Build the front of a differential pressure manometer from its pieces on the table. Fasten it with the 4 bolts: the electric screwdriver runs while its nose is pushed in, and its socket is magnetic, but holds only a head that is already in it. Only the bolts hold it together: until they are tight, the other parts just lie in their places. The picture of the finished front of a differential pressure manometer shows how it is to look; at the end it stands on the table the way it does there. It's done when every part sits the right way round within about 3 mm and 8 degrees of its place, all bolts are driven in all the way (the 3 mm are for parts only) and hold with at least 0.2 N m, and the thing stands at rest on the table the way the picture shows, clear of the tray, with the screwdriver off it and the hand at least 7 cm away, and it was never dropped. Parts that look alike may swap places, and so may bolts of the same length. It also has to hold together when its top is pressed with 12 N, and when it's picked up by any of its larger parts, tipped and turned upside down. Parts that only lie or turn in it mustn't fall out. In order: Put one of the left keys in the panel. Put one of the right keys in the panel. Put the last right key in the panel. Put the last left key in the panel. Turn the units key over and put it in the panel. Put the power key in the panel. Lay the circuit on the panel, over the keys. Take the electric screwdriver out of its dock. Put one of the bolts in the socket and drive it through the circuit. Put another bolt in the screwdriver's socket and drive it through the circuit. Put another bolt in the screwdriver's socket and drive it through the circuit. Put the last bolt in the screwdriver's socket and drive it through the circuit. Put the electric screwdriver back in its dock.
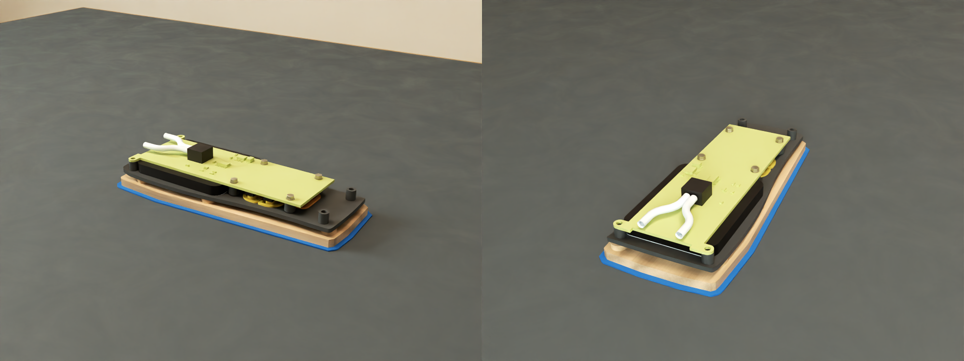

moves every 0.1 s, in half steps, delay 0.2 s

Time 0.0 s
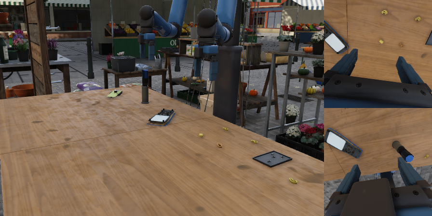C515 R483544652500600500452500588094e520508719 L547552552500600500548500412094e577509624

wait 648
R500506500 L500506500
R500520500e500522500 L500520500e500522500
R501536502e500542500 L500536500e500542500
R500548500e499554498 L500548500e500554500
R499554498e499558498 L500552500e500558500
R500554500e499562498 L500556500e500562500
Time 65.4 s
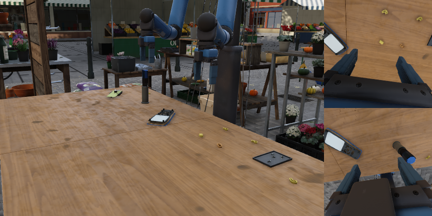C515 R483549652500600500452500588094e521513719 L547556552500600500548500412094e577513624

R501550502e499562498 L500552500e499562498
R500542500e497558497 L501542502e499558496
R500530500e496546495 L501528502e499548496
L500512500
hold
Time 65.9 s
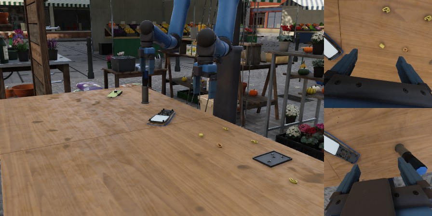C515 R483564652500600500452500588094e521528719 L547572552500600500548500412094e577529625

hold
hold
hold
hold
hold
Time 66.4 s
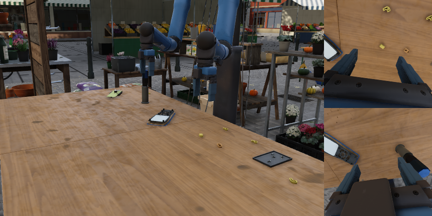C515 R483565652500600500452500588094e520528719 L547572552500600500548500412094e577529625

hold
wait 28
L502500501500502500500
L510508505501506502500
L520520513501514504500
L535536521502530508500
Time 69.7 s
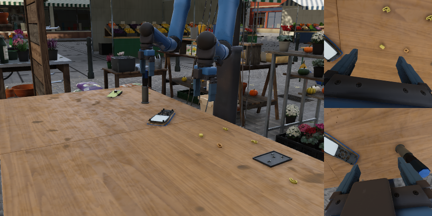C515 R483565652500600500452500588094e520528719 L548573552500600500547500412094e577529625

L546550530503546512460
L554558535503560518460
L559560537502570520460
L559560537500572521460
L554560535498566521460
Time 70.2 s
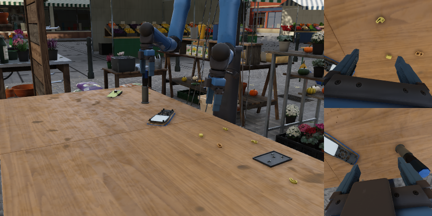C515 R483565652500600500452500588094e520528719 L559585559489599505507506400082e584532633

L541558528495552518460
L528552519495536512470
L513544509498520507500
L502534501499508502500
L500522500
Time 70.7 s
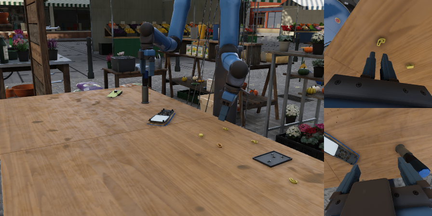C515 R483565652500600500452500588094e521528719 L571601567477597511458501409016e589534640

L500514500
hold
L499500498
L500500500
hold
hold
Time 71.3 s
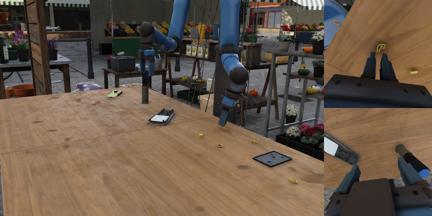C515 R483565652500600500452500588094e521528719 L571606567477597511457500410016e589534639

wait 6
L500500500
L501506502
L501512502
L501512502
L500508500
L500506500
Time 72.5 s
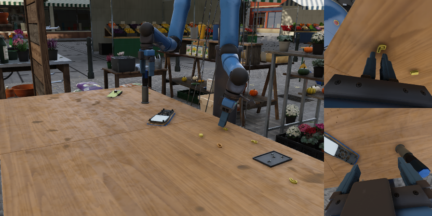C515 R483565652500600500452500588094e520528719 L571608567477597511457500410016e589534639

L500504500
L500502500
L500502500
hold
hold
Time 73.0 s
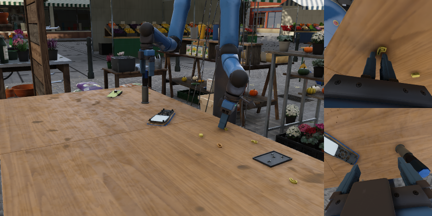C515 R483565652500600500452500588094e521528719 L571609567477597511457500410016e589534638

L500498500500500500492
hold
hold
hold
hold
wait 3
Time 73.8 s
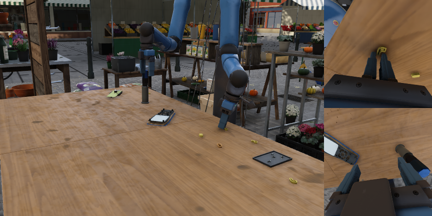C515 R483565652500600500452500588094e521528719 L571609567477597511457500410008e589534638

L501500502500500500497
L500500500500500500506
hold
hold
hold
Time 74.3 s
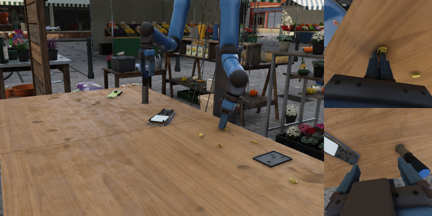C515 R483565652500600500452500588094e520528719 L571609567477597511457500410008e589534638

hold
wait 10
L501490502
L501476502
L497458503501490498500
L490442507504474493500
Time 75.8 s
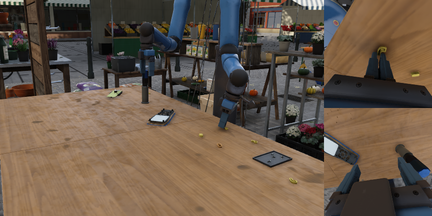C515 R483565652500600500452500588094e521528719 L571608567477597511457500410008e589534639

L471452521507452488500
L446476536510434485500
L435492543510424485500
L437498541508422485500
L443502539506420486500
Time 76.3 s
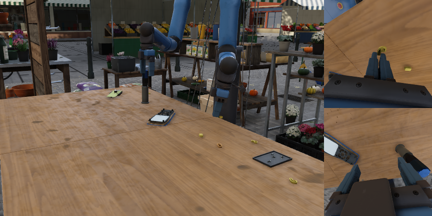C515 R483565652499600500452500588094e520528719 L560597574484598508505509401008e588535648

L448502536504418486500
L451500533502418487500
L451500533501420487500
L451500531499420488500
L453500530497418488500
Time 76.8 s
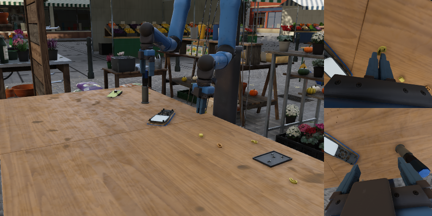C515 R483565652499600500452500588094e521528719 L546598584495600502574505433008e588535653

L453500530495418491500
L454500530494418493500
L455498532491418492500
L453498532490418493500
L449498533488418495500
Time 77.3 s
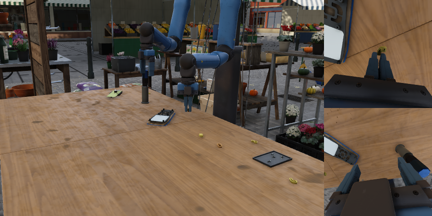C515 R483565652499600500452500588094e520528719 L534598592505600497600495498008e587535652

L448498536486420496500
L444498537484420496500
L441498540484420496500
L439500540483426499500
L442502537485438498500
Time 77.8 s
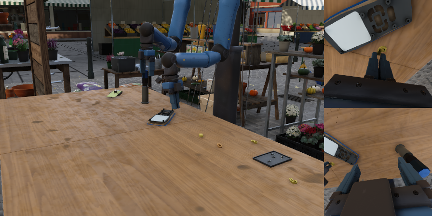C515 R483565652499600500452500588094e521528719 L517597603517598490567496574008e577534648

L458510529489456499500
L477520515492472500500
L491522505496486501500
L499516502
L501510502
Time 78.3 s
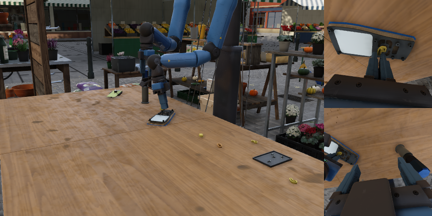C515 R483565652500600500452500588094e520528719 L508601609522597487536504593008e568532647

L500504500
hold
L500500500
hold
hold
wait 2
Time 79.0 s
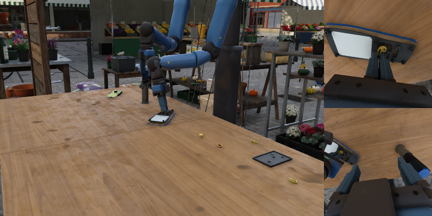C515 R483565652500600500452500588094e521528719 L507603609522597488535504593008e568532646

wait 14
L499506498498498501500
L498514499
L498512499
L498506499501500502500
L500504500
L502504501
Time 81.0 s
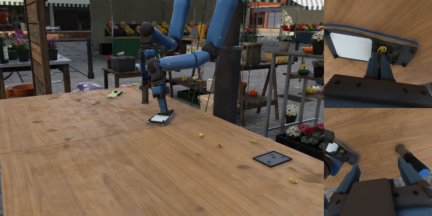C515 R483565652500600500452500588094e521528719 L507605609522597487535505594008e567532646

L502502499
hold
L500500500
hold
L499500502
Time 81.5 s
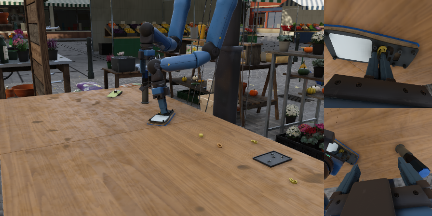C515 R483565652500600500452500588094e521528719 L507606609521597487535505594008e567532646

hold
L498500501
L499500498
hold
L502500499
L502502501
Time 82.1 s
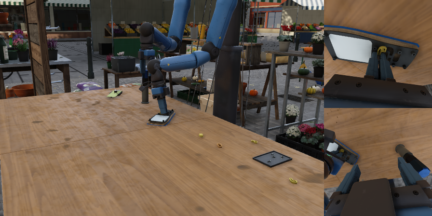C515 R483565652500600500452500588094e520528719 L507606609521597487535505594008e567532646

L501502502
hold
L500500500
hold
L500500500
hold
L500500500
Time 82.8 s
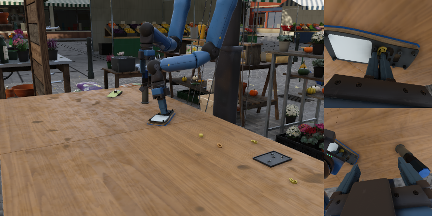C515 R483565652500600500452500588094e520528719 L507606609521597487535505594008e567532646

hold
hold
hold
hold
hold
hold
hold
L500500500500500500515
L500500500500500500503
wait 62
L500494500
L500480500
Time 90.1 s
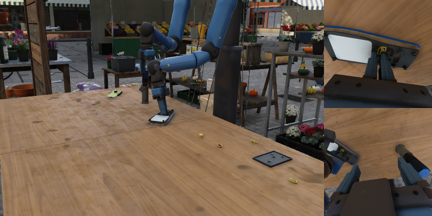C515 R483565652500600500452500588094e520528719 L507607609521597487535505594011e567532646

L500466500
L500462500
L502464501
L502474501
L500484500
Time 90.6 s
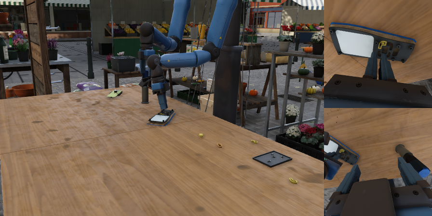C515 R483565652500600500452500588094e520528719 L507599609521597487535505594011e568532646

hold
L500496500
hold
hold
hold
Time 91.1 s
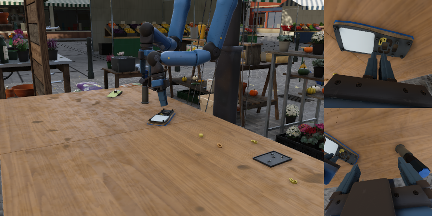C515 R483565652500600500452500588094e521528719 L507596609521597487535505594011e568532647

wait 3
B500504500
B500510500
B500516500
B500522500
B500529500
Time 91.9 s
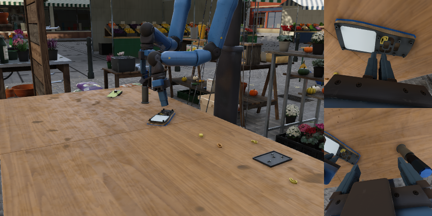C515 R485565649500600500452500588094e522528715 L509596606521597487535505594011e570532643

B500535500
B500539500
B500543500
B500548500
B500551500
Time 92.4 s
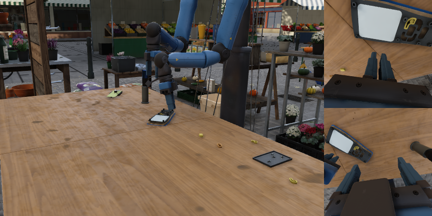C515 R493565633500600500452500588094e530528702 L517596591521597487535505594011e577532630

B500554500
B500556500
B500559500
L500500500 B500559500
B500559500
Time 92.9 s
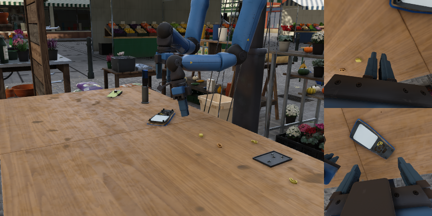C515 R508565607500600500452500588094e544528677 L532596564521597487535505594011e591532605

B500559500
B500557500
B500555500
B500553500
B500550500
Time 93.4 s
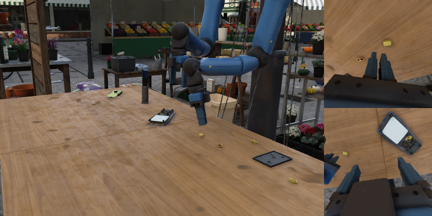C515 R525565576499600500452500588094e562528643 L549596533521597487535505594011e610532571

B500545500
B500541500
B500536500
B500531500
B500525500
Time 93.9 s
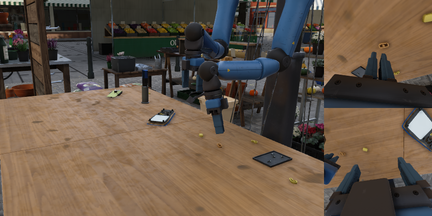C515 R537565554499600500452500588094e574528621 L561596511521597487535505594011e622532549

B500519500
B500513500
B500506500
hold
hold
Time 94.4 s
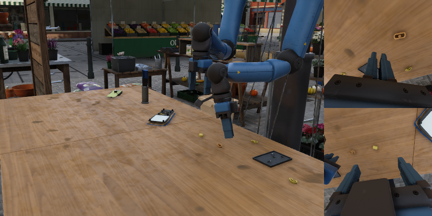C515 R541565546499600500452500588094e579528613 L565596503521597488535505594011e626532541

hold
hold
hold
hold
hold
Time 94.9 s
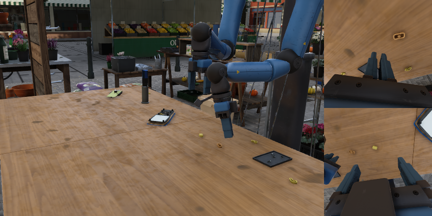C515 R541565546500600500452500588094e579528613 L565596504521597487535505594011e626532541

hold
hold
hold
hold
hold
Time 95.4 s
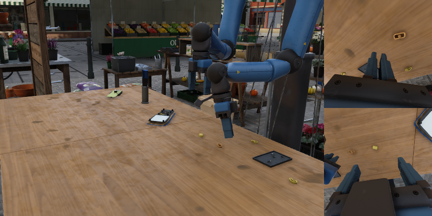C515 R541565546500600500452500588094e579528613 L565596504521597487535505594011e626532541

hold
hold
hold
hold
hold
hold
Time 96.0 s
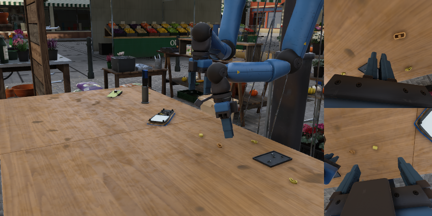C515 R541565546500600500452500588094e579528613 L565596504521597487535505594011e626532541

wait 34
L503500497502506499500
L512500484506522498500
L521500473512540497500
L527500465517560495500
L530500460522576496504
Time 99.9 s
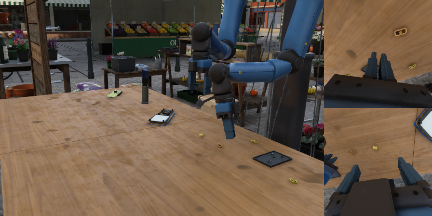C515 R541565546500600500452500588094e579528613 L567596501521597488546501589011e627533541

L529502463524582495500
L527502465524582497500
L526500468522582498500
L525500470521584500500
L523500471521584500500
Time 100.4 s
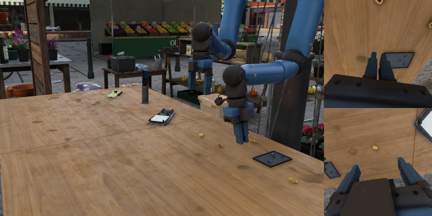C515 R541565546500600500452500588094e579528613 L575597491518598495593485534013e630533538

L523500471521584500500
L521500473520584503500
L521500473520584505500
L519500474518584505500
L519500474519584507500
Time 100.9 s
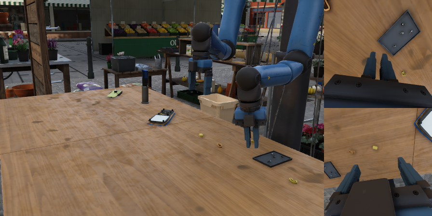C515 R541565546500600500452500588094e579528613 L581597483515599502588488454015e632533535

L520500476519584507500
L522500475517584510500
L521500473515584510500
L519500474515584510500
L519500474516584512500
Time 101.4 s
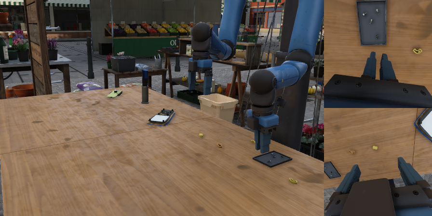C515 R541565546500600500452500588094e579528613 L587597474511599510519508402015e632532530

L521500473517584514500
L523500471515582515500
L523500471513584517500
L525500470514584519500
L526498468512582519500
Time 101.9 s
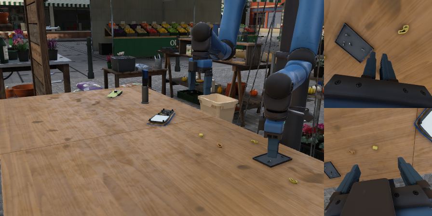C515 R541565546500600500452500588094e579528613 L592597467509598517449519416015e631530525

L526500468512582519500
L527502463510584520500
L530508460510582522500
L527518465510572520500
L514530483506550515500
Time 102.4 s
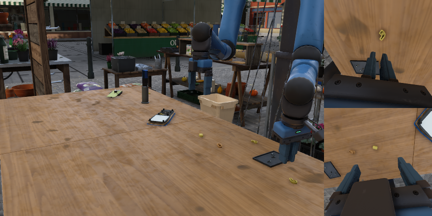C515 R541565546500600500452500588094e579528613 L600598458505597523402510481015e631527517

L503534497502526508500
L501526502499510504500
L498514501
L500506500500500500500
L499502498
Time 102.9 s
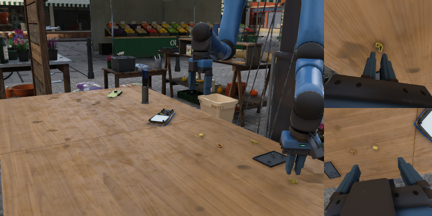C515 R541565546500600500452500588094e579528613 L602605455504597526401500514015e631524510

hold
hold
hold
hold
hold
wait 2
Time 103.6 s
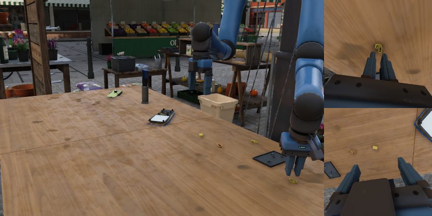C515 R541565546500600500452500588094e579528613 L602606455504597526401500514015e630524509

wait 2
L501500502
L497504505
L497506505
L497506505
L499508502
L500508500
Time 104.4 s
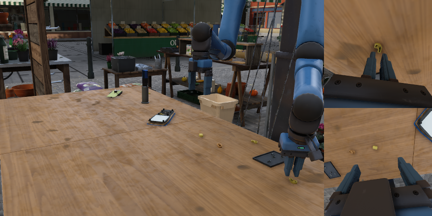C515 R541565546500600500452500588094e579528613 L602607455504597526401500514015e630524509

L500506500
L500506500
L500504500
L500502500
L500502500
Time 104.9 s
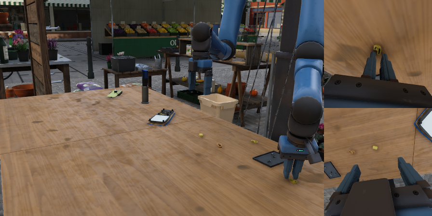C515 R541565546500600500452500588094e579528613 L602609456504596526401500514015e630524509

hold
hold
L500498500498500501492
hold
L501500502
hold
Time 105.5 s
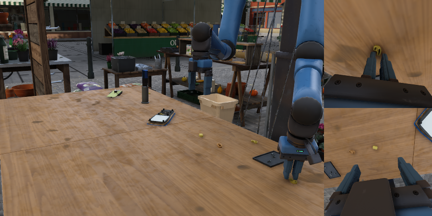C515 R541565546500600500452500588094e579528613 L602609455503597525401500514015e630524509

hold
hold
hold
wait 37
L500488500
L500474500
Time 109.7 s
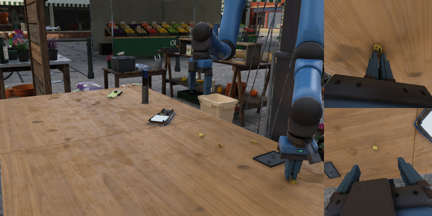C515 R541565546500600500452500588094e579528613 L602609456504597525401500514008e630524509

L500460500
L501452502
L501458502
L500470500
L500480500
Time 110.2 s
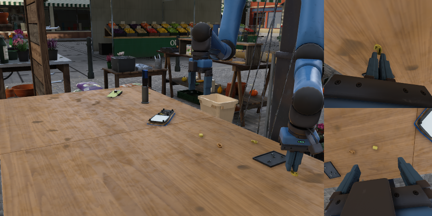C515 R541565546500600500452500588094e579528613 L602600456503597525401500514008e632526513

L500488500
L500494500
L500496500
hold
hold
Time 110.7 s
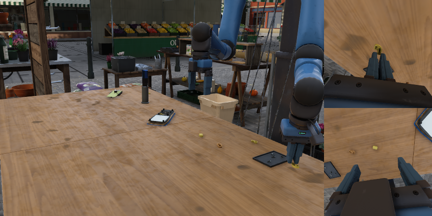C515 R541565546500600500452500588094e579528613 L602596456503597525401500514008e632526513

hold
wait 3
B500495500
B500484500
B500471500
L496494507499500498500 B500460500
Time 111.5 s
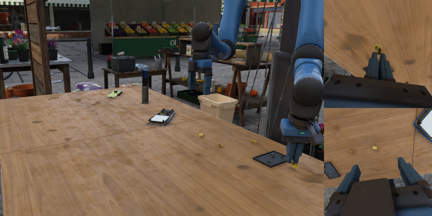C515 R541565547499600500452499588094e578528614 L601596457503597526401500514008e631526514

B500452500
B500446500
B500441500
B500440500
B500443500
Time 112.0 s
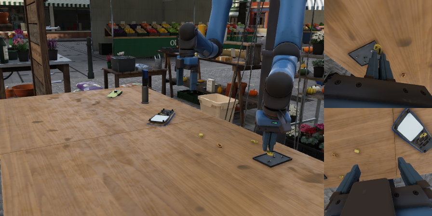C515 R528565570500600500452500588094e567528634 L588596479504597525401501514008e620526533

B500447500
B500453500
B500461500
B500472500
B500484500
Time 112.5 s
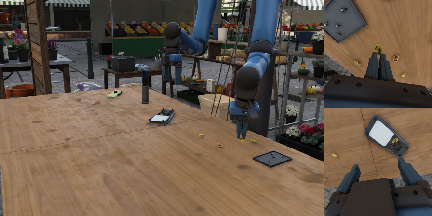C515 R514565596500600500452500588094e552528661 L574596506504597525401501514008e605526560

hold
hold
hold
hold
hold
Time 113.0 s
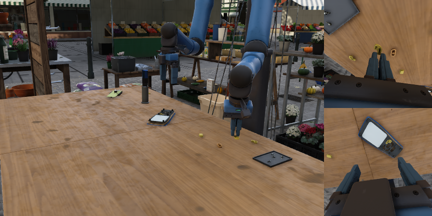C515 R511565601500600500452500588094e549528668 L572596510504597525401500514008e601526567

hold
hold
hold
hold
hold
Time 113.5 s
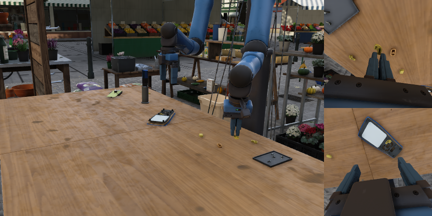C515 R511565601500600500452500588094e549528668 L571596511504597525401501514008e601526567

hold
hold
hold
hold
hold
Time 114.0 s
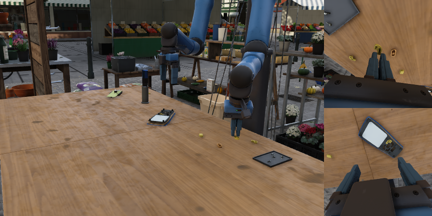C515 R511565601500600500452500588094e549528668 L571596510504597525401500514008e601526567

hold
hold
hold
hold
hold
hold
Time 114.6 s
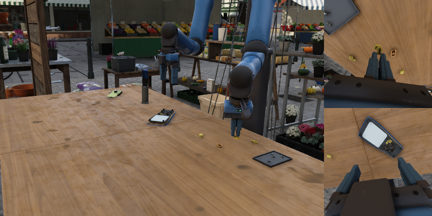C515 R511565601500600500452500588094e549528668 L571596510504597525401500514008e601526567

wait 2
R501500502
R500498515 L493500512500498500500
R497498532499502504500 L484500525500494500500
R495500554498506509500 L473500543498490499500
R492500575496508514500 L463498559498486499500
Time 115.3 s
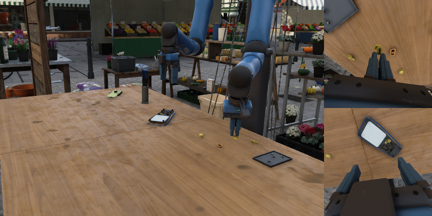C515 R511564604498600500452499588094e550529671 L570596513503597526401500512008e602527569

R490498590494510516500 L456498571498478499500
R491498598493512521500 L450500579496472499500
R491500598494514523500 L447500582496470501500
R491500598492516523500 L447500582498468501500
R490500596492516523500 L446502580498464501500
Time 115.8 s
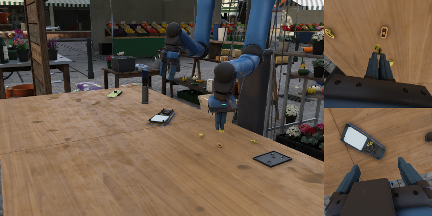C515 R509564626483598495461498592094e558534688 L558596530500597522400502493008e603531581

R490500596492514523500 L444502581498460501500
R492498590493510519500 L445502582498460501500
R494498581494508514500 L447502582498460501500
R495500562495506512500 L447502582501458502500
R497500547498504507500 L445500582501458502500
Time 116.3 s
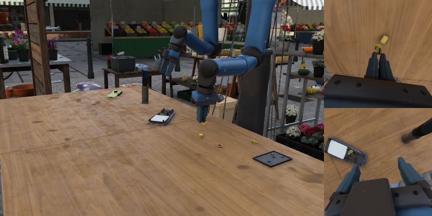C515 R506564652464593491473499596094e577534712 L543597553493598518409501458008e607534594

R496500530499504504500 L444500581501458502500
R497500518 L444500579501458504500
R499500511 L444502579503460503500
L444500581503462503500
L444500581503462503500
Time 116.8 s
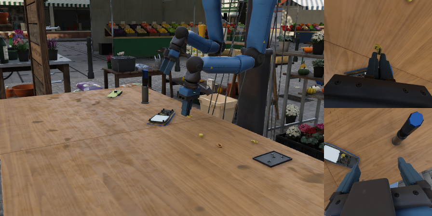C515 R505564662459591490476500597094e588531718 L528597576485598513433500426008e610535601

L444502581503464503500
L444502579504468505500
L445500576504472505500
L451500570503478503500
L459502560502482501500
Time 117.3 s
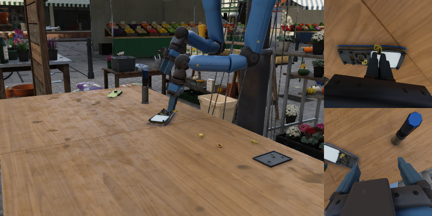C515 R505564662459591490476500597094e588530718 L513598598478597509461500408008e606535603

L472512539502488501500
L485522521502494501500
L496522507
L498514501501498502500
L500508500
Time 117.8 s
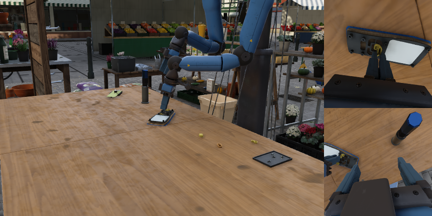C515 R505564662459591490476500597094e588531718 L505601610476597508473501404008e599533605

L500504500
hold
hold
hold
hold
hold
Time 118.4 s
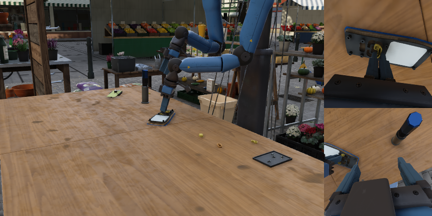C515 R505564662459591490476500597094e588531718 L505603610476597508474501404008e599533605

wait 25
L500500500
L499504498
L499508496
L499510496
L499508498
L500506500
L500504500
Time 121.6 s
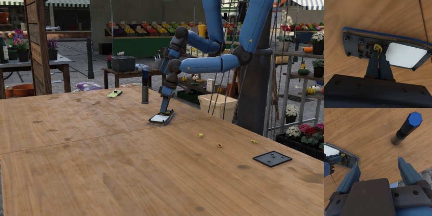C515 R505564662459591490476500597094e588531718 L505604609476597508474501404008e598533604

L500502500
L500502500
L502502499500498500500
hold
hold
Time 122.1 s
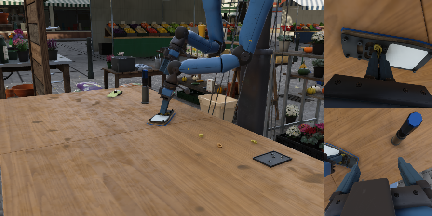C515 R505564662459591490476500597094e588531718 L505606609476597508474501404008e598533604

L501500502
hold
L498502501
L498502499
L499500498
hold
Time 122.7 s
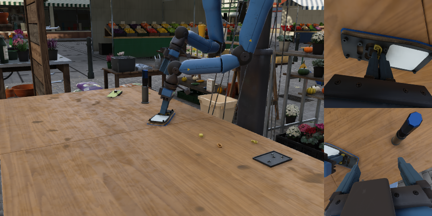C515 R505564662459591490476500597094e588531718 L505606609476597508474501403008e598533605

L502498499
hold
L500500500
hold
hold
hold
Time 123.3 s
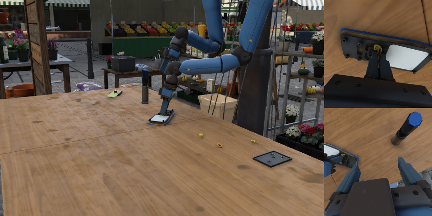C515 R505564662459591490476500597094e588531718 L505606609475597508474501403008e598533604

L500500500
hold
hold
hold
hold
hold
hold
hold
hold
hold
L500500500500500500503
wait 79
R496502507500498500500 L500492500
R490508517502492499500 L500478500
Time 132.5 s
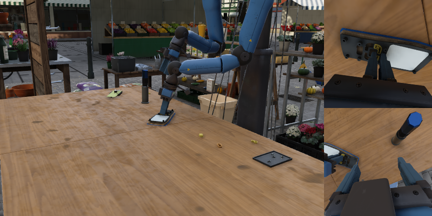C515 R505564662459591490476500597094e588531718 L505606609475597508474501403011e598533604

R483516534506484498500 L507464494499498498500
R473524551509474495500 L515454479499494496500
R466532564512462492460 L525460455500488492500
R462536571514452492460 L539480433501484487500
R459538574516444491460 L547496418500480485500
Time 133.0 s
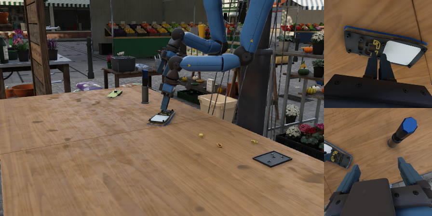C515 R501568670462592489464496593094e592530713 L506599607476597507477501403011e600534604

R459538576516436491500 L548502413499478484500
R458536579516430489460 L550502413499476484500
R458538579514426490460 L552500414498474484500
R459540581512422490460 L552500414498476484500
R459540581508420491461 L548500422496480487500
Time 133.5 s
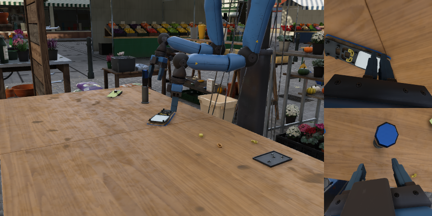C515 R490578690478596485419491559059e582534699 L519596585488599504496503400011e603534601

R461538582505420490500 L541500432497484488500
R475536586502424491500 L529502448498490492500
R490536590498428492500 L521502463496494495500
R510534593496434493500 L514500477
R523532589496440495500 L509500487499498498500
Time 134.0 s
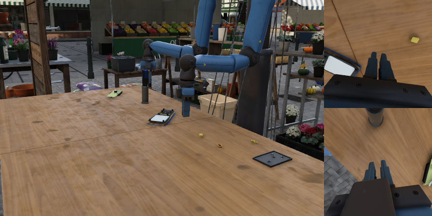C515 R481589713500598481401498488015e557535701 L530596565499600501514501401011e604534598

R524534576495452497500 L504500493
R518538557497466497500
R511540530499478498500 L501500498
R503538510500490500500
R500528500500496500500 L500500500
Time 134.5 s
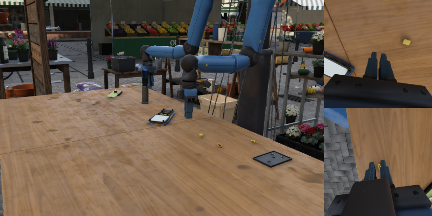C515 R485600736515597480419500441015e546533709 L533596562501600500515500401011e604534597

R499516498
hold
R500502500
hold
hold
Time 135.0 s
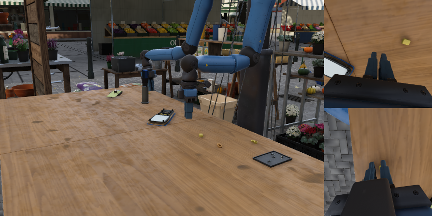C515 R486606737516597480422500437015e545532711 L533597562501600500515500401011e604534597

hold
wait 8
R497502497
R494506495499498498500
R494508495
R497506497
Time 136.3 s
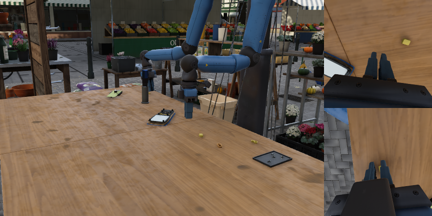C515 R485607736516597480422500437015e544532711 L533597562501600500515500401011e604534597

R499506498
R502508499
R502506499
R500504500
R500504500
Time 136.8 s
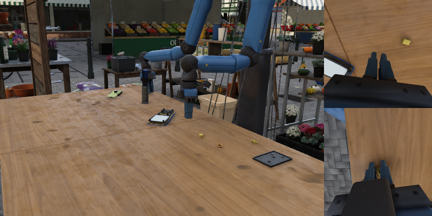C515 R485609735517596480423500436015e543532711 L533597562501600500515500401011e604534597

hold
hold
R500500500500500500492
hold
hold
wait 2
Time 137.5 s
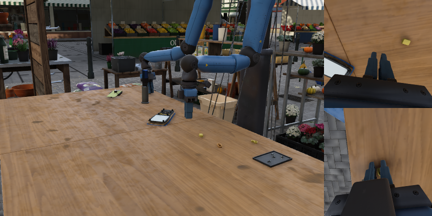C515 R485610735517596480423500436015e543532711 L533597562501600500515500401011e604534597

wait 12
R500496500
R500484500
R502470499
R507454494500498500500
R511444487
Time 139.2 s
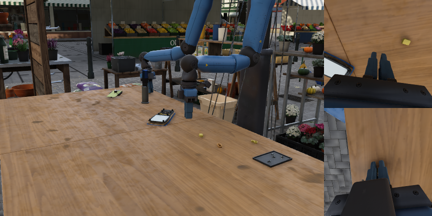C515 R485607735517596480423500436008e544532711 L533597562501600500515500401011e604534597

R526458461500494500500
R545482433500492500500
R555496418502492499500
R557498417502490499500
R558500419500488500500
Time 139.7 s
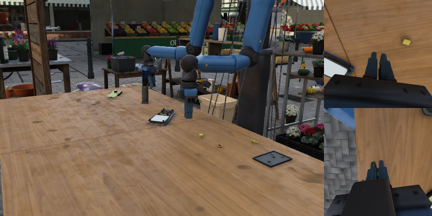C515 R490598727517597481425500434008e553534705 L532597562501600500515500401011e604534597

R556500419500488500500
R556498421500488500500
R556498419500488500500
R556500419500486500500
R555500418500486500500
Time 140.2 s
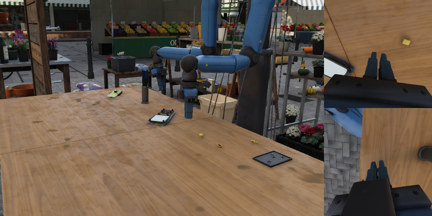C515 R506597704519597485433502426008e573535697 L533597562501600500515500401011e604534597

R549502415500486500500
R539502412498486499500
R519502405498486499500
R499500401500486500500
R486500400500486500500
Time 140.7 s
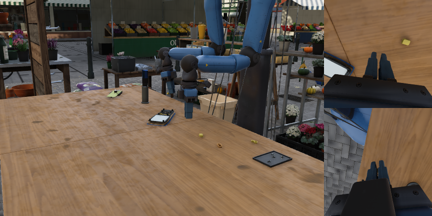C515 R520598681520597489444502417008e586533703 L533597562501600500515500401011e604534597

R480500400499488498500
R478500400499488498500
R480500400499488498500
R480500402498488499500
R480498400498488501500
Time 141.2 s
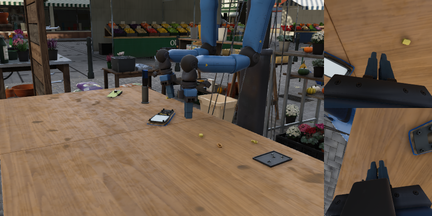C515 R517598654522597493455504411008e570535702 L532597562501600500515500401011e604534597

R478498400500490500500
R478500402499492498500
R481502412499492498500
R485504425498494501500
R491514455498496501500
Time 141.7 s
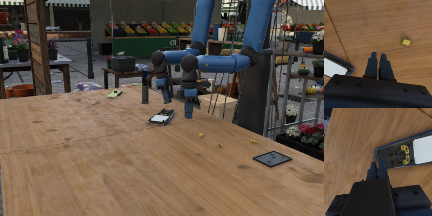C515 R512598626524597496465505407008e553534686 L533596562501600500515500401011e604534597

R495526483
R499524496
R501516502
R501510502
hold
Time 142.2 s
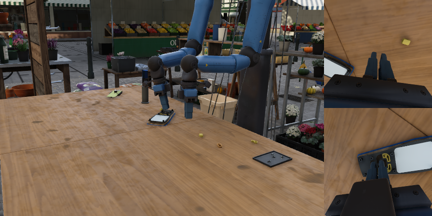C515 R509603616524597496468504405008e547531677 L533597562501600500515500401011e604534597

hold
R500500500
hold
hold
hold
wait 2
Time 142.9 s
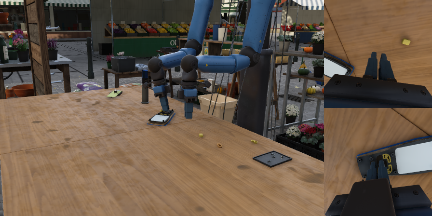C515 R509604616524597496468504405008e547531677 L533597562501600500515500401011e604534597

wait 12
R500502500
R500506500
R500508500
R500506500
hold
R500502500
hold
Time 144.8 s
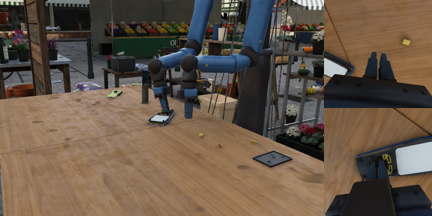C515 R509606616524597496468504405008e546530677 L533597562501600500515500401011e604534597

R502500499
hold
R501500502
hold
R499500502
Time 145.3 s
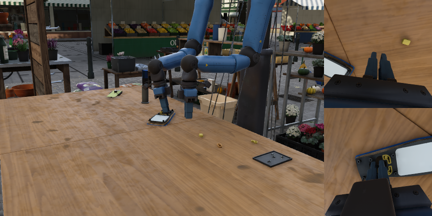C515 R510606616524597496468504405008e546530677 L533597562501600500515500401011e604534597

R498500501
R499502498
hold
R502500499
hold
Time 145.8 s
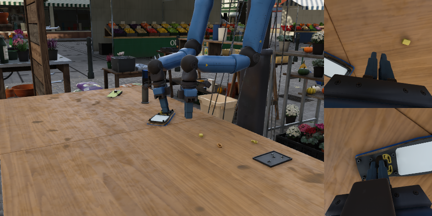C515 R509606616524597496468504405008e546530676 L533597562501600500515500401011e604534597

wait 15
R500500500499500498504
hold
hold
hold
hold
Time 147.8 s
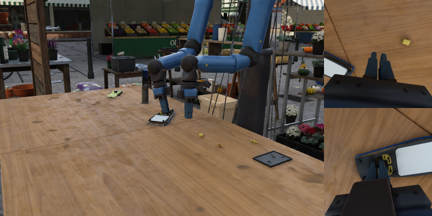C515 R509607616525597496468504405012e546530676 L533597562501600500515500401011e604534597

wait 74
R500496500 L504500499
R500482500 L517500493501502502500
R497468503501500502500 L531500485501506502500
R484456515502500506500 L552500472501510504500
R469454530502500508500 L572500463502514508504
R447472548501500512500 L585500457503518510500
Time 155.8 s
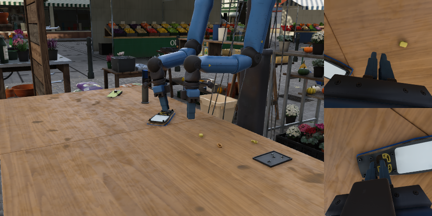C515 R509603616524597496468504405012e547531677 L536597560500600501513501401011e607534598

R426492563502500516500 L589500454501522510500
R418500571503500518500 L588502452501526512500
R420502569504500520500 L586502452501526512500
R428502560505500517500 L586502452499526513500
R436500552504500513500 L588502452499526513500
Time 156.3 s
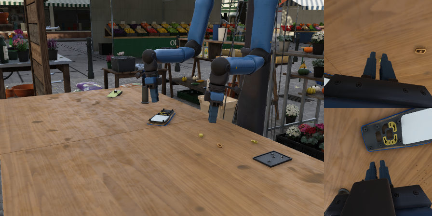C515 R493596630512599498467502406012e547532683 L559597548490599504494504400015e618535605

R451498541501500510500 L588502452499524513500
R465500529502500506500 L587504454499522511500
R476500519501500504500 L580508458498518507500
R487500512501500504500 L565514465499514504500
R496500507 L536528479501508502500
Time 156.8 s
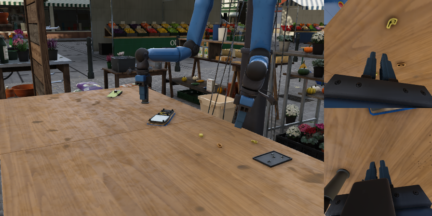C515 R478597643501600500467500406012e544532685 L583598535479597508471502404015e619535607

R499500502 L510536493500504500500
L502530499
L500518500
L500508500
L500504500
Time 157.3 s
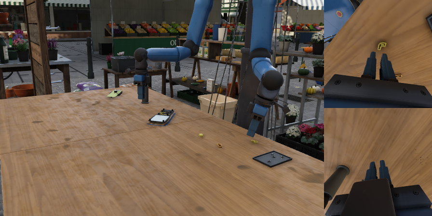C515 R476597645499600500467500406012e544532686 L592605530476597510463501407015e618535603

hold
hold
hold
hold
hold
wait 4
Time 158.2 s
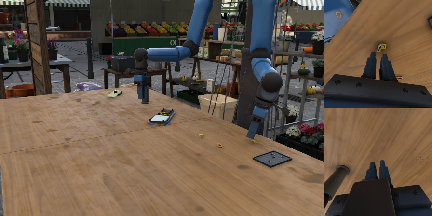C515 R476597645499600500467500406012e544532686 L592606530477597510464501407015e618535602

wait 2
L500506500
L500512500
L500512500
L500508500
L500506500
L500504500499500502500
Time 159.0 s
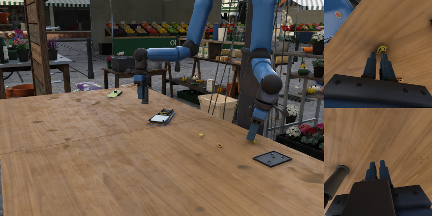C515 R476597645499600500467500406012e544532686 L592608530477597510464501407015e618535602

L500504500
L500502500500500500500
hold
hold
L500500500500500500492
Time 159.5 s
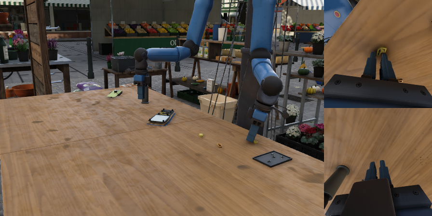C515 R476597645499600500467500406012e544532686 L592609530476597509464500407015e618535602

hold
hold
hold
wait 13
L501488502
L501474502
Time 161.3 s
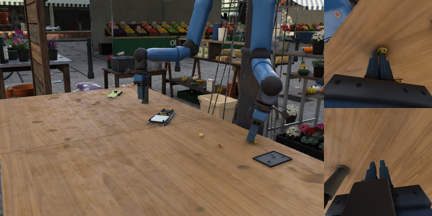C515 R476597645499600500467500406012e544532686 L592609530476597509464500407007e617535602

L497456503
L490442509502500499500
L471454531
L447478555502498499500
L434496569504498499500
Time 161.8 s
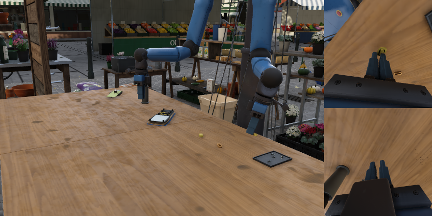C515 R476597645499600500467500406012e544532686 L591600531476597510464500407007e618535604

L431500572
L431500570504498501500
L431500570504498501500
L431500572504498501500
L429500572504498501500
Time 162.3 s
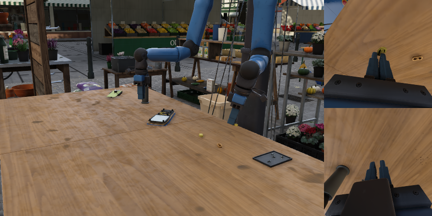C515 R476597645499600500467500406012e544532686 L574598548478597511465503406007e622535613

L429500572506498500500
L430498574
L429498572504498501500
L429500570506498500500
L430500568
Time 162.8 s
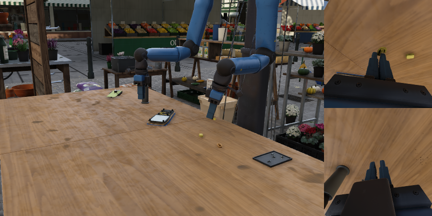C515 R476597645499600500467500406012e544532686 L555597568478597514467507406007e627535613

L428500568506498500500
L429500570
L429500570506498498500
L429500570
L429498570504500501500
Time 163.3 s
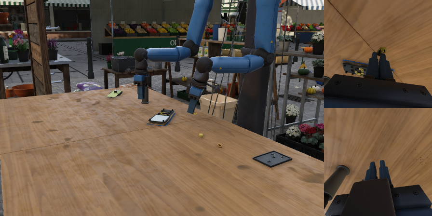C515 R476597645499600500467500406012e544532686 L535598588479596518468510406007e622535606

L431498570504498501500
L433498569504498499500
L437500564504500499500
L445504555
L463514538
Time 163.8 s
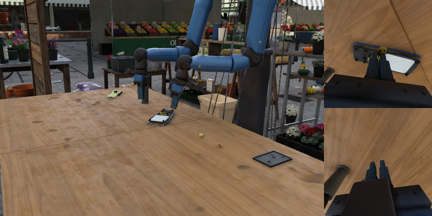C515 R476597645499600500467500406012e544532686 L516597607480596520470514406007e607535603

L482526518
L495526506502498501500
L498516501
L499508498500500500500
L500504500
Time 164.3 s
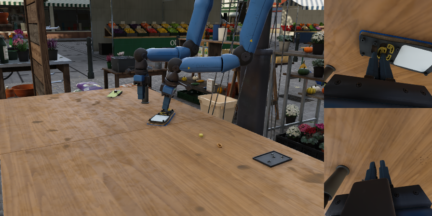C515 R476597645499600500467500406012e544532686 L508602616480596522470515406007e599533604

L500502500
hold
hold
hold
hold
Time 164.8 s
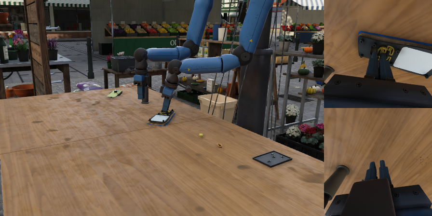C515 R476597645499600500467500406012e544532686 L508604616480596522470515406007e598533604

hold
hold
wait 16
L500502500
L500506500501500502500
L500508500
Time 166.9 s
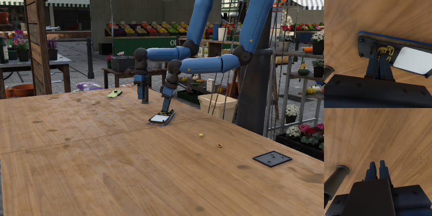C515 R476597645499600500467500406012e544532686 L508604616480596522470515406007e598533604

L502508499
L500504500
L500502500
L500502500
hold
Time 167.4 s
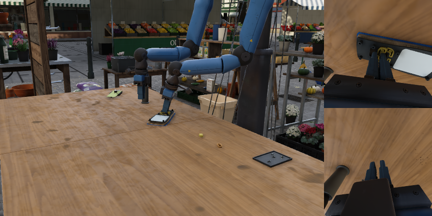C515 R476597645499600500467500406012e544532686 L507605616479595522470515406007e598533604

hold
L501500502
hold
L501502502
L500502500
hold
L499498498
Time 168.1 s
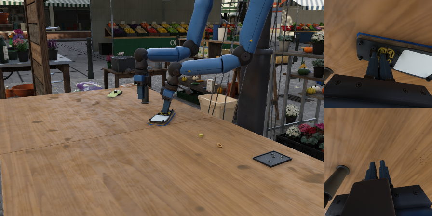C515 R476597645499600500467500406012e544532686 L508606616479595522470515406007e598533604

hold
L502500499
hold
L500500500
hold
hold
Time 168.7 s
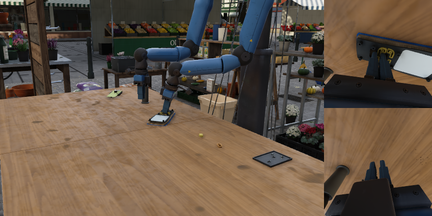C515 R476597645499600500467500406012e544532686 L508606616479595522470516406007e598533604

hold
hold
hold
hold
hold
hold
hold
hold
hold
hold
hold
L500500500500500500504
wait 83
L502494499
L500482500
L503470495500502500500
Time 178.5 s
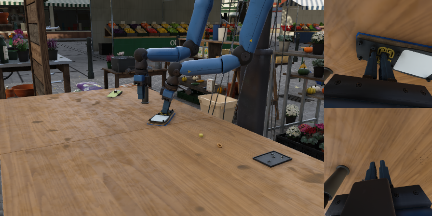C515 R476597645499600500467500406012e544532686 L507606616479595522470516406011e598533604

L511460480498510501500
L524462460498520501509
L536480436496528501500
L543494419495536504500
L547500411495542504500
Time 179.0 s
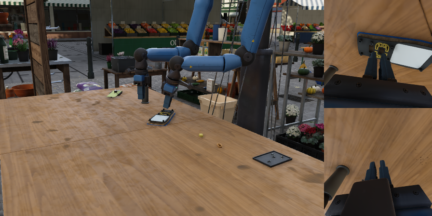C515 R476597645499600500467500406012e544532686 L510598611481595523463514408011e601534603

L547500410493546504500
L547500411493548504500
L548502413493550504500
L547502411495552504500
L547500411495550506500
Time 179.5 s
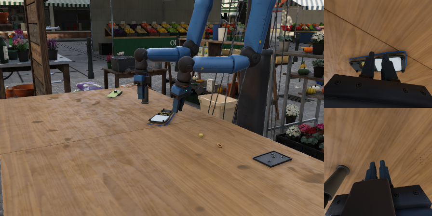C515 R476597645499600500467500406012e544532686 L523597587486596525429508430020e606535600

L548500413495550506500
L550502413497548503500
L549502411497542503500
L544504415497538505500
L537510427499530502500
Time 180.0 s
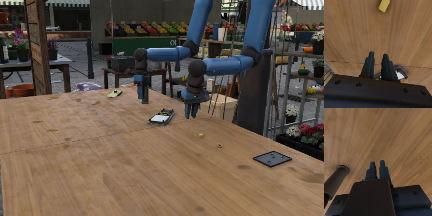C515 R476597645499600500467500406012e544532686 L536597563494596527404502470020e604534595

L527518442498522501500
L515528471498514501500
L504530493
L500524500
L500514500
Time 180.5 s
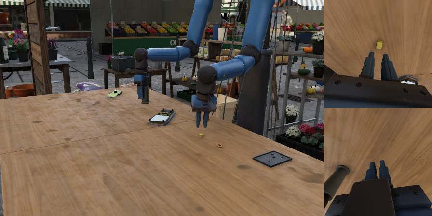C515 R476597645499600500467500406012e544532686 L545602546498596527400499496020e601532587

L500506500
L500504500
hold
hold
hold
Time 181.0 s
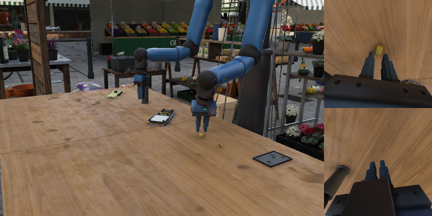C515 R476597645499600500467500406012e544532686 L545606546498596527400499496020e601532587

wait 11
L501502502499500498500
L499508502500498494500
L497510503500498494500
L499510502
L501508502
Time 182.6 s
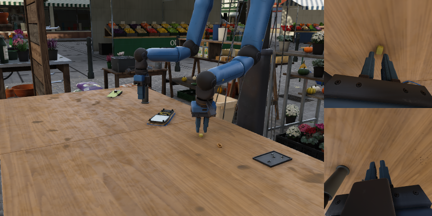C515 R476597645499600500467500406012e544532686 L545606546500596527400501495020e600532586

L502506499
L502504499
L500502500
hold
hold
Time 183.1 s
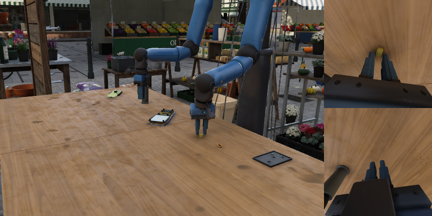C515 R476597645499600500467500406012e544532686 L545609547501596527400502495020e599531586

L500500500500500500489
hold
hold
hold
hold
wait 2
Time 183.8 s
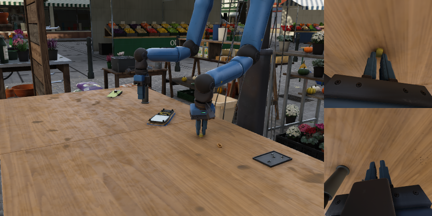C515 R476597645499600500467500406012e544532686 L544609547501596527400502495013e599531585

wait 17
R503496497498506499500 L500494500
R513490486494522493500 L500480500
R522484475488538487500 L499464504502492501500
R528478467484556480500 L495448512507472504500
R531476464484570473512 L488444524515452508500
R529476465485574469500 L479462543522436510500
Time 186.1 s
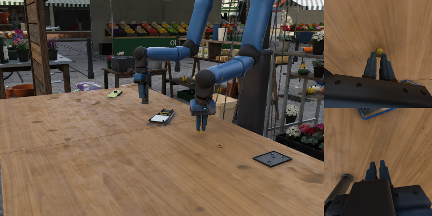C515 R480594640508599491442497419012e544532686 L544601548497596529401501485013e601532587

R528478467486572465500 L472478554528426511500
R527480469489570462500 L470486554534426509500
R525480470494570456500 L471488552540428507500
R525480470497568453500 L473488549543430506500
R523480472498566451500 L474488547547432505500
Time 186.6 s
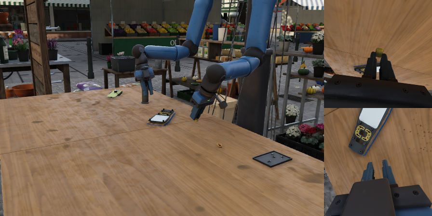C515 R487588631525592470406515468024e543532687 L538595560469586540427505432013e609534594

R523478472500564448500 L476486546553436504500
R525476472503560445500 L477486544557440502500
R525476470506556442500 L479486543561444501500
R523476471508554440500 L479486542565448500500
R524474468511552437500 L481486541566454500500
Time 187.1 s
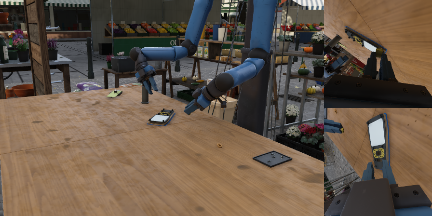C515 R494582623542575449423559525024e541531687 L531591573439562548477545413013e617535603

R528474467512548434500 L481484541569458501500
R533476463514542434500 L481484543573462502500
R536484465512534440500 L481484543575468501500
R532496472509522460500 L481484543575474501500
R527506480506512477500 L480482545577478501500
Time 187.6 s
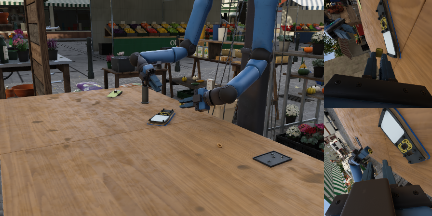C515 R502576613554552434488583555024e540531687 L525587585418529549507591458013e622535609

R519506486 L479482550580484502500
R510504493 L478480552580488504500
R505502496 L476478553576494505500
L473480549564498505500
L471482535540500503500
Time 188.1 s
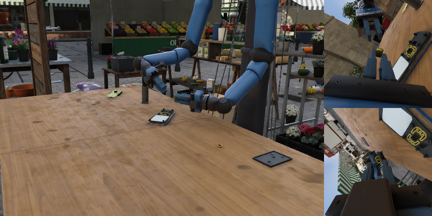C515 R507577609556546431505581558024e543531686 L518582600410489542507591540013e622535607

L476486524520502503500
L484490515507502502500
L490494509
hold
L498498501
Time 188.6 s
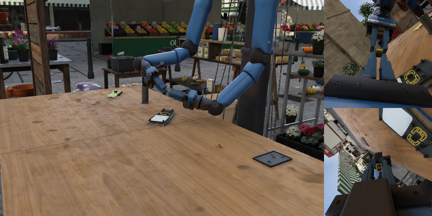C515 R507577609556546431505581558024e543532686 L513579606410479539506581558013e619535605

hold
hold
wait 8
R503500497497500497500
R509502493494500493500
R510504493496500495500
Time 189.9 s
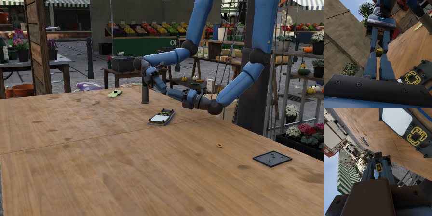C515 R507577609556545431505581558024e543532686 L512578606410479539506582558013e619535605

R510504493
R507502496
R505502496
hold
R502500499
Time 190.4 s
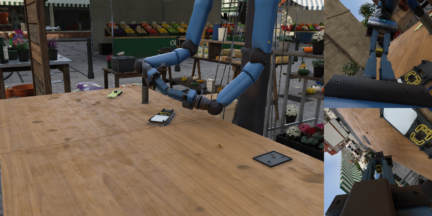C515 R510578607558542430508582556024e543531686 L512578606410479539506582558013e619535605

R502500499500500500489
hold
hold
hold
hold
hold
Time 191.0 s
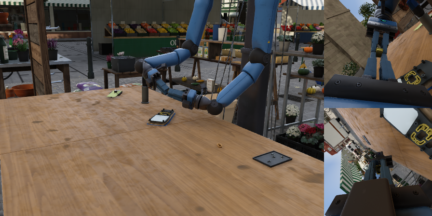C515 R510578607558542430508582556016e543532686 L512578606410479539506582558013e619535605

hold
hold
hold
hold
L500498500500500500514
L500498500500500500509
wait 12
L502500499
L505502496
R498500501499498502500 L510504493
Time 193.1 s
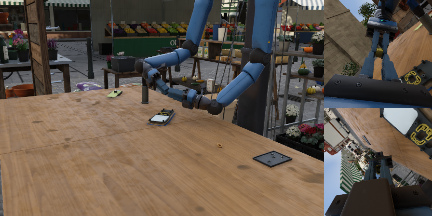C515 R510578607558542430508582556016e543532686 L512578606410479539506582558022e619535605

R493502506494490516500 L519508486
R491508511489480532500 L528512482
R496518507483468551500 L533514478
R501526504480458562500 L534516474499500496500
R505528503481452564500 L527514469489500484500
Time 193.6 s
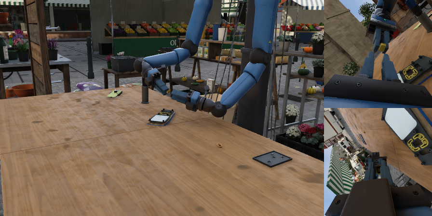C515 R509579608557548434487585550016e542531686 L517580603410479539506582557022e620535605

R505526503480450562500 L520512467479500471500
R503522503483450557500 L517514466468500455500
R503520503485450550500 L518516462461500445500
R503520503486450546500 L522518460458502441500
R501518504488448545500 L522518460458506439500
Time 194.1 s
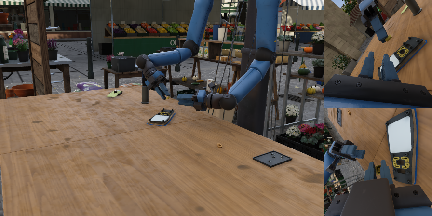C515 R510586609551570449425565514016e544532684 L524585593409512540530586541022e627535612

R501518504490444545500 L524518460457508437500
R503520503489440543500 L528518459458510435500
R503520503491436540500 L531516456458510433500
R501520504492432538500 L534514453459514429500
R501522504494428537500 L538510450460516426500
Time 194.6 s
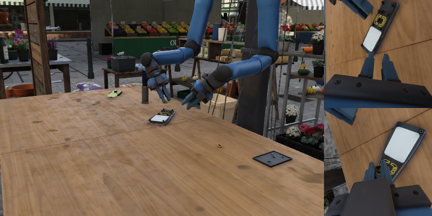C515 R510592610541584466412527462016e546532682 L531590582438574527577563505022e631534615

R501524504496424537500 L536506450466514433500
R499526504499426532500 L531504456473512443500
R499530504498434523500 L525502470485510461500
R499530502501448516500 L516500483491508477500
R499522502501472510500 L508500491497504488500
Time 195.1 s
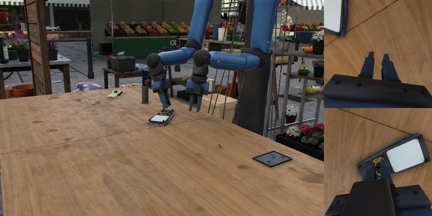C515 R510599611528595487454502411016e547531678 L540591568493600502598508483022e617535604

R501514502
R501508502 L500500500499500498500
R500504500 L500500500
hold
hold
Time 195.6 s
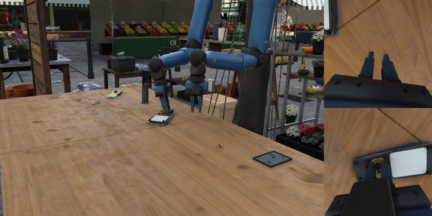C515 R510604612524597492471500404016e546530676 L542591567500600500598500481022e613535602

hold
hold
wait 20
R501504502501500498500
R501508502503500495500
R500508500
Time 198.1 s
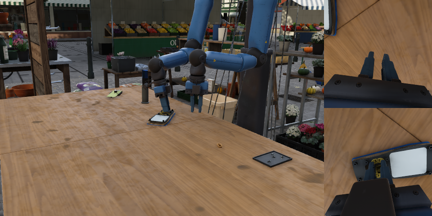C515 R510604612524597492470500405016e546530676 L542591567501600500598499481022e613535602

hold
R500502500
R500502500
hold
R502500499
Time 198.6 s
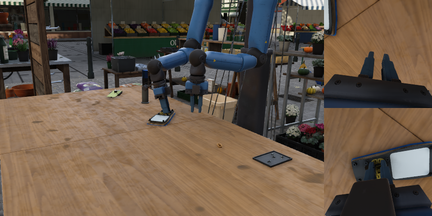C515 R510606612526596493470502405016e545530674 L542591567501600500598499481022e613535602

hold
R501502502
hold
R500502500
hold
hold
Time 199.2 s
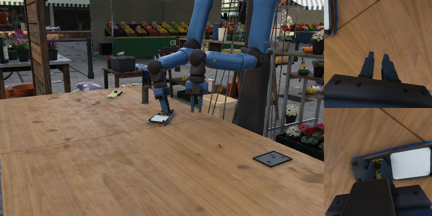C515 R510606612526596493470501405016e545530674 L542591567501600500598499481022e613535602

hold
R502500499
hold
R500500500
hold
R500500500
hold
R500500500
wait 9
R500500500500500500515
R500500500500500500504
hold
hold
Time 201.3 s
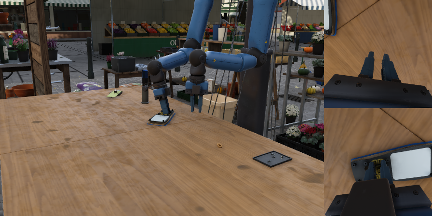C515 R510607612526596493470502405016e545529674 L542591567501600500598499481022e613535602

L500500500
hold
R500500500
hold
hold
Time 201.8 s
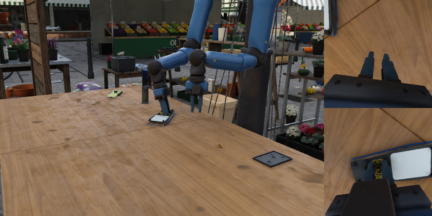C515 R510607612526596493470502404020e545529674 L542591567501600500598499481022e613535602

hold
hold
hold
hold
hold
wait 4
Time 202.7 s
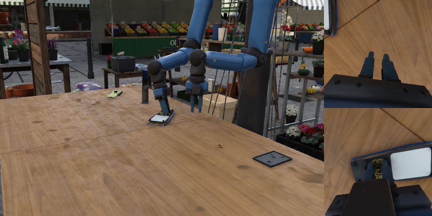C515 R510607612526596493470501405020e545529674 L542591567501600500598499481022e613535602

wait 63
R500498500
R500488500 L505502488
R501474502 L510504470498498501500
R492458509501500504500 L518506447494494500500
R482450518502500506500 L527508428491490498500
R461466538503500510500 L531510414487488499500
R441488556504500513500 L532510408485486500500
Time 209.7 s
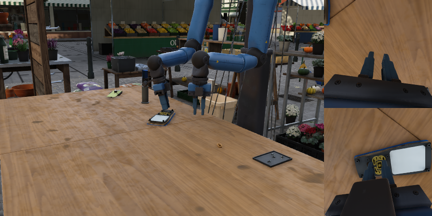C515 R509600613524597494470501405020e546530676 L545592558501600497599499484022e613535601

R432498567504500515500 L533512403484482501500
R430500568505500517500 L534512401482482501500
R429502566505500517500 L534510401482484501500
R433500563505500517500 L534512403484484501500
R441500556504500513500 L530516415487486499500
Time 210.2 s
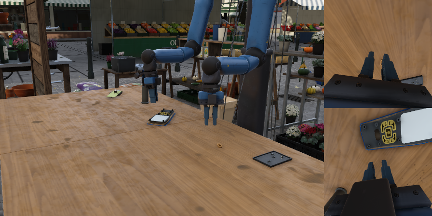C515 R490597631510600497470500405020e546532683 L555596529501598482600499501022e610535596

R451500547503500512500 L524524433490490501500
R460500536 L514530461
R472500527502500506500 L505534488496498501500
R480498518 L500528500
R489500512 L501518502
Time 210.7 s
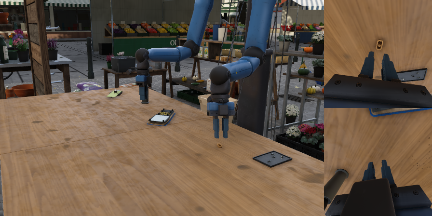C515 R478597643501600499470500405020e545532685 L560602514502597476600500508022e607534591

R493500506 L501508502
L500504500
hold
hold
hold
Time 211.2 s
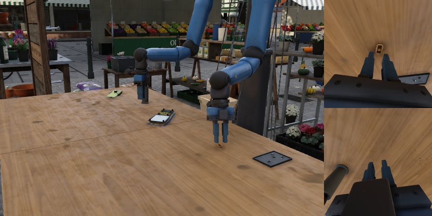C515 R476597645500600500470500405020e544532686 L560606514502597475600500509022e607534591

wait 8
L501502502
L501508502
L501512502
L500508500
L500506500
L500506500
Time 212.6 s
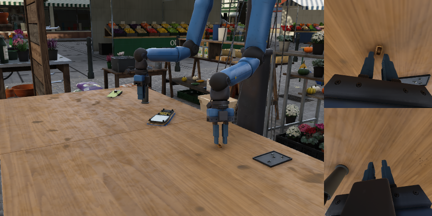C515 R476597645500600500470500405020e544532686 L560608514502597475600500509022e607534591

L501504502
L501502502
hold
L500500500
L500500500499498498490
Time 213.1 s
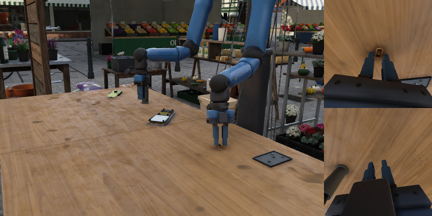C515 R476597645500600500470500405020e544532686 L560609515502597475600500509022e607534590

hold
L500500500500500500500
hold
hold
hold
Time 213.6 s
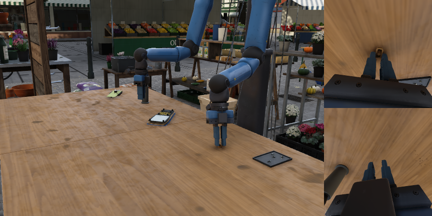C515 R476597645500600500470500405020e544532686 L560609515503597475600499509015e607534590

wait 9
L500488500
L501472502
L496456507500506500500
L492444515502512499500
L479456542503522497500
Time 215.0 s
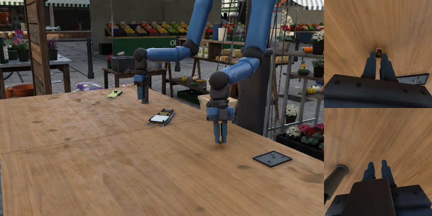C515 R476597645500600500470500405020e544532686 L560605515503597475600499509015e607534591

L463480573505532496500
L455496590507538496500
L452500595509544495500
L452502595508548498500
L455504596508552500500
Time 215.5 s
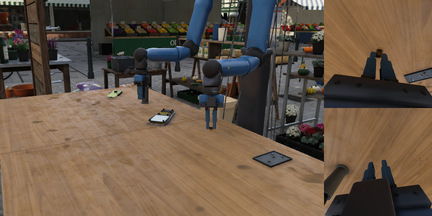C515 R476597645500600500470500405020e544532686 L551598532499598478598497481015e611535597

L454502594508556500500
L452500595506558500500
L450498595504558501500
L451500597504560501500
L452502595505560503500
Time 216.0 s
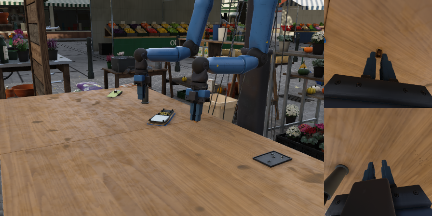C515 R476597645500600500470500405020e544532686 L538598558491599486576498435015e614535602

L452500595506560505500
L452500593504558505500
L452500593502558506500
L452498595500556506500
L450498595500552506500
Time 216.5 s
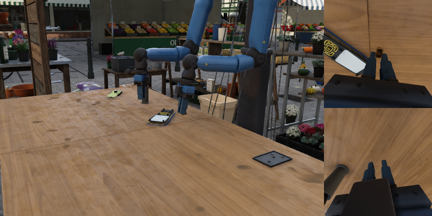C515 R476597645500600500470500405020e544532686 L525598584484599496529501404015e613535603

L452500595500548508500
L452500593498544509500
L456502587498536507500
L460502578500530506500
L472512556501522504500
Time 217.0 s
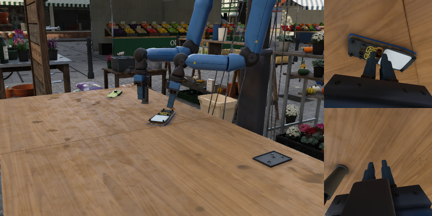C515 R476597645500600500470500405020e544532686 L512597610477597503483499401015e606535605

L486524531501512502500
L493524512501506502500
L499518502
L500510500
L500506500
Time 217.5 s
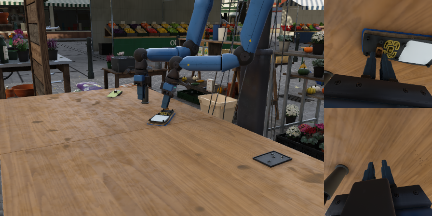C515 R476597645500600500470500405020e544532686 L507602620476597507469499405015e600534607

hold
hold
hold
hold
hold
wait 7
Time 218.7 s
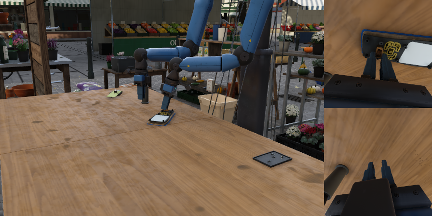C515 R476597645500600500470500405020e544532686 L507603620475597507469499405015e600534607

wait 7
L500502500
L500508500498500501500
L500510500
L501506502
L501504502
hold
L501502498
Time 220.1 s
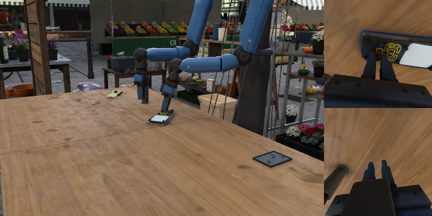C515 R476597645500600500470500405020e544532686 L507605621475597506469498405015e599533607

hold
hold
L501500502
hold
L498500501
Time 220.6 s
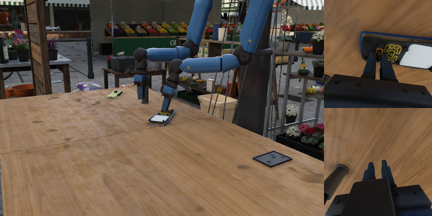C515 R476597645500600500470500405020e544532686 L507606620475597506469498405015e599533607

hold
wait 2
L502500499
L502502499
L500502500
hold
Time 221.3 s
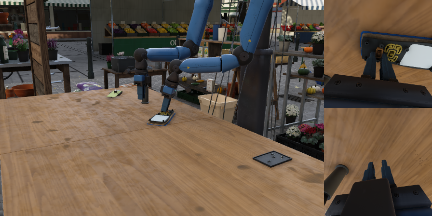C515 R476597645500600500470500405020e544532686 L507606621475597506469498405015e599533607

L500500500
hold
hold
L500500500
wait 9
L500500500501500502515
L500500500501500502504
hold
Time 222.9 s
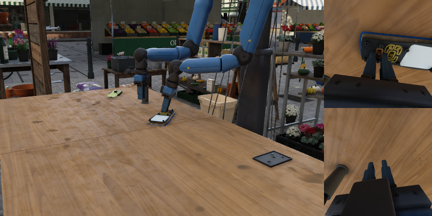C515 R476597645500600500470500405020e544532686 L507606621475597506469498405015e599533607

hold
hold
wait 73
R491498496 L500490500500498500500
R478498490 L500472500499494502500
R463500479 L498464499501472510500
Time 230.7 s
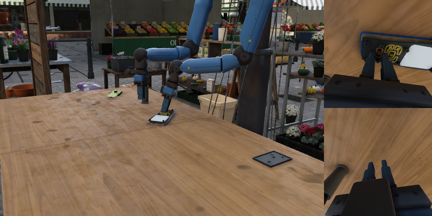C515 R476597645500600500470500405020e544532686 L506606621474596506469498405019e599533607

R450498471 L496464495504442520500
R450498471 L494468495504440522500
R458498477 L496476499505456517500
R473500485 L498486501503474512500
R483500490 L499492498
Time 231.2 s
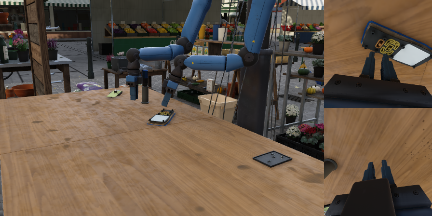C515 R465597639500600500470500405020e533527679 L506598620463593497503498400019e606535607

R490498495 L500496500500498500500
R495498497
hold
hold
hold
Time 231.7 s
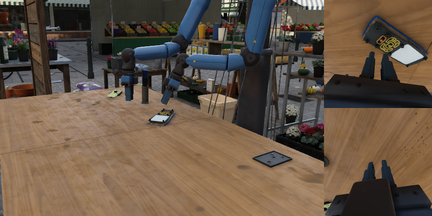C515 R460597637500600500470500405020e528524677 L506596620459591493515500401019e608535607

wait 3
R500498500 L500498500
hold
R500498500e502516501 Le504516499
Re502526501 Le504526499
Re504530501 L502498499e504528499
Re502530501 Le502530499
Re502536501 Le502534499
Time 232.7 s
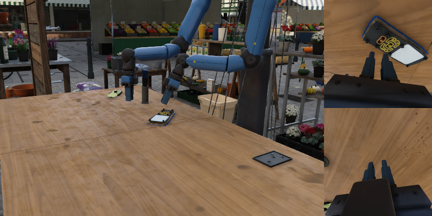C515 R461597637500600500470500405020e529527677 L506596620459591493515500401019e608538607

R500498500e502538499 Le500538500
Re500540500 Le498540501
Re499540498 Le498540501
Re498540499 Le496540501
Re498540499 Le494540502
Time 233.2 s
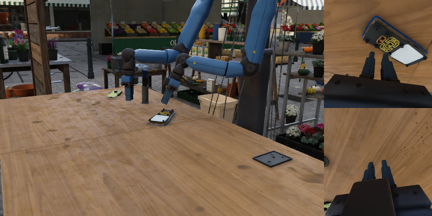C515 R460596637500600500470500405020e529537677 L506596620459591493515500401019e608547607

Re497538497 Le494538502
Re495534497 Le494536502
R500500500e495530497 L498500501e494532502
Re497526497 Le494528502
L500502500e496522501
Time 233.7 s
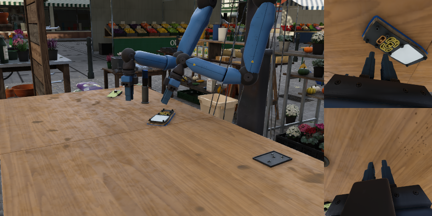C515 R460596637500600500470500405020e528550677 L506595620459591493515500401019e606560607

hold
R500502500e498510499 Le498512501
hold
hold
hold
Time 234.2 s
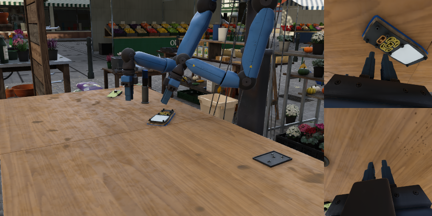C515 R460597636500600500470500405020e528553676 L506596620459591493515500401019e605563607

hold
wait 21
R501500502
R498500513500502500500
R491500527500506500500
R483500549500512500500
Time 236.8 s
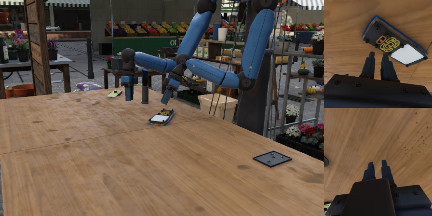C515 R460597637500600500470500405020e528554677 L506596620459591493515500401019e605564607

R476500569500520500540
R470500585500528500540
R467500595502532499540
R468500599502536499540
R468500599500542500540
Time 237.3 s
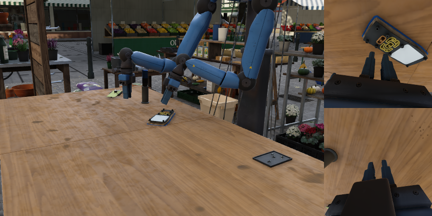C515 R454597655500600500453500412020e526555684 L506596620459591493515500401019e605564607

R466500599501544502540
R466500597502546501539
R467500595502546499500
R465502595500546500500
R466502597500548500500
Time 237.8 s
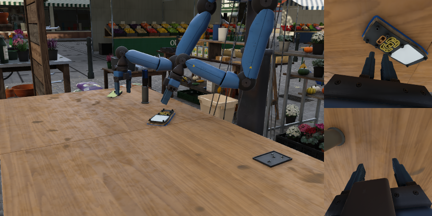C515 R446597680500600500424500435076e523554692 L506596620459591493515500401019e605564607

R468500599502548499500
R467500597502544501500
R467500597502542501500
R467500597500540500500
R467500597500536500500
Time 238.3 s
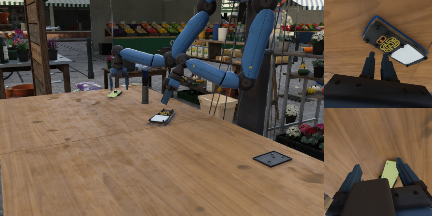C515 R436598707500600500403500475086e515549702 L505596620459591493515500401019e605564607

R469502588502530501500
R474504576502524501500
R481516551501516502500
R490528524500508500500
R498528507
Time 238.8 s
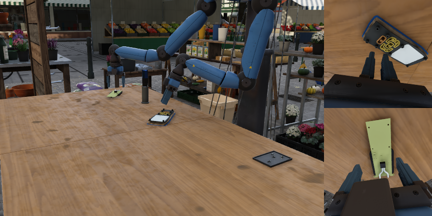C515 R427599734500600500400500509086e504539714 L505596620459591493515500401019e605564607

R500518500
R501510498501500502500
R499506498
hold
hold
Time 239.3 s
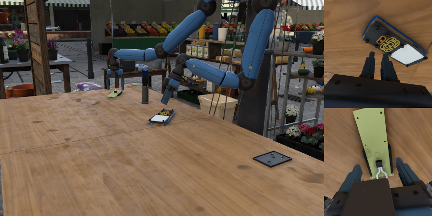C515 R427605735500600500401500511086e504538715 L505596620459591493515500401019e605564607

R500498500
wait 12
R499502498
R498506494
R498510492
R499510496
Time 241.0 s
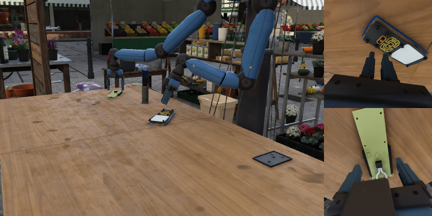C515 R426605735500600500401500511086e503538715 L506596620459591493515500401019e605564607

R499512498
R500514500
R500514500
R501510502
R500508500
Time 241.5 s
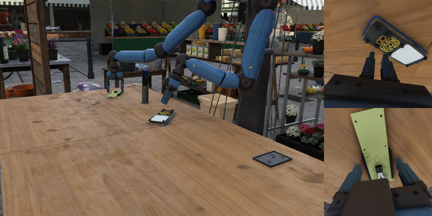C515 R426609734500600500401500511086e503537714 L506596620459591493515500401019e605564607

R500504500
R500502500
R500502500500500500460
R500500500500500500460
R500498500500500500460
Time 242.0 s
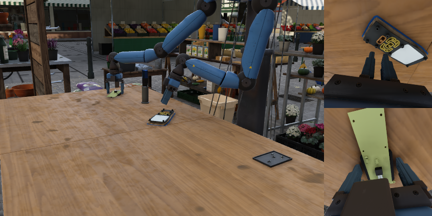C515 R426611734500600500401500511086e502537715 L505596620459591493515500401019e605564607

hold
R500500500500500500460
R500500500500500500490
R500500500500500500490
R500500500500500500490
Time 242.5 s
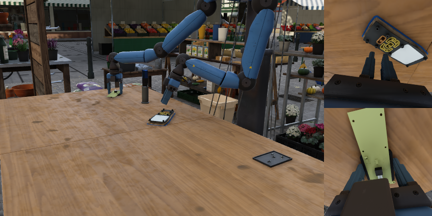C515 R426611734500600500401500511071e502537715 L506596620459591493515500401019e605564607

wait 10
R500498500 L502500499
R500484500 L510500493500496500500
R500462500 L522498483500492500500
R501444496500502500500 L542498471500486500500
R502436491500504500500 L561500458502478499500
R500452463500520500500 L572500446501468498500
R496474426499538498500 L578500440499460498500
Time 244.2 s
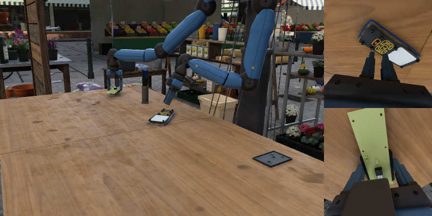C515 R426602733500600501401500512071e504539714 L512596615460591490523500403019e613565605

R496492406499548498500 L580502439498458501500
R497498401500552500500 L578502440498458501500
R500502398500554500500 L572500446498462501500
R504502399498556501500 L562498455498470501500
R511502399498556501500 L548498465498480501500
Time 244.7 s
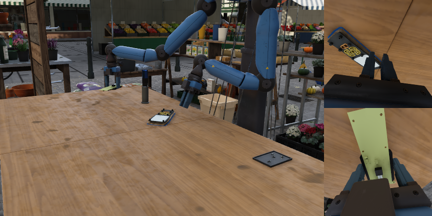C515 R425597711500600501413500550071e504541703 L534596599466591476558500418019e632564603

R515500400500554500500 L537500475498488501500
R519500399500554500500 L524500483500492500500
R521498400500556500500 L514500490500496500500
R528500402500556500500 L507500494
R533500403498556501500 L503500497
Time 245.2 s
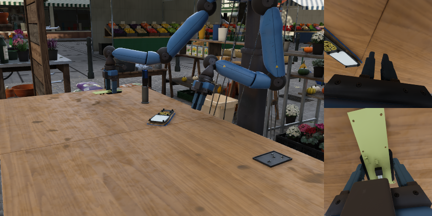C515 R428597686500600501446499584071e507543693 L544596591469591471569500427019e640562603

R535498405498558501500
R540498407499558498500
R545500410499558498500
R545498412498558501500
R550498413498558501500
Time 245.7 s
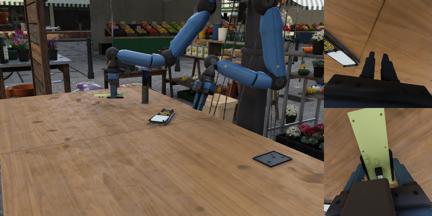C515 R437597659500600501498499600071e513546682 L545596590470591471569500428019e641562603

R555498416500558500500
R560500418500558500500
R562500420500558500500
R567500422499558498500
R570500426498560499500
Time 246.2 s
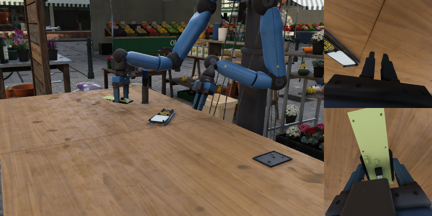C515 R451597635499600500552500585071e521549673 L545596590470591470569500428019e640562603

R574500431498560501500
R577498434500560500500
R580496438500562500500
R582496439500562500500
R584498445500562500500
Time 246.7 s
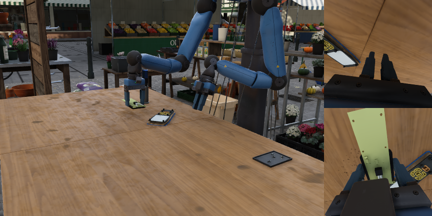C515 R473597613499600500592501538071e532552666 L545596590470591470569500428019e640562603

R585498449499560498500
R581498456498556499500
R574500466500552500500
R552512479500536500500
R526524488500518500500
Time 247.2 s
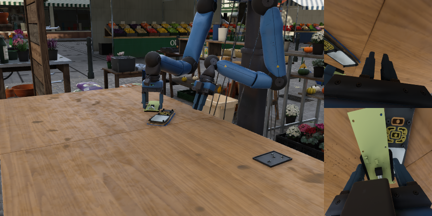C515 R494597599499600500599501487071e540554663 L545596590470591471569500428019e640562603

R509524495
R502516499
R501510502
R501506502
R500504500
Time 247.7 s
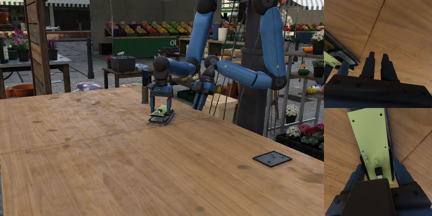C515 R502602596499600500595501470071e544555663 L545596590470591471569500428019e640562603

hold
hold
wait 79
R501500502
R501504502498500499500
R501508502
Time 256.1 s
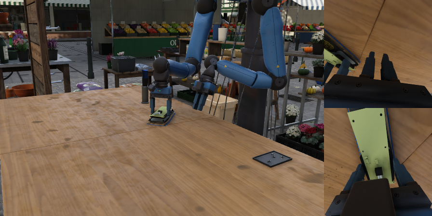C515 R502603596499600500595501470071e544555663 L545596590470591471569500428019e640562603

R501508502
R500508500
R500508500
R500506500
R500504500
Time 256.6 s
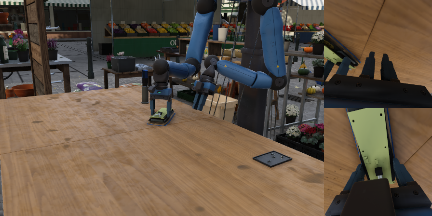C515 R502606596500600499595500470071e544555664 L545596590470591471569500428019e640562603

R500502500
R498500501
R498500499
R501500498
hold
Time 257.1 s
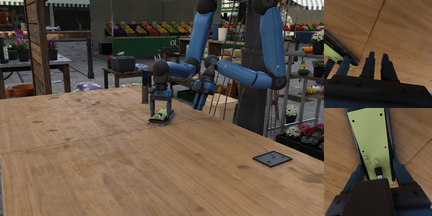C515 R502607597500600499595500470071e544555664 L545596590470591471569500428019e640562603

R502502501
hold
R499500502
hold
R498500499
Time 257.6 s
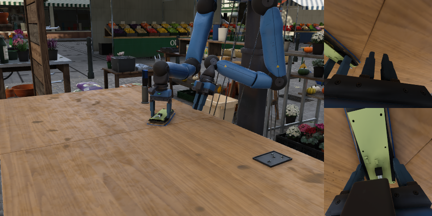C515 R502607596500600499595500470071e544555664 L545596590470591471569500428019e640562603

hold
R501500498
R504500499
R502500501
R501502502
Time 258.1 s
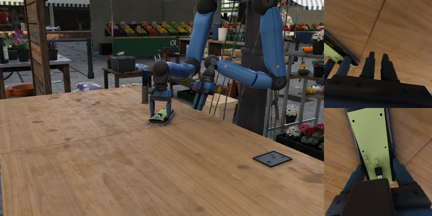C515 R502607596500600499595500470071e544555664 L545596591470591471569500428019e640562603

R497502503
R496502501
R499502498
hold
R500500500
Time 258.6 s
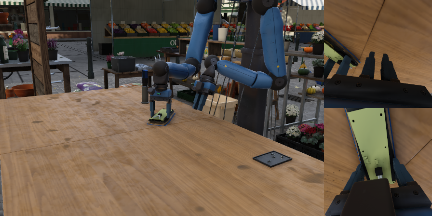C515 R502607596500600499595500470071e544555664 L545596590470591471569500428019e640562603

hold
hold
hold
hold
hold
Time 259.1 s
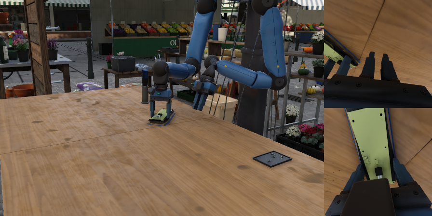C515 R502607596500600499595500470071e544555664 L545596590470591471569500428019e640562603

hold
hold
hold
hold
hold
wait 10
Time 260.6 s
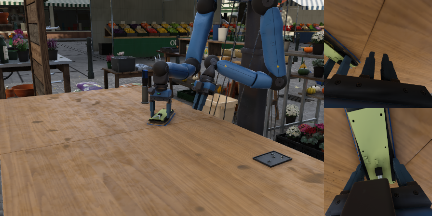C515 R502607596500600499595500470071e544555664 L545596590470591471569500428019e640562603

hold
hold
hold
hold
hold
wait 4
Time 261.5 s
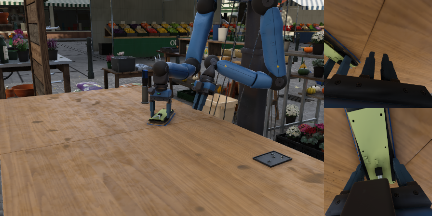C515 R502607596500600499595500470071e544555664 L545596590470591471569500428019e640562603

hold
hold
hold
hold
hold
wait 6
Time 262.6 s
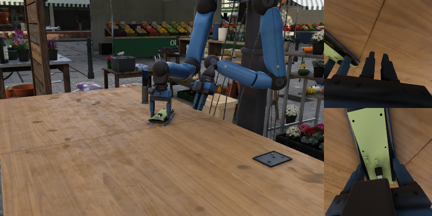C515 R502607596500600499595500470071e544555664 L545596590470591471569500428019e640562603

hold
hold
hold
hold
hold
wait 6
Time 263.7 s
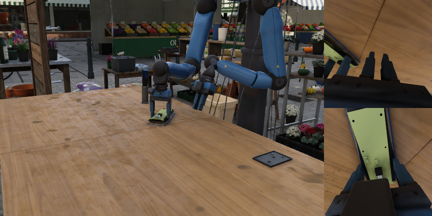C515 R502607596500600499595500470071e544555664 L545596590470591471569500428019e640562603

hold
hold
hold
hold
hold
hold
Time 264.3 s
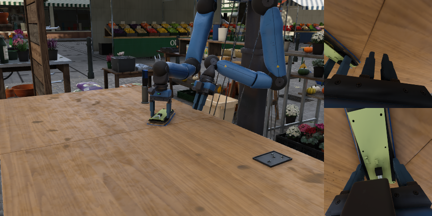C515 R502607596500600499595500470071e544555664 L545596590470591471569500428019e640562603

hold
hold
hold
hold
hold
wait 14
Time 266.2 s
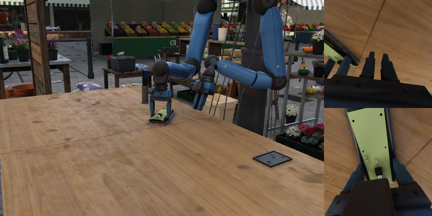C515 R502607596500600499595500470071e544555664 L545596590470591471569500428019e640562603

hold
hold
hold
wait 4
R500502500500502500514
R500500500500502500511
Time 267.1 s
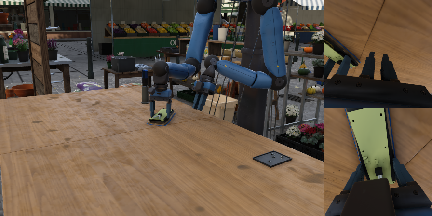C515 R502607596500600499595500470071e544555664 L545596590470591471569500428019e640562603

hold
hold
hold
hold
hold
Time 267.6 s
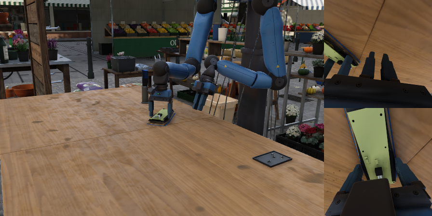C515 R502607596500600499595500469082e544555664 L545596590470591471569500428019e640562603

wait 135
R500494500 L500494500
R500484500e501486502 L500484500e500484500
R500470500e502468501 L500470500e502468499
R501458502e501456502 L500458500e502454499
R502448501e501448502 L502448501e502446499
R502440499e501438502 L500440500e502438499
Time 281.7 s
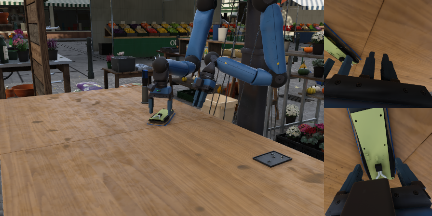C515 R502602596500600499595500469082e544552664 L545591590470591471569500428019e640559603

R500438500e501430502 L500438500e500430500
R500438500e501424504 L500438500e502422499
R500442500e503422503 L498444501e504418499
R500452500e504424505 L498452501e504420499
R501464502e504430507 L500462500e506426498
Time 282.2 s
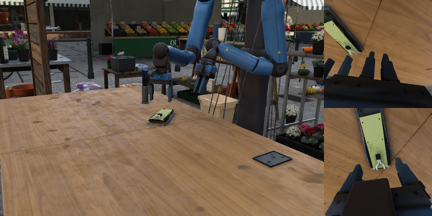C515 R502585596500600500595500469082e544539663 L545574590469590471569500428019e640546603

R501478502e504444507 L500476500e506440498
Re504464505 Le504458499
hold
hold
hold
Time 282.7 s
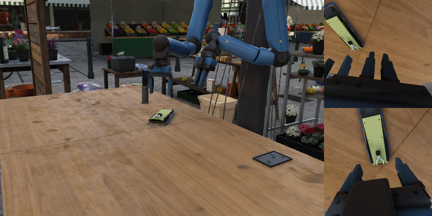C515 R502579596500600499595500469082e544527664 L545567590470591470569500428019e640534603

hold
hold
hold
R501496502500498500500
R499494513499494502500
R499492527499488502500
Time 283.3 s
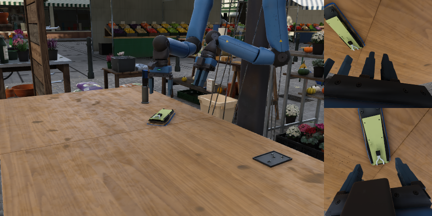C515 R502579596500600499595500469082e544527664 L545567590470591471569500428019e641534603

R499486548499478502500
R497480568499466504470
R495478585500450508500
R495476593501438510500
R494476595503432510500
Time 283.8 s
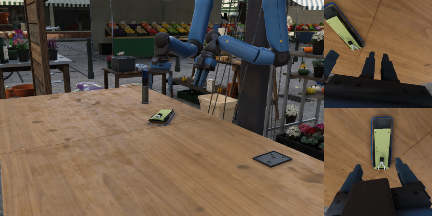C515 R501574612495600497600504498082e550532676 L545567590470591471569500428019e641534603

R494476595503426512500
R494476593504420513500
R493476591506418515500
R493474591509420516500
R495474591511420518500
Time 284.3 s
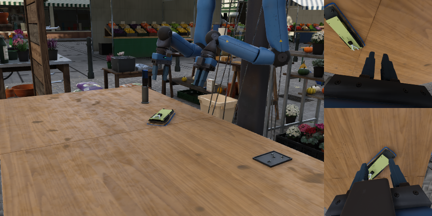C515 R500568635488599494580514558052e558536691 L545567590470591471569500428019e641534603

R495476593513420517500
R494476595513422517500
R492474596515426516500
R490474595515432516500
R474480584515440515500
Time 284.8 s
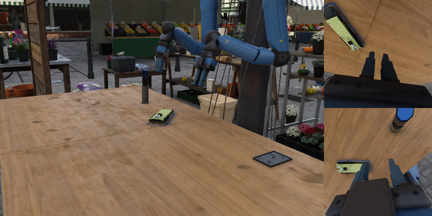C515 R498561661478597491515513598052e573536703 L545567591470591471569500428019e641534603

R453488570514448513500
R437496541511464509500
R428502518506480507500
R438504507503490503500
R454502505
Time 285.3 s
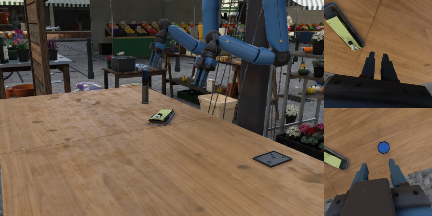C515 R488557679471595489467501595052e576536701 L545567591470591471569500428019e641534603

R471500502
R484500502
R492500502
R496500499
hold
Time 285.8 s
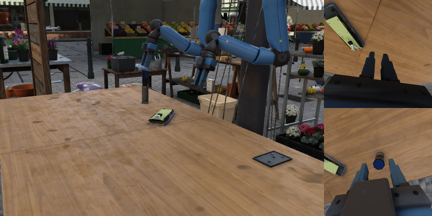C515 R478558680471595489465500594052e565536699 L545567591470591471569500428019e641534603

hold
hold
hold
hold
hold
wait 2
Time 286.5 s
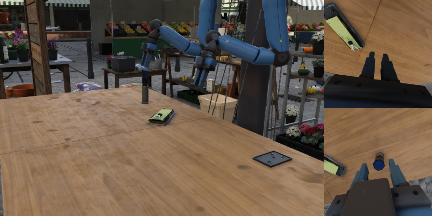C515 R477558680471595489465500594052e565536699 L545567590470591471569500428019e641534603

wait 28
R500502500
R502506501
R502510501
R502510499
R502518499
R500536500
R500550500
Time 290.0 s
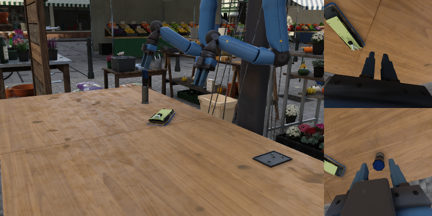C515 R478560680471595489465500594052e567536699 L545567590470591471569500428019e641534603

R502558501
R502558499
R500554500500500500500
R500546500
R500534500
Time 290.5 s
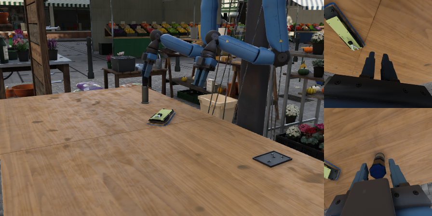C515 R478573680471595489465500594052e571536700 L545567590470591471569500428019e641534603

R500522500
R500512500
hold
hold
R500500500500500500460
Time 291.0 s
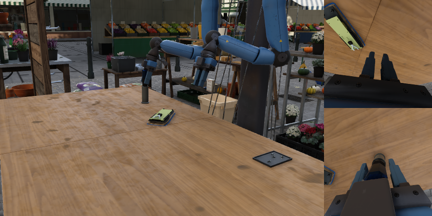C515 R478582680471595489465500594052e573536700 L545567590470591471569500428019e641534603

R500500500500500500460
R500500500500500500460
R500500500500500500460
R502500499500500500464
hold
hold
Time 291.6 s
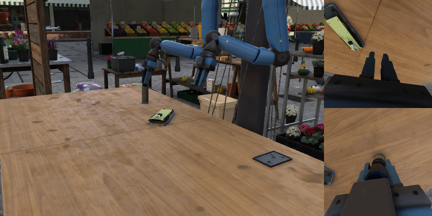C515 R478582680471595489465500594036e573536700 L545567591470591471569500428019e641534603

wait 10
R502498499
R500494500
R500486500
R500470500
R498456501
R498440499
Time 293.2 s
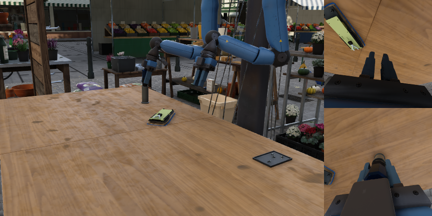C515 R478580680472595489465500594036e573536700 L545567590470591471569500428019e641534603

R498432499
R498432501
R500434500
R499440498
R499452498
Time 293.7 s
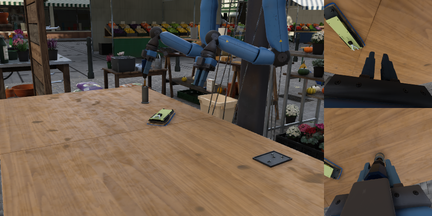C515 R477566680471595489465500594036e569536699 L545567590470591471569500428019e641534603

R500466500
R502480501
R500490500
R500496500
hold
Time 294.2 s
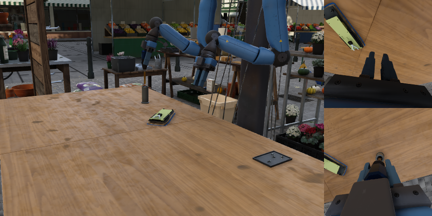C515 R478554680471595489465500594036e564536698 L545567590470591471569500428019e641534603

hold
hold
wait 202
L498502494499500498500
L494510481498504494500
L492520465497506490500
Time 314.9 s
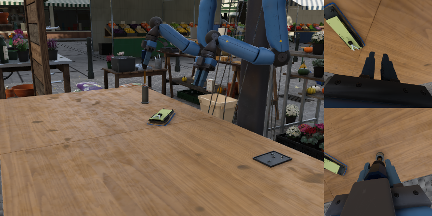C515 R478554680471595489465500594036e563536698 L545567590470591470569499428019e641534603

L490530451498510486500
L488536437499514482490
L491540424499514482500
L496540414501516481500
L501536408503516480500
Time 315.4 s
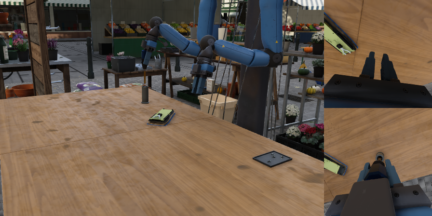C515 R478554680471595489465500594036e563536698 L542575577479594472561490422019e634535606

L507532409503516482500
L515530408504516486500
L521528407505516488500
L526526409505516490500
L535526411508514491500
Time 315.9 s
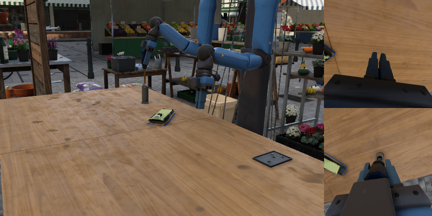C515 R477554680471595489465500594036e563536698 L544585552490597478546485413008e620536605

L541524411508514491500
L546520414507516494500
L551518417505514496500
L556516419506514498500
L561514424506514500500
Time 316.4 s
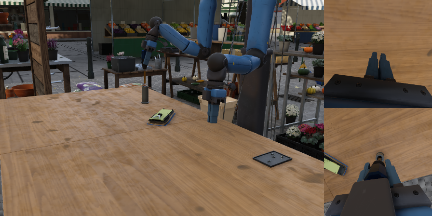C515 R477554680471595489465500594036e563536698 L555592527494599487532490406008e611536597

L564512427506512500500
L567510431506512500500
L571508436505512503500
L577506441503512503500
L582506445503512503500
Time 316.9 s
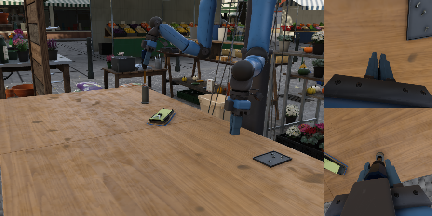C515 R477554680471595489465500594036e563536698 L572596507492600495520497402008e608534584

L585506449504512505500
L579510456502510506500
L566520469499508504500
L544528481499506502500
L518534491
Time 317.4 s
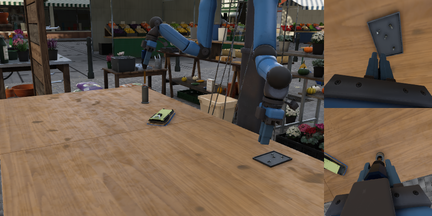C515 R478554680471595489465500594036e563536698 L594599493487599499509500400008e613531573

L503532497
L500522500
L500512500
L501508502
L502504499
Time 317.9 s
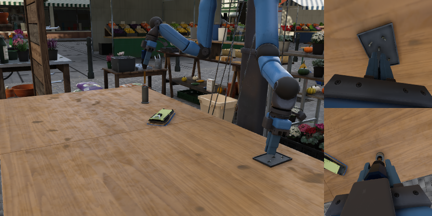C515 R477554680471595489465500594036e563536698 L598606491486599499507500400008e614529569

hold
hold
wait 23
L500502500
L500508500500496500500
L500510500
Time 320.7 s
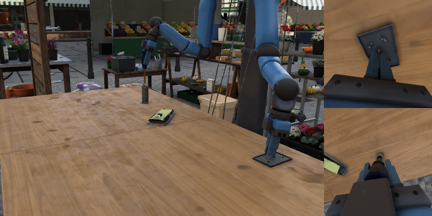C515 R477554680471595489465500594036e563536698 L598607491486599499507500400008e614529569

L502510499
L502508499
hold
L501502502
L501502502
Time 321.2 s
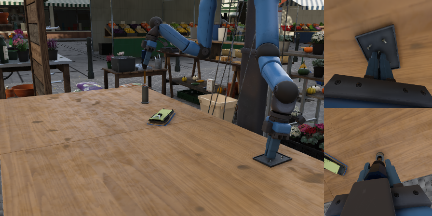C515 R477554680471595489465500594036e563536698 L598610491486599499509500400008e614529568

L501502502500500500492
hold
L500500500
hold
hold
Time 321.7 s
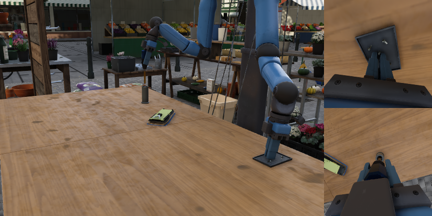C515 R477554680471595489465500594036e563536698 L598610491486599499509500400008e614529568

hold
hold
hold
hold
hold
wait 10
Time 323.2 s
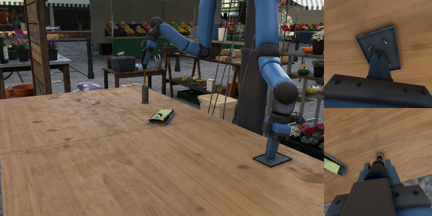C515 R477554680471595489465500594036e563536698 L598610491486599499509500400002e614529568

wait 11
R496498487501498502500 L500488500
R490498472 L500470500500498500500
R482500453500496500500 L499450504504494501500
R475502436499494498500 L495438510509490504500
R467502422500492500500 L478454538516480506500
R464502410500490500500 L456484571523468506500
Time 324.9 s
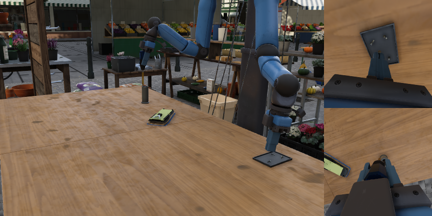C515 R474555672471595489463499593036e560536697 L598602491486599500512502401002e614530570

R463502407500488500500 L444502589529462506500
R465500406500488500500 L444506593535458507500
R479502406498488501500 L444508595539454505500
R500502406498486501500 L444510595542450502500
R538502421498486501500 L444508595548450499500
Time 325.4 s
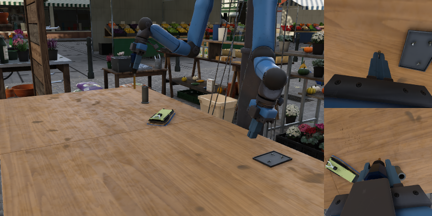C515 R465556647473595487453499589036e546534689 L585599512478596518543526414002e613533579

R572502438500486500500 L445504597551450496500
R589504449500484500500 L445502597552450491500
R593506453498484499500 L445504597553450489500
R593508453498484499500 L444504595554452486500
R591508453499484498500 L444504595555456482500
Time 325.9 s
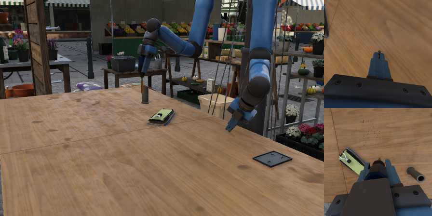C515 R480558627475595483442499581036e549534685 L570601538467583546577552462002e612534586

R593508453500486500500 L446504595556460478500
R593506453500486500500 L445504591556462478500
R593504453498486499500 L445502591554466476500
R593504453498488499500 L445502591551472475500
R591506453500488500500 L447502592547476476500
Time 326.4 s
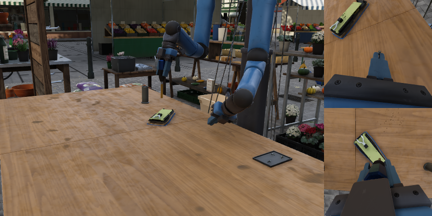C515 R505560613478595479431499572036e558535687 L555602564459560569590538520002e611535590

R589508454500488500500 L451502589541480478500
R583506455498490499500 L454504580536484481500
R574508460498492499500 L458506570529488485500
R549516474 L467508557518492491500
R523526487500498500500 L475508545509496495500
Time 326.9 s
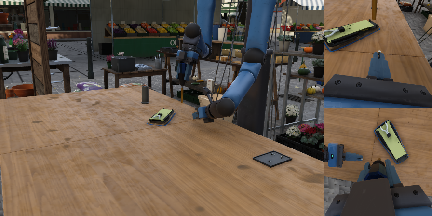C515 R529562601480595476424500565036e562535686 L541603588456540581589506545002e609535593

R508526498500498500500 L484506530
R502516501 L490504517
R501508502 L496502509
R500504500 L497500505
L499500502
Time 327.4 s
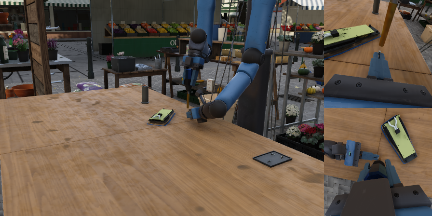C515 R534568598480595476422500563036e563536686 L536604597456536582588500548002e608535594

hold
hold
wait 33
R502504499
R503510497
R503508497 L500498500
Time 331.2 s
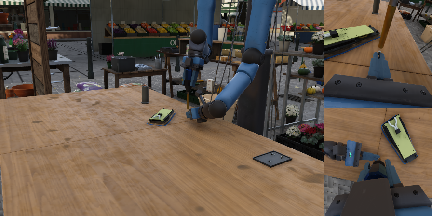C515 R534569598480595476422500563036e563536687 L536604597456536582588500548002e608535594

R501504498
R500502500
hold
R502500501
R502500501
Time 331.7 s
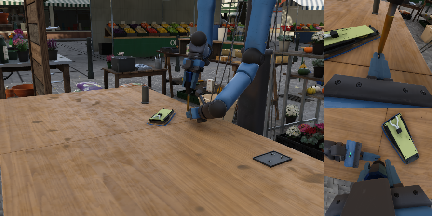C515 R535571597480595476422500563036e563536687 L536604597456536582588500548002e608535594

R501500502
hold
hold
R500500500
hold
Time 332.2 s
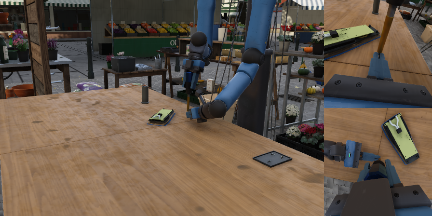C515 R535572597480595476422500563036e563536687 L536604597456536582588500548002e608535594

R502498499
R502498501
R503498503
R501498504
R499498502
R498498501
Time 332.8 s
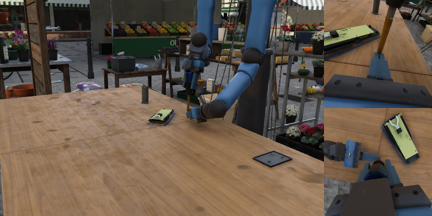C515 R535572597480595475422500563036e563536687 L536604597456536582588500548001e608535594

R499498498
hold
R502498501
hold
hold
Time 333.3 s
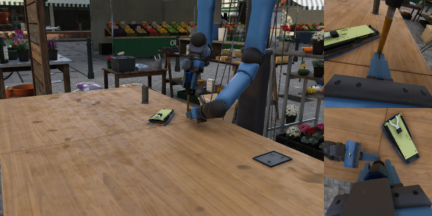C515 R535572597480595476422500563036e563536687 L536604597455536582588500548002e608535594

hold
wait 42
L500500500499500498514
L500500500499500498508
hold
hold
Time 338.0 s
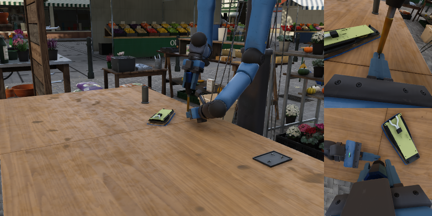C515 R535572597480595476422500563036e563536687 L536604597456537582588500548002e608535594

R500498500
hold
R500496500
R500492500
R500484500
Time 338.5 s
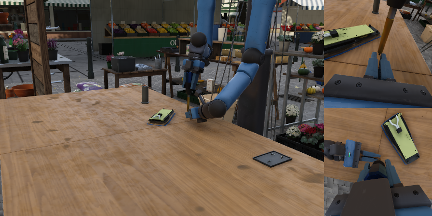C515 R535572597480595476422500563036e563536687 L536604597456537582588499548009e608535594

R501474502
R493470504 L502496499
R467478509 L501484496500498500500
R440486515 L492474500500496500491
R421496523 L460474522500490500500
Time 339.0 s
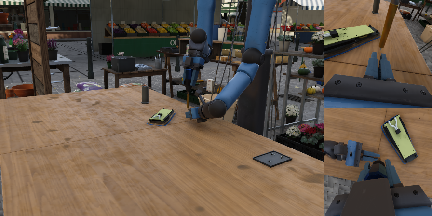C515 R534568598480595476422500563036e563536686 L536604597456537582588499548009e608535595

R414502527 L434478544498482501500
R412504527 L419478552498476501500
R416504526 L417480553500474500500
R428504523 L423486551501478502500
R443506518 L438496545501482502500
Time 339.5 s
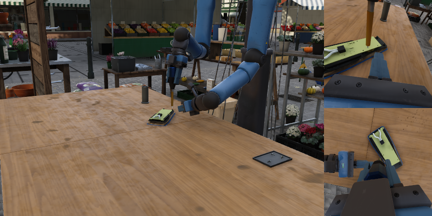C515 R511567604481595476422500563036e558535685 L521597606445538574580500560000e612536601

R465512510 L456510534501488502500
R485518504 L472520525
R494516502 L484516515500498500500
R500510500 L490510509
R502504501
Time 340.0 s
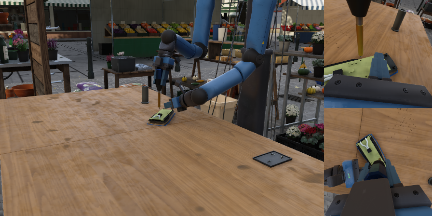C515 R500571608480595476422500563036e556535685 L507599616436537568573500569000e609536601

L499502502
R500498500
hold
L500498500
hold
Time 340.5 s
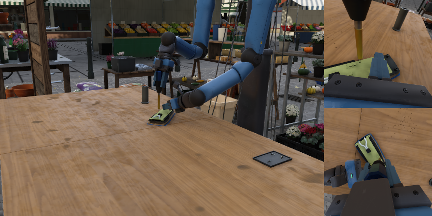C515 R499573608480595476422500563036e556535685 L506600617436537567573500569000e607536601

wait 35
R502500499
R502506499
R502508501
R502504501
R500502500
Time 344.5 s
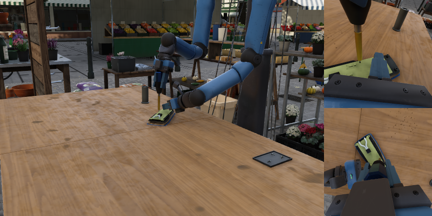C515 R500574608480595476422500563036e556535686 L506600617436537567573500569000e608536601

hold
R500498500
hold
R501498502
hold
R500498500
hold
R500500500
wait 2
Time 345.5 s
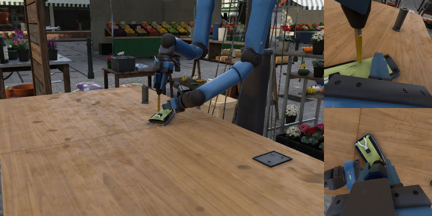C515 R499575608480595476422500563036e556535686 L506600617436537567573500569000e608536601

R502500499
R502502499
hold
R500500500
R500500500
hold
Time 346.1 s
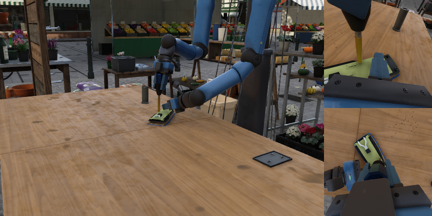C515 R499576608480595476422500563036e557535686 L506600617436538567573500569000e608536601

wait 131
R501502502
R501504502
R501506502 L500502500
R500510500 L500502500
R500510500
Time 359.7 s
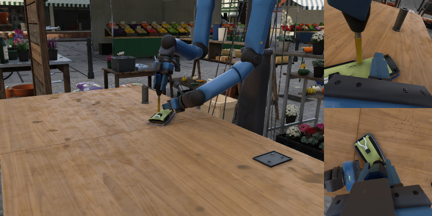C515 R499576608480595476422500563036e557535686 L506600617436537567573500569000e608536601

R500508500
R500510500
hold
hold
hold
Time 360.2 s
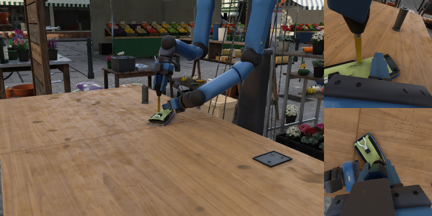C515 R499577608480595476422500563036e557535686 L506600617436537567573500569000e607536601

L499502498
hold
R501508502
hold
R500508500
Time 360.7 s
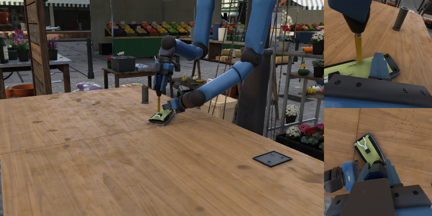C515 R499577608480595476422500563036e557535686 L506601617436537567573500569000e607536601

hold
R500508500
hold
hold
hold
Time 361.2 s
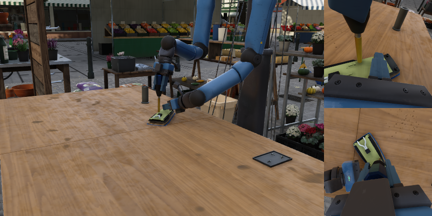C515 R499577608480595476422500563036e557535686 L506600617436537567573500569000e607536601

hold
R500510500
L498502501
hold
hold
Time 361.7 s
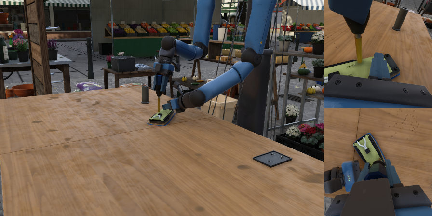C515 R499577608480595476422500563036e557535686 L506601617436537567573500569000e607536601

hold
hold
hold
hold
hold
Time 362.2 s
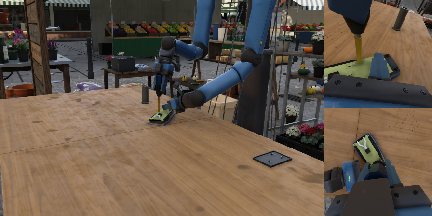C515 R499577608480595476422499563036e557535686 L506601617436537567573500569000e607536600

hold
hold
R500510500
hold
L500502500
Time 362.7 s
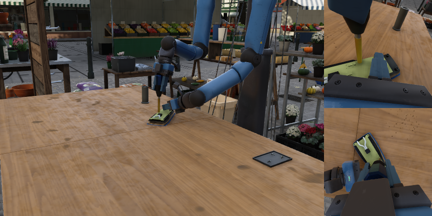C515 R499577608480595476422500563036e557535686 L506601617436537567573500569000e607536600

L500504500
L499504498
L499504498
L500504500
L500506500
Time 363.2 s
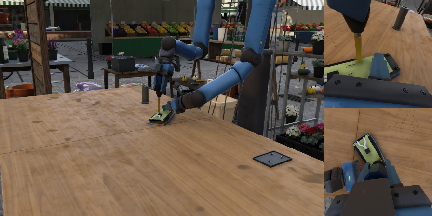C515 R499578608480595476422499563036e557535686 L506601617436537567573500569000e607536600

hold
R501510502 L500506500
hold
hold
hold
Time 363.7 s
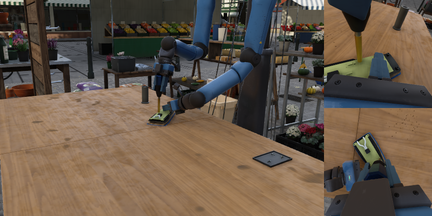C515 R499578608480595476422500563036e557535686 L506602617436537567573500569000e606536600

hold
hold
hold
hold
hold
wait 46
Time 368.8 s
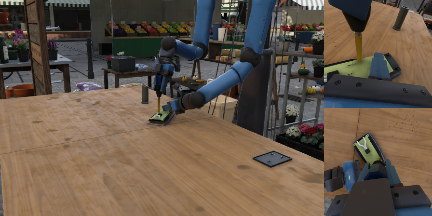C515 R499578608480595476422500563036e557535686 L506602617436537567573500569000e606536600

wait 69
R500506500
R500502500
R500498500
R500494500
R500492500
R500486500
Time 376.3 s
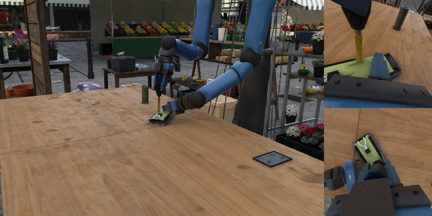C515 R499577608480595476422500563036e557535686 L506602617436537567573500569000e606536600

R502482499
R502482501
R500484500
R498484501
R498488501 L503500497
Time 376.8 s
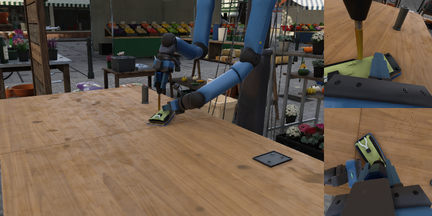C515 R500573608480595476422500563036e556535686 L506602617436537567573500569000e606536600

R500494500 L512488490
L520472482498500501500
L529460471492502502500
L537460456485504504514
L545476433477506509509
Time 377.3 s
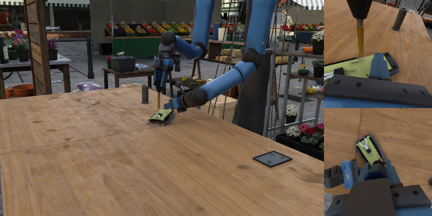C515 R499572608480595476422500563036e556535685 L509598614436538567573501569000e610536601

R500498500 L551494417470510511500
L554504412466512512500
L556506411463514510500
L555506409460518512500
L555504407456520513500
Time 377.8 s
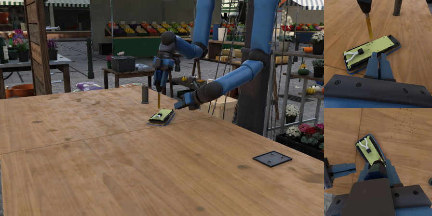C515 R499572608480595476422500563036e556535685 L524594591438551560577528557008e618536604

L555504409453522511500
L555506409453524509500
L555506409452528507500
L557506409452530507500
L556504407452532506500
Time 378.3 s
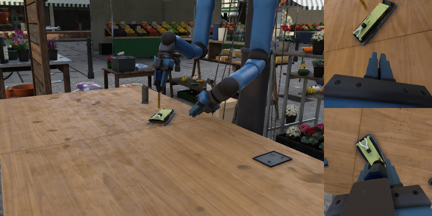C515 R500572608480595476422500563036e556535685 L538595568442566548581552526008e617536603

L557504409451534504500
L556504407453536503500
L558504406452536501500
L558504406454538499500
L558502406457540496500
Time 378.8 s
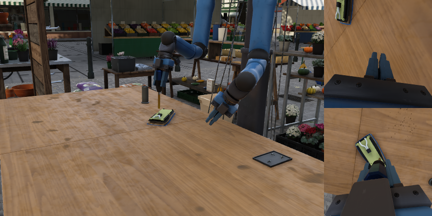C515 R499572608480595476422500563036e556535685 L554596542451581532578557475008e614536597

L556504405459540495500
L556504405461538495500
L558502406462538492500
L558500406466538489500
L558502406468536490500
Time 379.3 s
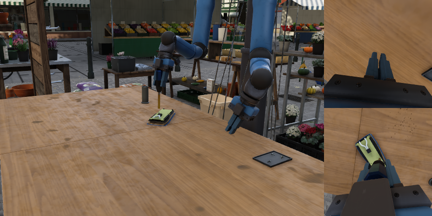C515 R499572608480595476422500563036e556535685 L572597514463592512560533427008e613534584

L556502407472532489500
L557500409474530489500
L554502414476528490500
L547512426483522490500
L534524444487516491500
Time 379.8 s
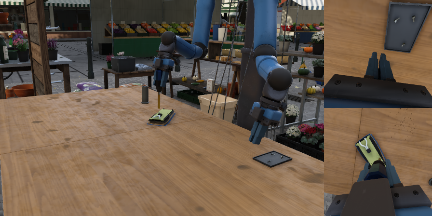C515 R499572608480595476422500563036e556535685 L587598489474596498536508407008e613529569

L515534473491510496500
L504534493496506499500
L500524500498502499500
L500514500
L500508500
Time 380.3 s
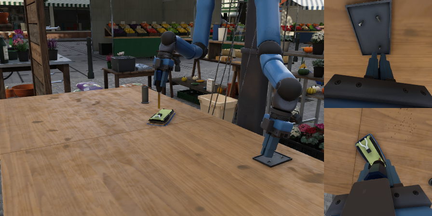C515 R499572608480595476422500563036e556535685 L592606481477597494528500404008e613526562

L500504500
hold
hold
hold
hold
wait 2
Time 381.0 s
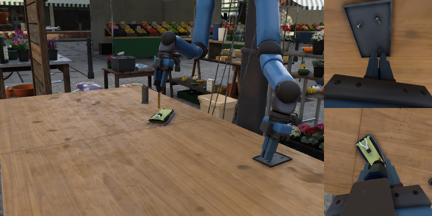C515 R499572608480595476422500563036e556535685 L592607481477597493528500404008e613526561

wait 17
L500504500500498500500
L502510499500496500500
L502512499
L502510499
L502506499
hold
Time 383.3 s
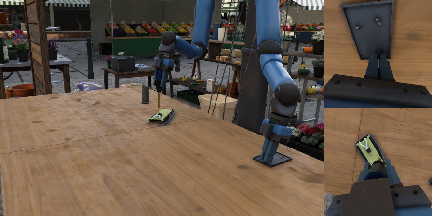C515 R499572608480595476422500563036e556535685 L592609481477597493530500405008e613525561

L501502502
L501502502500500500492
L500500500
hold
hold
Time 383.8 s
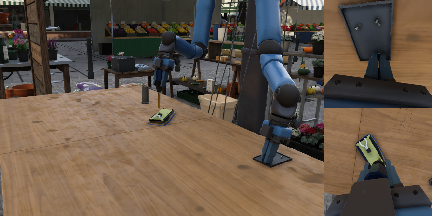C515 R499572608480595476422500563036e556535685 L592610481477597493530500405008e613525560

hold
hold
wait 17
L501494502
L501480502
L498464501502498499500
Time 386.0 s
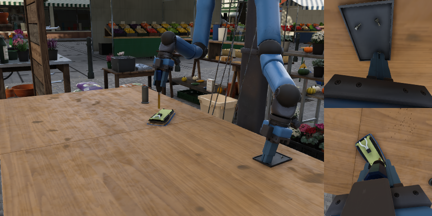C515 R499572608480595476422500563036e556535685 L592610481477597493530500405002e613525560

L498446501504494501500
L492442515509490504500
L474462547516482506500
L455484575525476507500
L446500588529470508500
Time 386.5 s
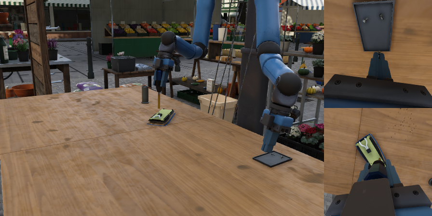C515 R499572608480595476422500563036e556535685 L591599483477597495534504406002e613527564

L444506589533466507500
L445508591537464504500
R500496500 L447506590538462504500
R500488500 L447506590540460501500
R502478499 L445508591544460500500
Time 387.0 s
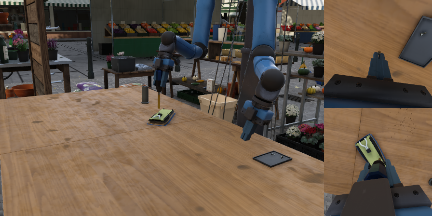C515 R499572608480595476422500563036e556535685 L577598505470595514559530425002e611531575

R504468499 L445506591547460497500
R511468495 L447506592548460493500
R529478485 L447506592549462490500
R547488474 L447506592549464488500
R554492470 L449504590548464486500
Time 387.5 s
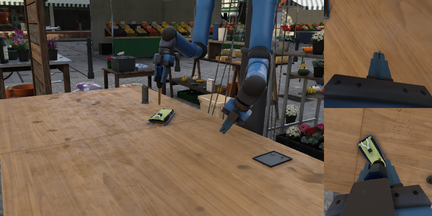C515 R501565607480595476423500563036e556535684 L561600533463583541583549475002e610534583

R556494469 L451504589549466484500
R556494471 L449504590547470482500
R554496472 L447504590546474480500
R549496474 L448502588544476481500
R541498478 L450502585540478480500
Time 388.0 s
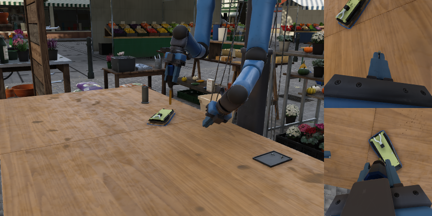C515 R516564598480595476422499563036e559534681 L547602558459566563591535523002e607534587

R533506484 L452504587536482481500
R522514490 L453506582531486485500
R509518495 L458508572525490487500
R502518499 L465508560518492491500
R501514502 L471508546509494495500
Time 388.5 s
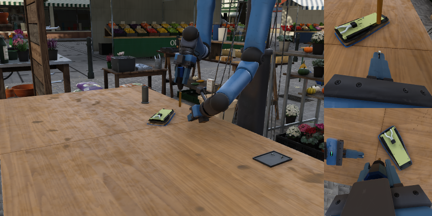C515 R525566594480595476422500563036e560534680 L534603580458551575589508544002e605534589

R501508502 L480508533
R502504499 L490504522500500500500
L495502512
R500500500 L495500506
L497500503
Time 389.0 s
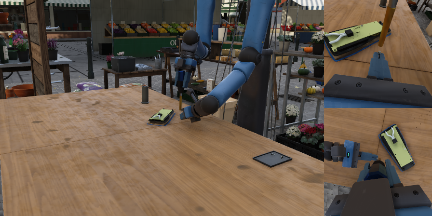C515 R525570593480595476422500563036e560535681 L527605592458546578588500548002e603534591

hold
hold
hold
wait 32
R504500499
R505502496
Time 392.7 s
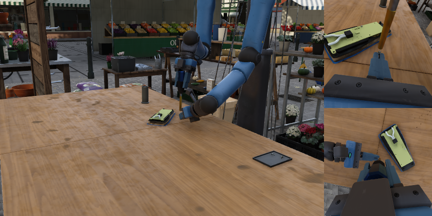C515 R525570593480595476422500563036e560535681 L527605592458546578588500548002e603534591

R503502497 L500498500
R501502498
R501504498
R500502500
R500500500
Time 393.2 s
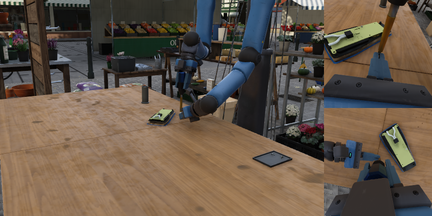C515 R526571593480595476422500563036e560535681 L527605592458546578588500548002e603534591

R502500499
R502500501
hold
R501500502
R499500502
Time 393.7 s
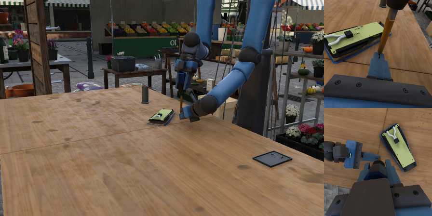C515 R526572593480595476422500563036e560535681 L527605592458547578588500548002e603534591

R498500501
hold
R502500499
hold
hold
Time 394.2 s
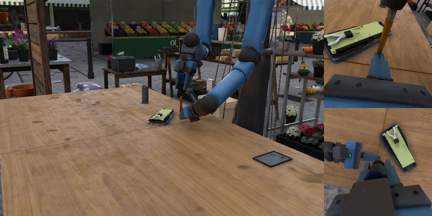C515 R526572592480595476422500563036e560535681 L527605592458547578588500548002e603534591

R503500503
R501500504
R499500502
R498500499
hold
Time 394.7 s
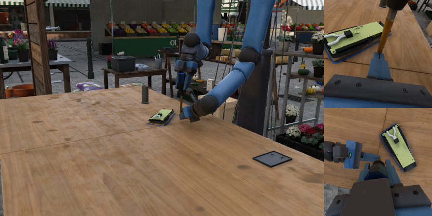C515 R526572593480595475422500563036e561535682 L527605592458547578588500548002e603534591

hold
R502500499
R502500501
hold
hold
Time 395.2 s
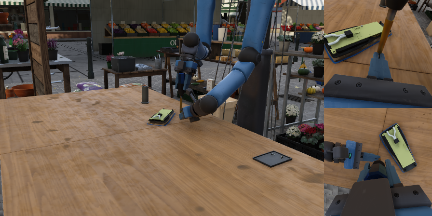C515 R526572592480595476422500563036e560535681 L527605592458547578588500548002e603534591

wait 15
R500502500
R500504500
R500508500
R500508500
R502508501 L500496500502500501500
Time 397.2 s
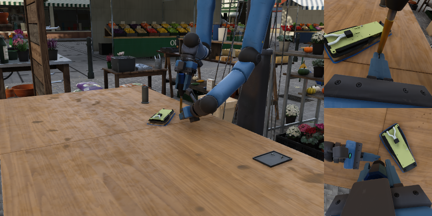C515 R526573592480595476422500563036e560535681 L527605592458547577588500548002e603534591

hold
R500504500
hold
hold
hold
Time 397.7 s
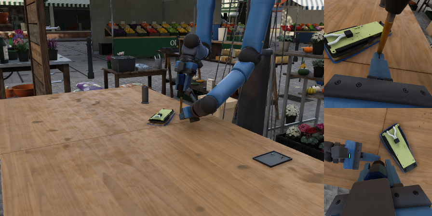C515 R526574592480595476422500563036e560535681 L527605592457547578588500548001e602534591

R501502502
R501500502
R502498501
R502496501
hold
R500498500
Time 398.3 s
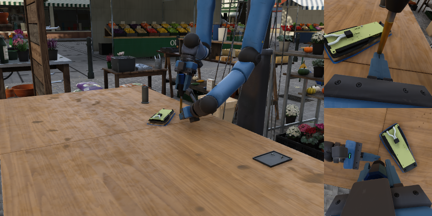C515 R526573593480595476422500563036e561535681 L527605592458546578588500548001e602534591

hold
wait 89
L501500502500500500514
L501500502500500500508
hold
L502498499
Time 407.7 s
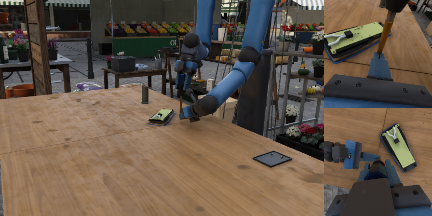C515 R526573593480595476422500563036e560535681 L527605593457546578588500548002e602534591

hold
hold
hold
R501492502
R501486502
R500476500
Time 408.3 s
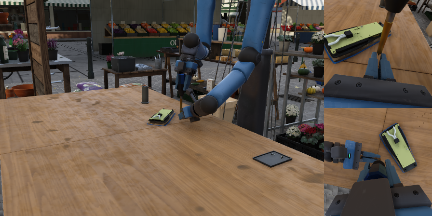C515 R526573592480595476422500563036e560535681 L527605592457546578588500548009e602534591

R497470505 L500496500
R488474531 L503486495
R475486557 L501476496498500499491
R467498574 L483470520495500497500
R464504579 L463468544495500497500
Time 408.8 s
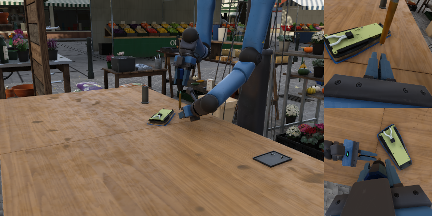C515 R524567597480595476422500563036e560535682 L527603591457546578588500548009e603534591

R467506574 L454466557493500496500
R471506558 L451470556493500496500
R481514537 L459490551495500497500
R492520517 L468510540495500497500
R497518505 L479520529
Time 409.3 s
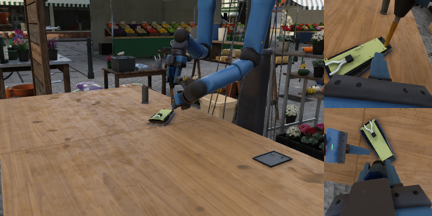C515 R515569616480595476422500563036e564536696 L516595604460553575588500548000e605535597

R500512500 L489520520
R502506499 L493514512
L494510508
L497506505
hold
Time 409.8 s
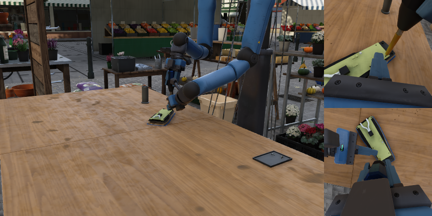C515 R514573617480595476422500563036e565536698 L512600611460555574588500548000e602535597

hold
hold
hold
hold
hold
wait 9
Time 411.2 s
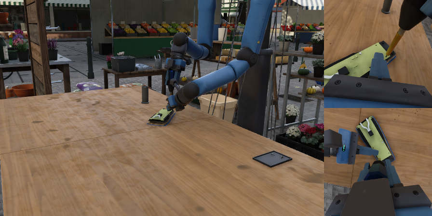C515 R514573617480595476422500563036e565536698 L512600611460555574588500548000e602535597

hold
hold
hold
hold
hold
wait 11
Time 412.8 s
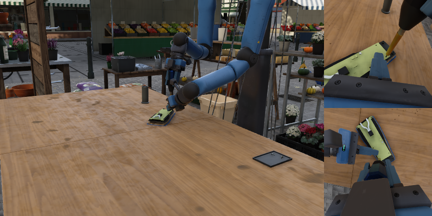C515 R514573617480595476422500563036e565536698 L512600611460555574588500548000e602535597

hold
hold
hold
hold
hold
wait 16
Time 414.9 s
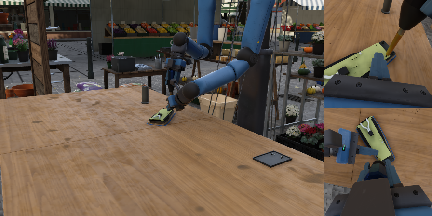C515 R514573617480595476422500563036e565536698 L512600611460555574588500548000e602535597

hold
hold
hold
hold
hold
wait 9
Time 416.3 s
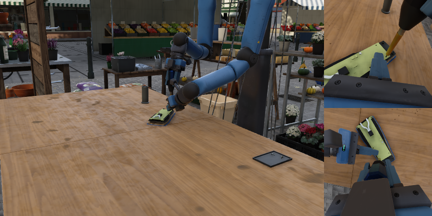C515 R514573617480595476422500563036e565536698 L512600611460555574588500548000e602535597

hold
hold
hold
hold
hold
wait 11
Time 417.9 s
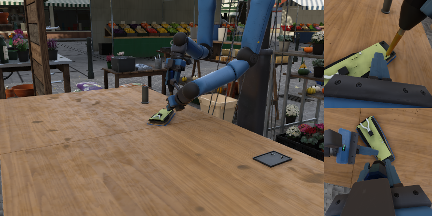C515 R514573617480595476422500563036e565536698 L512600611460555574588500548000e602535597

hold
hold
hold
hold
hold
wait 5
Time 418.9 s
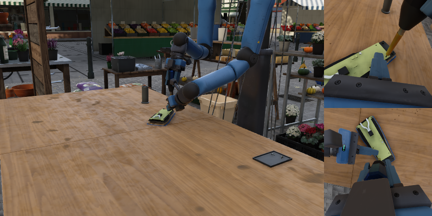C515 R514573617480595476422500563036e565536698 L512600611460555574588500548000e602535597

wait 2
R500500500
R500502500
R502502499
R502502501
R501502502
R500500500
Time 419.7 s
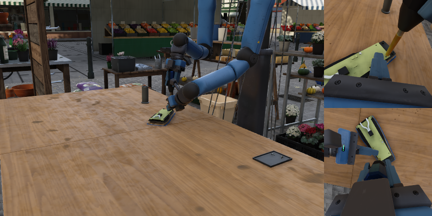C515 R515574617480595476422500563036e566536698 L512600611460555574588500548000e602535597

hold
R500498500
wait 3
R500500500
hold
R501500502
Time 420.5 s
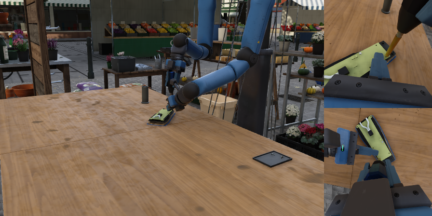C515 R514575617480595476422500563036e566536698 L512600611460555574588500548000e602535597

hold
R501500502
R502502499
R502502499
hold
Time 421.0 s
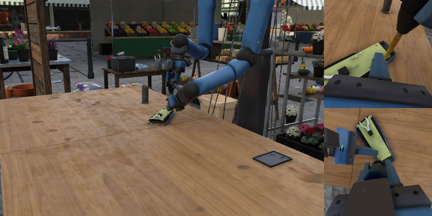C515 R514575617480595476422500563036e566536698 L512600611460555574588500548000e602535597

R501500502
hold
hold
hold
hold
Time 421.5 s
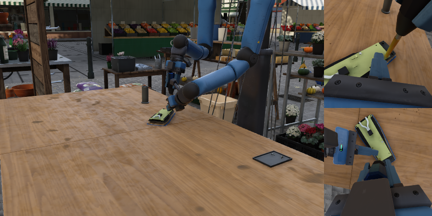C515 R514576617480595476422500563036e566536699 L512600611460555574588500548000e602535597

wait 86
R500500500
R500502500 L502502501
R500506500
R500508500
R500508500
R500508500
R500508500
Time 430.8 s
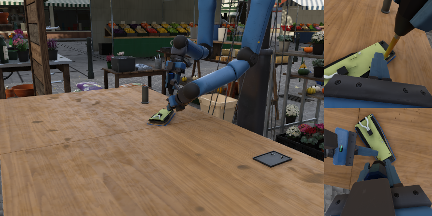C515 R514576617480595476422500563036e566536699 L512600611460555574588500548000e602535597

R500508500 L498500499
hold
R500508500 L500502500
hold
hold
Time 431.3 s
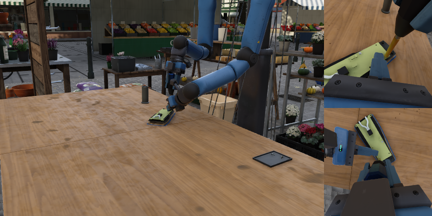C515 R514577617480595476422499563036e566536699 L512601611460555574588500548000e602535597

hold
hold
hold
R500508500
hold
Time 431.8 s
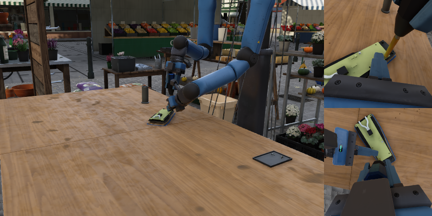C515 R514577617480595476422499563036e566536699 L512601611460555574588500548000e602535597

hold
hold
hold
R500508500
hold
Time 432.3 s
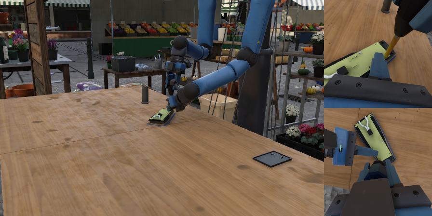C515 R514577617480595476422499563036e566536699 L512601611460555574588500548000e602535597

L500502500
hold
hold
R500508500 L498500499
hold
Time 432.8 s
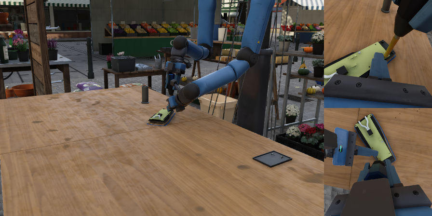C515 R514577617480595476422499563036e566536699 L512601611460555574588500548000e602535597

hold
hold
L500500500
hold
R500508500
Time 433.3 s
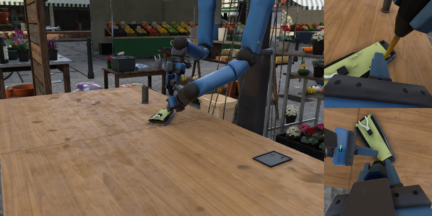C515 R514577617480595476422499563036e566536699 L512601611460555574588500548000e601535597

hold
hold
L500502500
L500504500
L499504498
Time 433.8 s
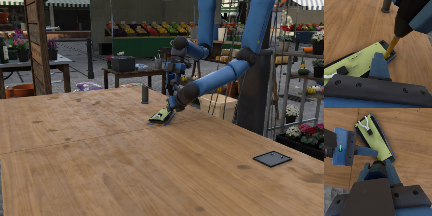C515 R514578617480595476422499563036e566536699 L512601611460555574588500548000e601535597

R500508500 L499504498
L500504500
L498504501
R501508502 L498504501
L500506500
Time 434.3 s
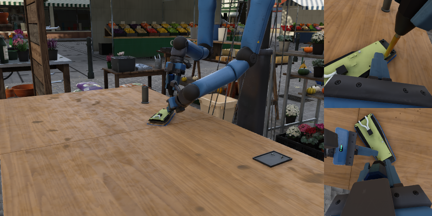C515 R514578617480595476422499562036e566536699 L512602611460554574588500548000e601535597

hold
hold
R500508500
hold
hold
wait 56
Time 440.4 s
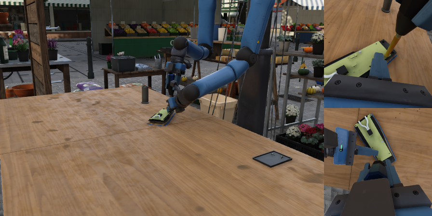C515 R515578617480595476422499563036e566536699 L512602611460554574588500548000e601534597

hold
hold
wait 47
R500502500
R500498500
R500494500
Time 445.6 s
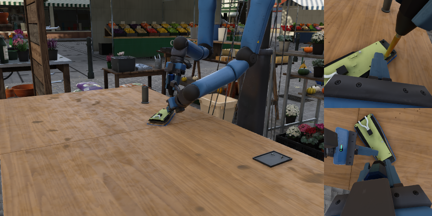C515 R515578617480595476422499563036e566536699 L512602611460554574588500548000e601534597

R500492500
R500488500
R500484500
R500482500
R500482500
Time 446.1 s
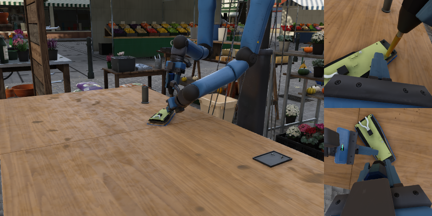C515 R514575617480595476422500563036e566536698 L512602611460554574588500548000e601535597

R500484500
R500486500 L502504499
L505492494
L511478487
L517460472499498496500
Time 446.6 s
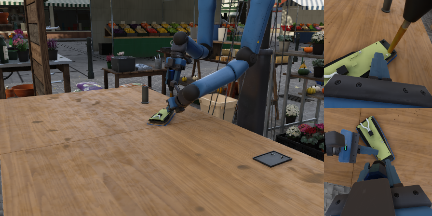C515 R515572617480595476422500563036e565536698 L512602611460554574588500548000e601535597

L524452462496498493514
L540466445494498487509
L559488429493498481500
R500498500 L567500421490496478500
L568506418487494475500
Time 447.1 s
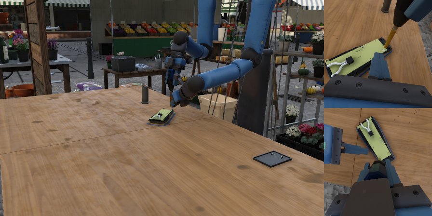C515 R515572617480595476422500563036e565536698 L520593600463560571587495550013e608536598

L570506417484494473500
L571506419483492471500
L572508419483492470500
L572508419480490468500
L572508417479490469500
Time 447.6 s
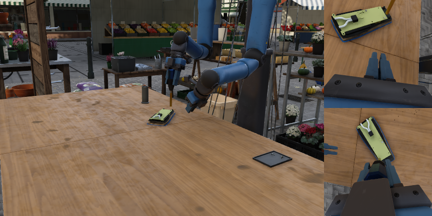C515 R514572617480595476422500563036e565536698 L537594579473575561581483556008e610536597

L573508414479488469500
L571506415477488469500
L571504415475488470500
L573504414475486472500
L574504416473486472500
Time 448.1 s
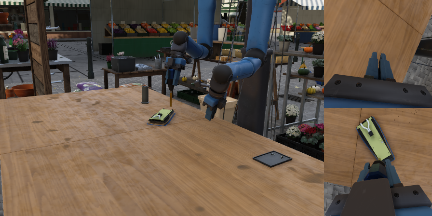C515 R514572617480595476422500563036e565536698 L557596556491590543568474569008e610536594

L573504414472486475500
L573502414472486475500
L573502414474486476500
L571502413473488479500
L570502411474488481500
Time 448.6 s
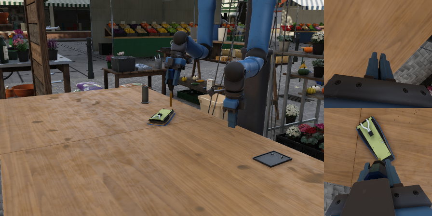C515 R514572617480595476422500563036e565536698 L577596533510597520550478583008e610535591

L571502413474488482500
L569500416477490484500
L569500416477492486500
L562508426480492489500
L549518440485494492500
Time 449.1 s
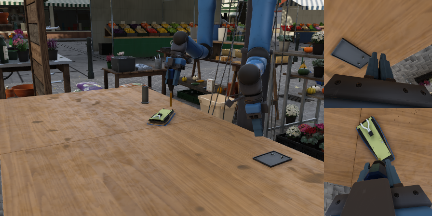C515 R514572617480595476422500563036e565536698 L596597509526597500537490592008e610534584

L529528463490496495500
L511536487493498498500
L501532498
L500520500
L500510500
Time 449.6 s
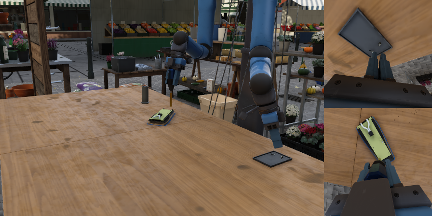C515 R515572617480595476422500563036e565536698 L607603496532594490531499595008e610532577

L500506500
hold
hold
hold
hold
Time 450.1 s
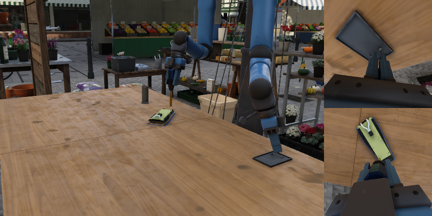C515 R514572617480595476422500563036e565536698 L607606496532594489532500595008e610532577

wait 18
L501502502500502500500
L502508501500508500500
L502514499500510500500
L502512499
L500506500
L500504500
hold
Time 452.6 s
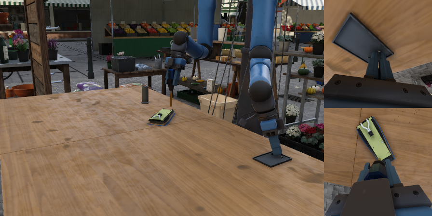C515 R514572617480595476422500563036e565536698 L608609496532594488536500593008e610532577

hold
L500500500500500500492
hold
hold
hold
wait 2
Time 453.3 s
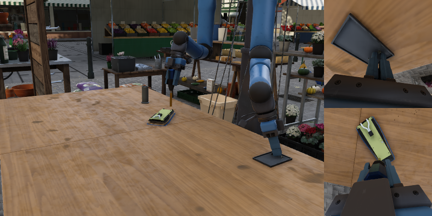C515 R514572617480595476422500563036e565536698 L607609496532594488536500593003e610532577

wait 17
L500498500
L500486500
L500468500
L497448505504502501500
L491436511509504504500
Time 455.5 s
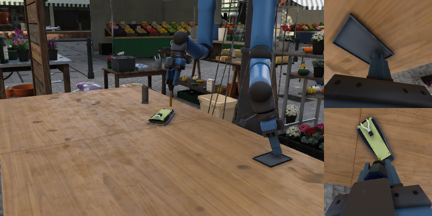C515 R514572617480595476422500563036e565536698 L607608496532594488536500593002e610532577

L469456538515506508500
L446486565520508511500
L433502579525510514500
L430508583530512516500
L429510585531514520500
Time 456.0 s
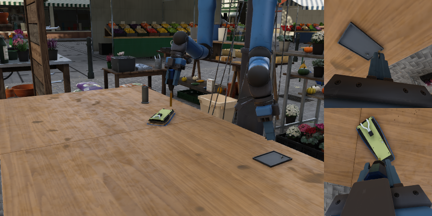C515 R515572617480595476422500563036e565536698 L601597504526596496541493591002e610533582

R500496500 L427510586532516524500
R500490500 L427510587533516528500
R502482499 L427510586534516530500
R503472497 L425508586534516530500
R505466490 L427506587532516532500
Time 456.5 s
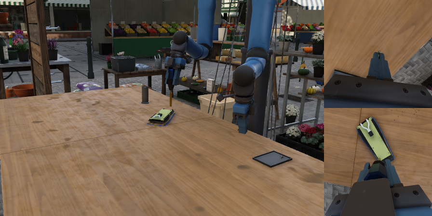C515 R514571617480595476422500563036e565536698 L581599527508597521556478580002e610534587

R513474471 L427506587531516535500
R522486452 L427504586529516535500
R529492442 L427504586527514536500
R531494441 L429504585527512536500
R528494444 L428504583524510535500
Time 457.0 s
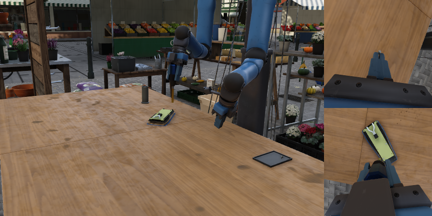C515 R517565611480595476423500563036e563536692 L561601550486586548575477563002e609535589

R524494447 L427504579520508534500
R519500457 L427504579520506532500
R514508469 L431504578517506530500
R510516483 L438504574513504525500
R505518494 L448506567509502518500
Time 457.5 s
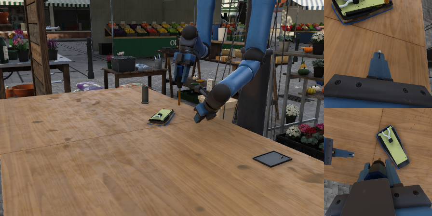C515 R524564596480595476423500563036e560535681 L541603573467566567586490551002e607535591

R501516502 L462506555505500511500
R501512502 L476506540504500505500
R500506500 L485506527
R500502500 L490504517
L496502509
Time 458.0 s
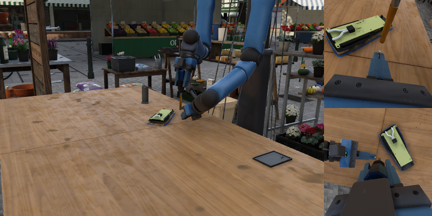C515 R525569594480595476422500563036e560535681 L528604589461556573588499548002e605535593

R501500502 L499500504
hold
hold
hold
hold
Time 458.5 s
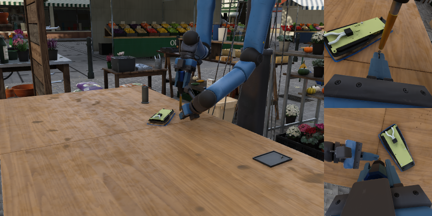C515 R525570594480595476422500563036e560535681 L527605592460555573588499548002e605535594

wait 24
R502498499
R501498498
R503500495
R503502495
R503502495
R501502498
R500502500
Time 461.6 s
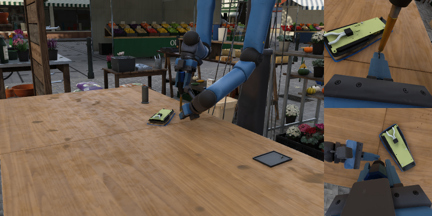C515 R526571593480595476422500563036e560534681 L527605592460555573588499548002e605535594

R500502500
hold
hold
R501498502
hold
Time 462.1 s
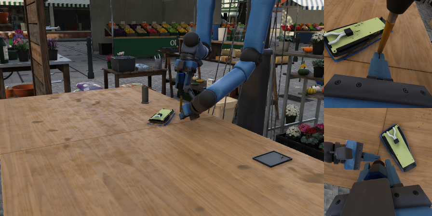C515 R526572592480595476422500563036e560534681 L527605592460555573588499548002e605535594

R501500502
R500500500
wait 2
R502498499
R502498501
R503500503
R501500502
R499500502
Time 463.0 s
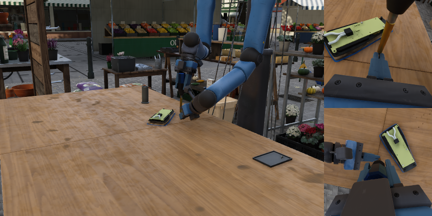C515 R526572592480595476422500563036e560535681 L527605592460555573588499548002e605535594

R498500501
R498500499
R499500498 L500496500501500502500
R502500499
R502500501
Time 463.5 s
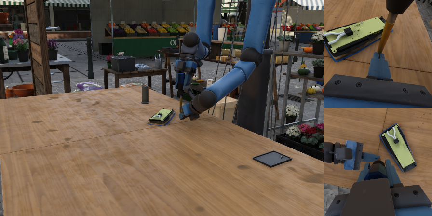C515 R525572592480595476422500563036e560534681 L527605592460555573588500548002e605535594

hold
hold
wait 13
R500502500
R500506500 L502498499
R500508500
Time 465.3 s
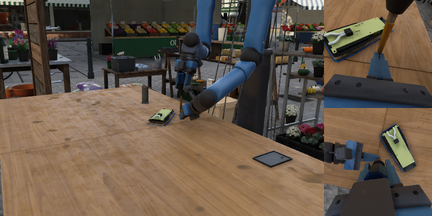C515 R526572592480595476422500563036e560535681 L527605592460555573588500548002e605535594

R501508502
R501508502
hold
L500496500
hold
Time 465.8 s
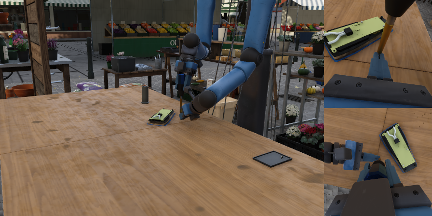C515 R526573592480595476422500563036e561535681 L527605592460556573588500548000e605535594

hold
hold
R500498500500500500500 L500500500500500500500
hold
hold
hold
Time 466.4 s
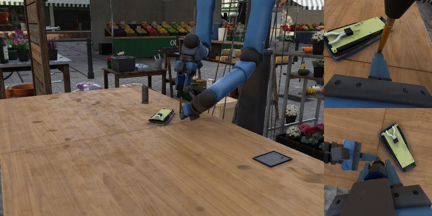C515 R526574593479595477422498563036e560535681 L527605592460555573588500548000e605535594

hold
hold
hold
hold
hold
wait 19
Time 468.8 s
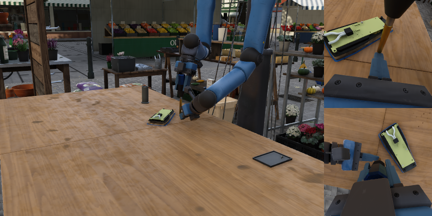C515 R525574593480595477422499563036e560535681 L527605592460555573588500548000e605535594

hold
hold
hold
hold
hold
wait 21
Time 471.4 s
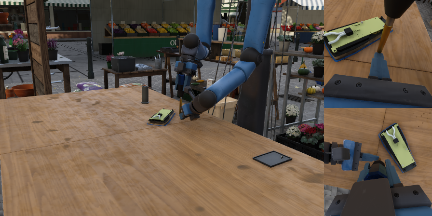C515 R525574593480595477422499563036e560535681 L527605592460555573588500548000e605535594

hold
hold
hold
hold
hold
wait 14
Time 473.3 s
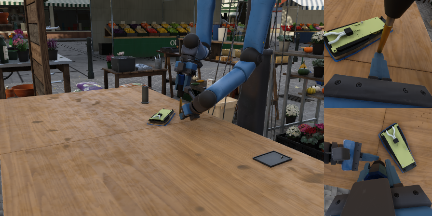C515 R525574593480595477422499563036e560535681 L527605592460555573588500548000e605535594

hold
hold
hold
L501498502500500500514
L501498502500500500510
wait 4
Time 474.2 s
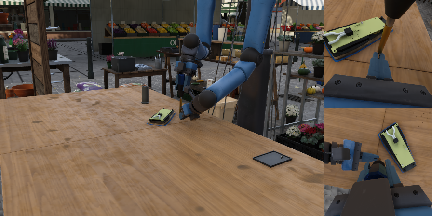C515 R526574593480595477422499563036e560535681 L527605592460555573588500548011e605535594

hold
R501494502
R502490501
R502480501
R500470500
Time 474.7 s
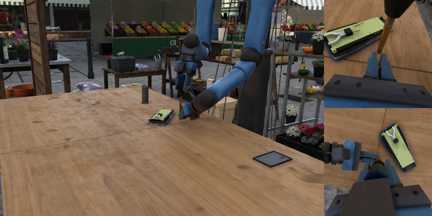C515 R526573593480595477422499563036e560535681 L527605592460555573588500548010e605535594

R482472511 L503492495
R457482533 L504480491500496500490
R444494545498500499500 L497478511501486502500
R442500546 L484480546501472504500
R454506536 L472482568502456508500
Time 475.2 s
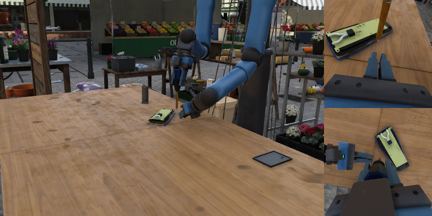C515 R520568597480595476422499563036e560535682 L527602591458555572586500551010e606535595

R473514522 L465480574505442511500
R489518512 L468478571510438514500
R497514503 L473480564511444516500
R499510498498500501500 L473486558511450516500
R499506498 L470496546510460514500
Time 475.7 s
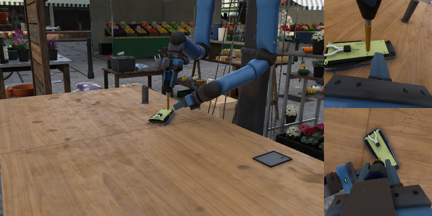C515 R511572605480595476422500563036e559535686 L519597610426548547555502584000e627536609

R500502500 L467506537508468512500
L469514523504480507500
L476518511
L483514505
L488508503
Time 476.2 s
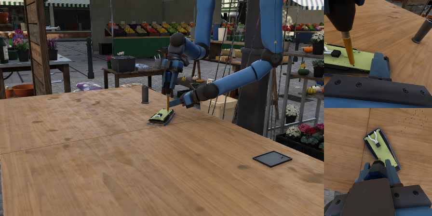C515 R511573604480595475422500563036e559535687 L510599620411537526528500596000e631535604

hold
L498500501
hold
hold
hold
hold
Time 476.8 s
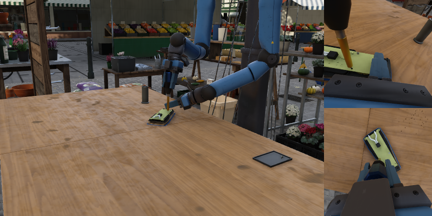C515 R511573604480595475422500563036e559535687 L508600620411537526528501596000e629536604

hold
hold
hold
hold
hold
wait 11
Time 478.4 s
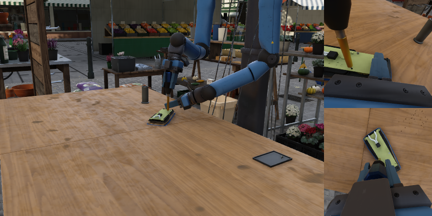C515 R511573604480595475422500563036e559535687 L508600620411537526528501596000e629536604

hold
hold
hold
hold
hold
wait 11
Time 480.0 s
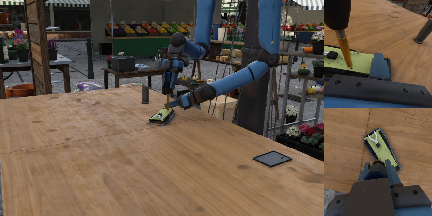C515 R511573604480595475422500563036e559535687 L508600620411537526528501596000e629536604

hold
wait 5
R499500502
R499504502
R501504502
R501502502
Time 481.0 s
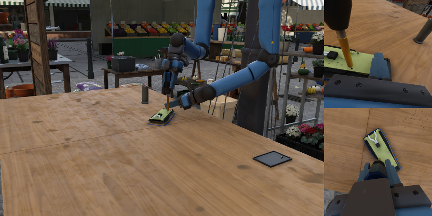C515 R510573604480595475422500563036e560535687 L508600620411537526528501596000e629536604

R500502500
hold
hold
R502498501
R501498502
hold
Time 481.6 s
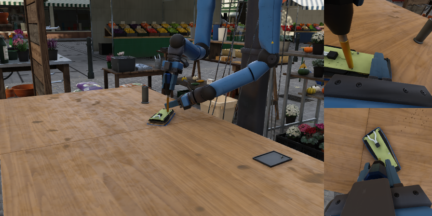C515 R510575604480595475422500563036e560536688 L508600620411537526528501596000e629536604

R500498500
hold
R500500500
hold
R500500500
R502500499
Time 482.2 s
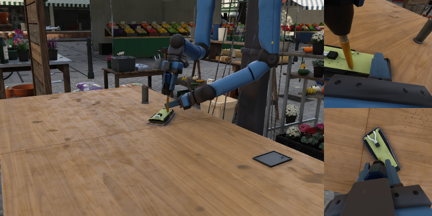C515 R510575604480595475422500563036e560536688 L508600620411537526528501596000e629536604

R502500499
R501502502
hold
R500500500
hold
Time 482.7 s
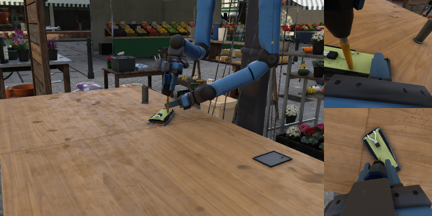C515 R510576604480595475422500563036e560536688 L508600620411537526528501596000e629536604

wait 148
R500500500
R500502500 L500502500
R500506500
R500508500
R500510500 L502502499502500499500
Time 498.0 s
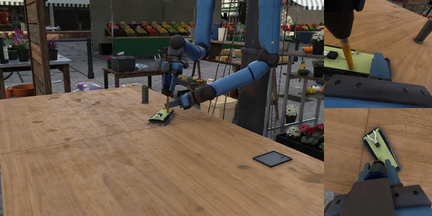C515 R510576604480595475422500563036e560536688 L508600620411537526528501596000e629536604

hold
R500508500
R500510500
hold
hold
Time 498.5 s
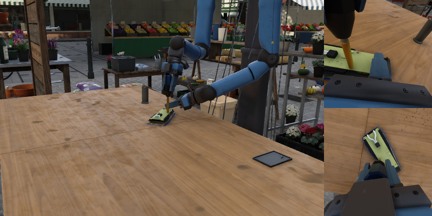C515 R510577604480595475422500563036e560536688 L509600620411537526528500596000e629536604

hold
hold
R500508500
hold
hold
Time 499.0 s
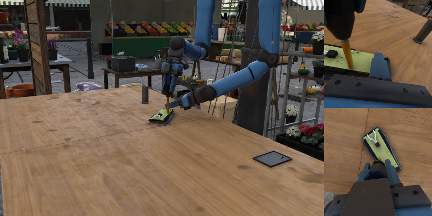C515 R510577604480595475422500563036e560536688 L509600620411537526528500596000e629536604

R500508500
hold
R500510500
hold
hold
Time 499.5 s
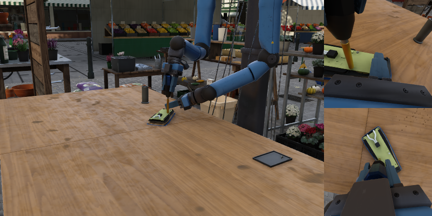C515 R510577604480595475422500563036e560536688 L509600620411537526528500596000e629536604

L500502500
hold
hold
L498500499
hold
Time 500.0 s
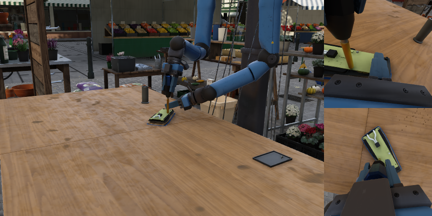C515 R510577604480595475422500563036e560536688 L509601620411537526528500596000e629536604

hold
hold
L500502500
R500508500
hold
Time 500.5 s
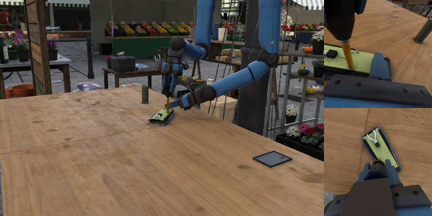C515 R510577604480595475422500563036e560536688 L509601620411537526528500596000e628536604

hold
hold
R500508500 L499500498
hold
hold
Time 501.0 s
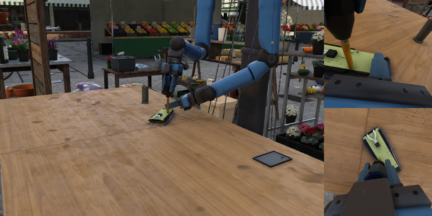C515 R510577604480595475422500563036e560536688 L509601620411537526528500596000e628536604

R500508500 L500502500
L500504500
L500504500
R500508500 L498504501
L498506501
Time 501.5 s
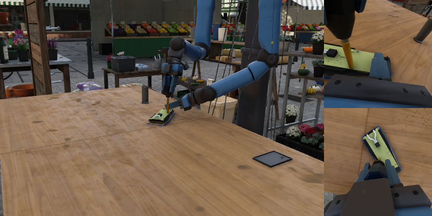C515 R510578604480595475422500563036e560536688 L509601620411537526528500596000e628536604

hold
L501506498
hold
R500510500
hold
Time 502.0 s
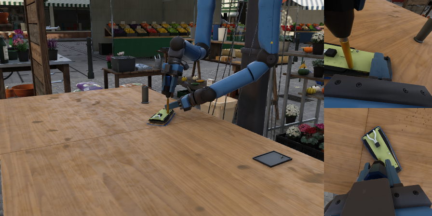C515 R510578604480595475422500563036e560536688 L509602620411537526528500596000e628536604

L500506500
hold
hold
hold
hold
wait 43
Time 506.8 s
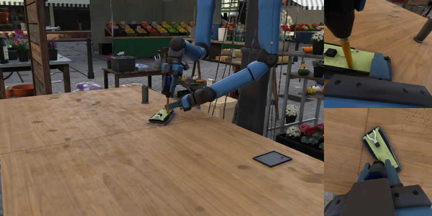C515 R510578604480595475422500563036e560536688 L509602620411537526528500596000e627536604

hold
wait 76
R500504500
R500500500
R501496502
R501494502
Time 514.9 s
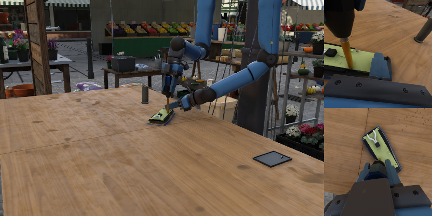C515 R510577604480595475422500563036e560536688 L508602620411537526528500596000e627536604

R500490500 L502506499
R500486500
R500482500
R500482500
R500482500
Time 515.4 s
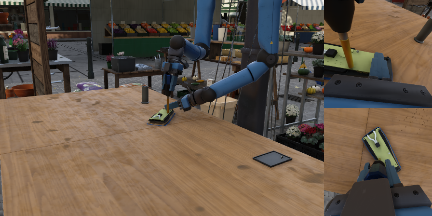C515 R510575605480595475422500563036e560536688 L508602620411536526528500596000e628536604

R500484500
R499488498 L508498498
L519484494
R500498500 L527466486496500499500
L537456477489502499514
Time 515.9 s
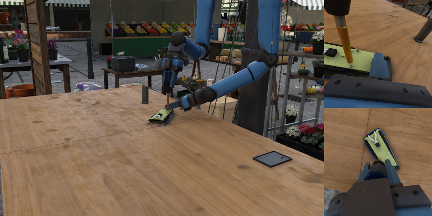C515 R510572604480595475422500563036e559535687 L510601620411537526528500596000e631536605

L539466454482504497509
L535484426476504496500
L529496406471506494500
L528502401469508492500
L529504398464510492500
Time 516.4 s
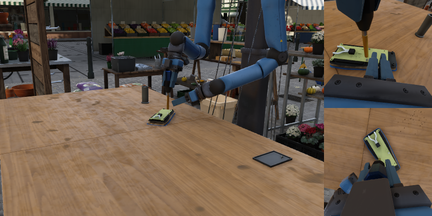C515 R511572604480595475422500563036e559535687 L519594609412542523531511595008e640534609

L528504396462512490500
L530504394459514489500
L530504396459516489500
L531504397457518487500
L531504397456520484500
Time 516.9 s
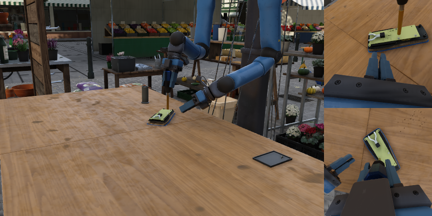C515 R510572604480595475422500563036e559535687 L527595580419556515542538582008e634534617

L530504396458522483500
L531504397457524481500
L536504400457524481500
L543502402459526481500
L556502411460528478500
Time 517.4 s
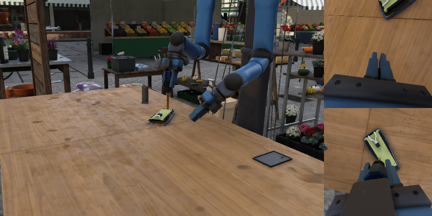C515 R510572604480595475422500563036e559535687 L536596552430572505563558552008e623536612

L571502421460530476500
L582502431462530476500
L585502434466532474500
L585502434468532474500
L585502432469532473500
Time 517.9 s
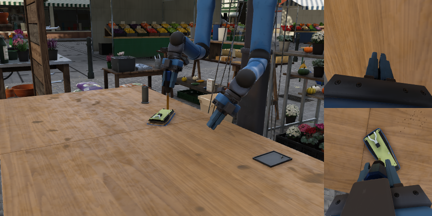C515 R510572604480595475422500563036e559535687 L554597528446584492583555511008e618536605

L585502432472530475500
L586502431476530476500
L586502431478530475500
L582500431480528474500
L583500433483526476500
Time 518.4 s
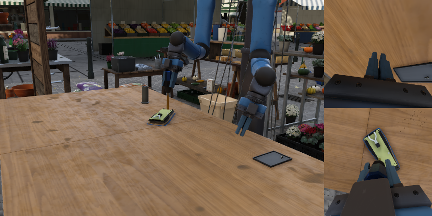C515 R510572604480595475422500563036e559535687 L578597510463591482591532473008e617536599

L583500435483524478500
L577506441486522481500
L566514448489518484500
L544526465493512490500
L516536485496506493500
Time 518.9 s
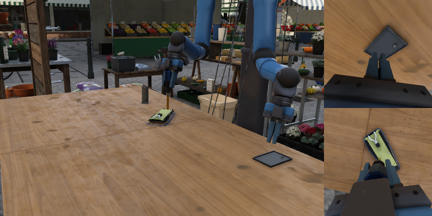C515 R510572604480595475422500563036e559535687 L601598492477594474586507449008e617535587

L501532498
L498520501
L499512502
L501506502
hold
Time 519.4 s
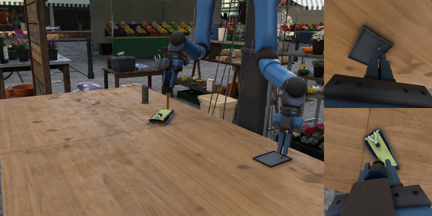C515 R510572604480595475422500563036e559535687 L607606487481594472583500444008e618534582

hold
L500500500
hold
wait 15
L500502500500498500500
L501508498500492500500
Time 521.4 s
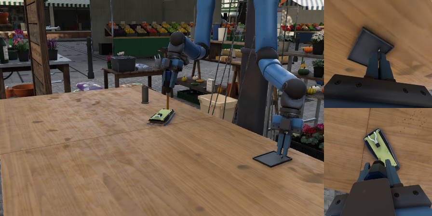C515 R510572604480595475422500563036e559535687 L607607487481594472583500444008e618534582

L501510498500492500500
L500508500
L501506502
L501506502
hold
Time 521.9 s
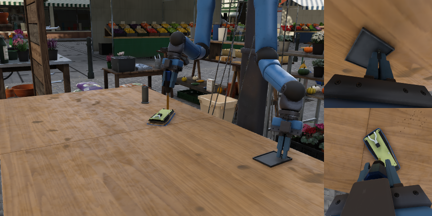C515 R510572604480595475422500563036e559535687 L607609487482594471585500447008e618533581

hold
L500500500500500500492
hold
hold
hold
hold
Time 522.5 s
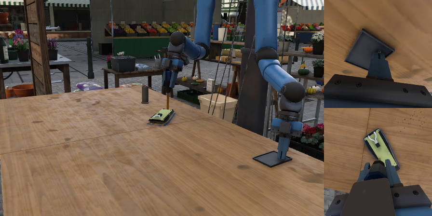C515 R510572604480595475422500563036e559535687 L607610487482594472585500447002e618533581

hold
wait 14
L502494499
L502480499
L500462500500498500500
L497444503505496503500
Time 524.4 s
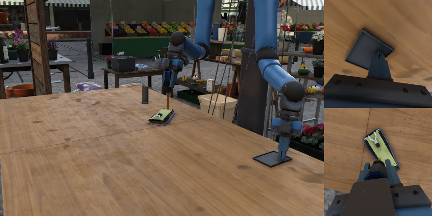C515 R510572604480595475422500563036e559535687 L607608487482594471585500447002e618533581

L484442517510494505500
L462464548517490508500
L444490572522486510500
L436504581526484511500
L433508584531482512500
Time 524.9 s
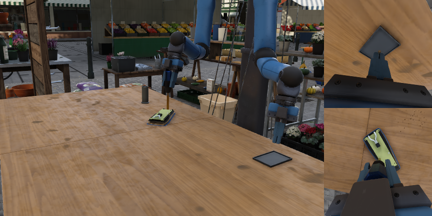C515 R510572604480595475422500563036e559535687 L600597496479596481589510456002e617535588

L433510584533480513500
L433510584535480513500
L433510586538478510500
L433508586541476507500
L433506586543476506500
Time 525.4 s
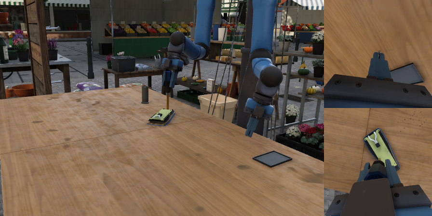C515 R510572604480595475422500563036e559535687 L583599517472596503593528477002e616536593

R500494500 L434506588543478506500
R500486500 L434506588543478504500
R502478499 L435504585544478500500
R505468496 L436504587545480497500
R516468489 L435504585545480497500
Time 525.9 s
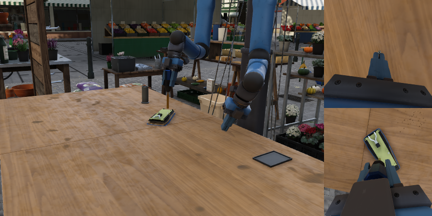C515 R510570604480595475422500563036e559535687 L565601541464588533593534511002e615536595

R533478476 L434502581543482496500
R547490468502500499500 L434502581540484495500
R550494465 L434504583538486493500
R545496468 L434504583536486494500
R537502475 L436502581533488493500
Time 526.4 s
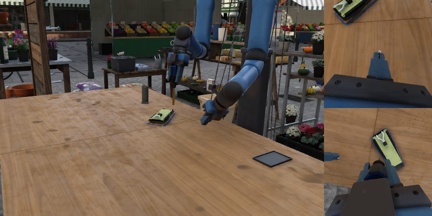C515 R518565598480595476422500563036e559535683 L547602564461571558591519537002e611536594

R524508483 L441504577529492492500
R510516493 L449506569523494493500
R502518499 L459506560516494498500
R501516502 L470506546508496500500
R501510502 L481508535
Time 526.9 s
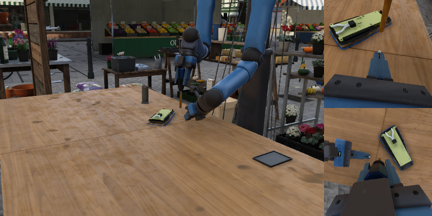C515 R525567593480595476422500563036e560534680 L531604585461557572588501547002e606535593

R502504499 L490504522
R500502500 L495502512
L496502507
hold
hold
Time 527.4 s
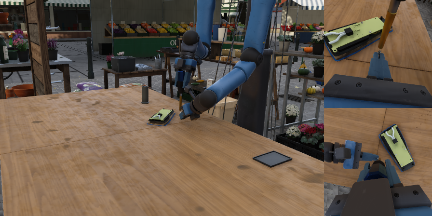C515 R525570593480595476422500563036e560535681 L527605592460555573588500548002e605535594

hold
R502498501
hold
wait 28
R501500498
R505502494
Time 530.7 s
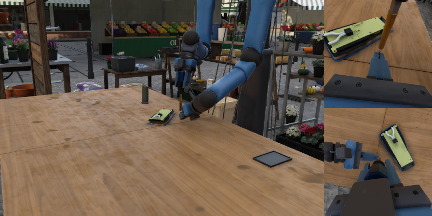C515 R525570593480595476422500563036e560535681 L527605592460555573588500548002e605535594

R505502494
R503502497 L500498500
R501502498
R500504500
R500502500
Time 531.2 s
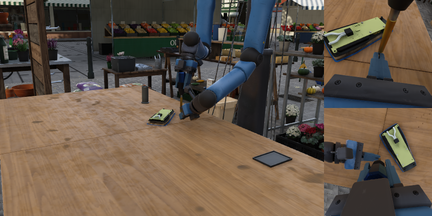C515 R526571592480595476422500563036e560534681 L527605592460555573588500548002e605535594

hold
R501500502
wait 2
R501500502
hold
R500502500 L502498499502500499500
hold
R502500499 L500496500
hold
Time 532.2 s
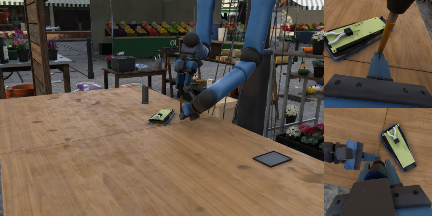C515 R526572592480595476422500563036e560535681 L527605592460556573588500548002e605535594

R503502503
R501502504
R499502502
R498502499
hold
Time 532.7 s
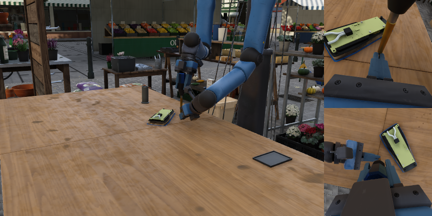C515 R526572593480595475422500563036e561535681 L527605592460556573588499548002e605535594

hold
R502502501
hold
hold
hold
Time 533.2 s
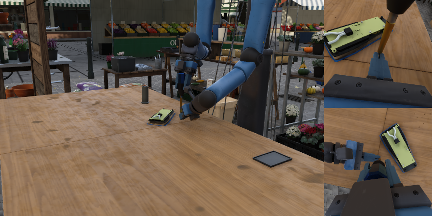C515 R526572592480595476422500563036e560535681 L527605592460556573588499548002e605535594

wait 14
R500504500
R500508500
R501510502
R501510502
hold
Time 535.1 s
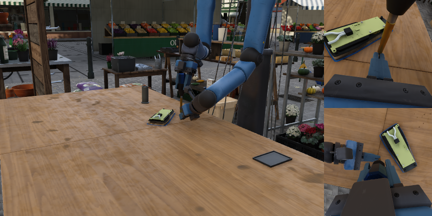C515 R526573592480595476422500563036e560535681 L527605592460556573588500548002e605535594

hold
hold
hold
hold
L501498502
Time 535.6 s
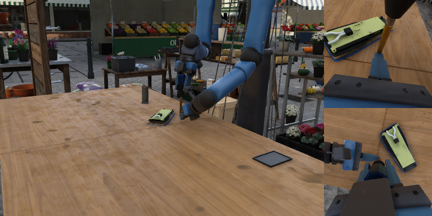C515 R526574593480595477422499563036e560535681 L527605592460556573588500548000e605535594

R500498500500500500500 L500500500500500500500
hold
hold
hold
hold
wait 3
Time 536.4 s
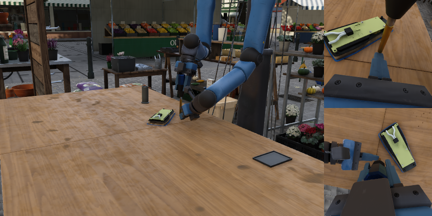C515 R526574593480595477422498563036e560535681 L527605592460556573588500548000e605535594

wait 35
L501498502500500500514
L501498502500500500510
hold
hold
R501498502
hold
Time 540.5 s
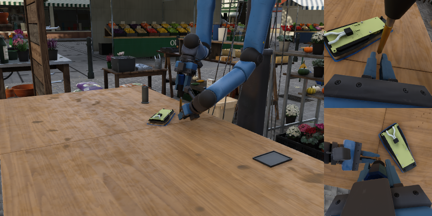C515 R526574593479595477422499563036e560535681 L527605592460556573588500548012e605535594

hold
R502492499
R502486499
R500478500
R497472505 L501498498
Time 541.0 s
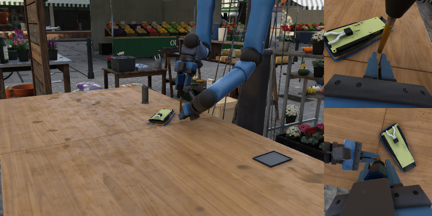C515 R526573593479595477422499563036e560535681 L527605592460556573588500548010e605535594

R483474521 L503488495
R466482541 L499476496500500500490
R453490559 L474470518
R443498570498500501500 L447470540
R444502572498500499500 L432472553
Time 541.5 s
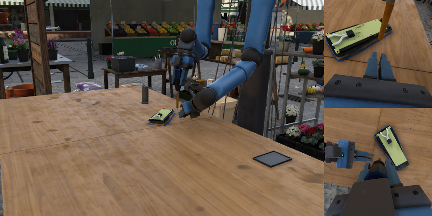C515 R521568599480595477422499563036e560535683 L526602591460556573588499548010e606535594

R447502569 L427472556502500501500
R453504559 L434484554
R461506546 L449498548
R475512530 L467512537
R490518515 L481522526
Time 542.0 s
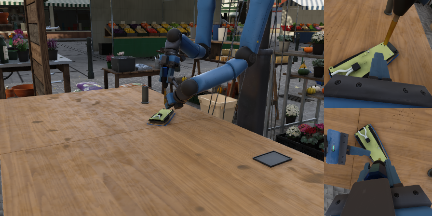C515 R506569617481595476422500563036e562536693 L508596606461555574588499548000e599534595

R497518505498500501500 L490520517
R500512500 L496512509
L497506505
R501500502
hold
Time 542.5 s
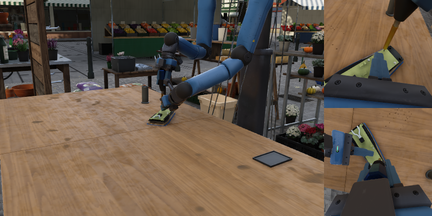C515 R503573620480595475422500563036e563536696 L504600612460555574588499548000e594533595

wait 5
L501500502
hold
hold
hold
hold
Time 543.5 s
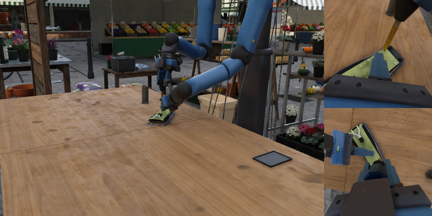C515 R503573621480595475422500563036e563536696 L504601612460555574588499548000e594533595

hold
hold
hold
hold
hold
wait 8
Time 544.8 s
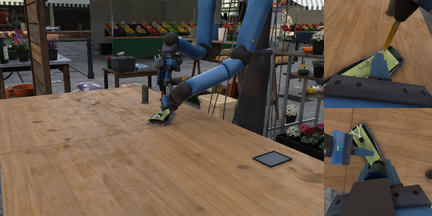C515 R503573621480595475422500563036e563536696 L504601612460555574588499548000e594533595

hold
hold
hold
hold
hold
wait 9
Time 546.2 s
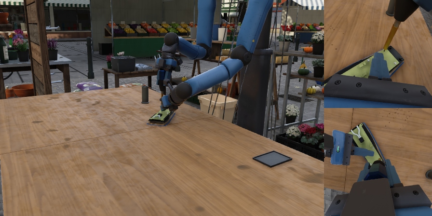C515 R503573621480595475422500563036e563536696 L504601612460555574588499548000e594533595

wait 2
R502500501
R502502501
R500502500
R500500500
R502500499
R502500501
hold
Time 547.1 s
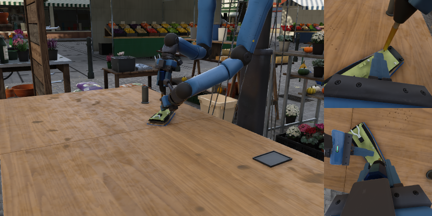C515 R503574621480595475422500563036e564536696 L504601612460555574588499548000e594533595

R501498502
R499498502
R500500500
hold
hold
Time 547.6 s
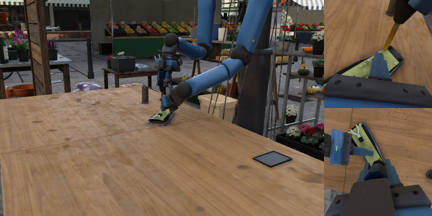C515 R503575621480595475422501563036e564536696 L504601612460555574588499548000e594533595

hold
R500500500
R500502500
hold
R502500501
R502502501
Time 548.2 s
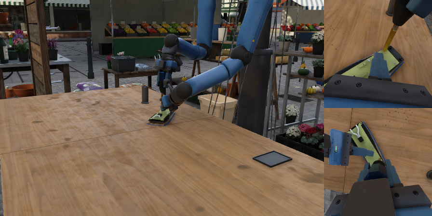C515 R503575621480595475422500563036e564536696 L504601612460555574588499548000e594533595

hold
hold
R500498500
hold
hold
hold
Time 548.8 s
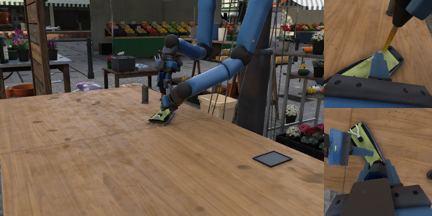C515 R503576621480595475422500563036e564536697 L504601612460555574588499548000e594533595

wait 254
R502500499
R502504499
R500506500 L500500500
R501508502
R500508500
R500510500
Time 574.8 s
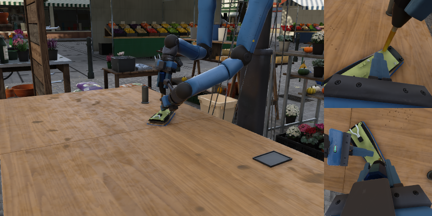C515 R503576621480595475422500563036e564536696 L504601612460555574588499548000e594533595

hold
hold
hold
R500508500 L500502500
hold
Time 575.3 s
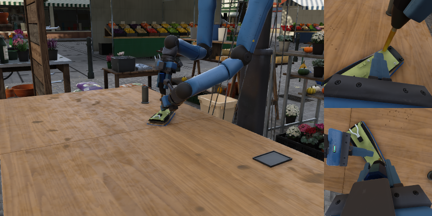C515 R503577621480595475422500563036e564536697 L504601612460555574588499548000e594533595

hold
hold
hold
R501508502
hold
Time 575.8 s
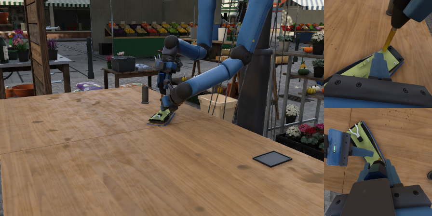C515 R503577621480595475422500563036e564536696 L504601612460555574588499548000e594533595

R500508500
hold
hold
hold
R502508499
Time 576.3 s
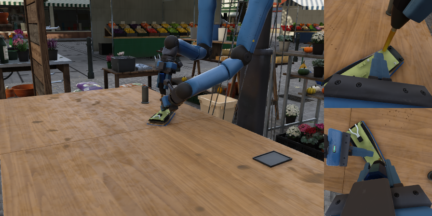C515 R503577621480595475422500563036e564536697 L504601612460555574588499548000e594533595

hold
R500508500
hold
hold
hold
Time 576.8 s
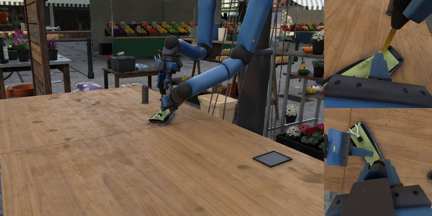C515 R503577621480595475422500563036e564536697 L504601612460555574588499548000e594533595

hold
hold
L500502500
R500508500
hold
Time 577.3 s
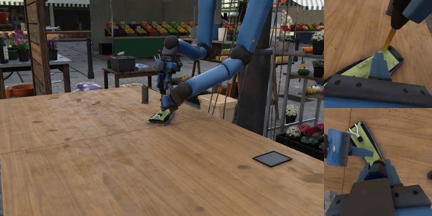C515 R503577621480595475422500563036e564536697 L504601612460555574588499548000e594533595

hold
R500508500
hold
L499502498
L499504498
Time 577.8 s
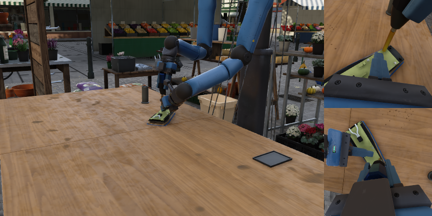C515 R503577621480595475422500563036e564536697 L504601612460555574588499548000e594533595

R500508500 L500504500
L500504500
L500504500
R502508499 L498504501
L498504501
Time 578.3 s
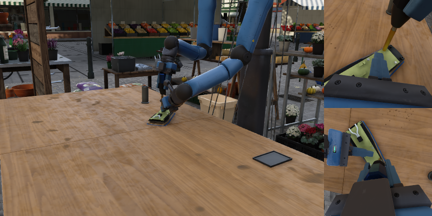C515 R503578621480595475422500563036e564536697 L505602612460555574588499548000e593533595

L500506500
hold
R500508500
hold
hold
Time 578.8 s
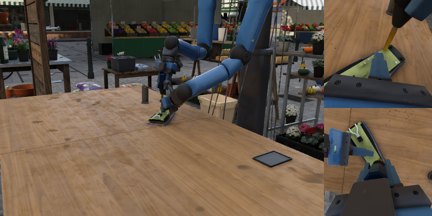C515 R504578621480595475422500563036e564536697 L504602612460554574588500548000e593532595

hold
hold
hold
hold
hold
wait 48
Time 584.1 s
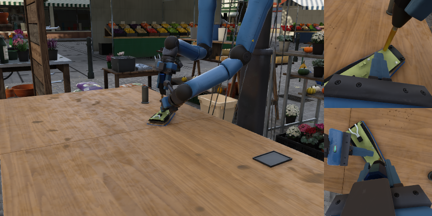C515 R503578621480595475422500563036e564536697 L504602612460554574588500548000e593532594

hold
hold
hold
hold
hold
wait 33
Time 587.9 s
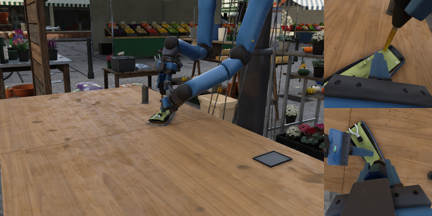C515 R503578621480595475422500563036e564536697 L504602612460554574588500548000e593532594

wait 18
R500504500
R500498500
R500494500
R500492500
R500488500
R500484500
R500482500
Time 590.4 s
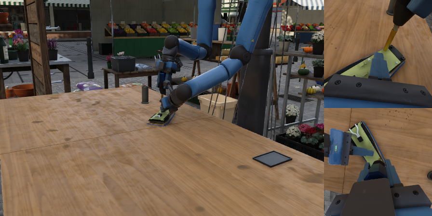C515 R503577621480595475422500563036e564536697 L504602612460554574588500548000e593533594

R501482502
R500484500 L505496496
R500486500 L509486489
R500488500 L512468482
R500488500 L514458477
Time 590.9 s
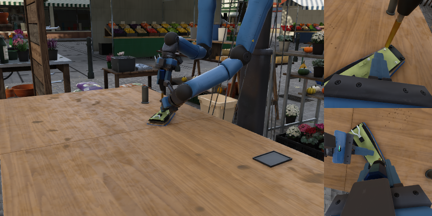C515 R503572621480595475422501563036e563536696 L505601611460555574588499548000e595533595

R502490499 L514460477
R502492499 L511466480
R500484500 L513480482
R499470502 L519494480
R492460517502506499500 L532498466
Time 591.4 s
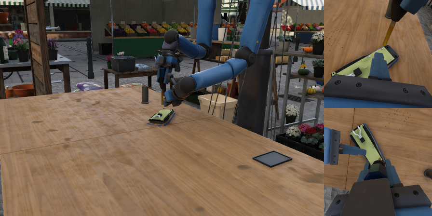C515 R504570621480595475422500563036e563536695 L508592606460555573588499548000e599534595

R484456538502512499500 L544498452
R474462562500520500500 L558500442
R467470580502526499500 L565502438
R461474590502528499500 L565502436
R460474593502532499500 L562502434
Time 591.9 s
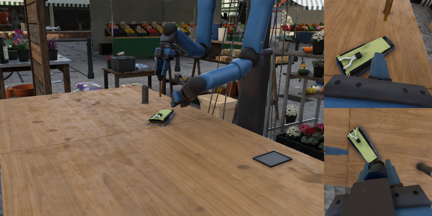C515 R499560631478595478430501572036e563536696 L520591593460555574588499548000e605535595

R460474593502532499500 L556502440
R461476590501532502500 L548502451
R461482590501530502500 L537502462
R461488590501526502500 L527500471
R464498583501518502500 L518498482
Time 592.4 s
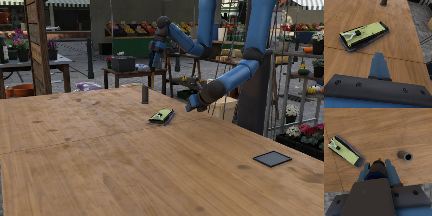C515 R489554654474595484451501587036e565536698 L534592578460555574588499548000e608535592

R467506574502510501500 L511498488
R475506559 L507500494
R483504542
R487502527
R492500517
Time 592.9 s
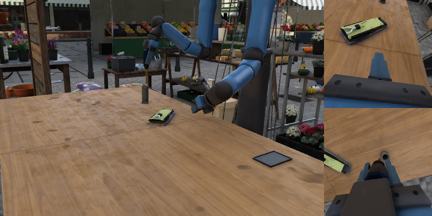C515 R480553675471595489464500593036e565536699 L539591573460555574588499548000e608535591

R496500509
hold
R501498502
hold
hold
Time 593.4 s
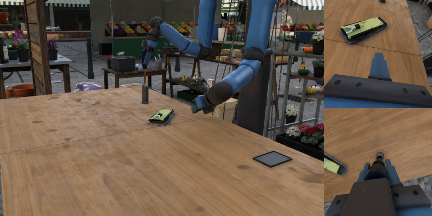C515 R478554680471595489464500593036e564536699 L539592573460555574588499548000e608535591

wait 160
R500498500
R502502499
R504510499
R504516501
R502520501
R502528501
R502532499
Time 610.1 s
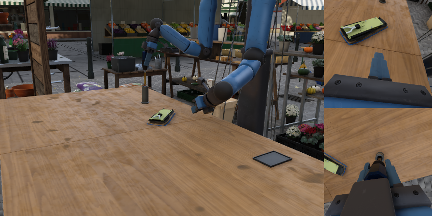C515 R478556680471595489464500593036e566536699 L539592573460555574588499548000e608535591

R500538500
R500544500
R500546500
R502546499
R502542501
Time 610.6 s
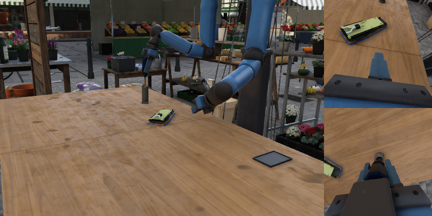C515 R478568680471595489464500593036e571536700 L539592573460555574588499548000e608535591

R502536501
R500526500
R500518500
R502510499
R502506499
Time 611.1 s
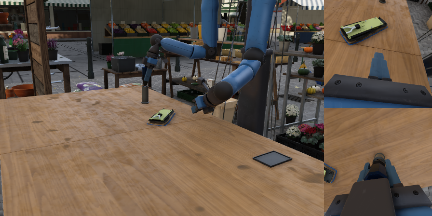C515 R478578680471595489464500593036e573536700 L539592573460555574588499548000e608535591

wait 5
R500498500
hold
hold
R500500500
R500504500
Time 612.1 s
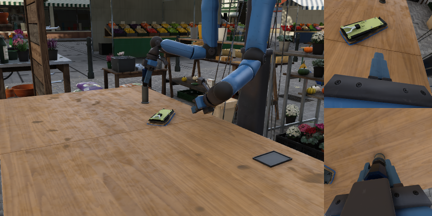C515 R478581680471595489464499593036e573536700 L539592573460555574588499548000e608535591

R500504500
R502502499500500500516
R502502499
hold
hold
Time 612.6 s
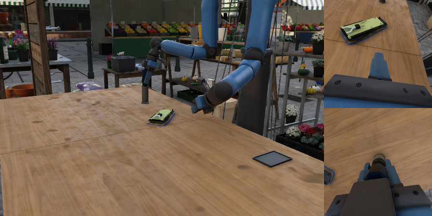C515 R478582680471595489464499593036e573536700 L539592573460555574588499548000e608535591

hold
R500496500
R501492502
R501478502
R500462500
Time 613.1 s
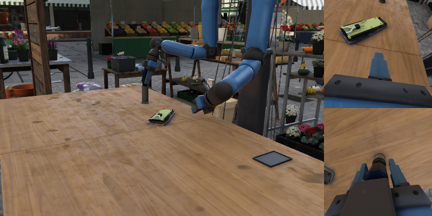C515 R478582680471595489464499593052e573536700 L539592573460555574588499548000e608535591

R500446500
R500434500
R498432501
R498436501
R500446500
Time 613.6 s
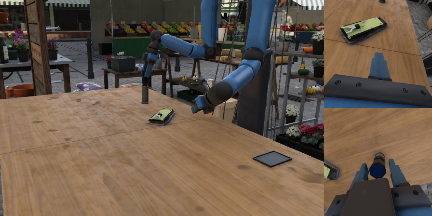C515 R478568680471595489464499593052e570536700 L539592573460555574588499548000e608535591

R500458500
R500474500
R500486500
hold
R500498500
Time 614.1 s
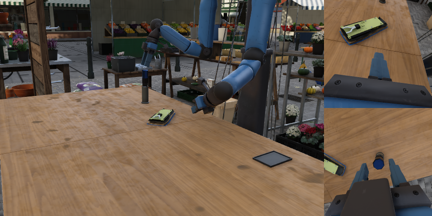C515 R478556680471595489464499593052e566536699 L539592573460555574588499548000e608535591

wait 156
L500498500500500500540
hold
L500500500
hold
hold
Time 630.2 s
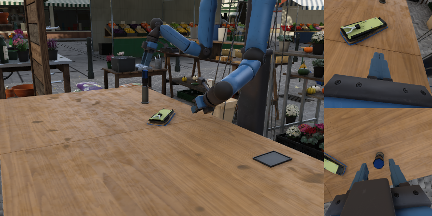C515 R478556680471595489464500593052e565536699 L539591573460555574588499548008e608535591

hold
hold
hold
hold
hold
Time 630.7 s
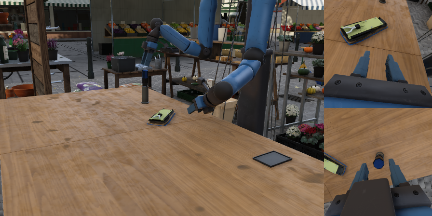C515 R478556680471595489464500593052e565536699 L539592573460555574588499548040e608535591

hold
hold
hold
hold
hold
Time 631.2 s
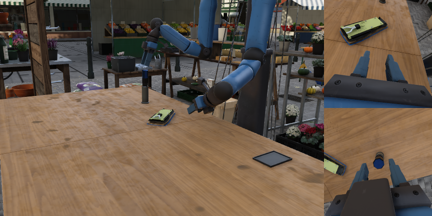C515 R478556680471595489464500593052e565536699 L539592573460555574588499548040e608535591

done
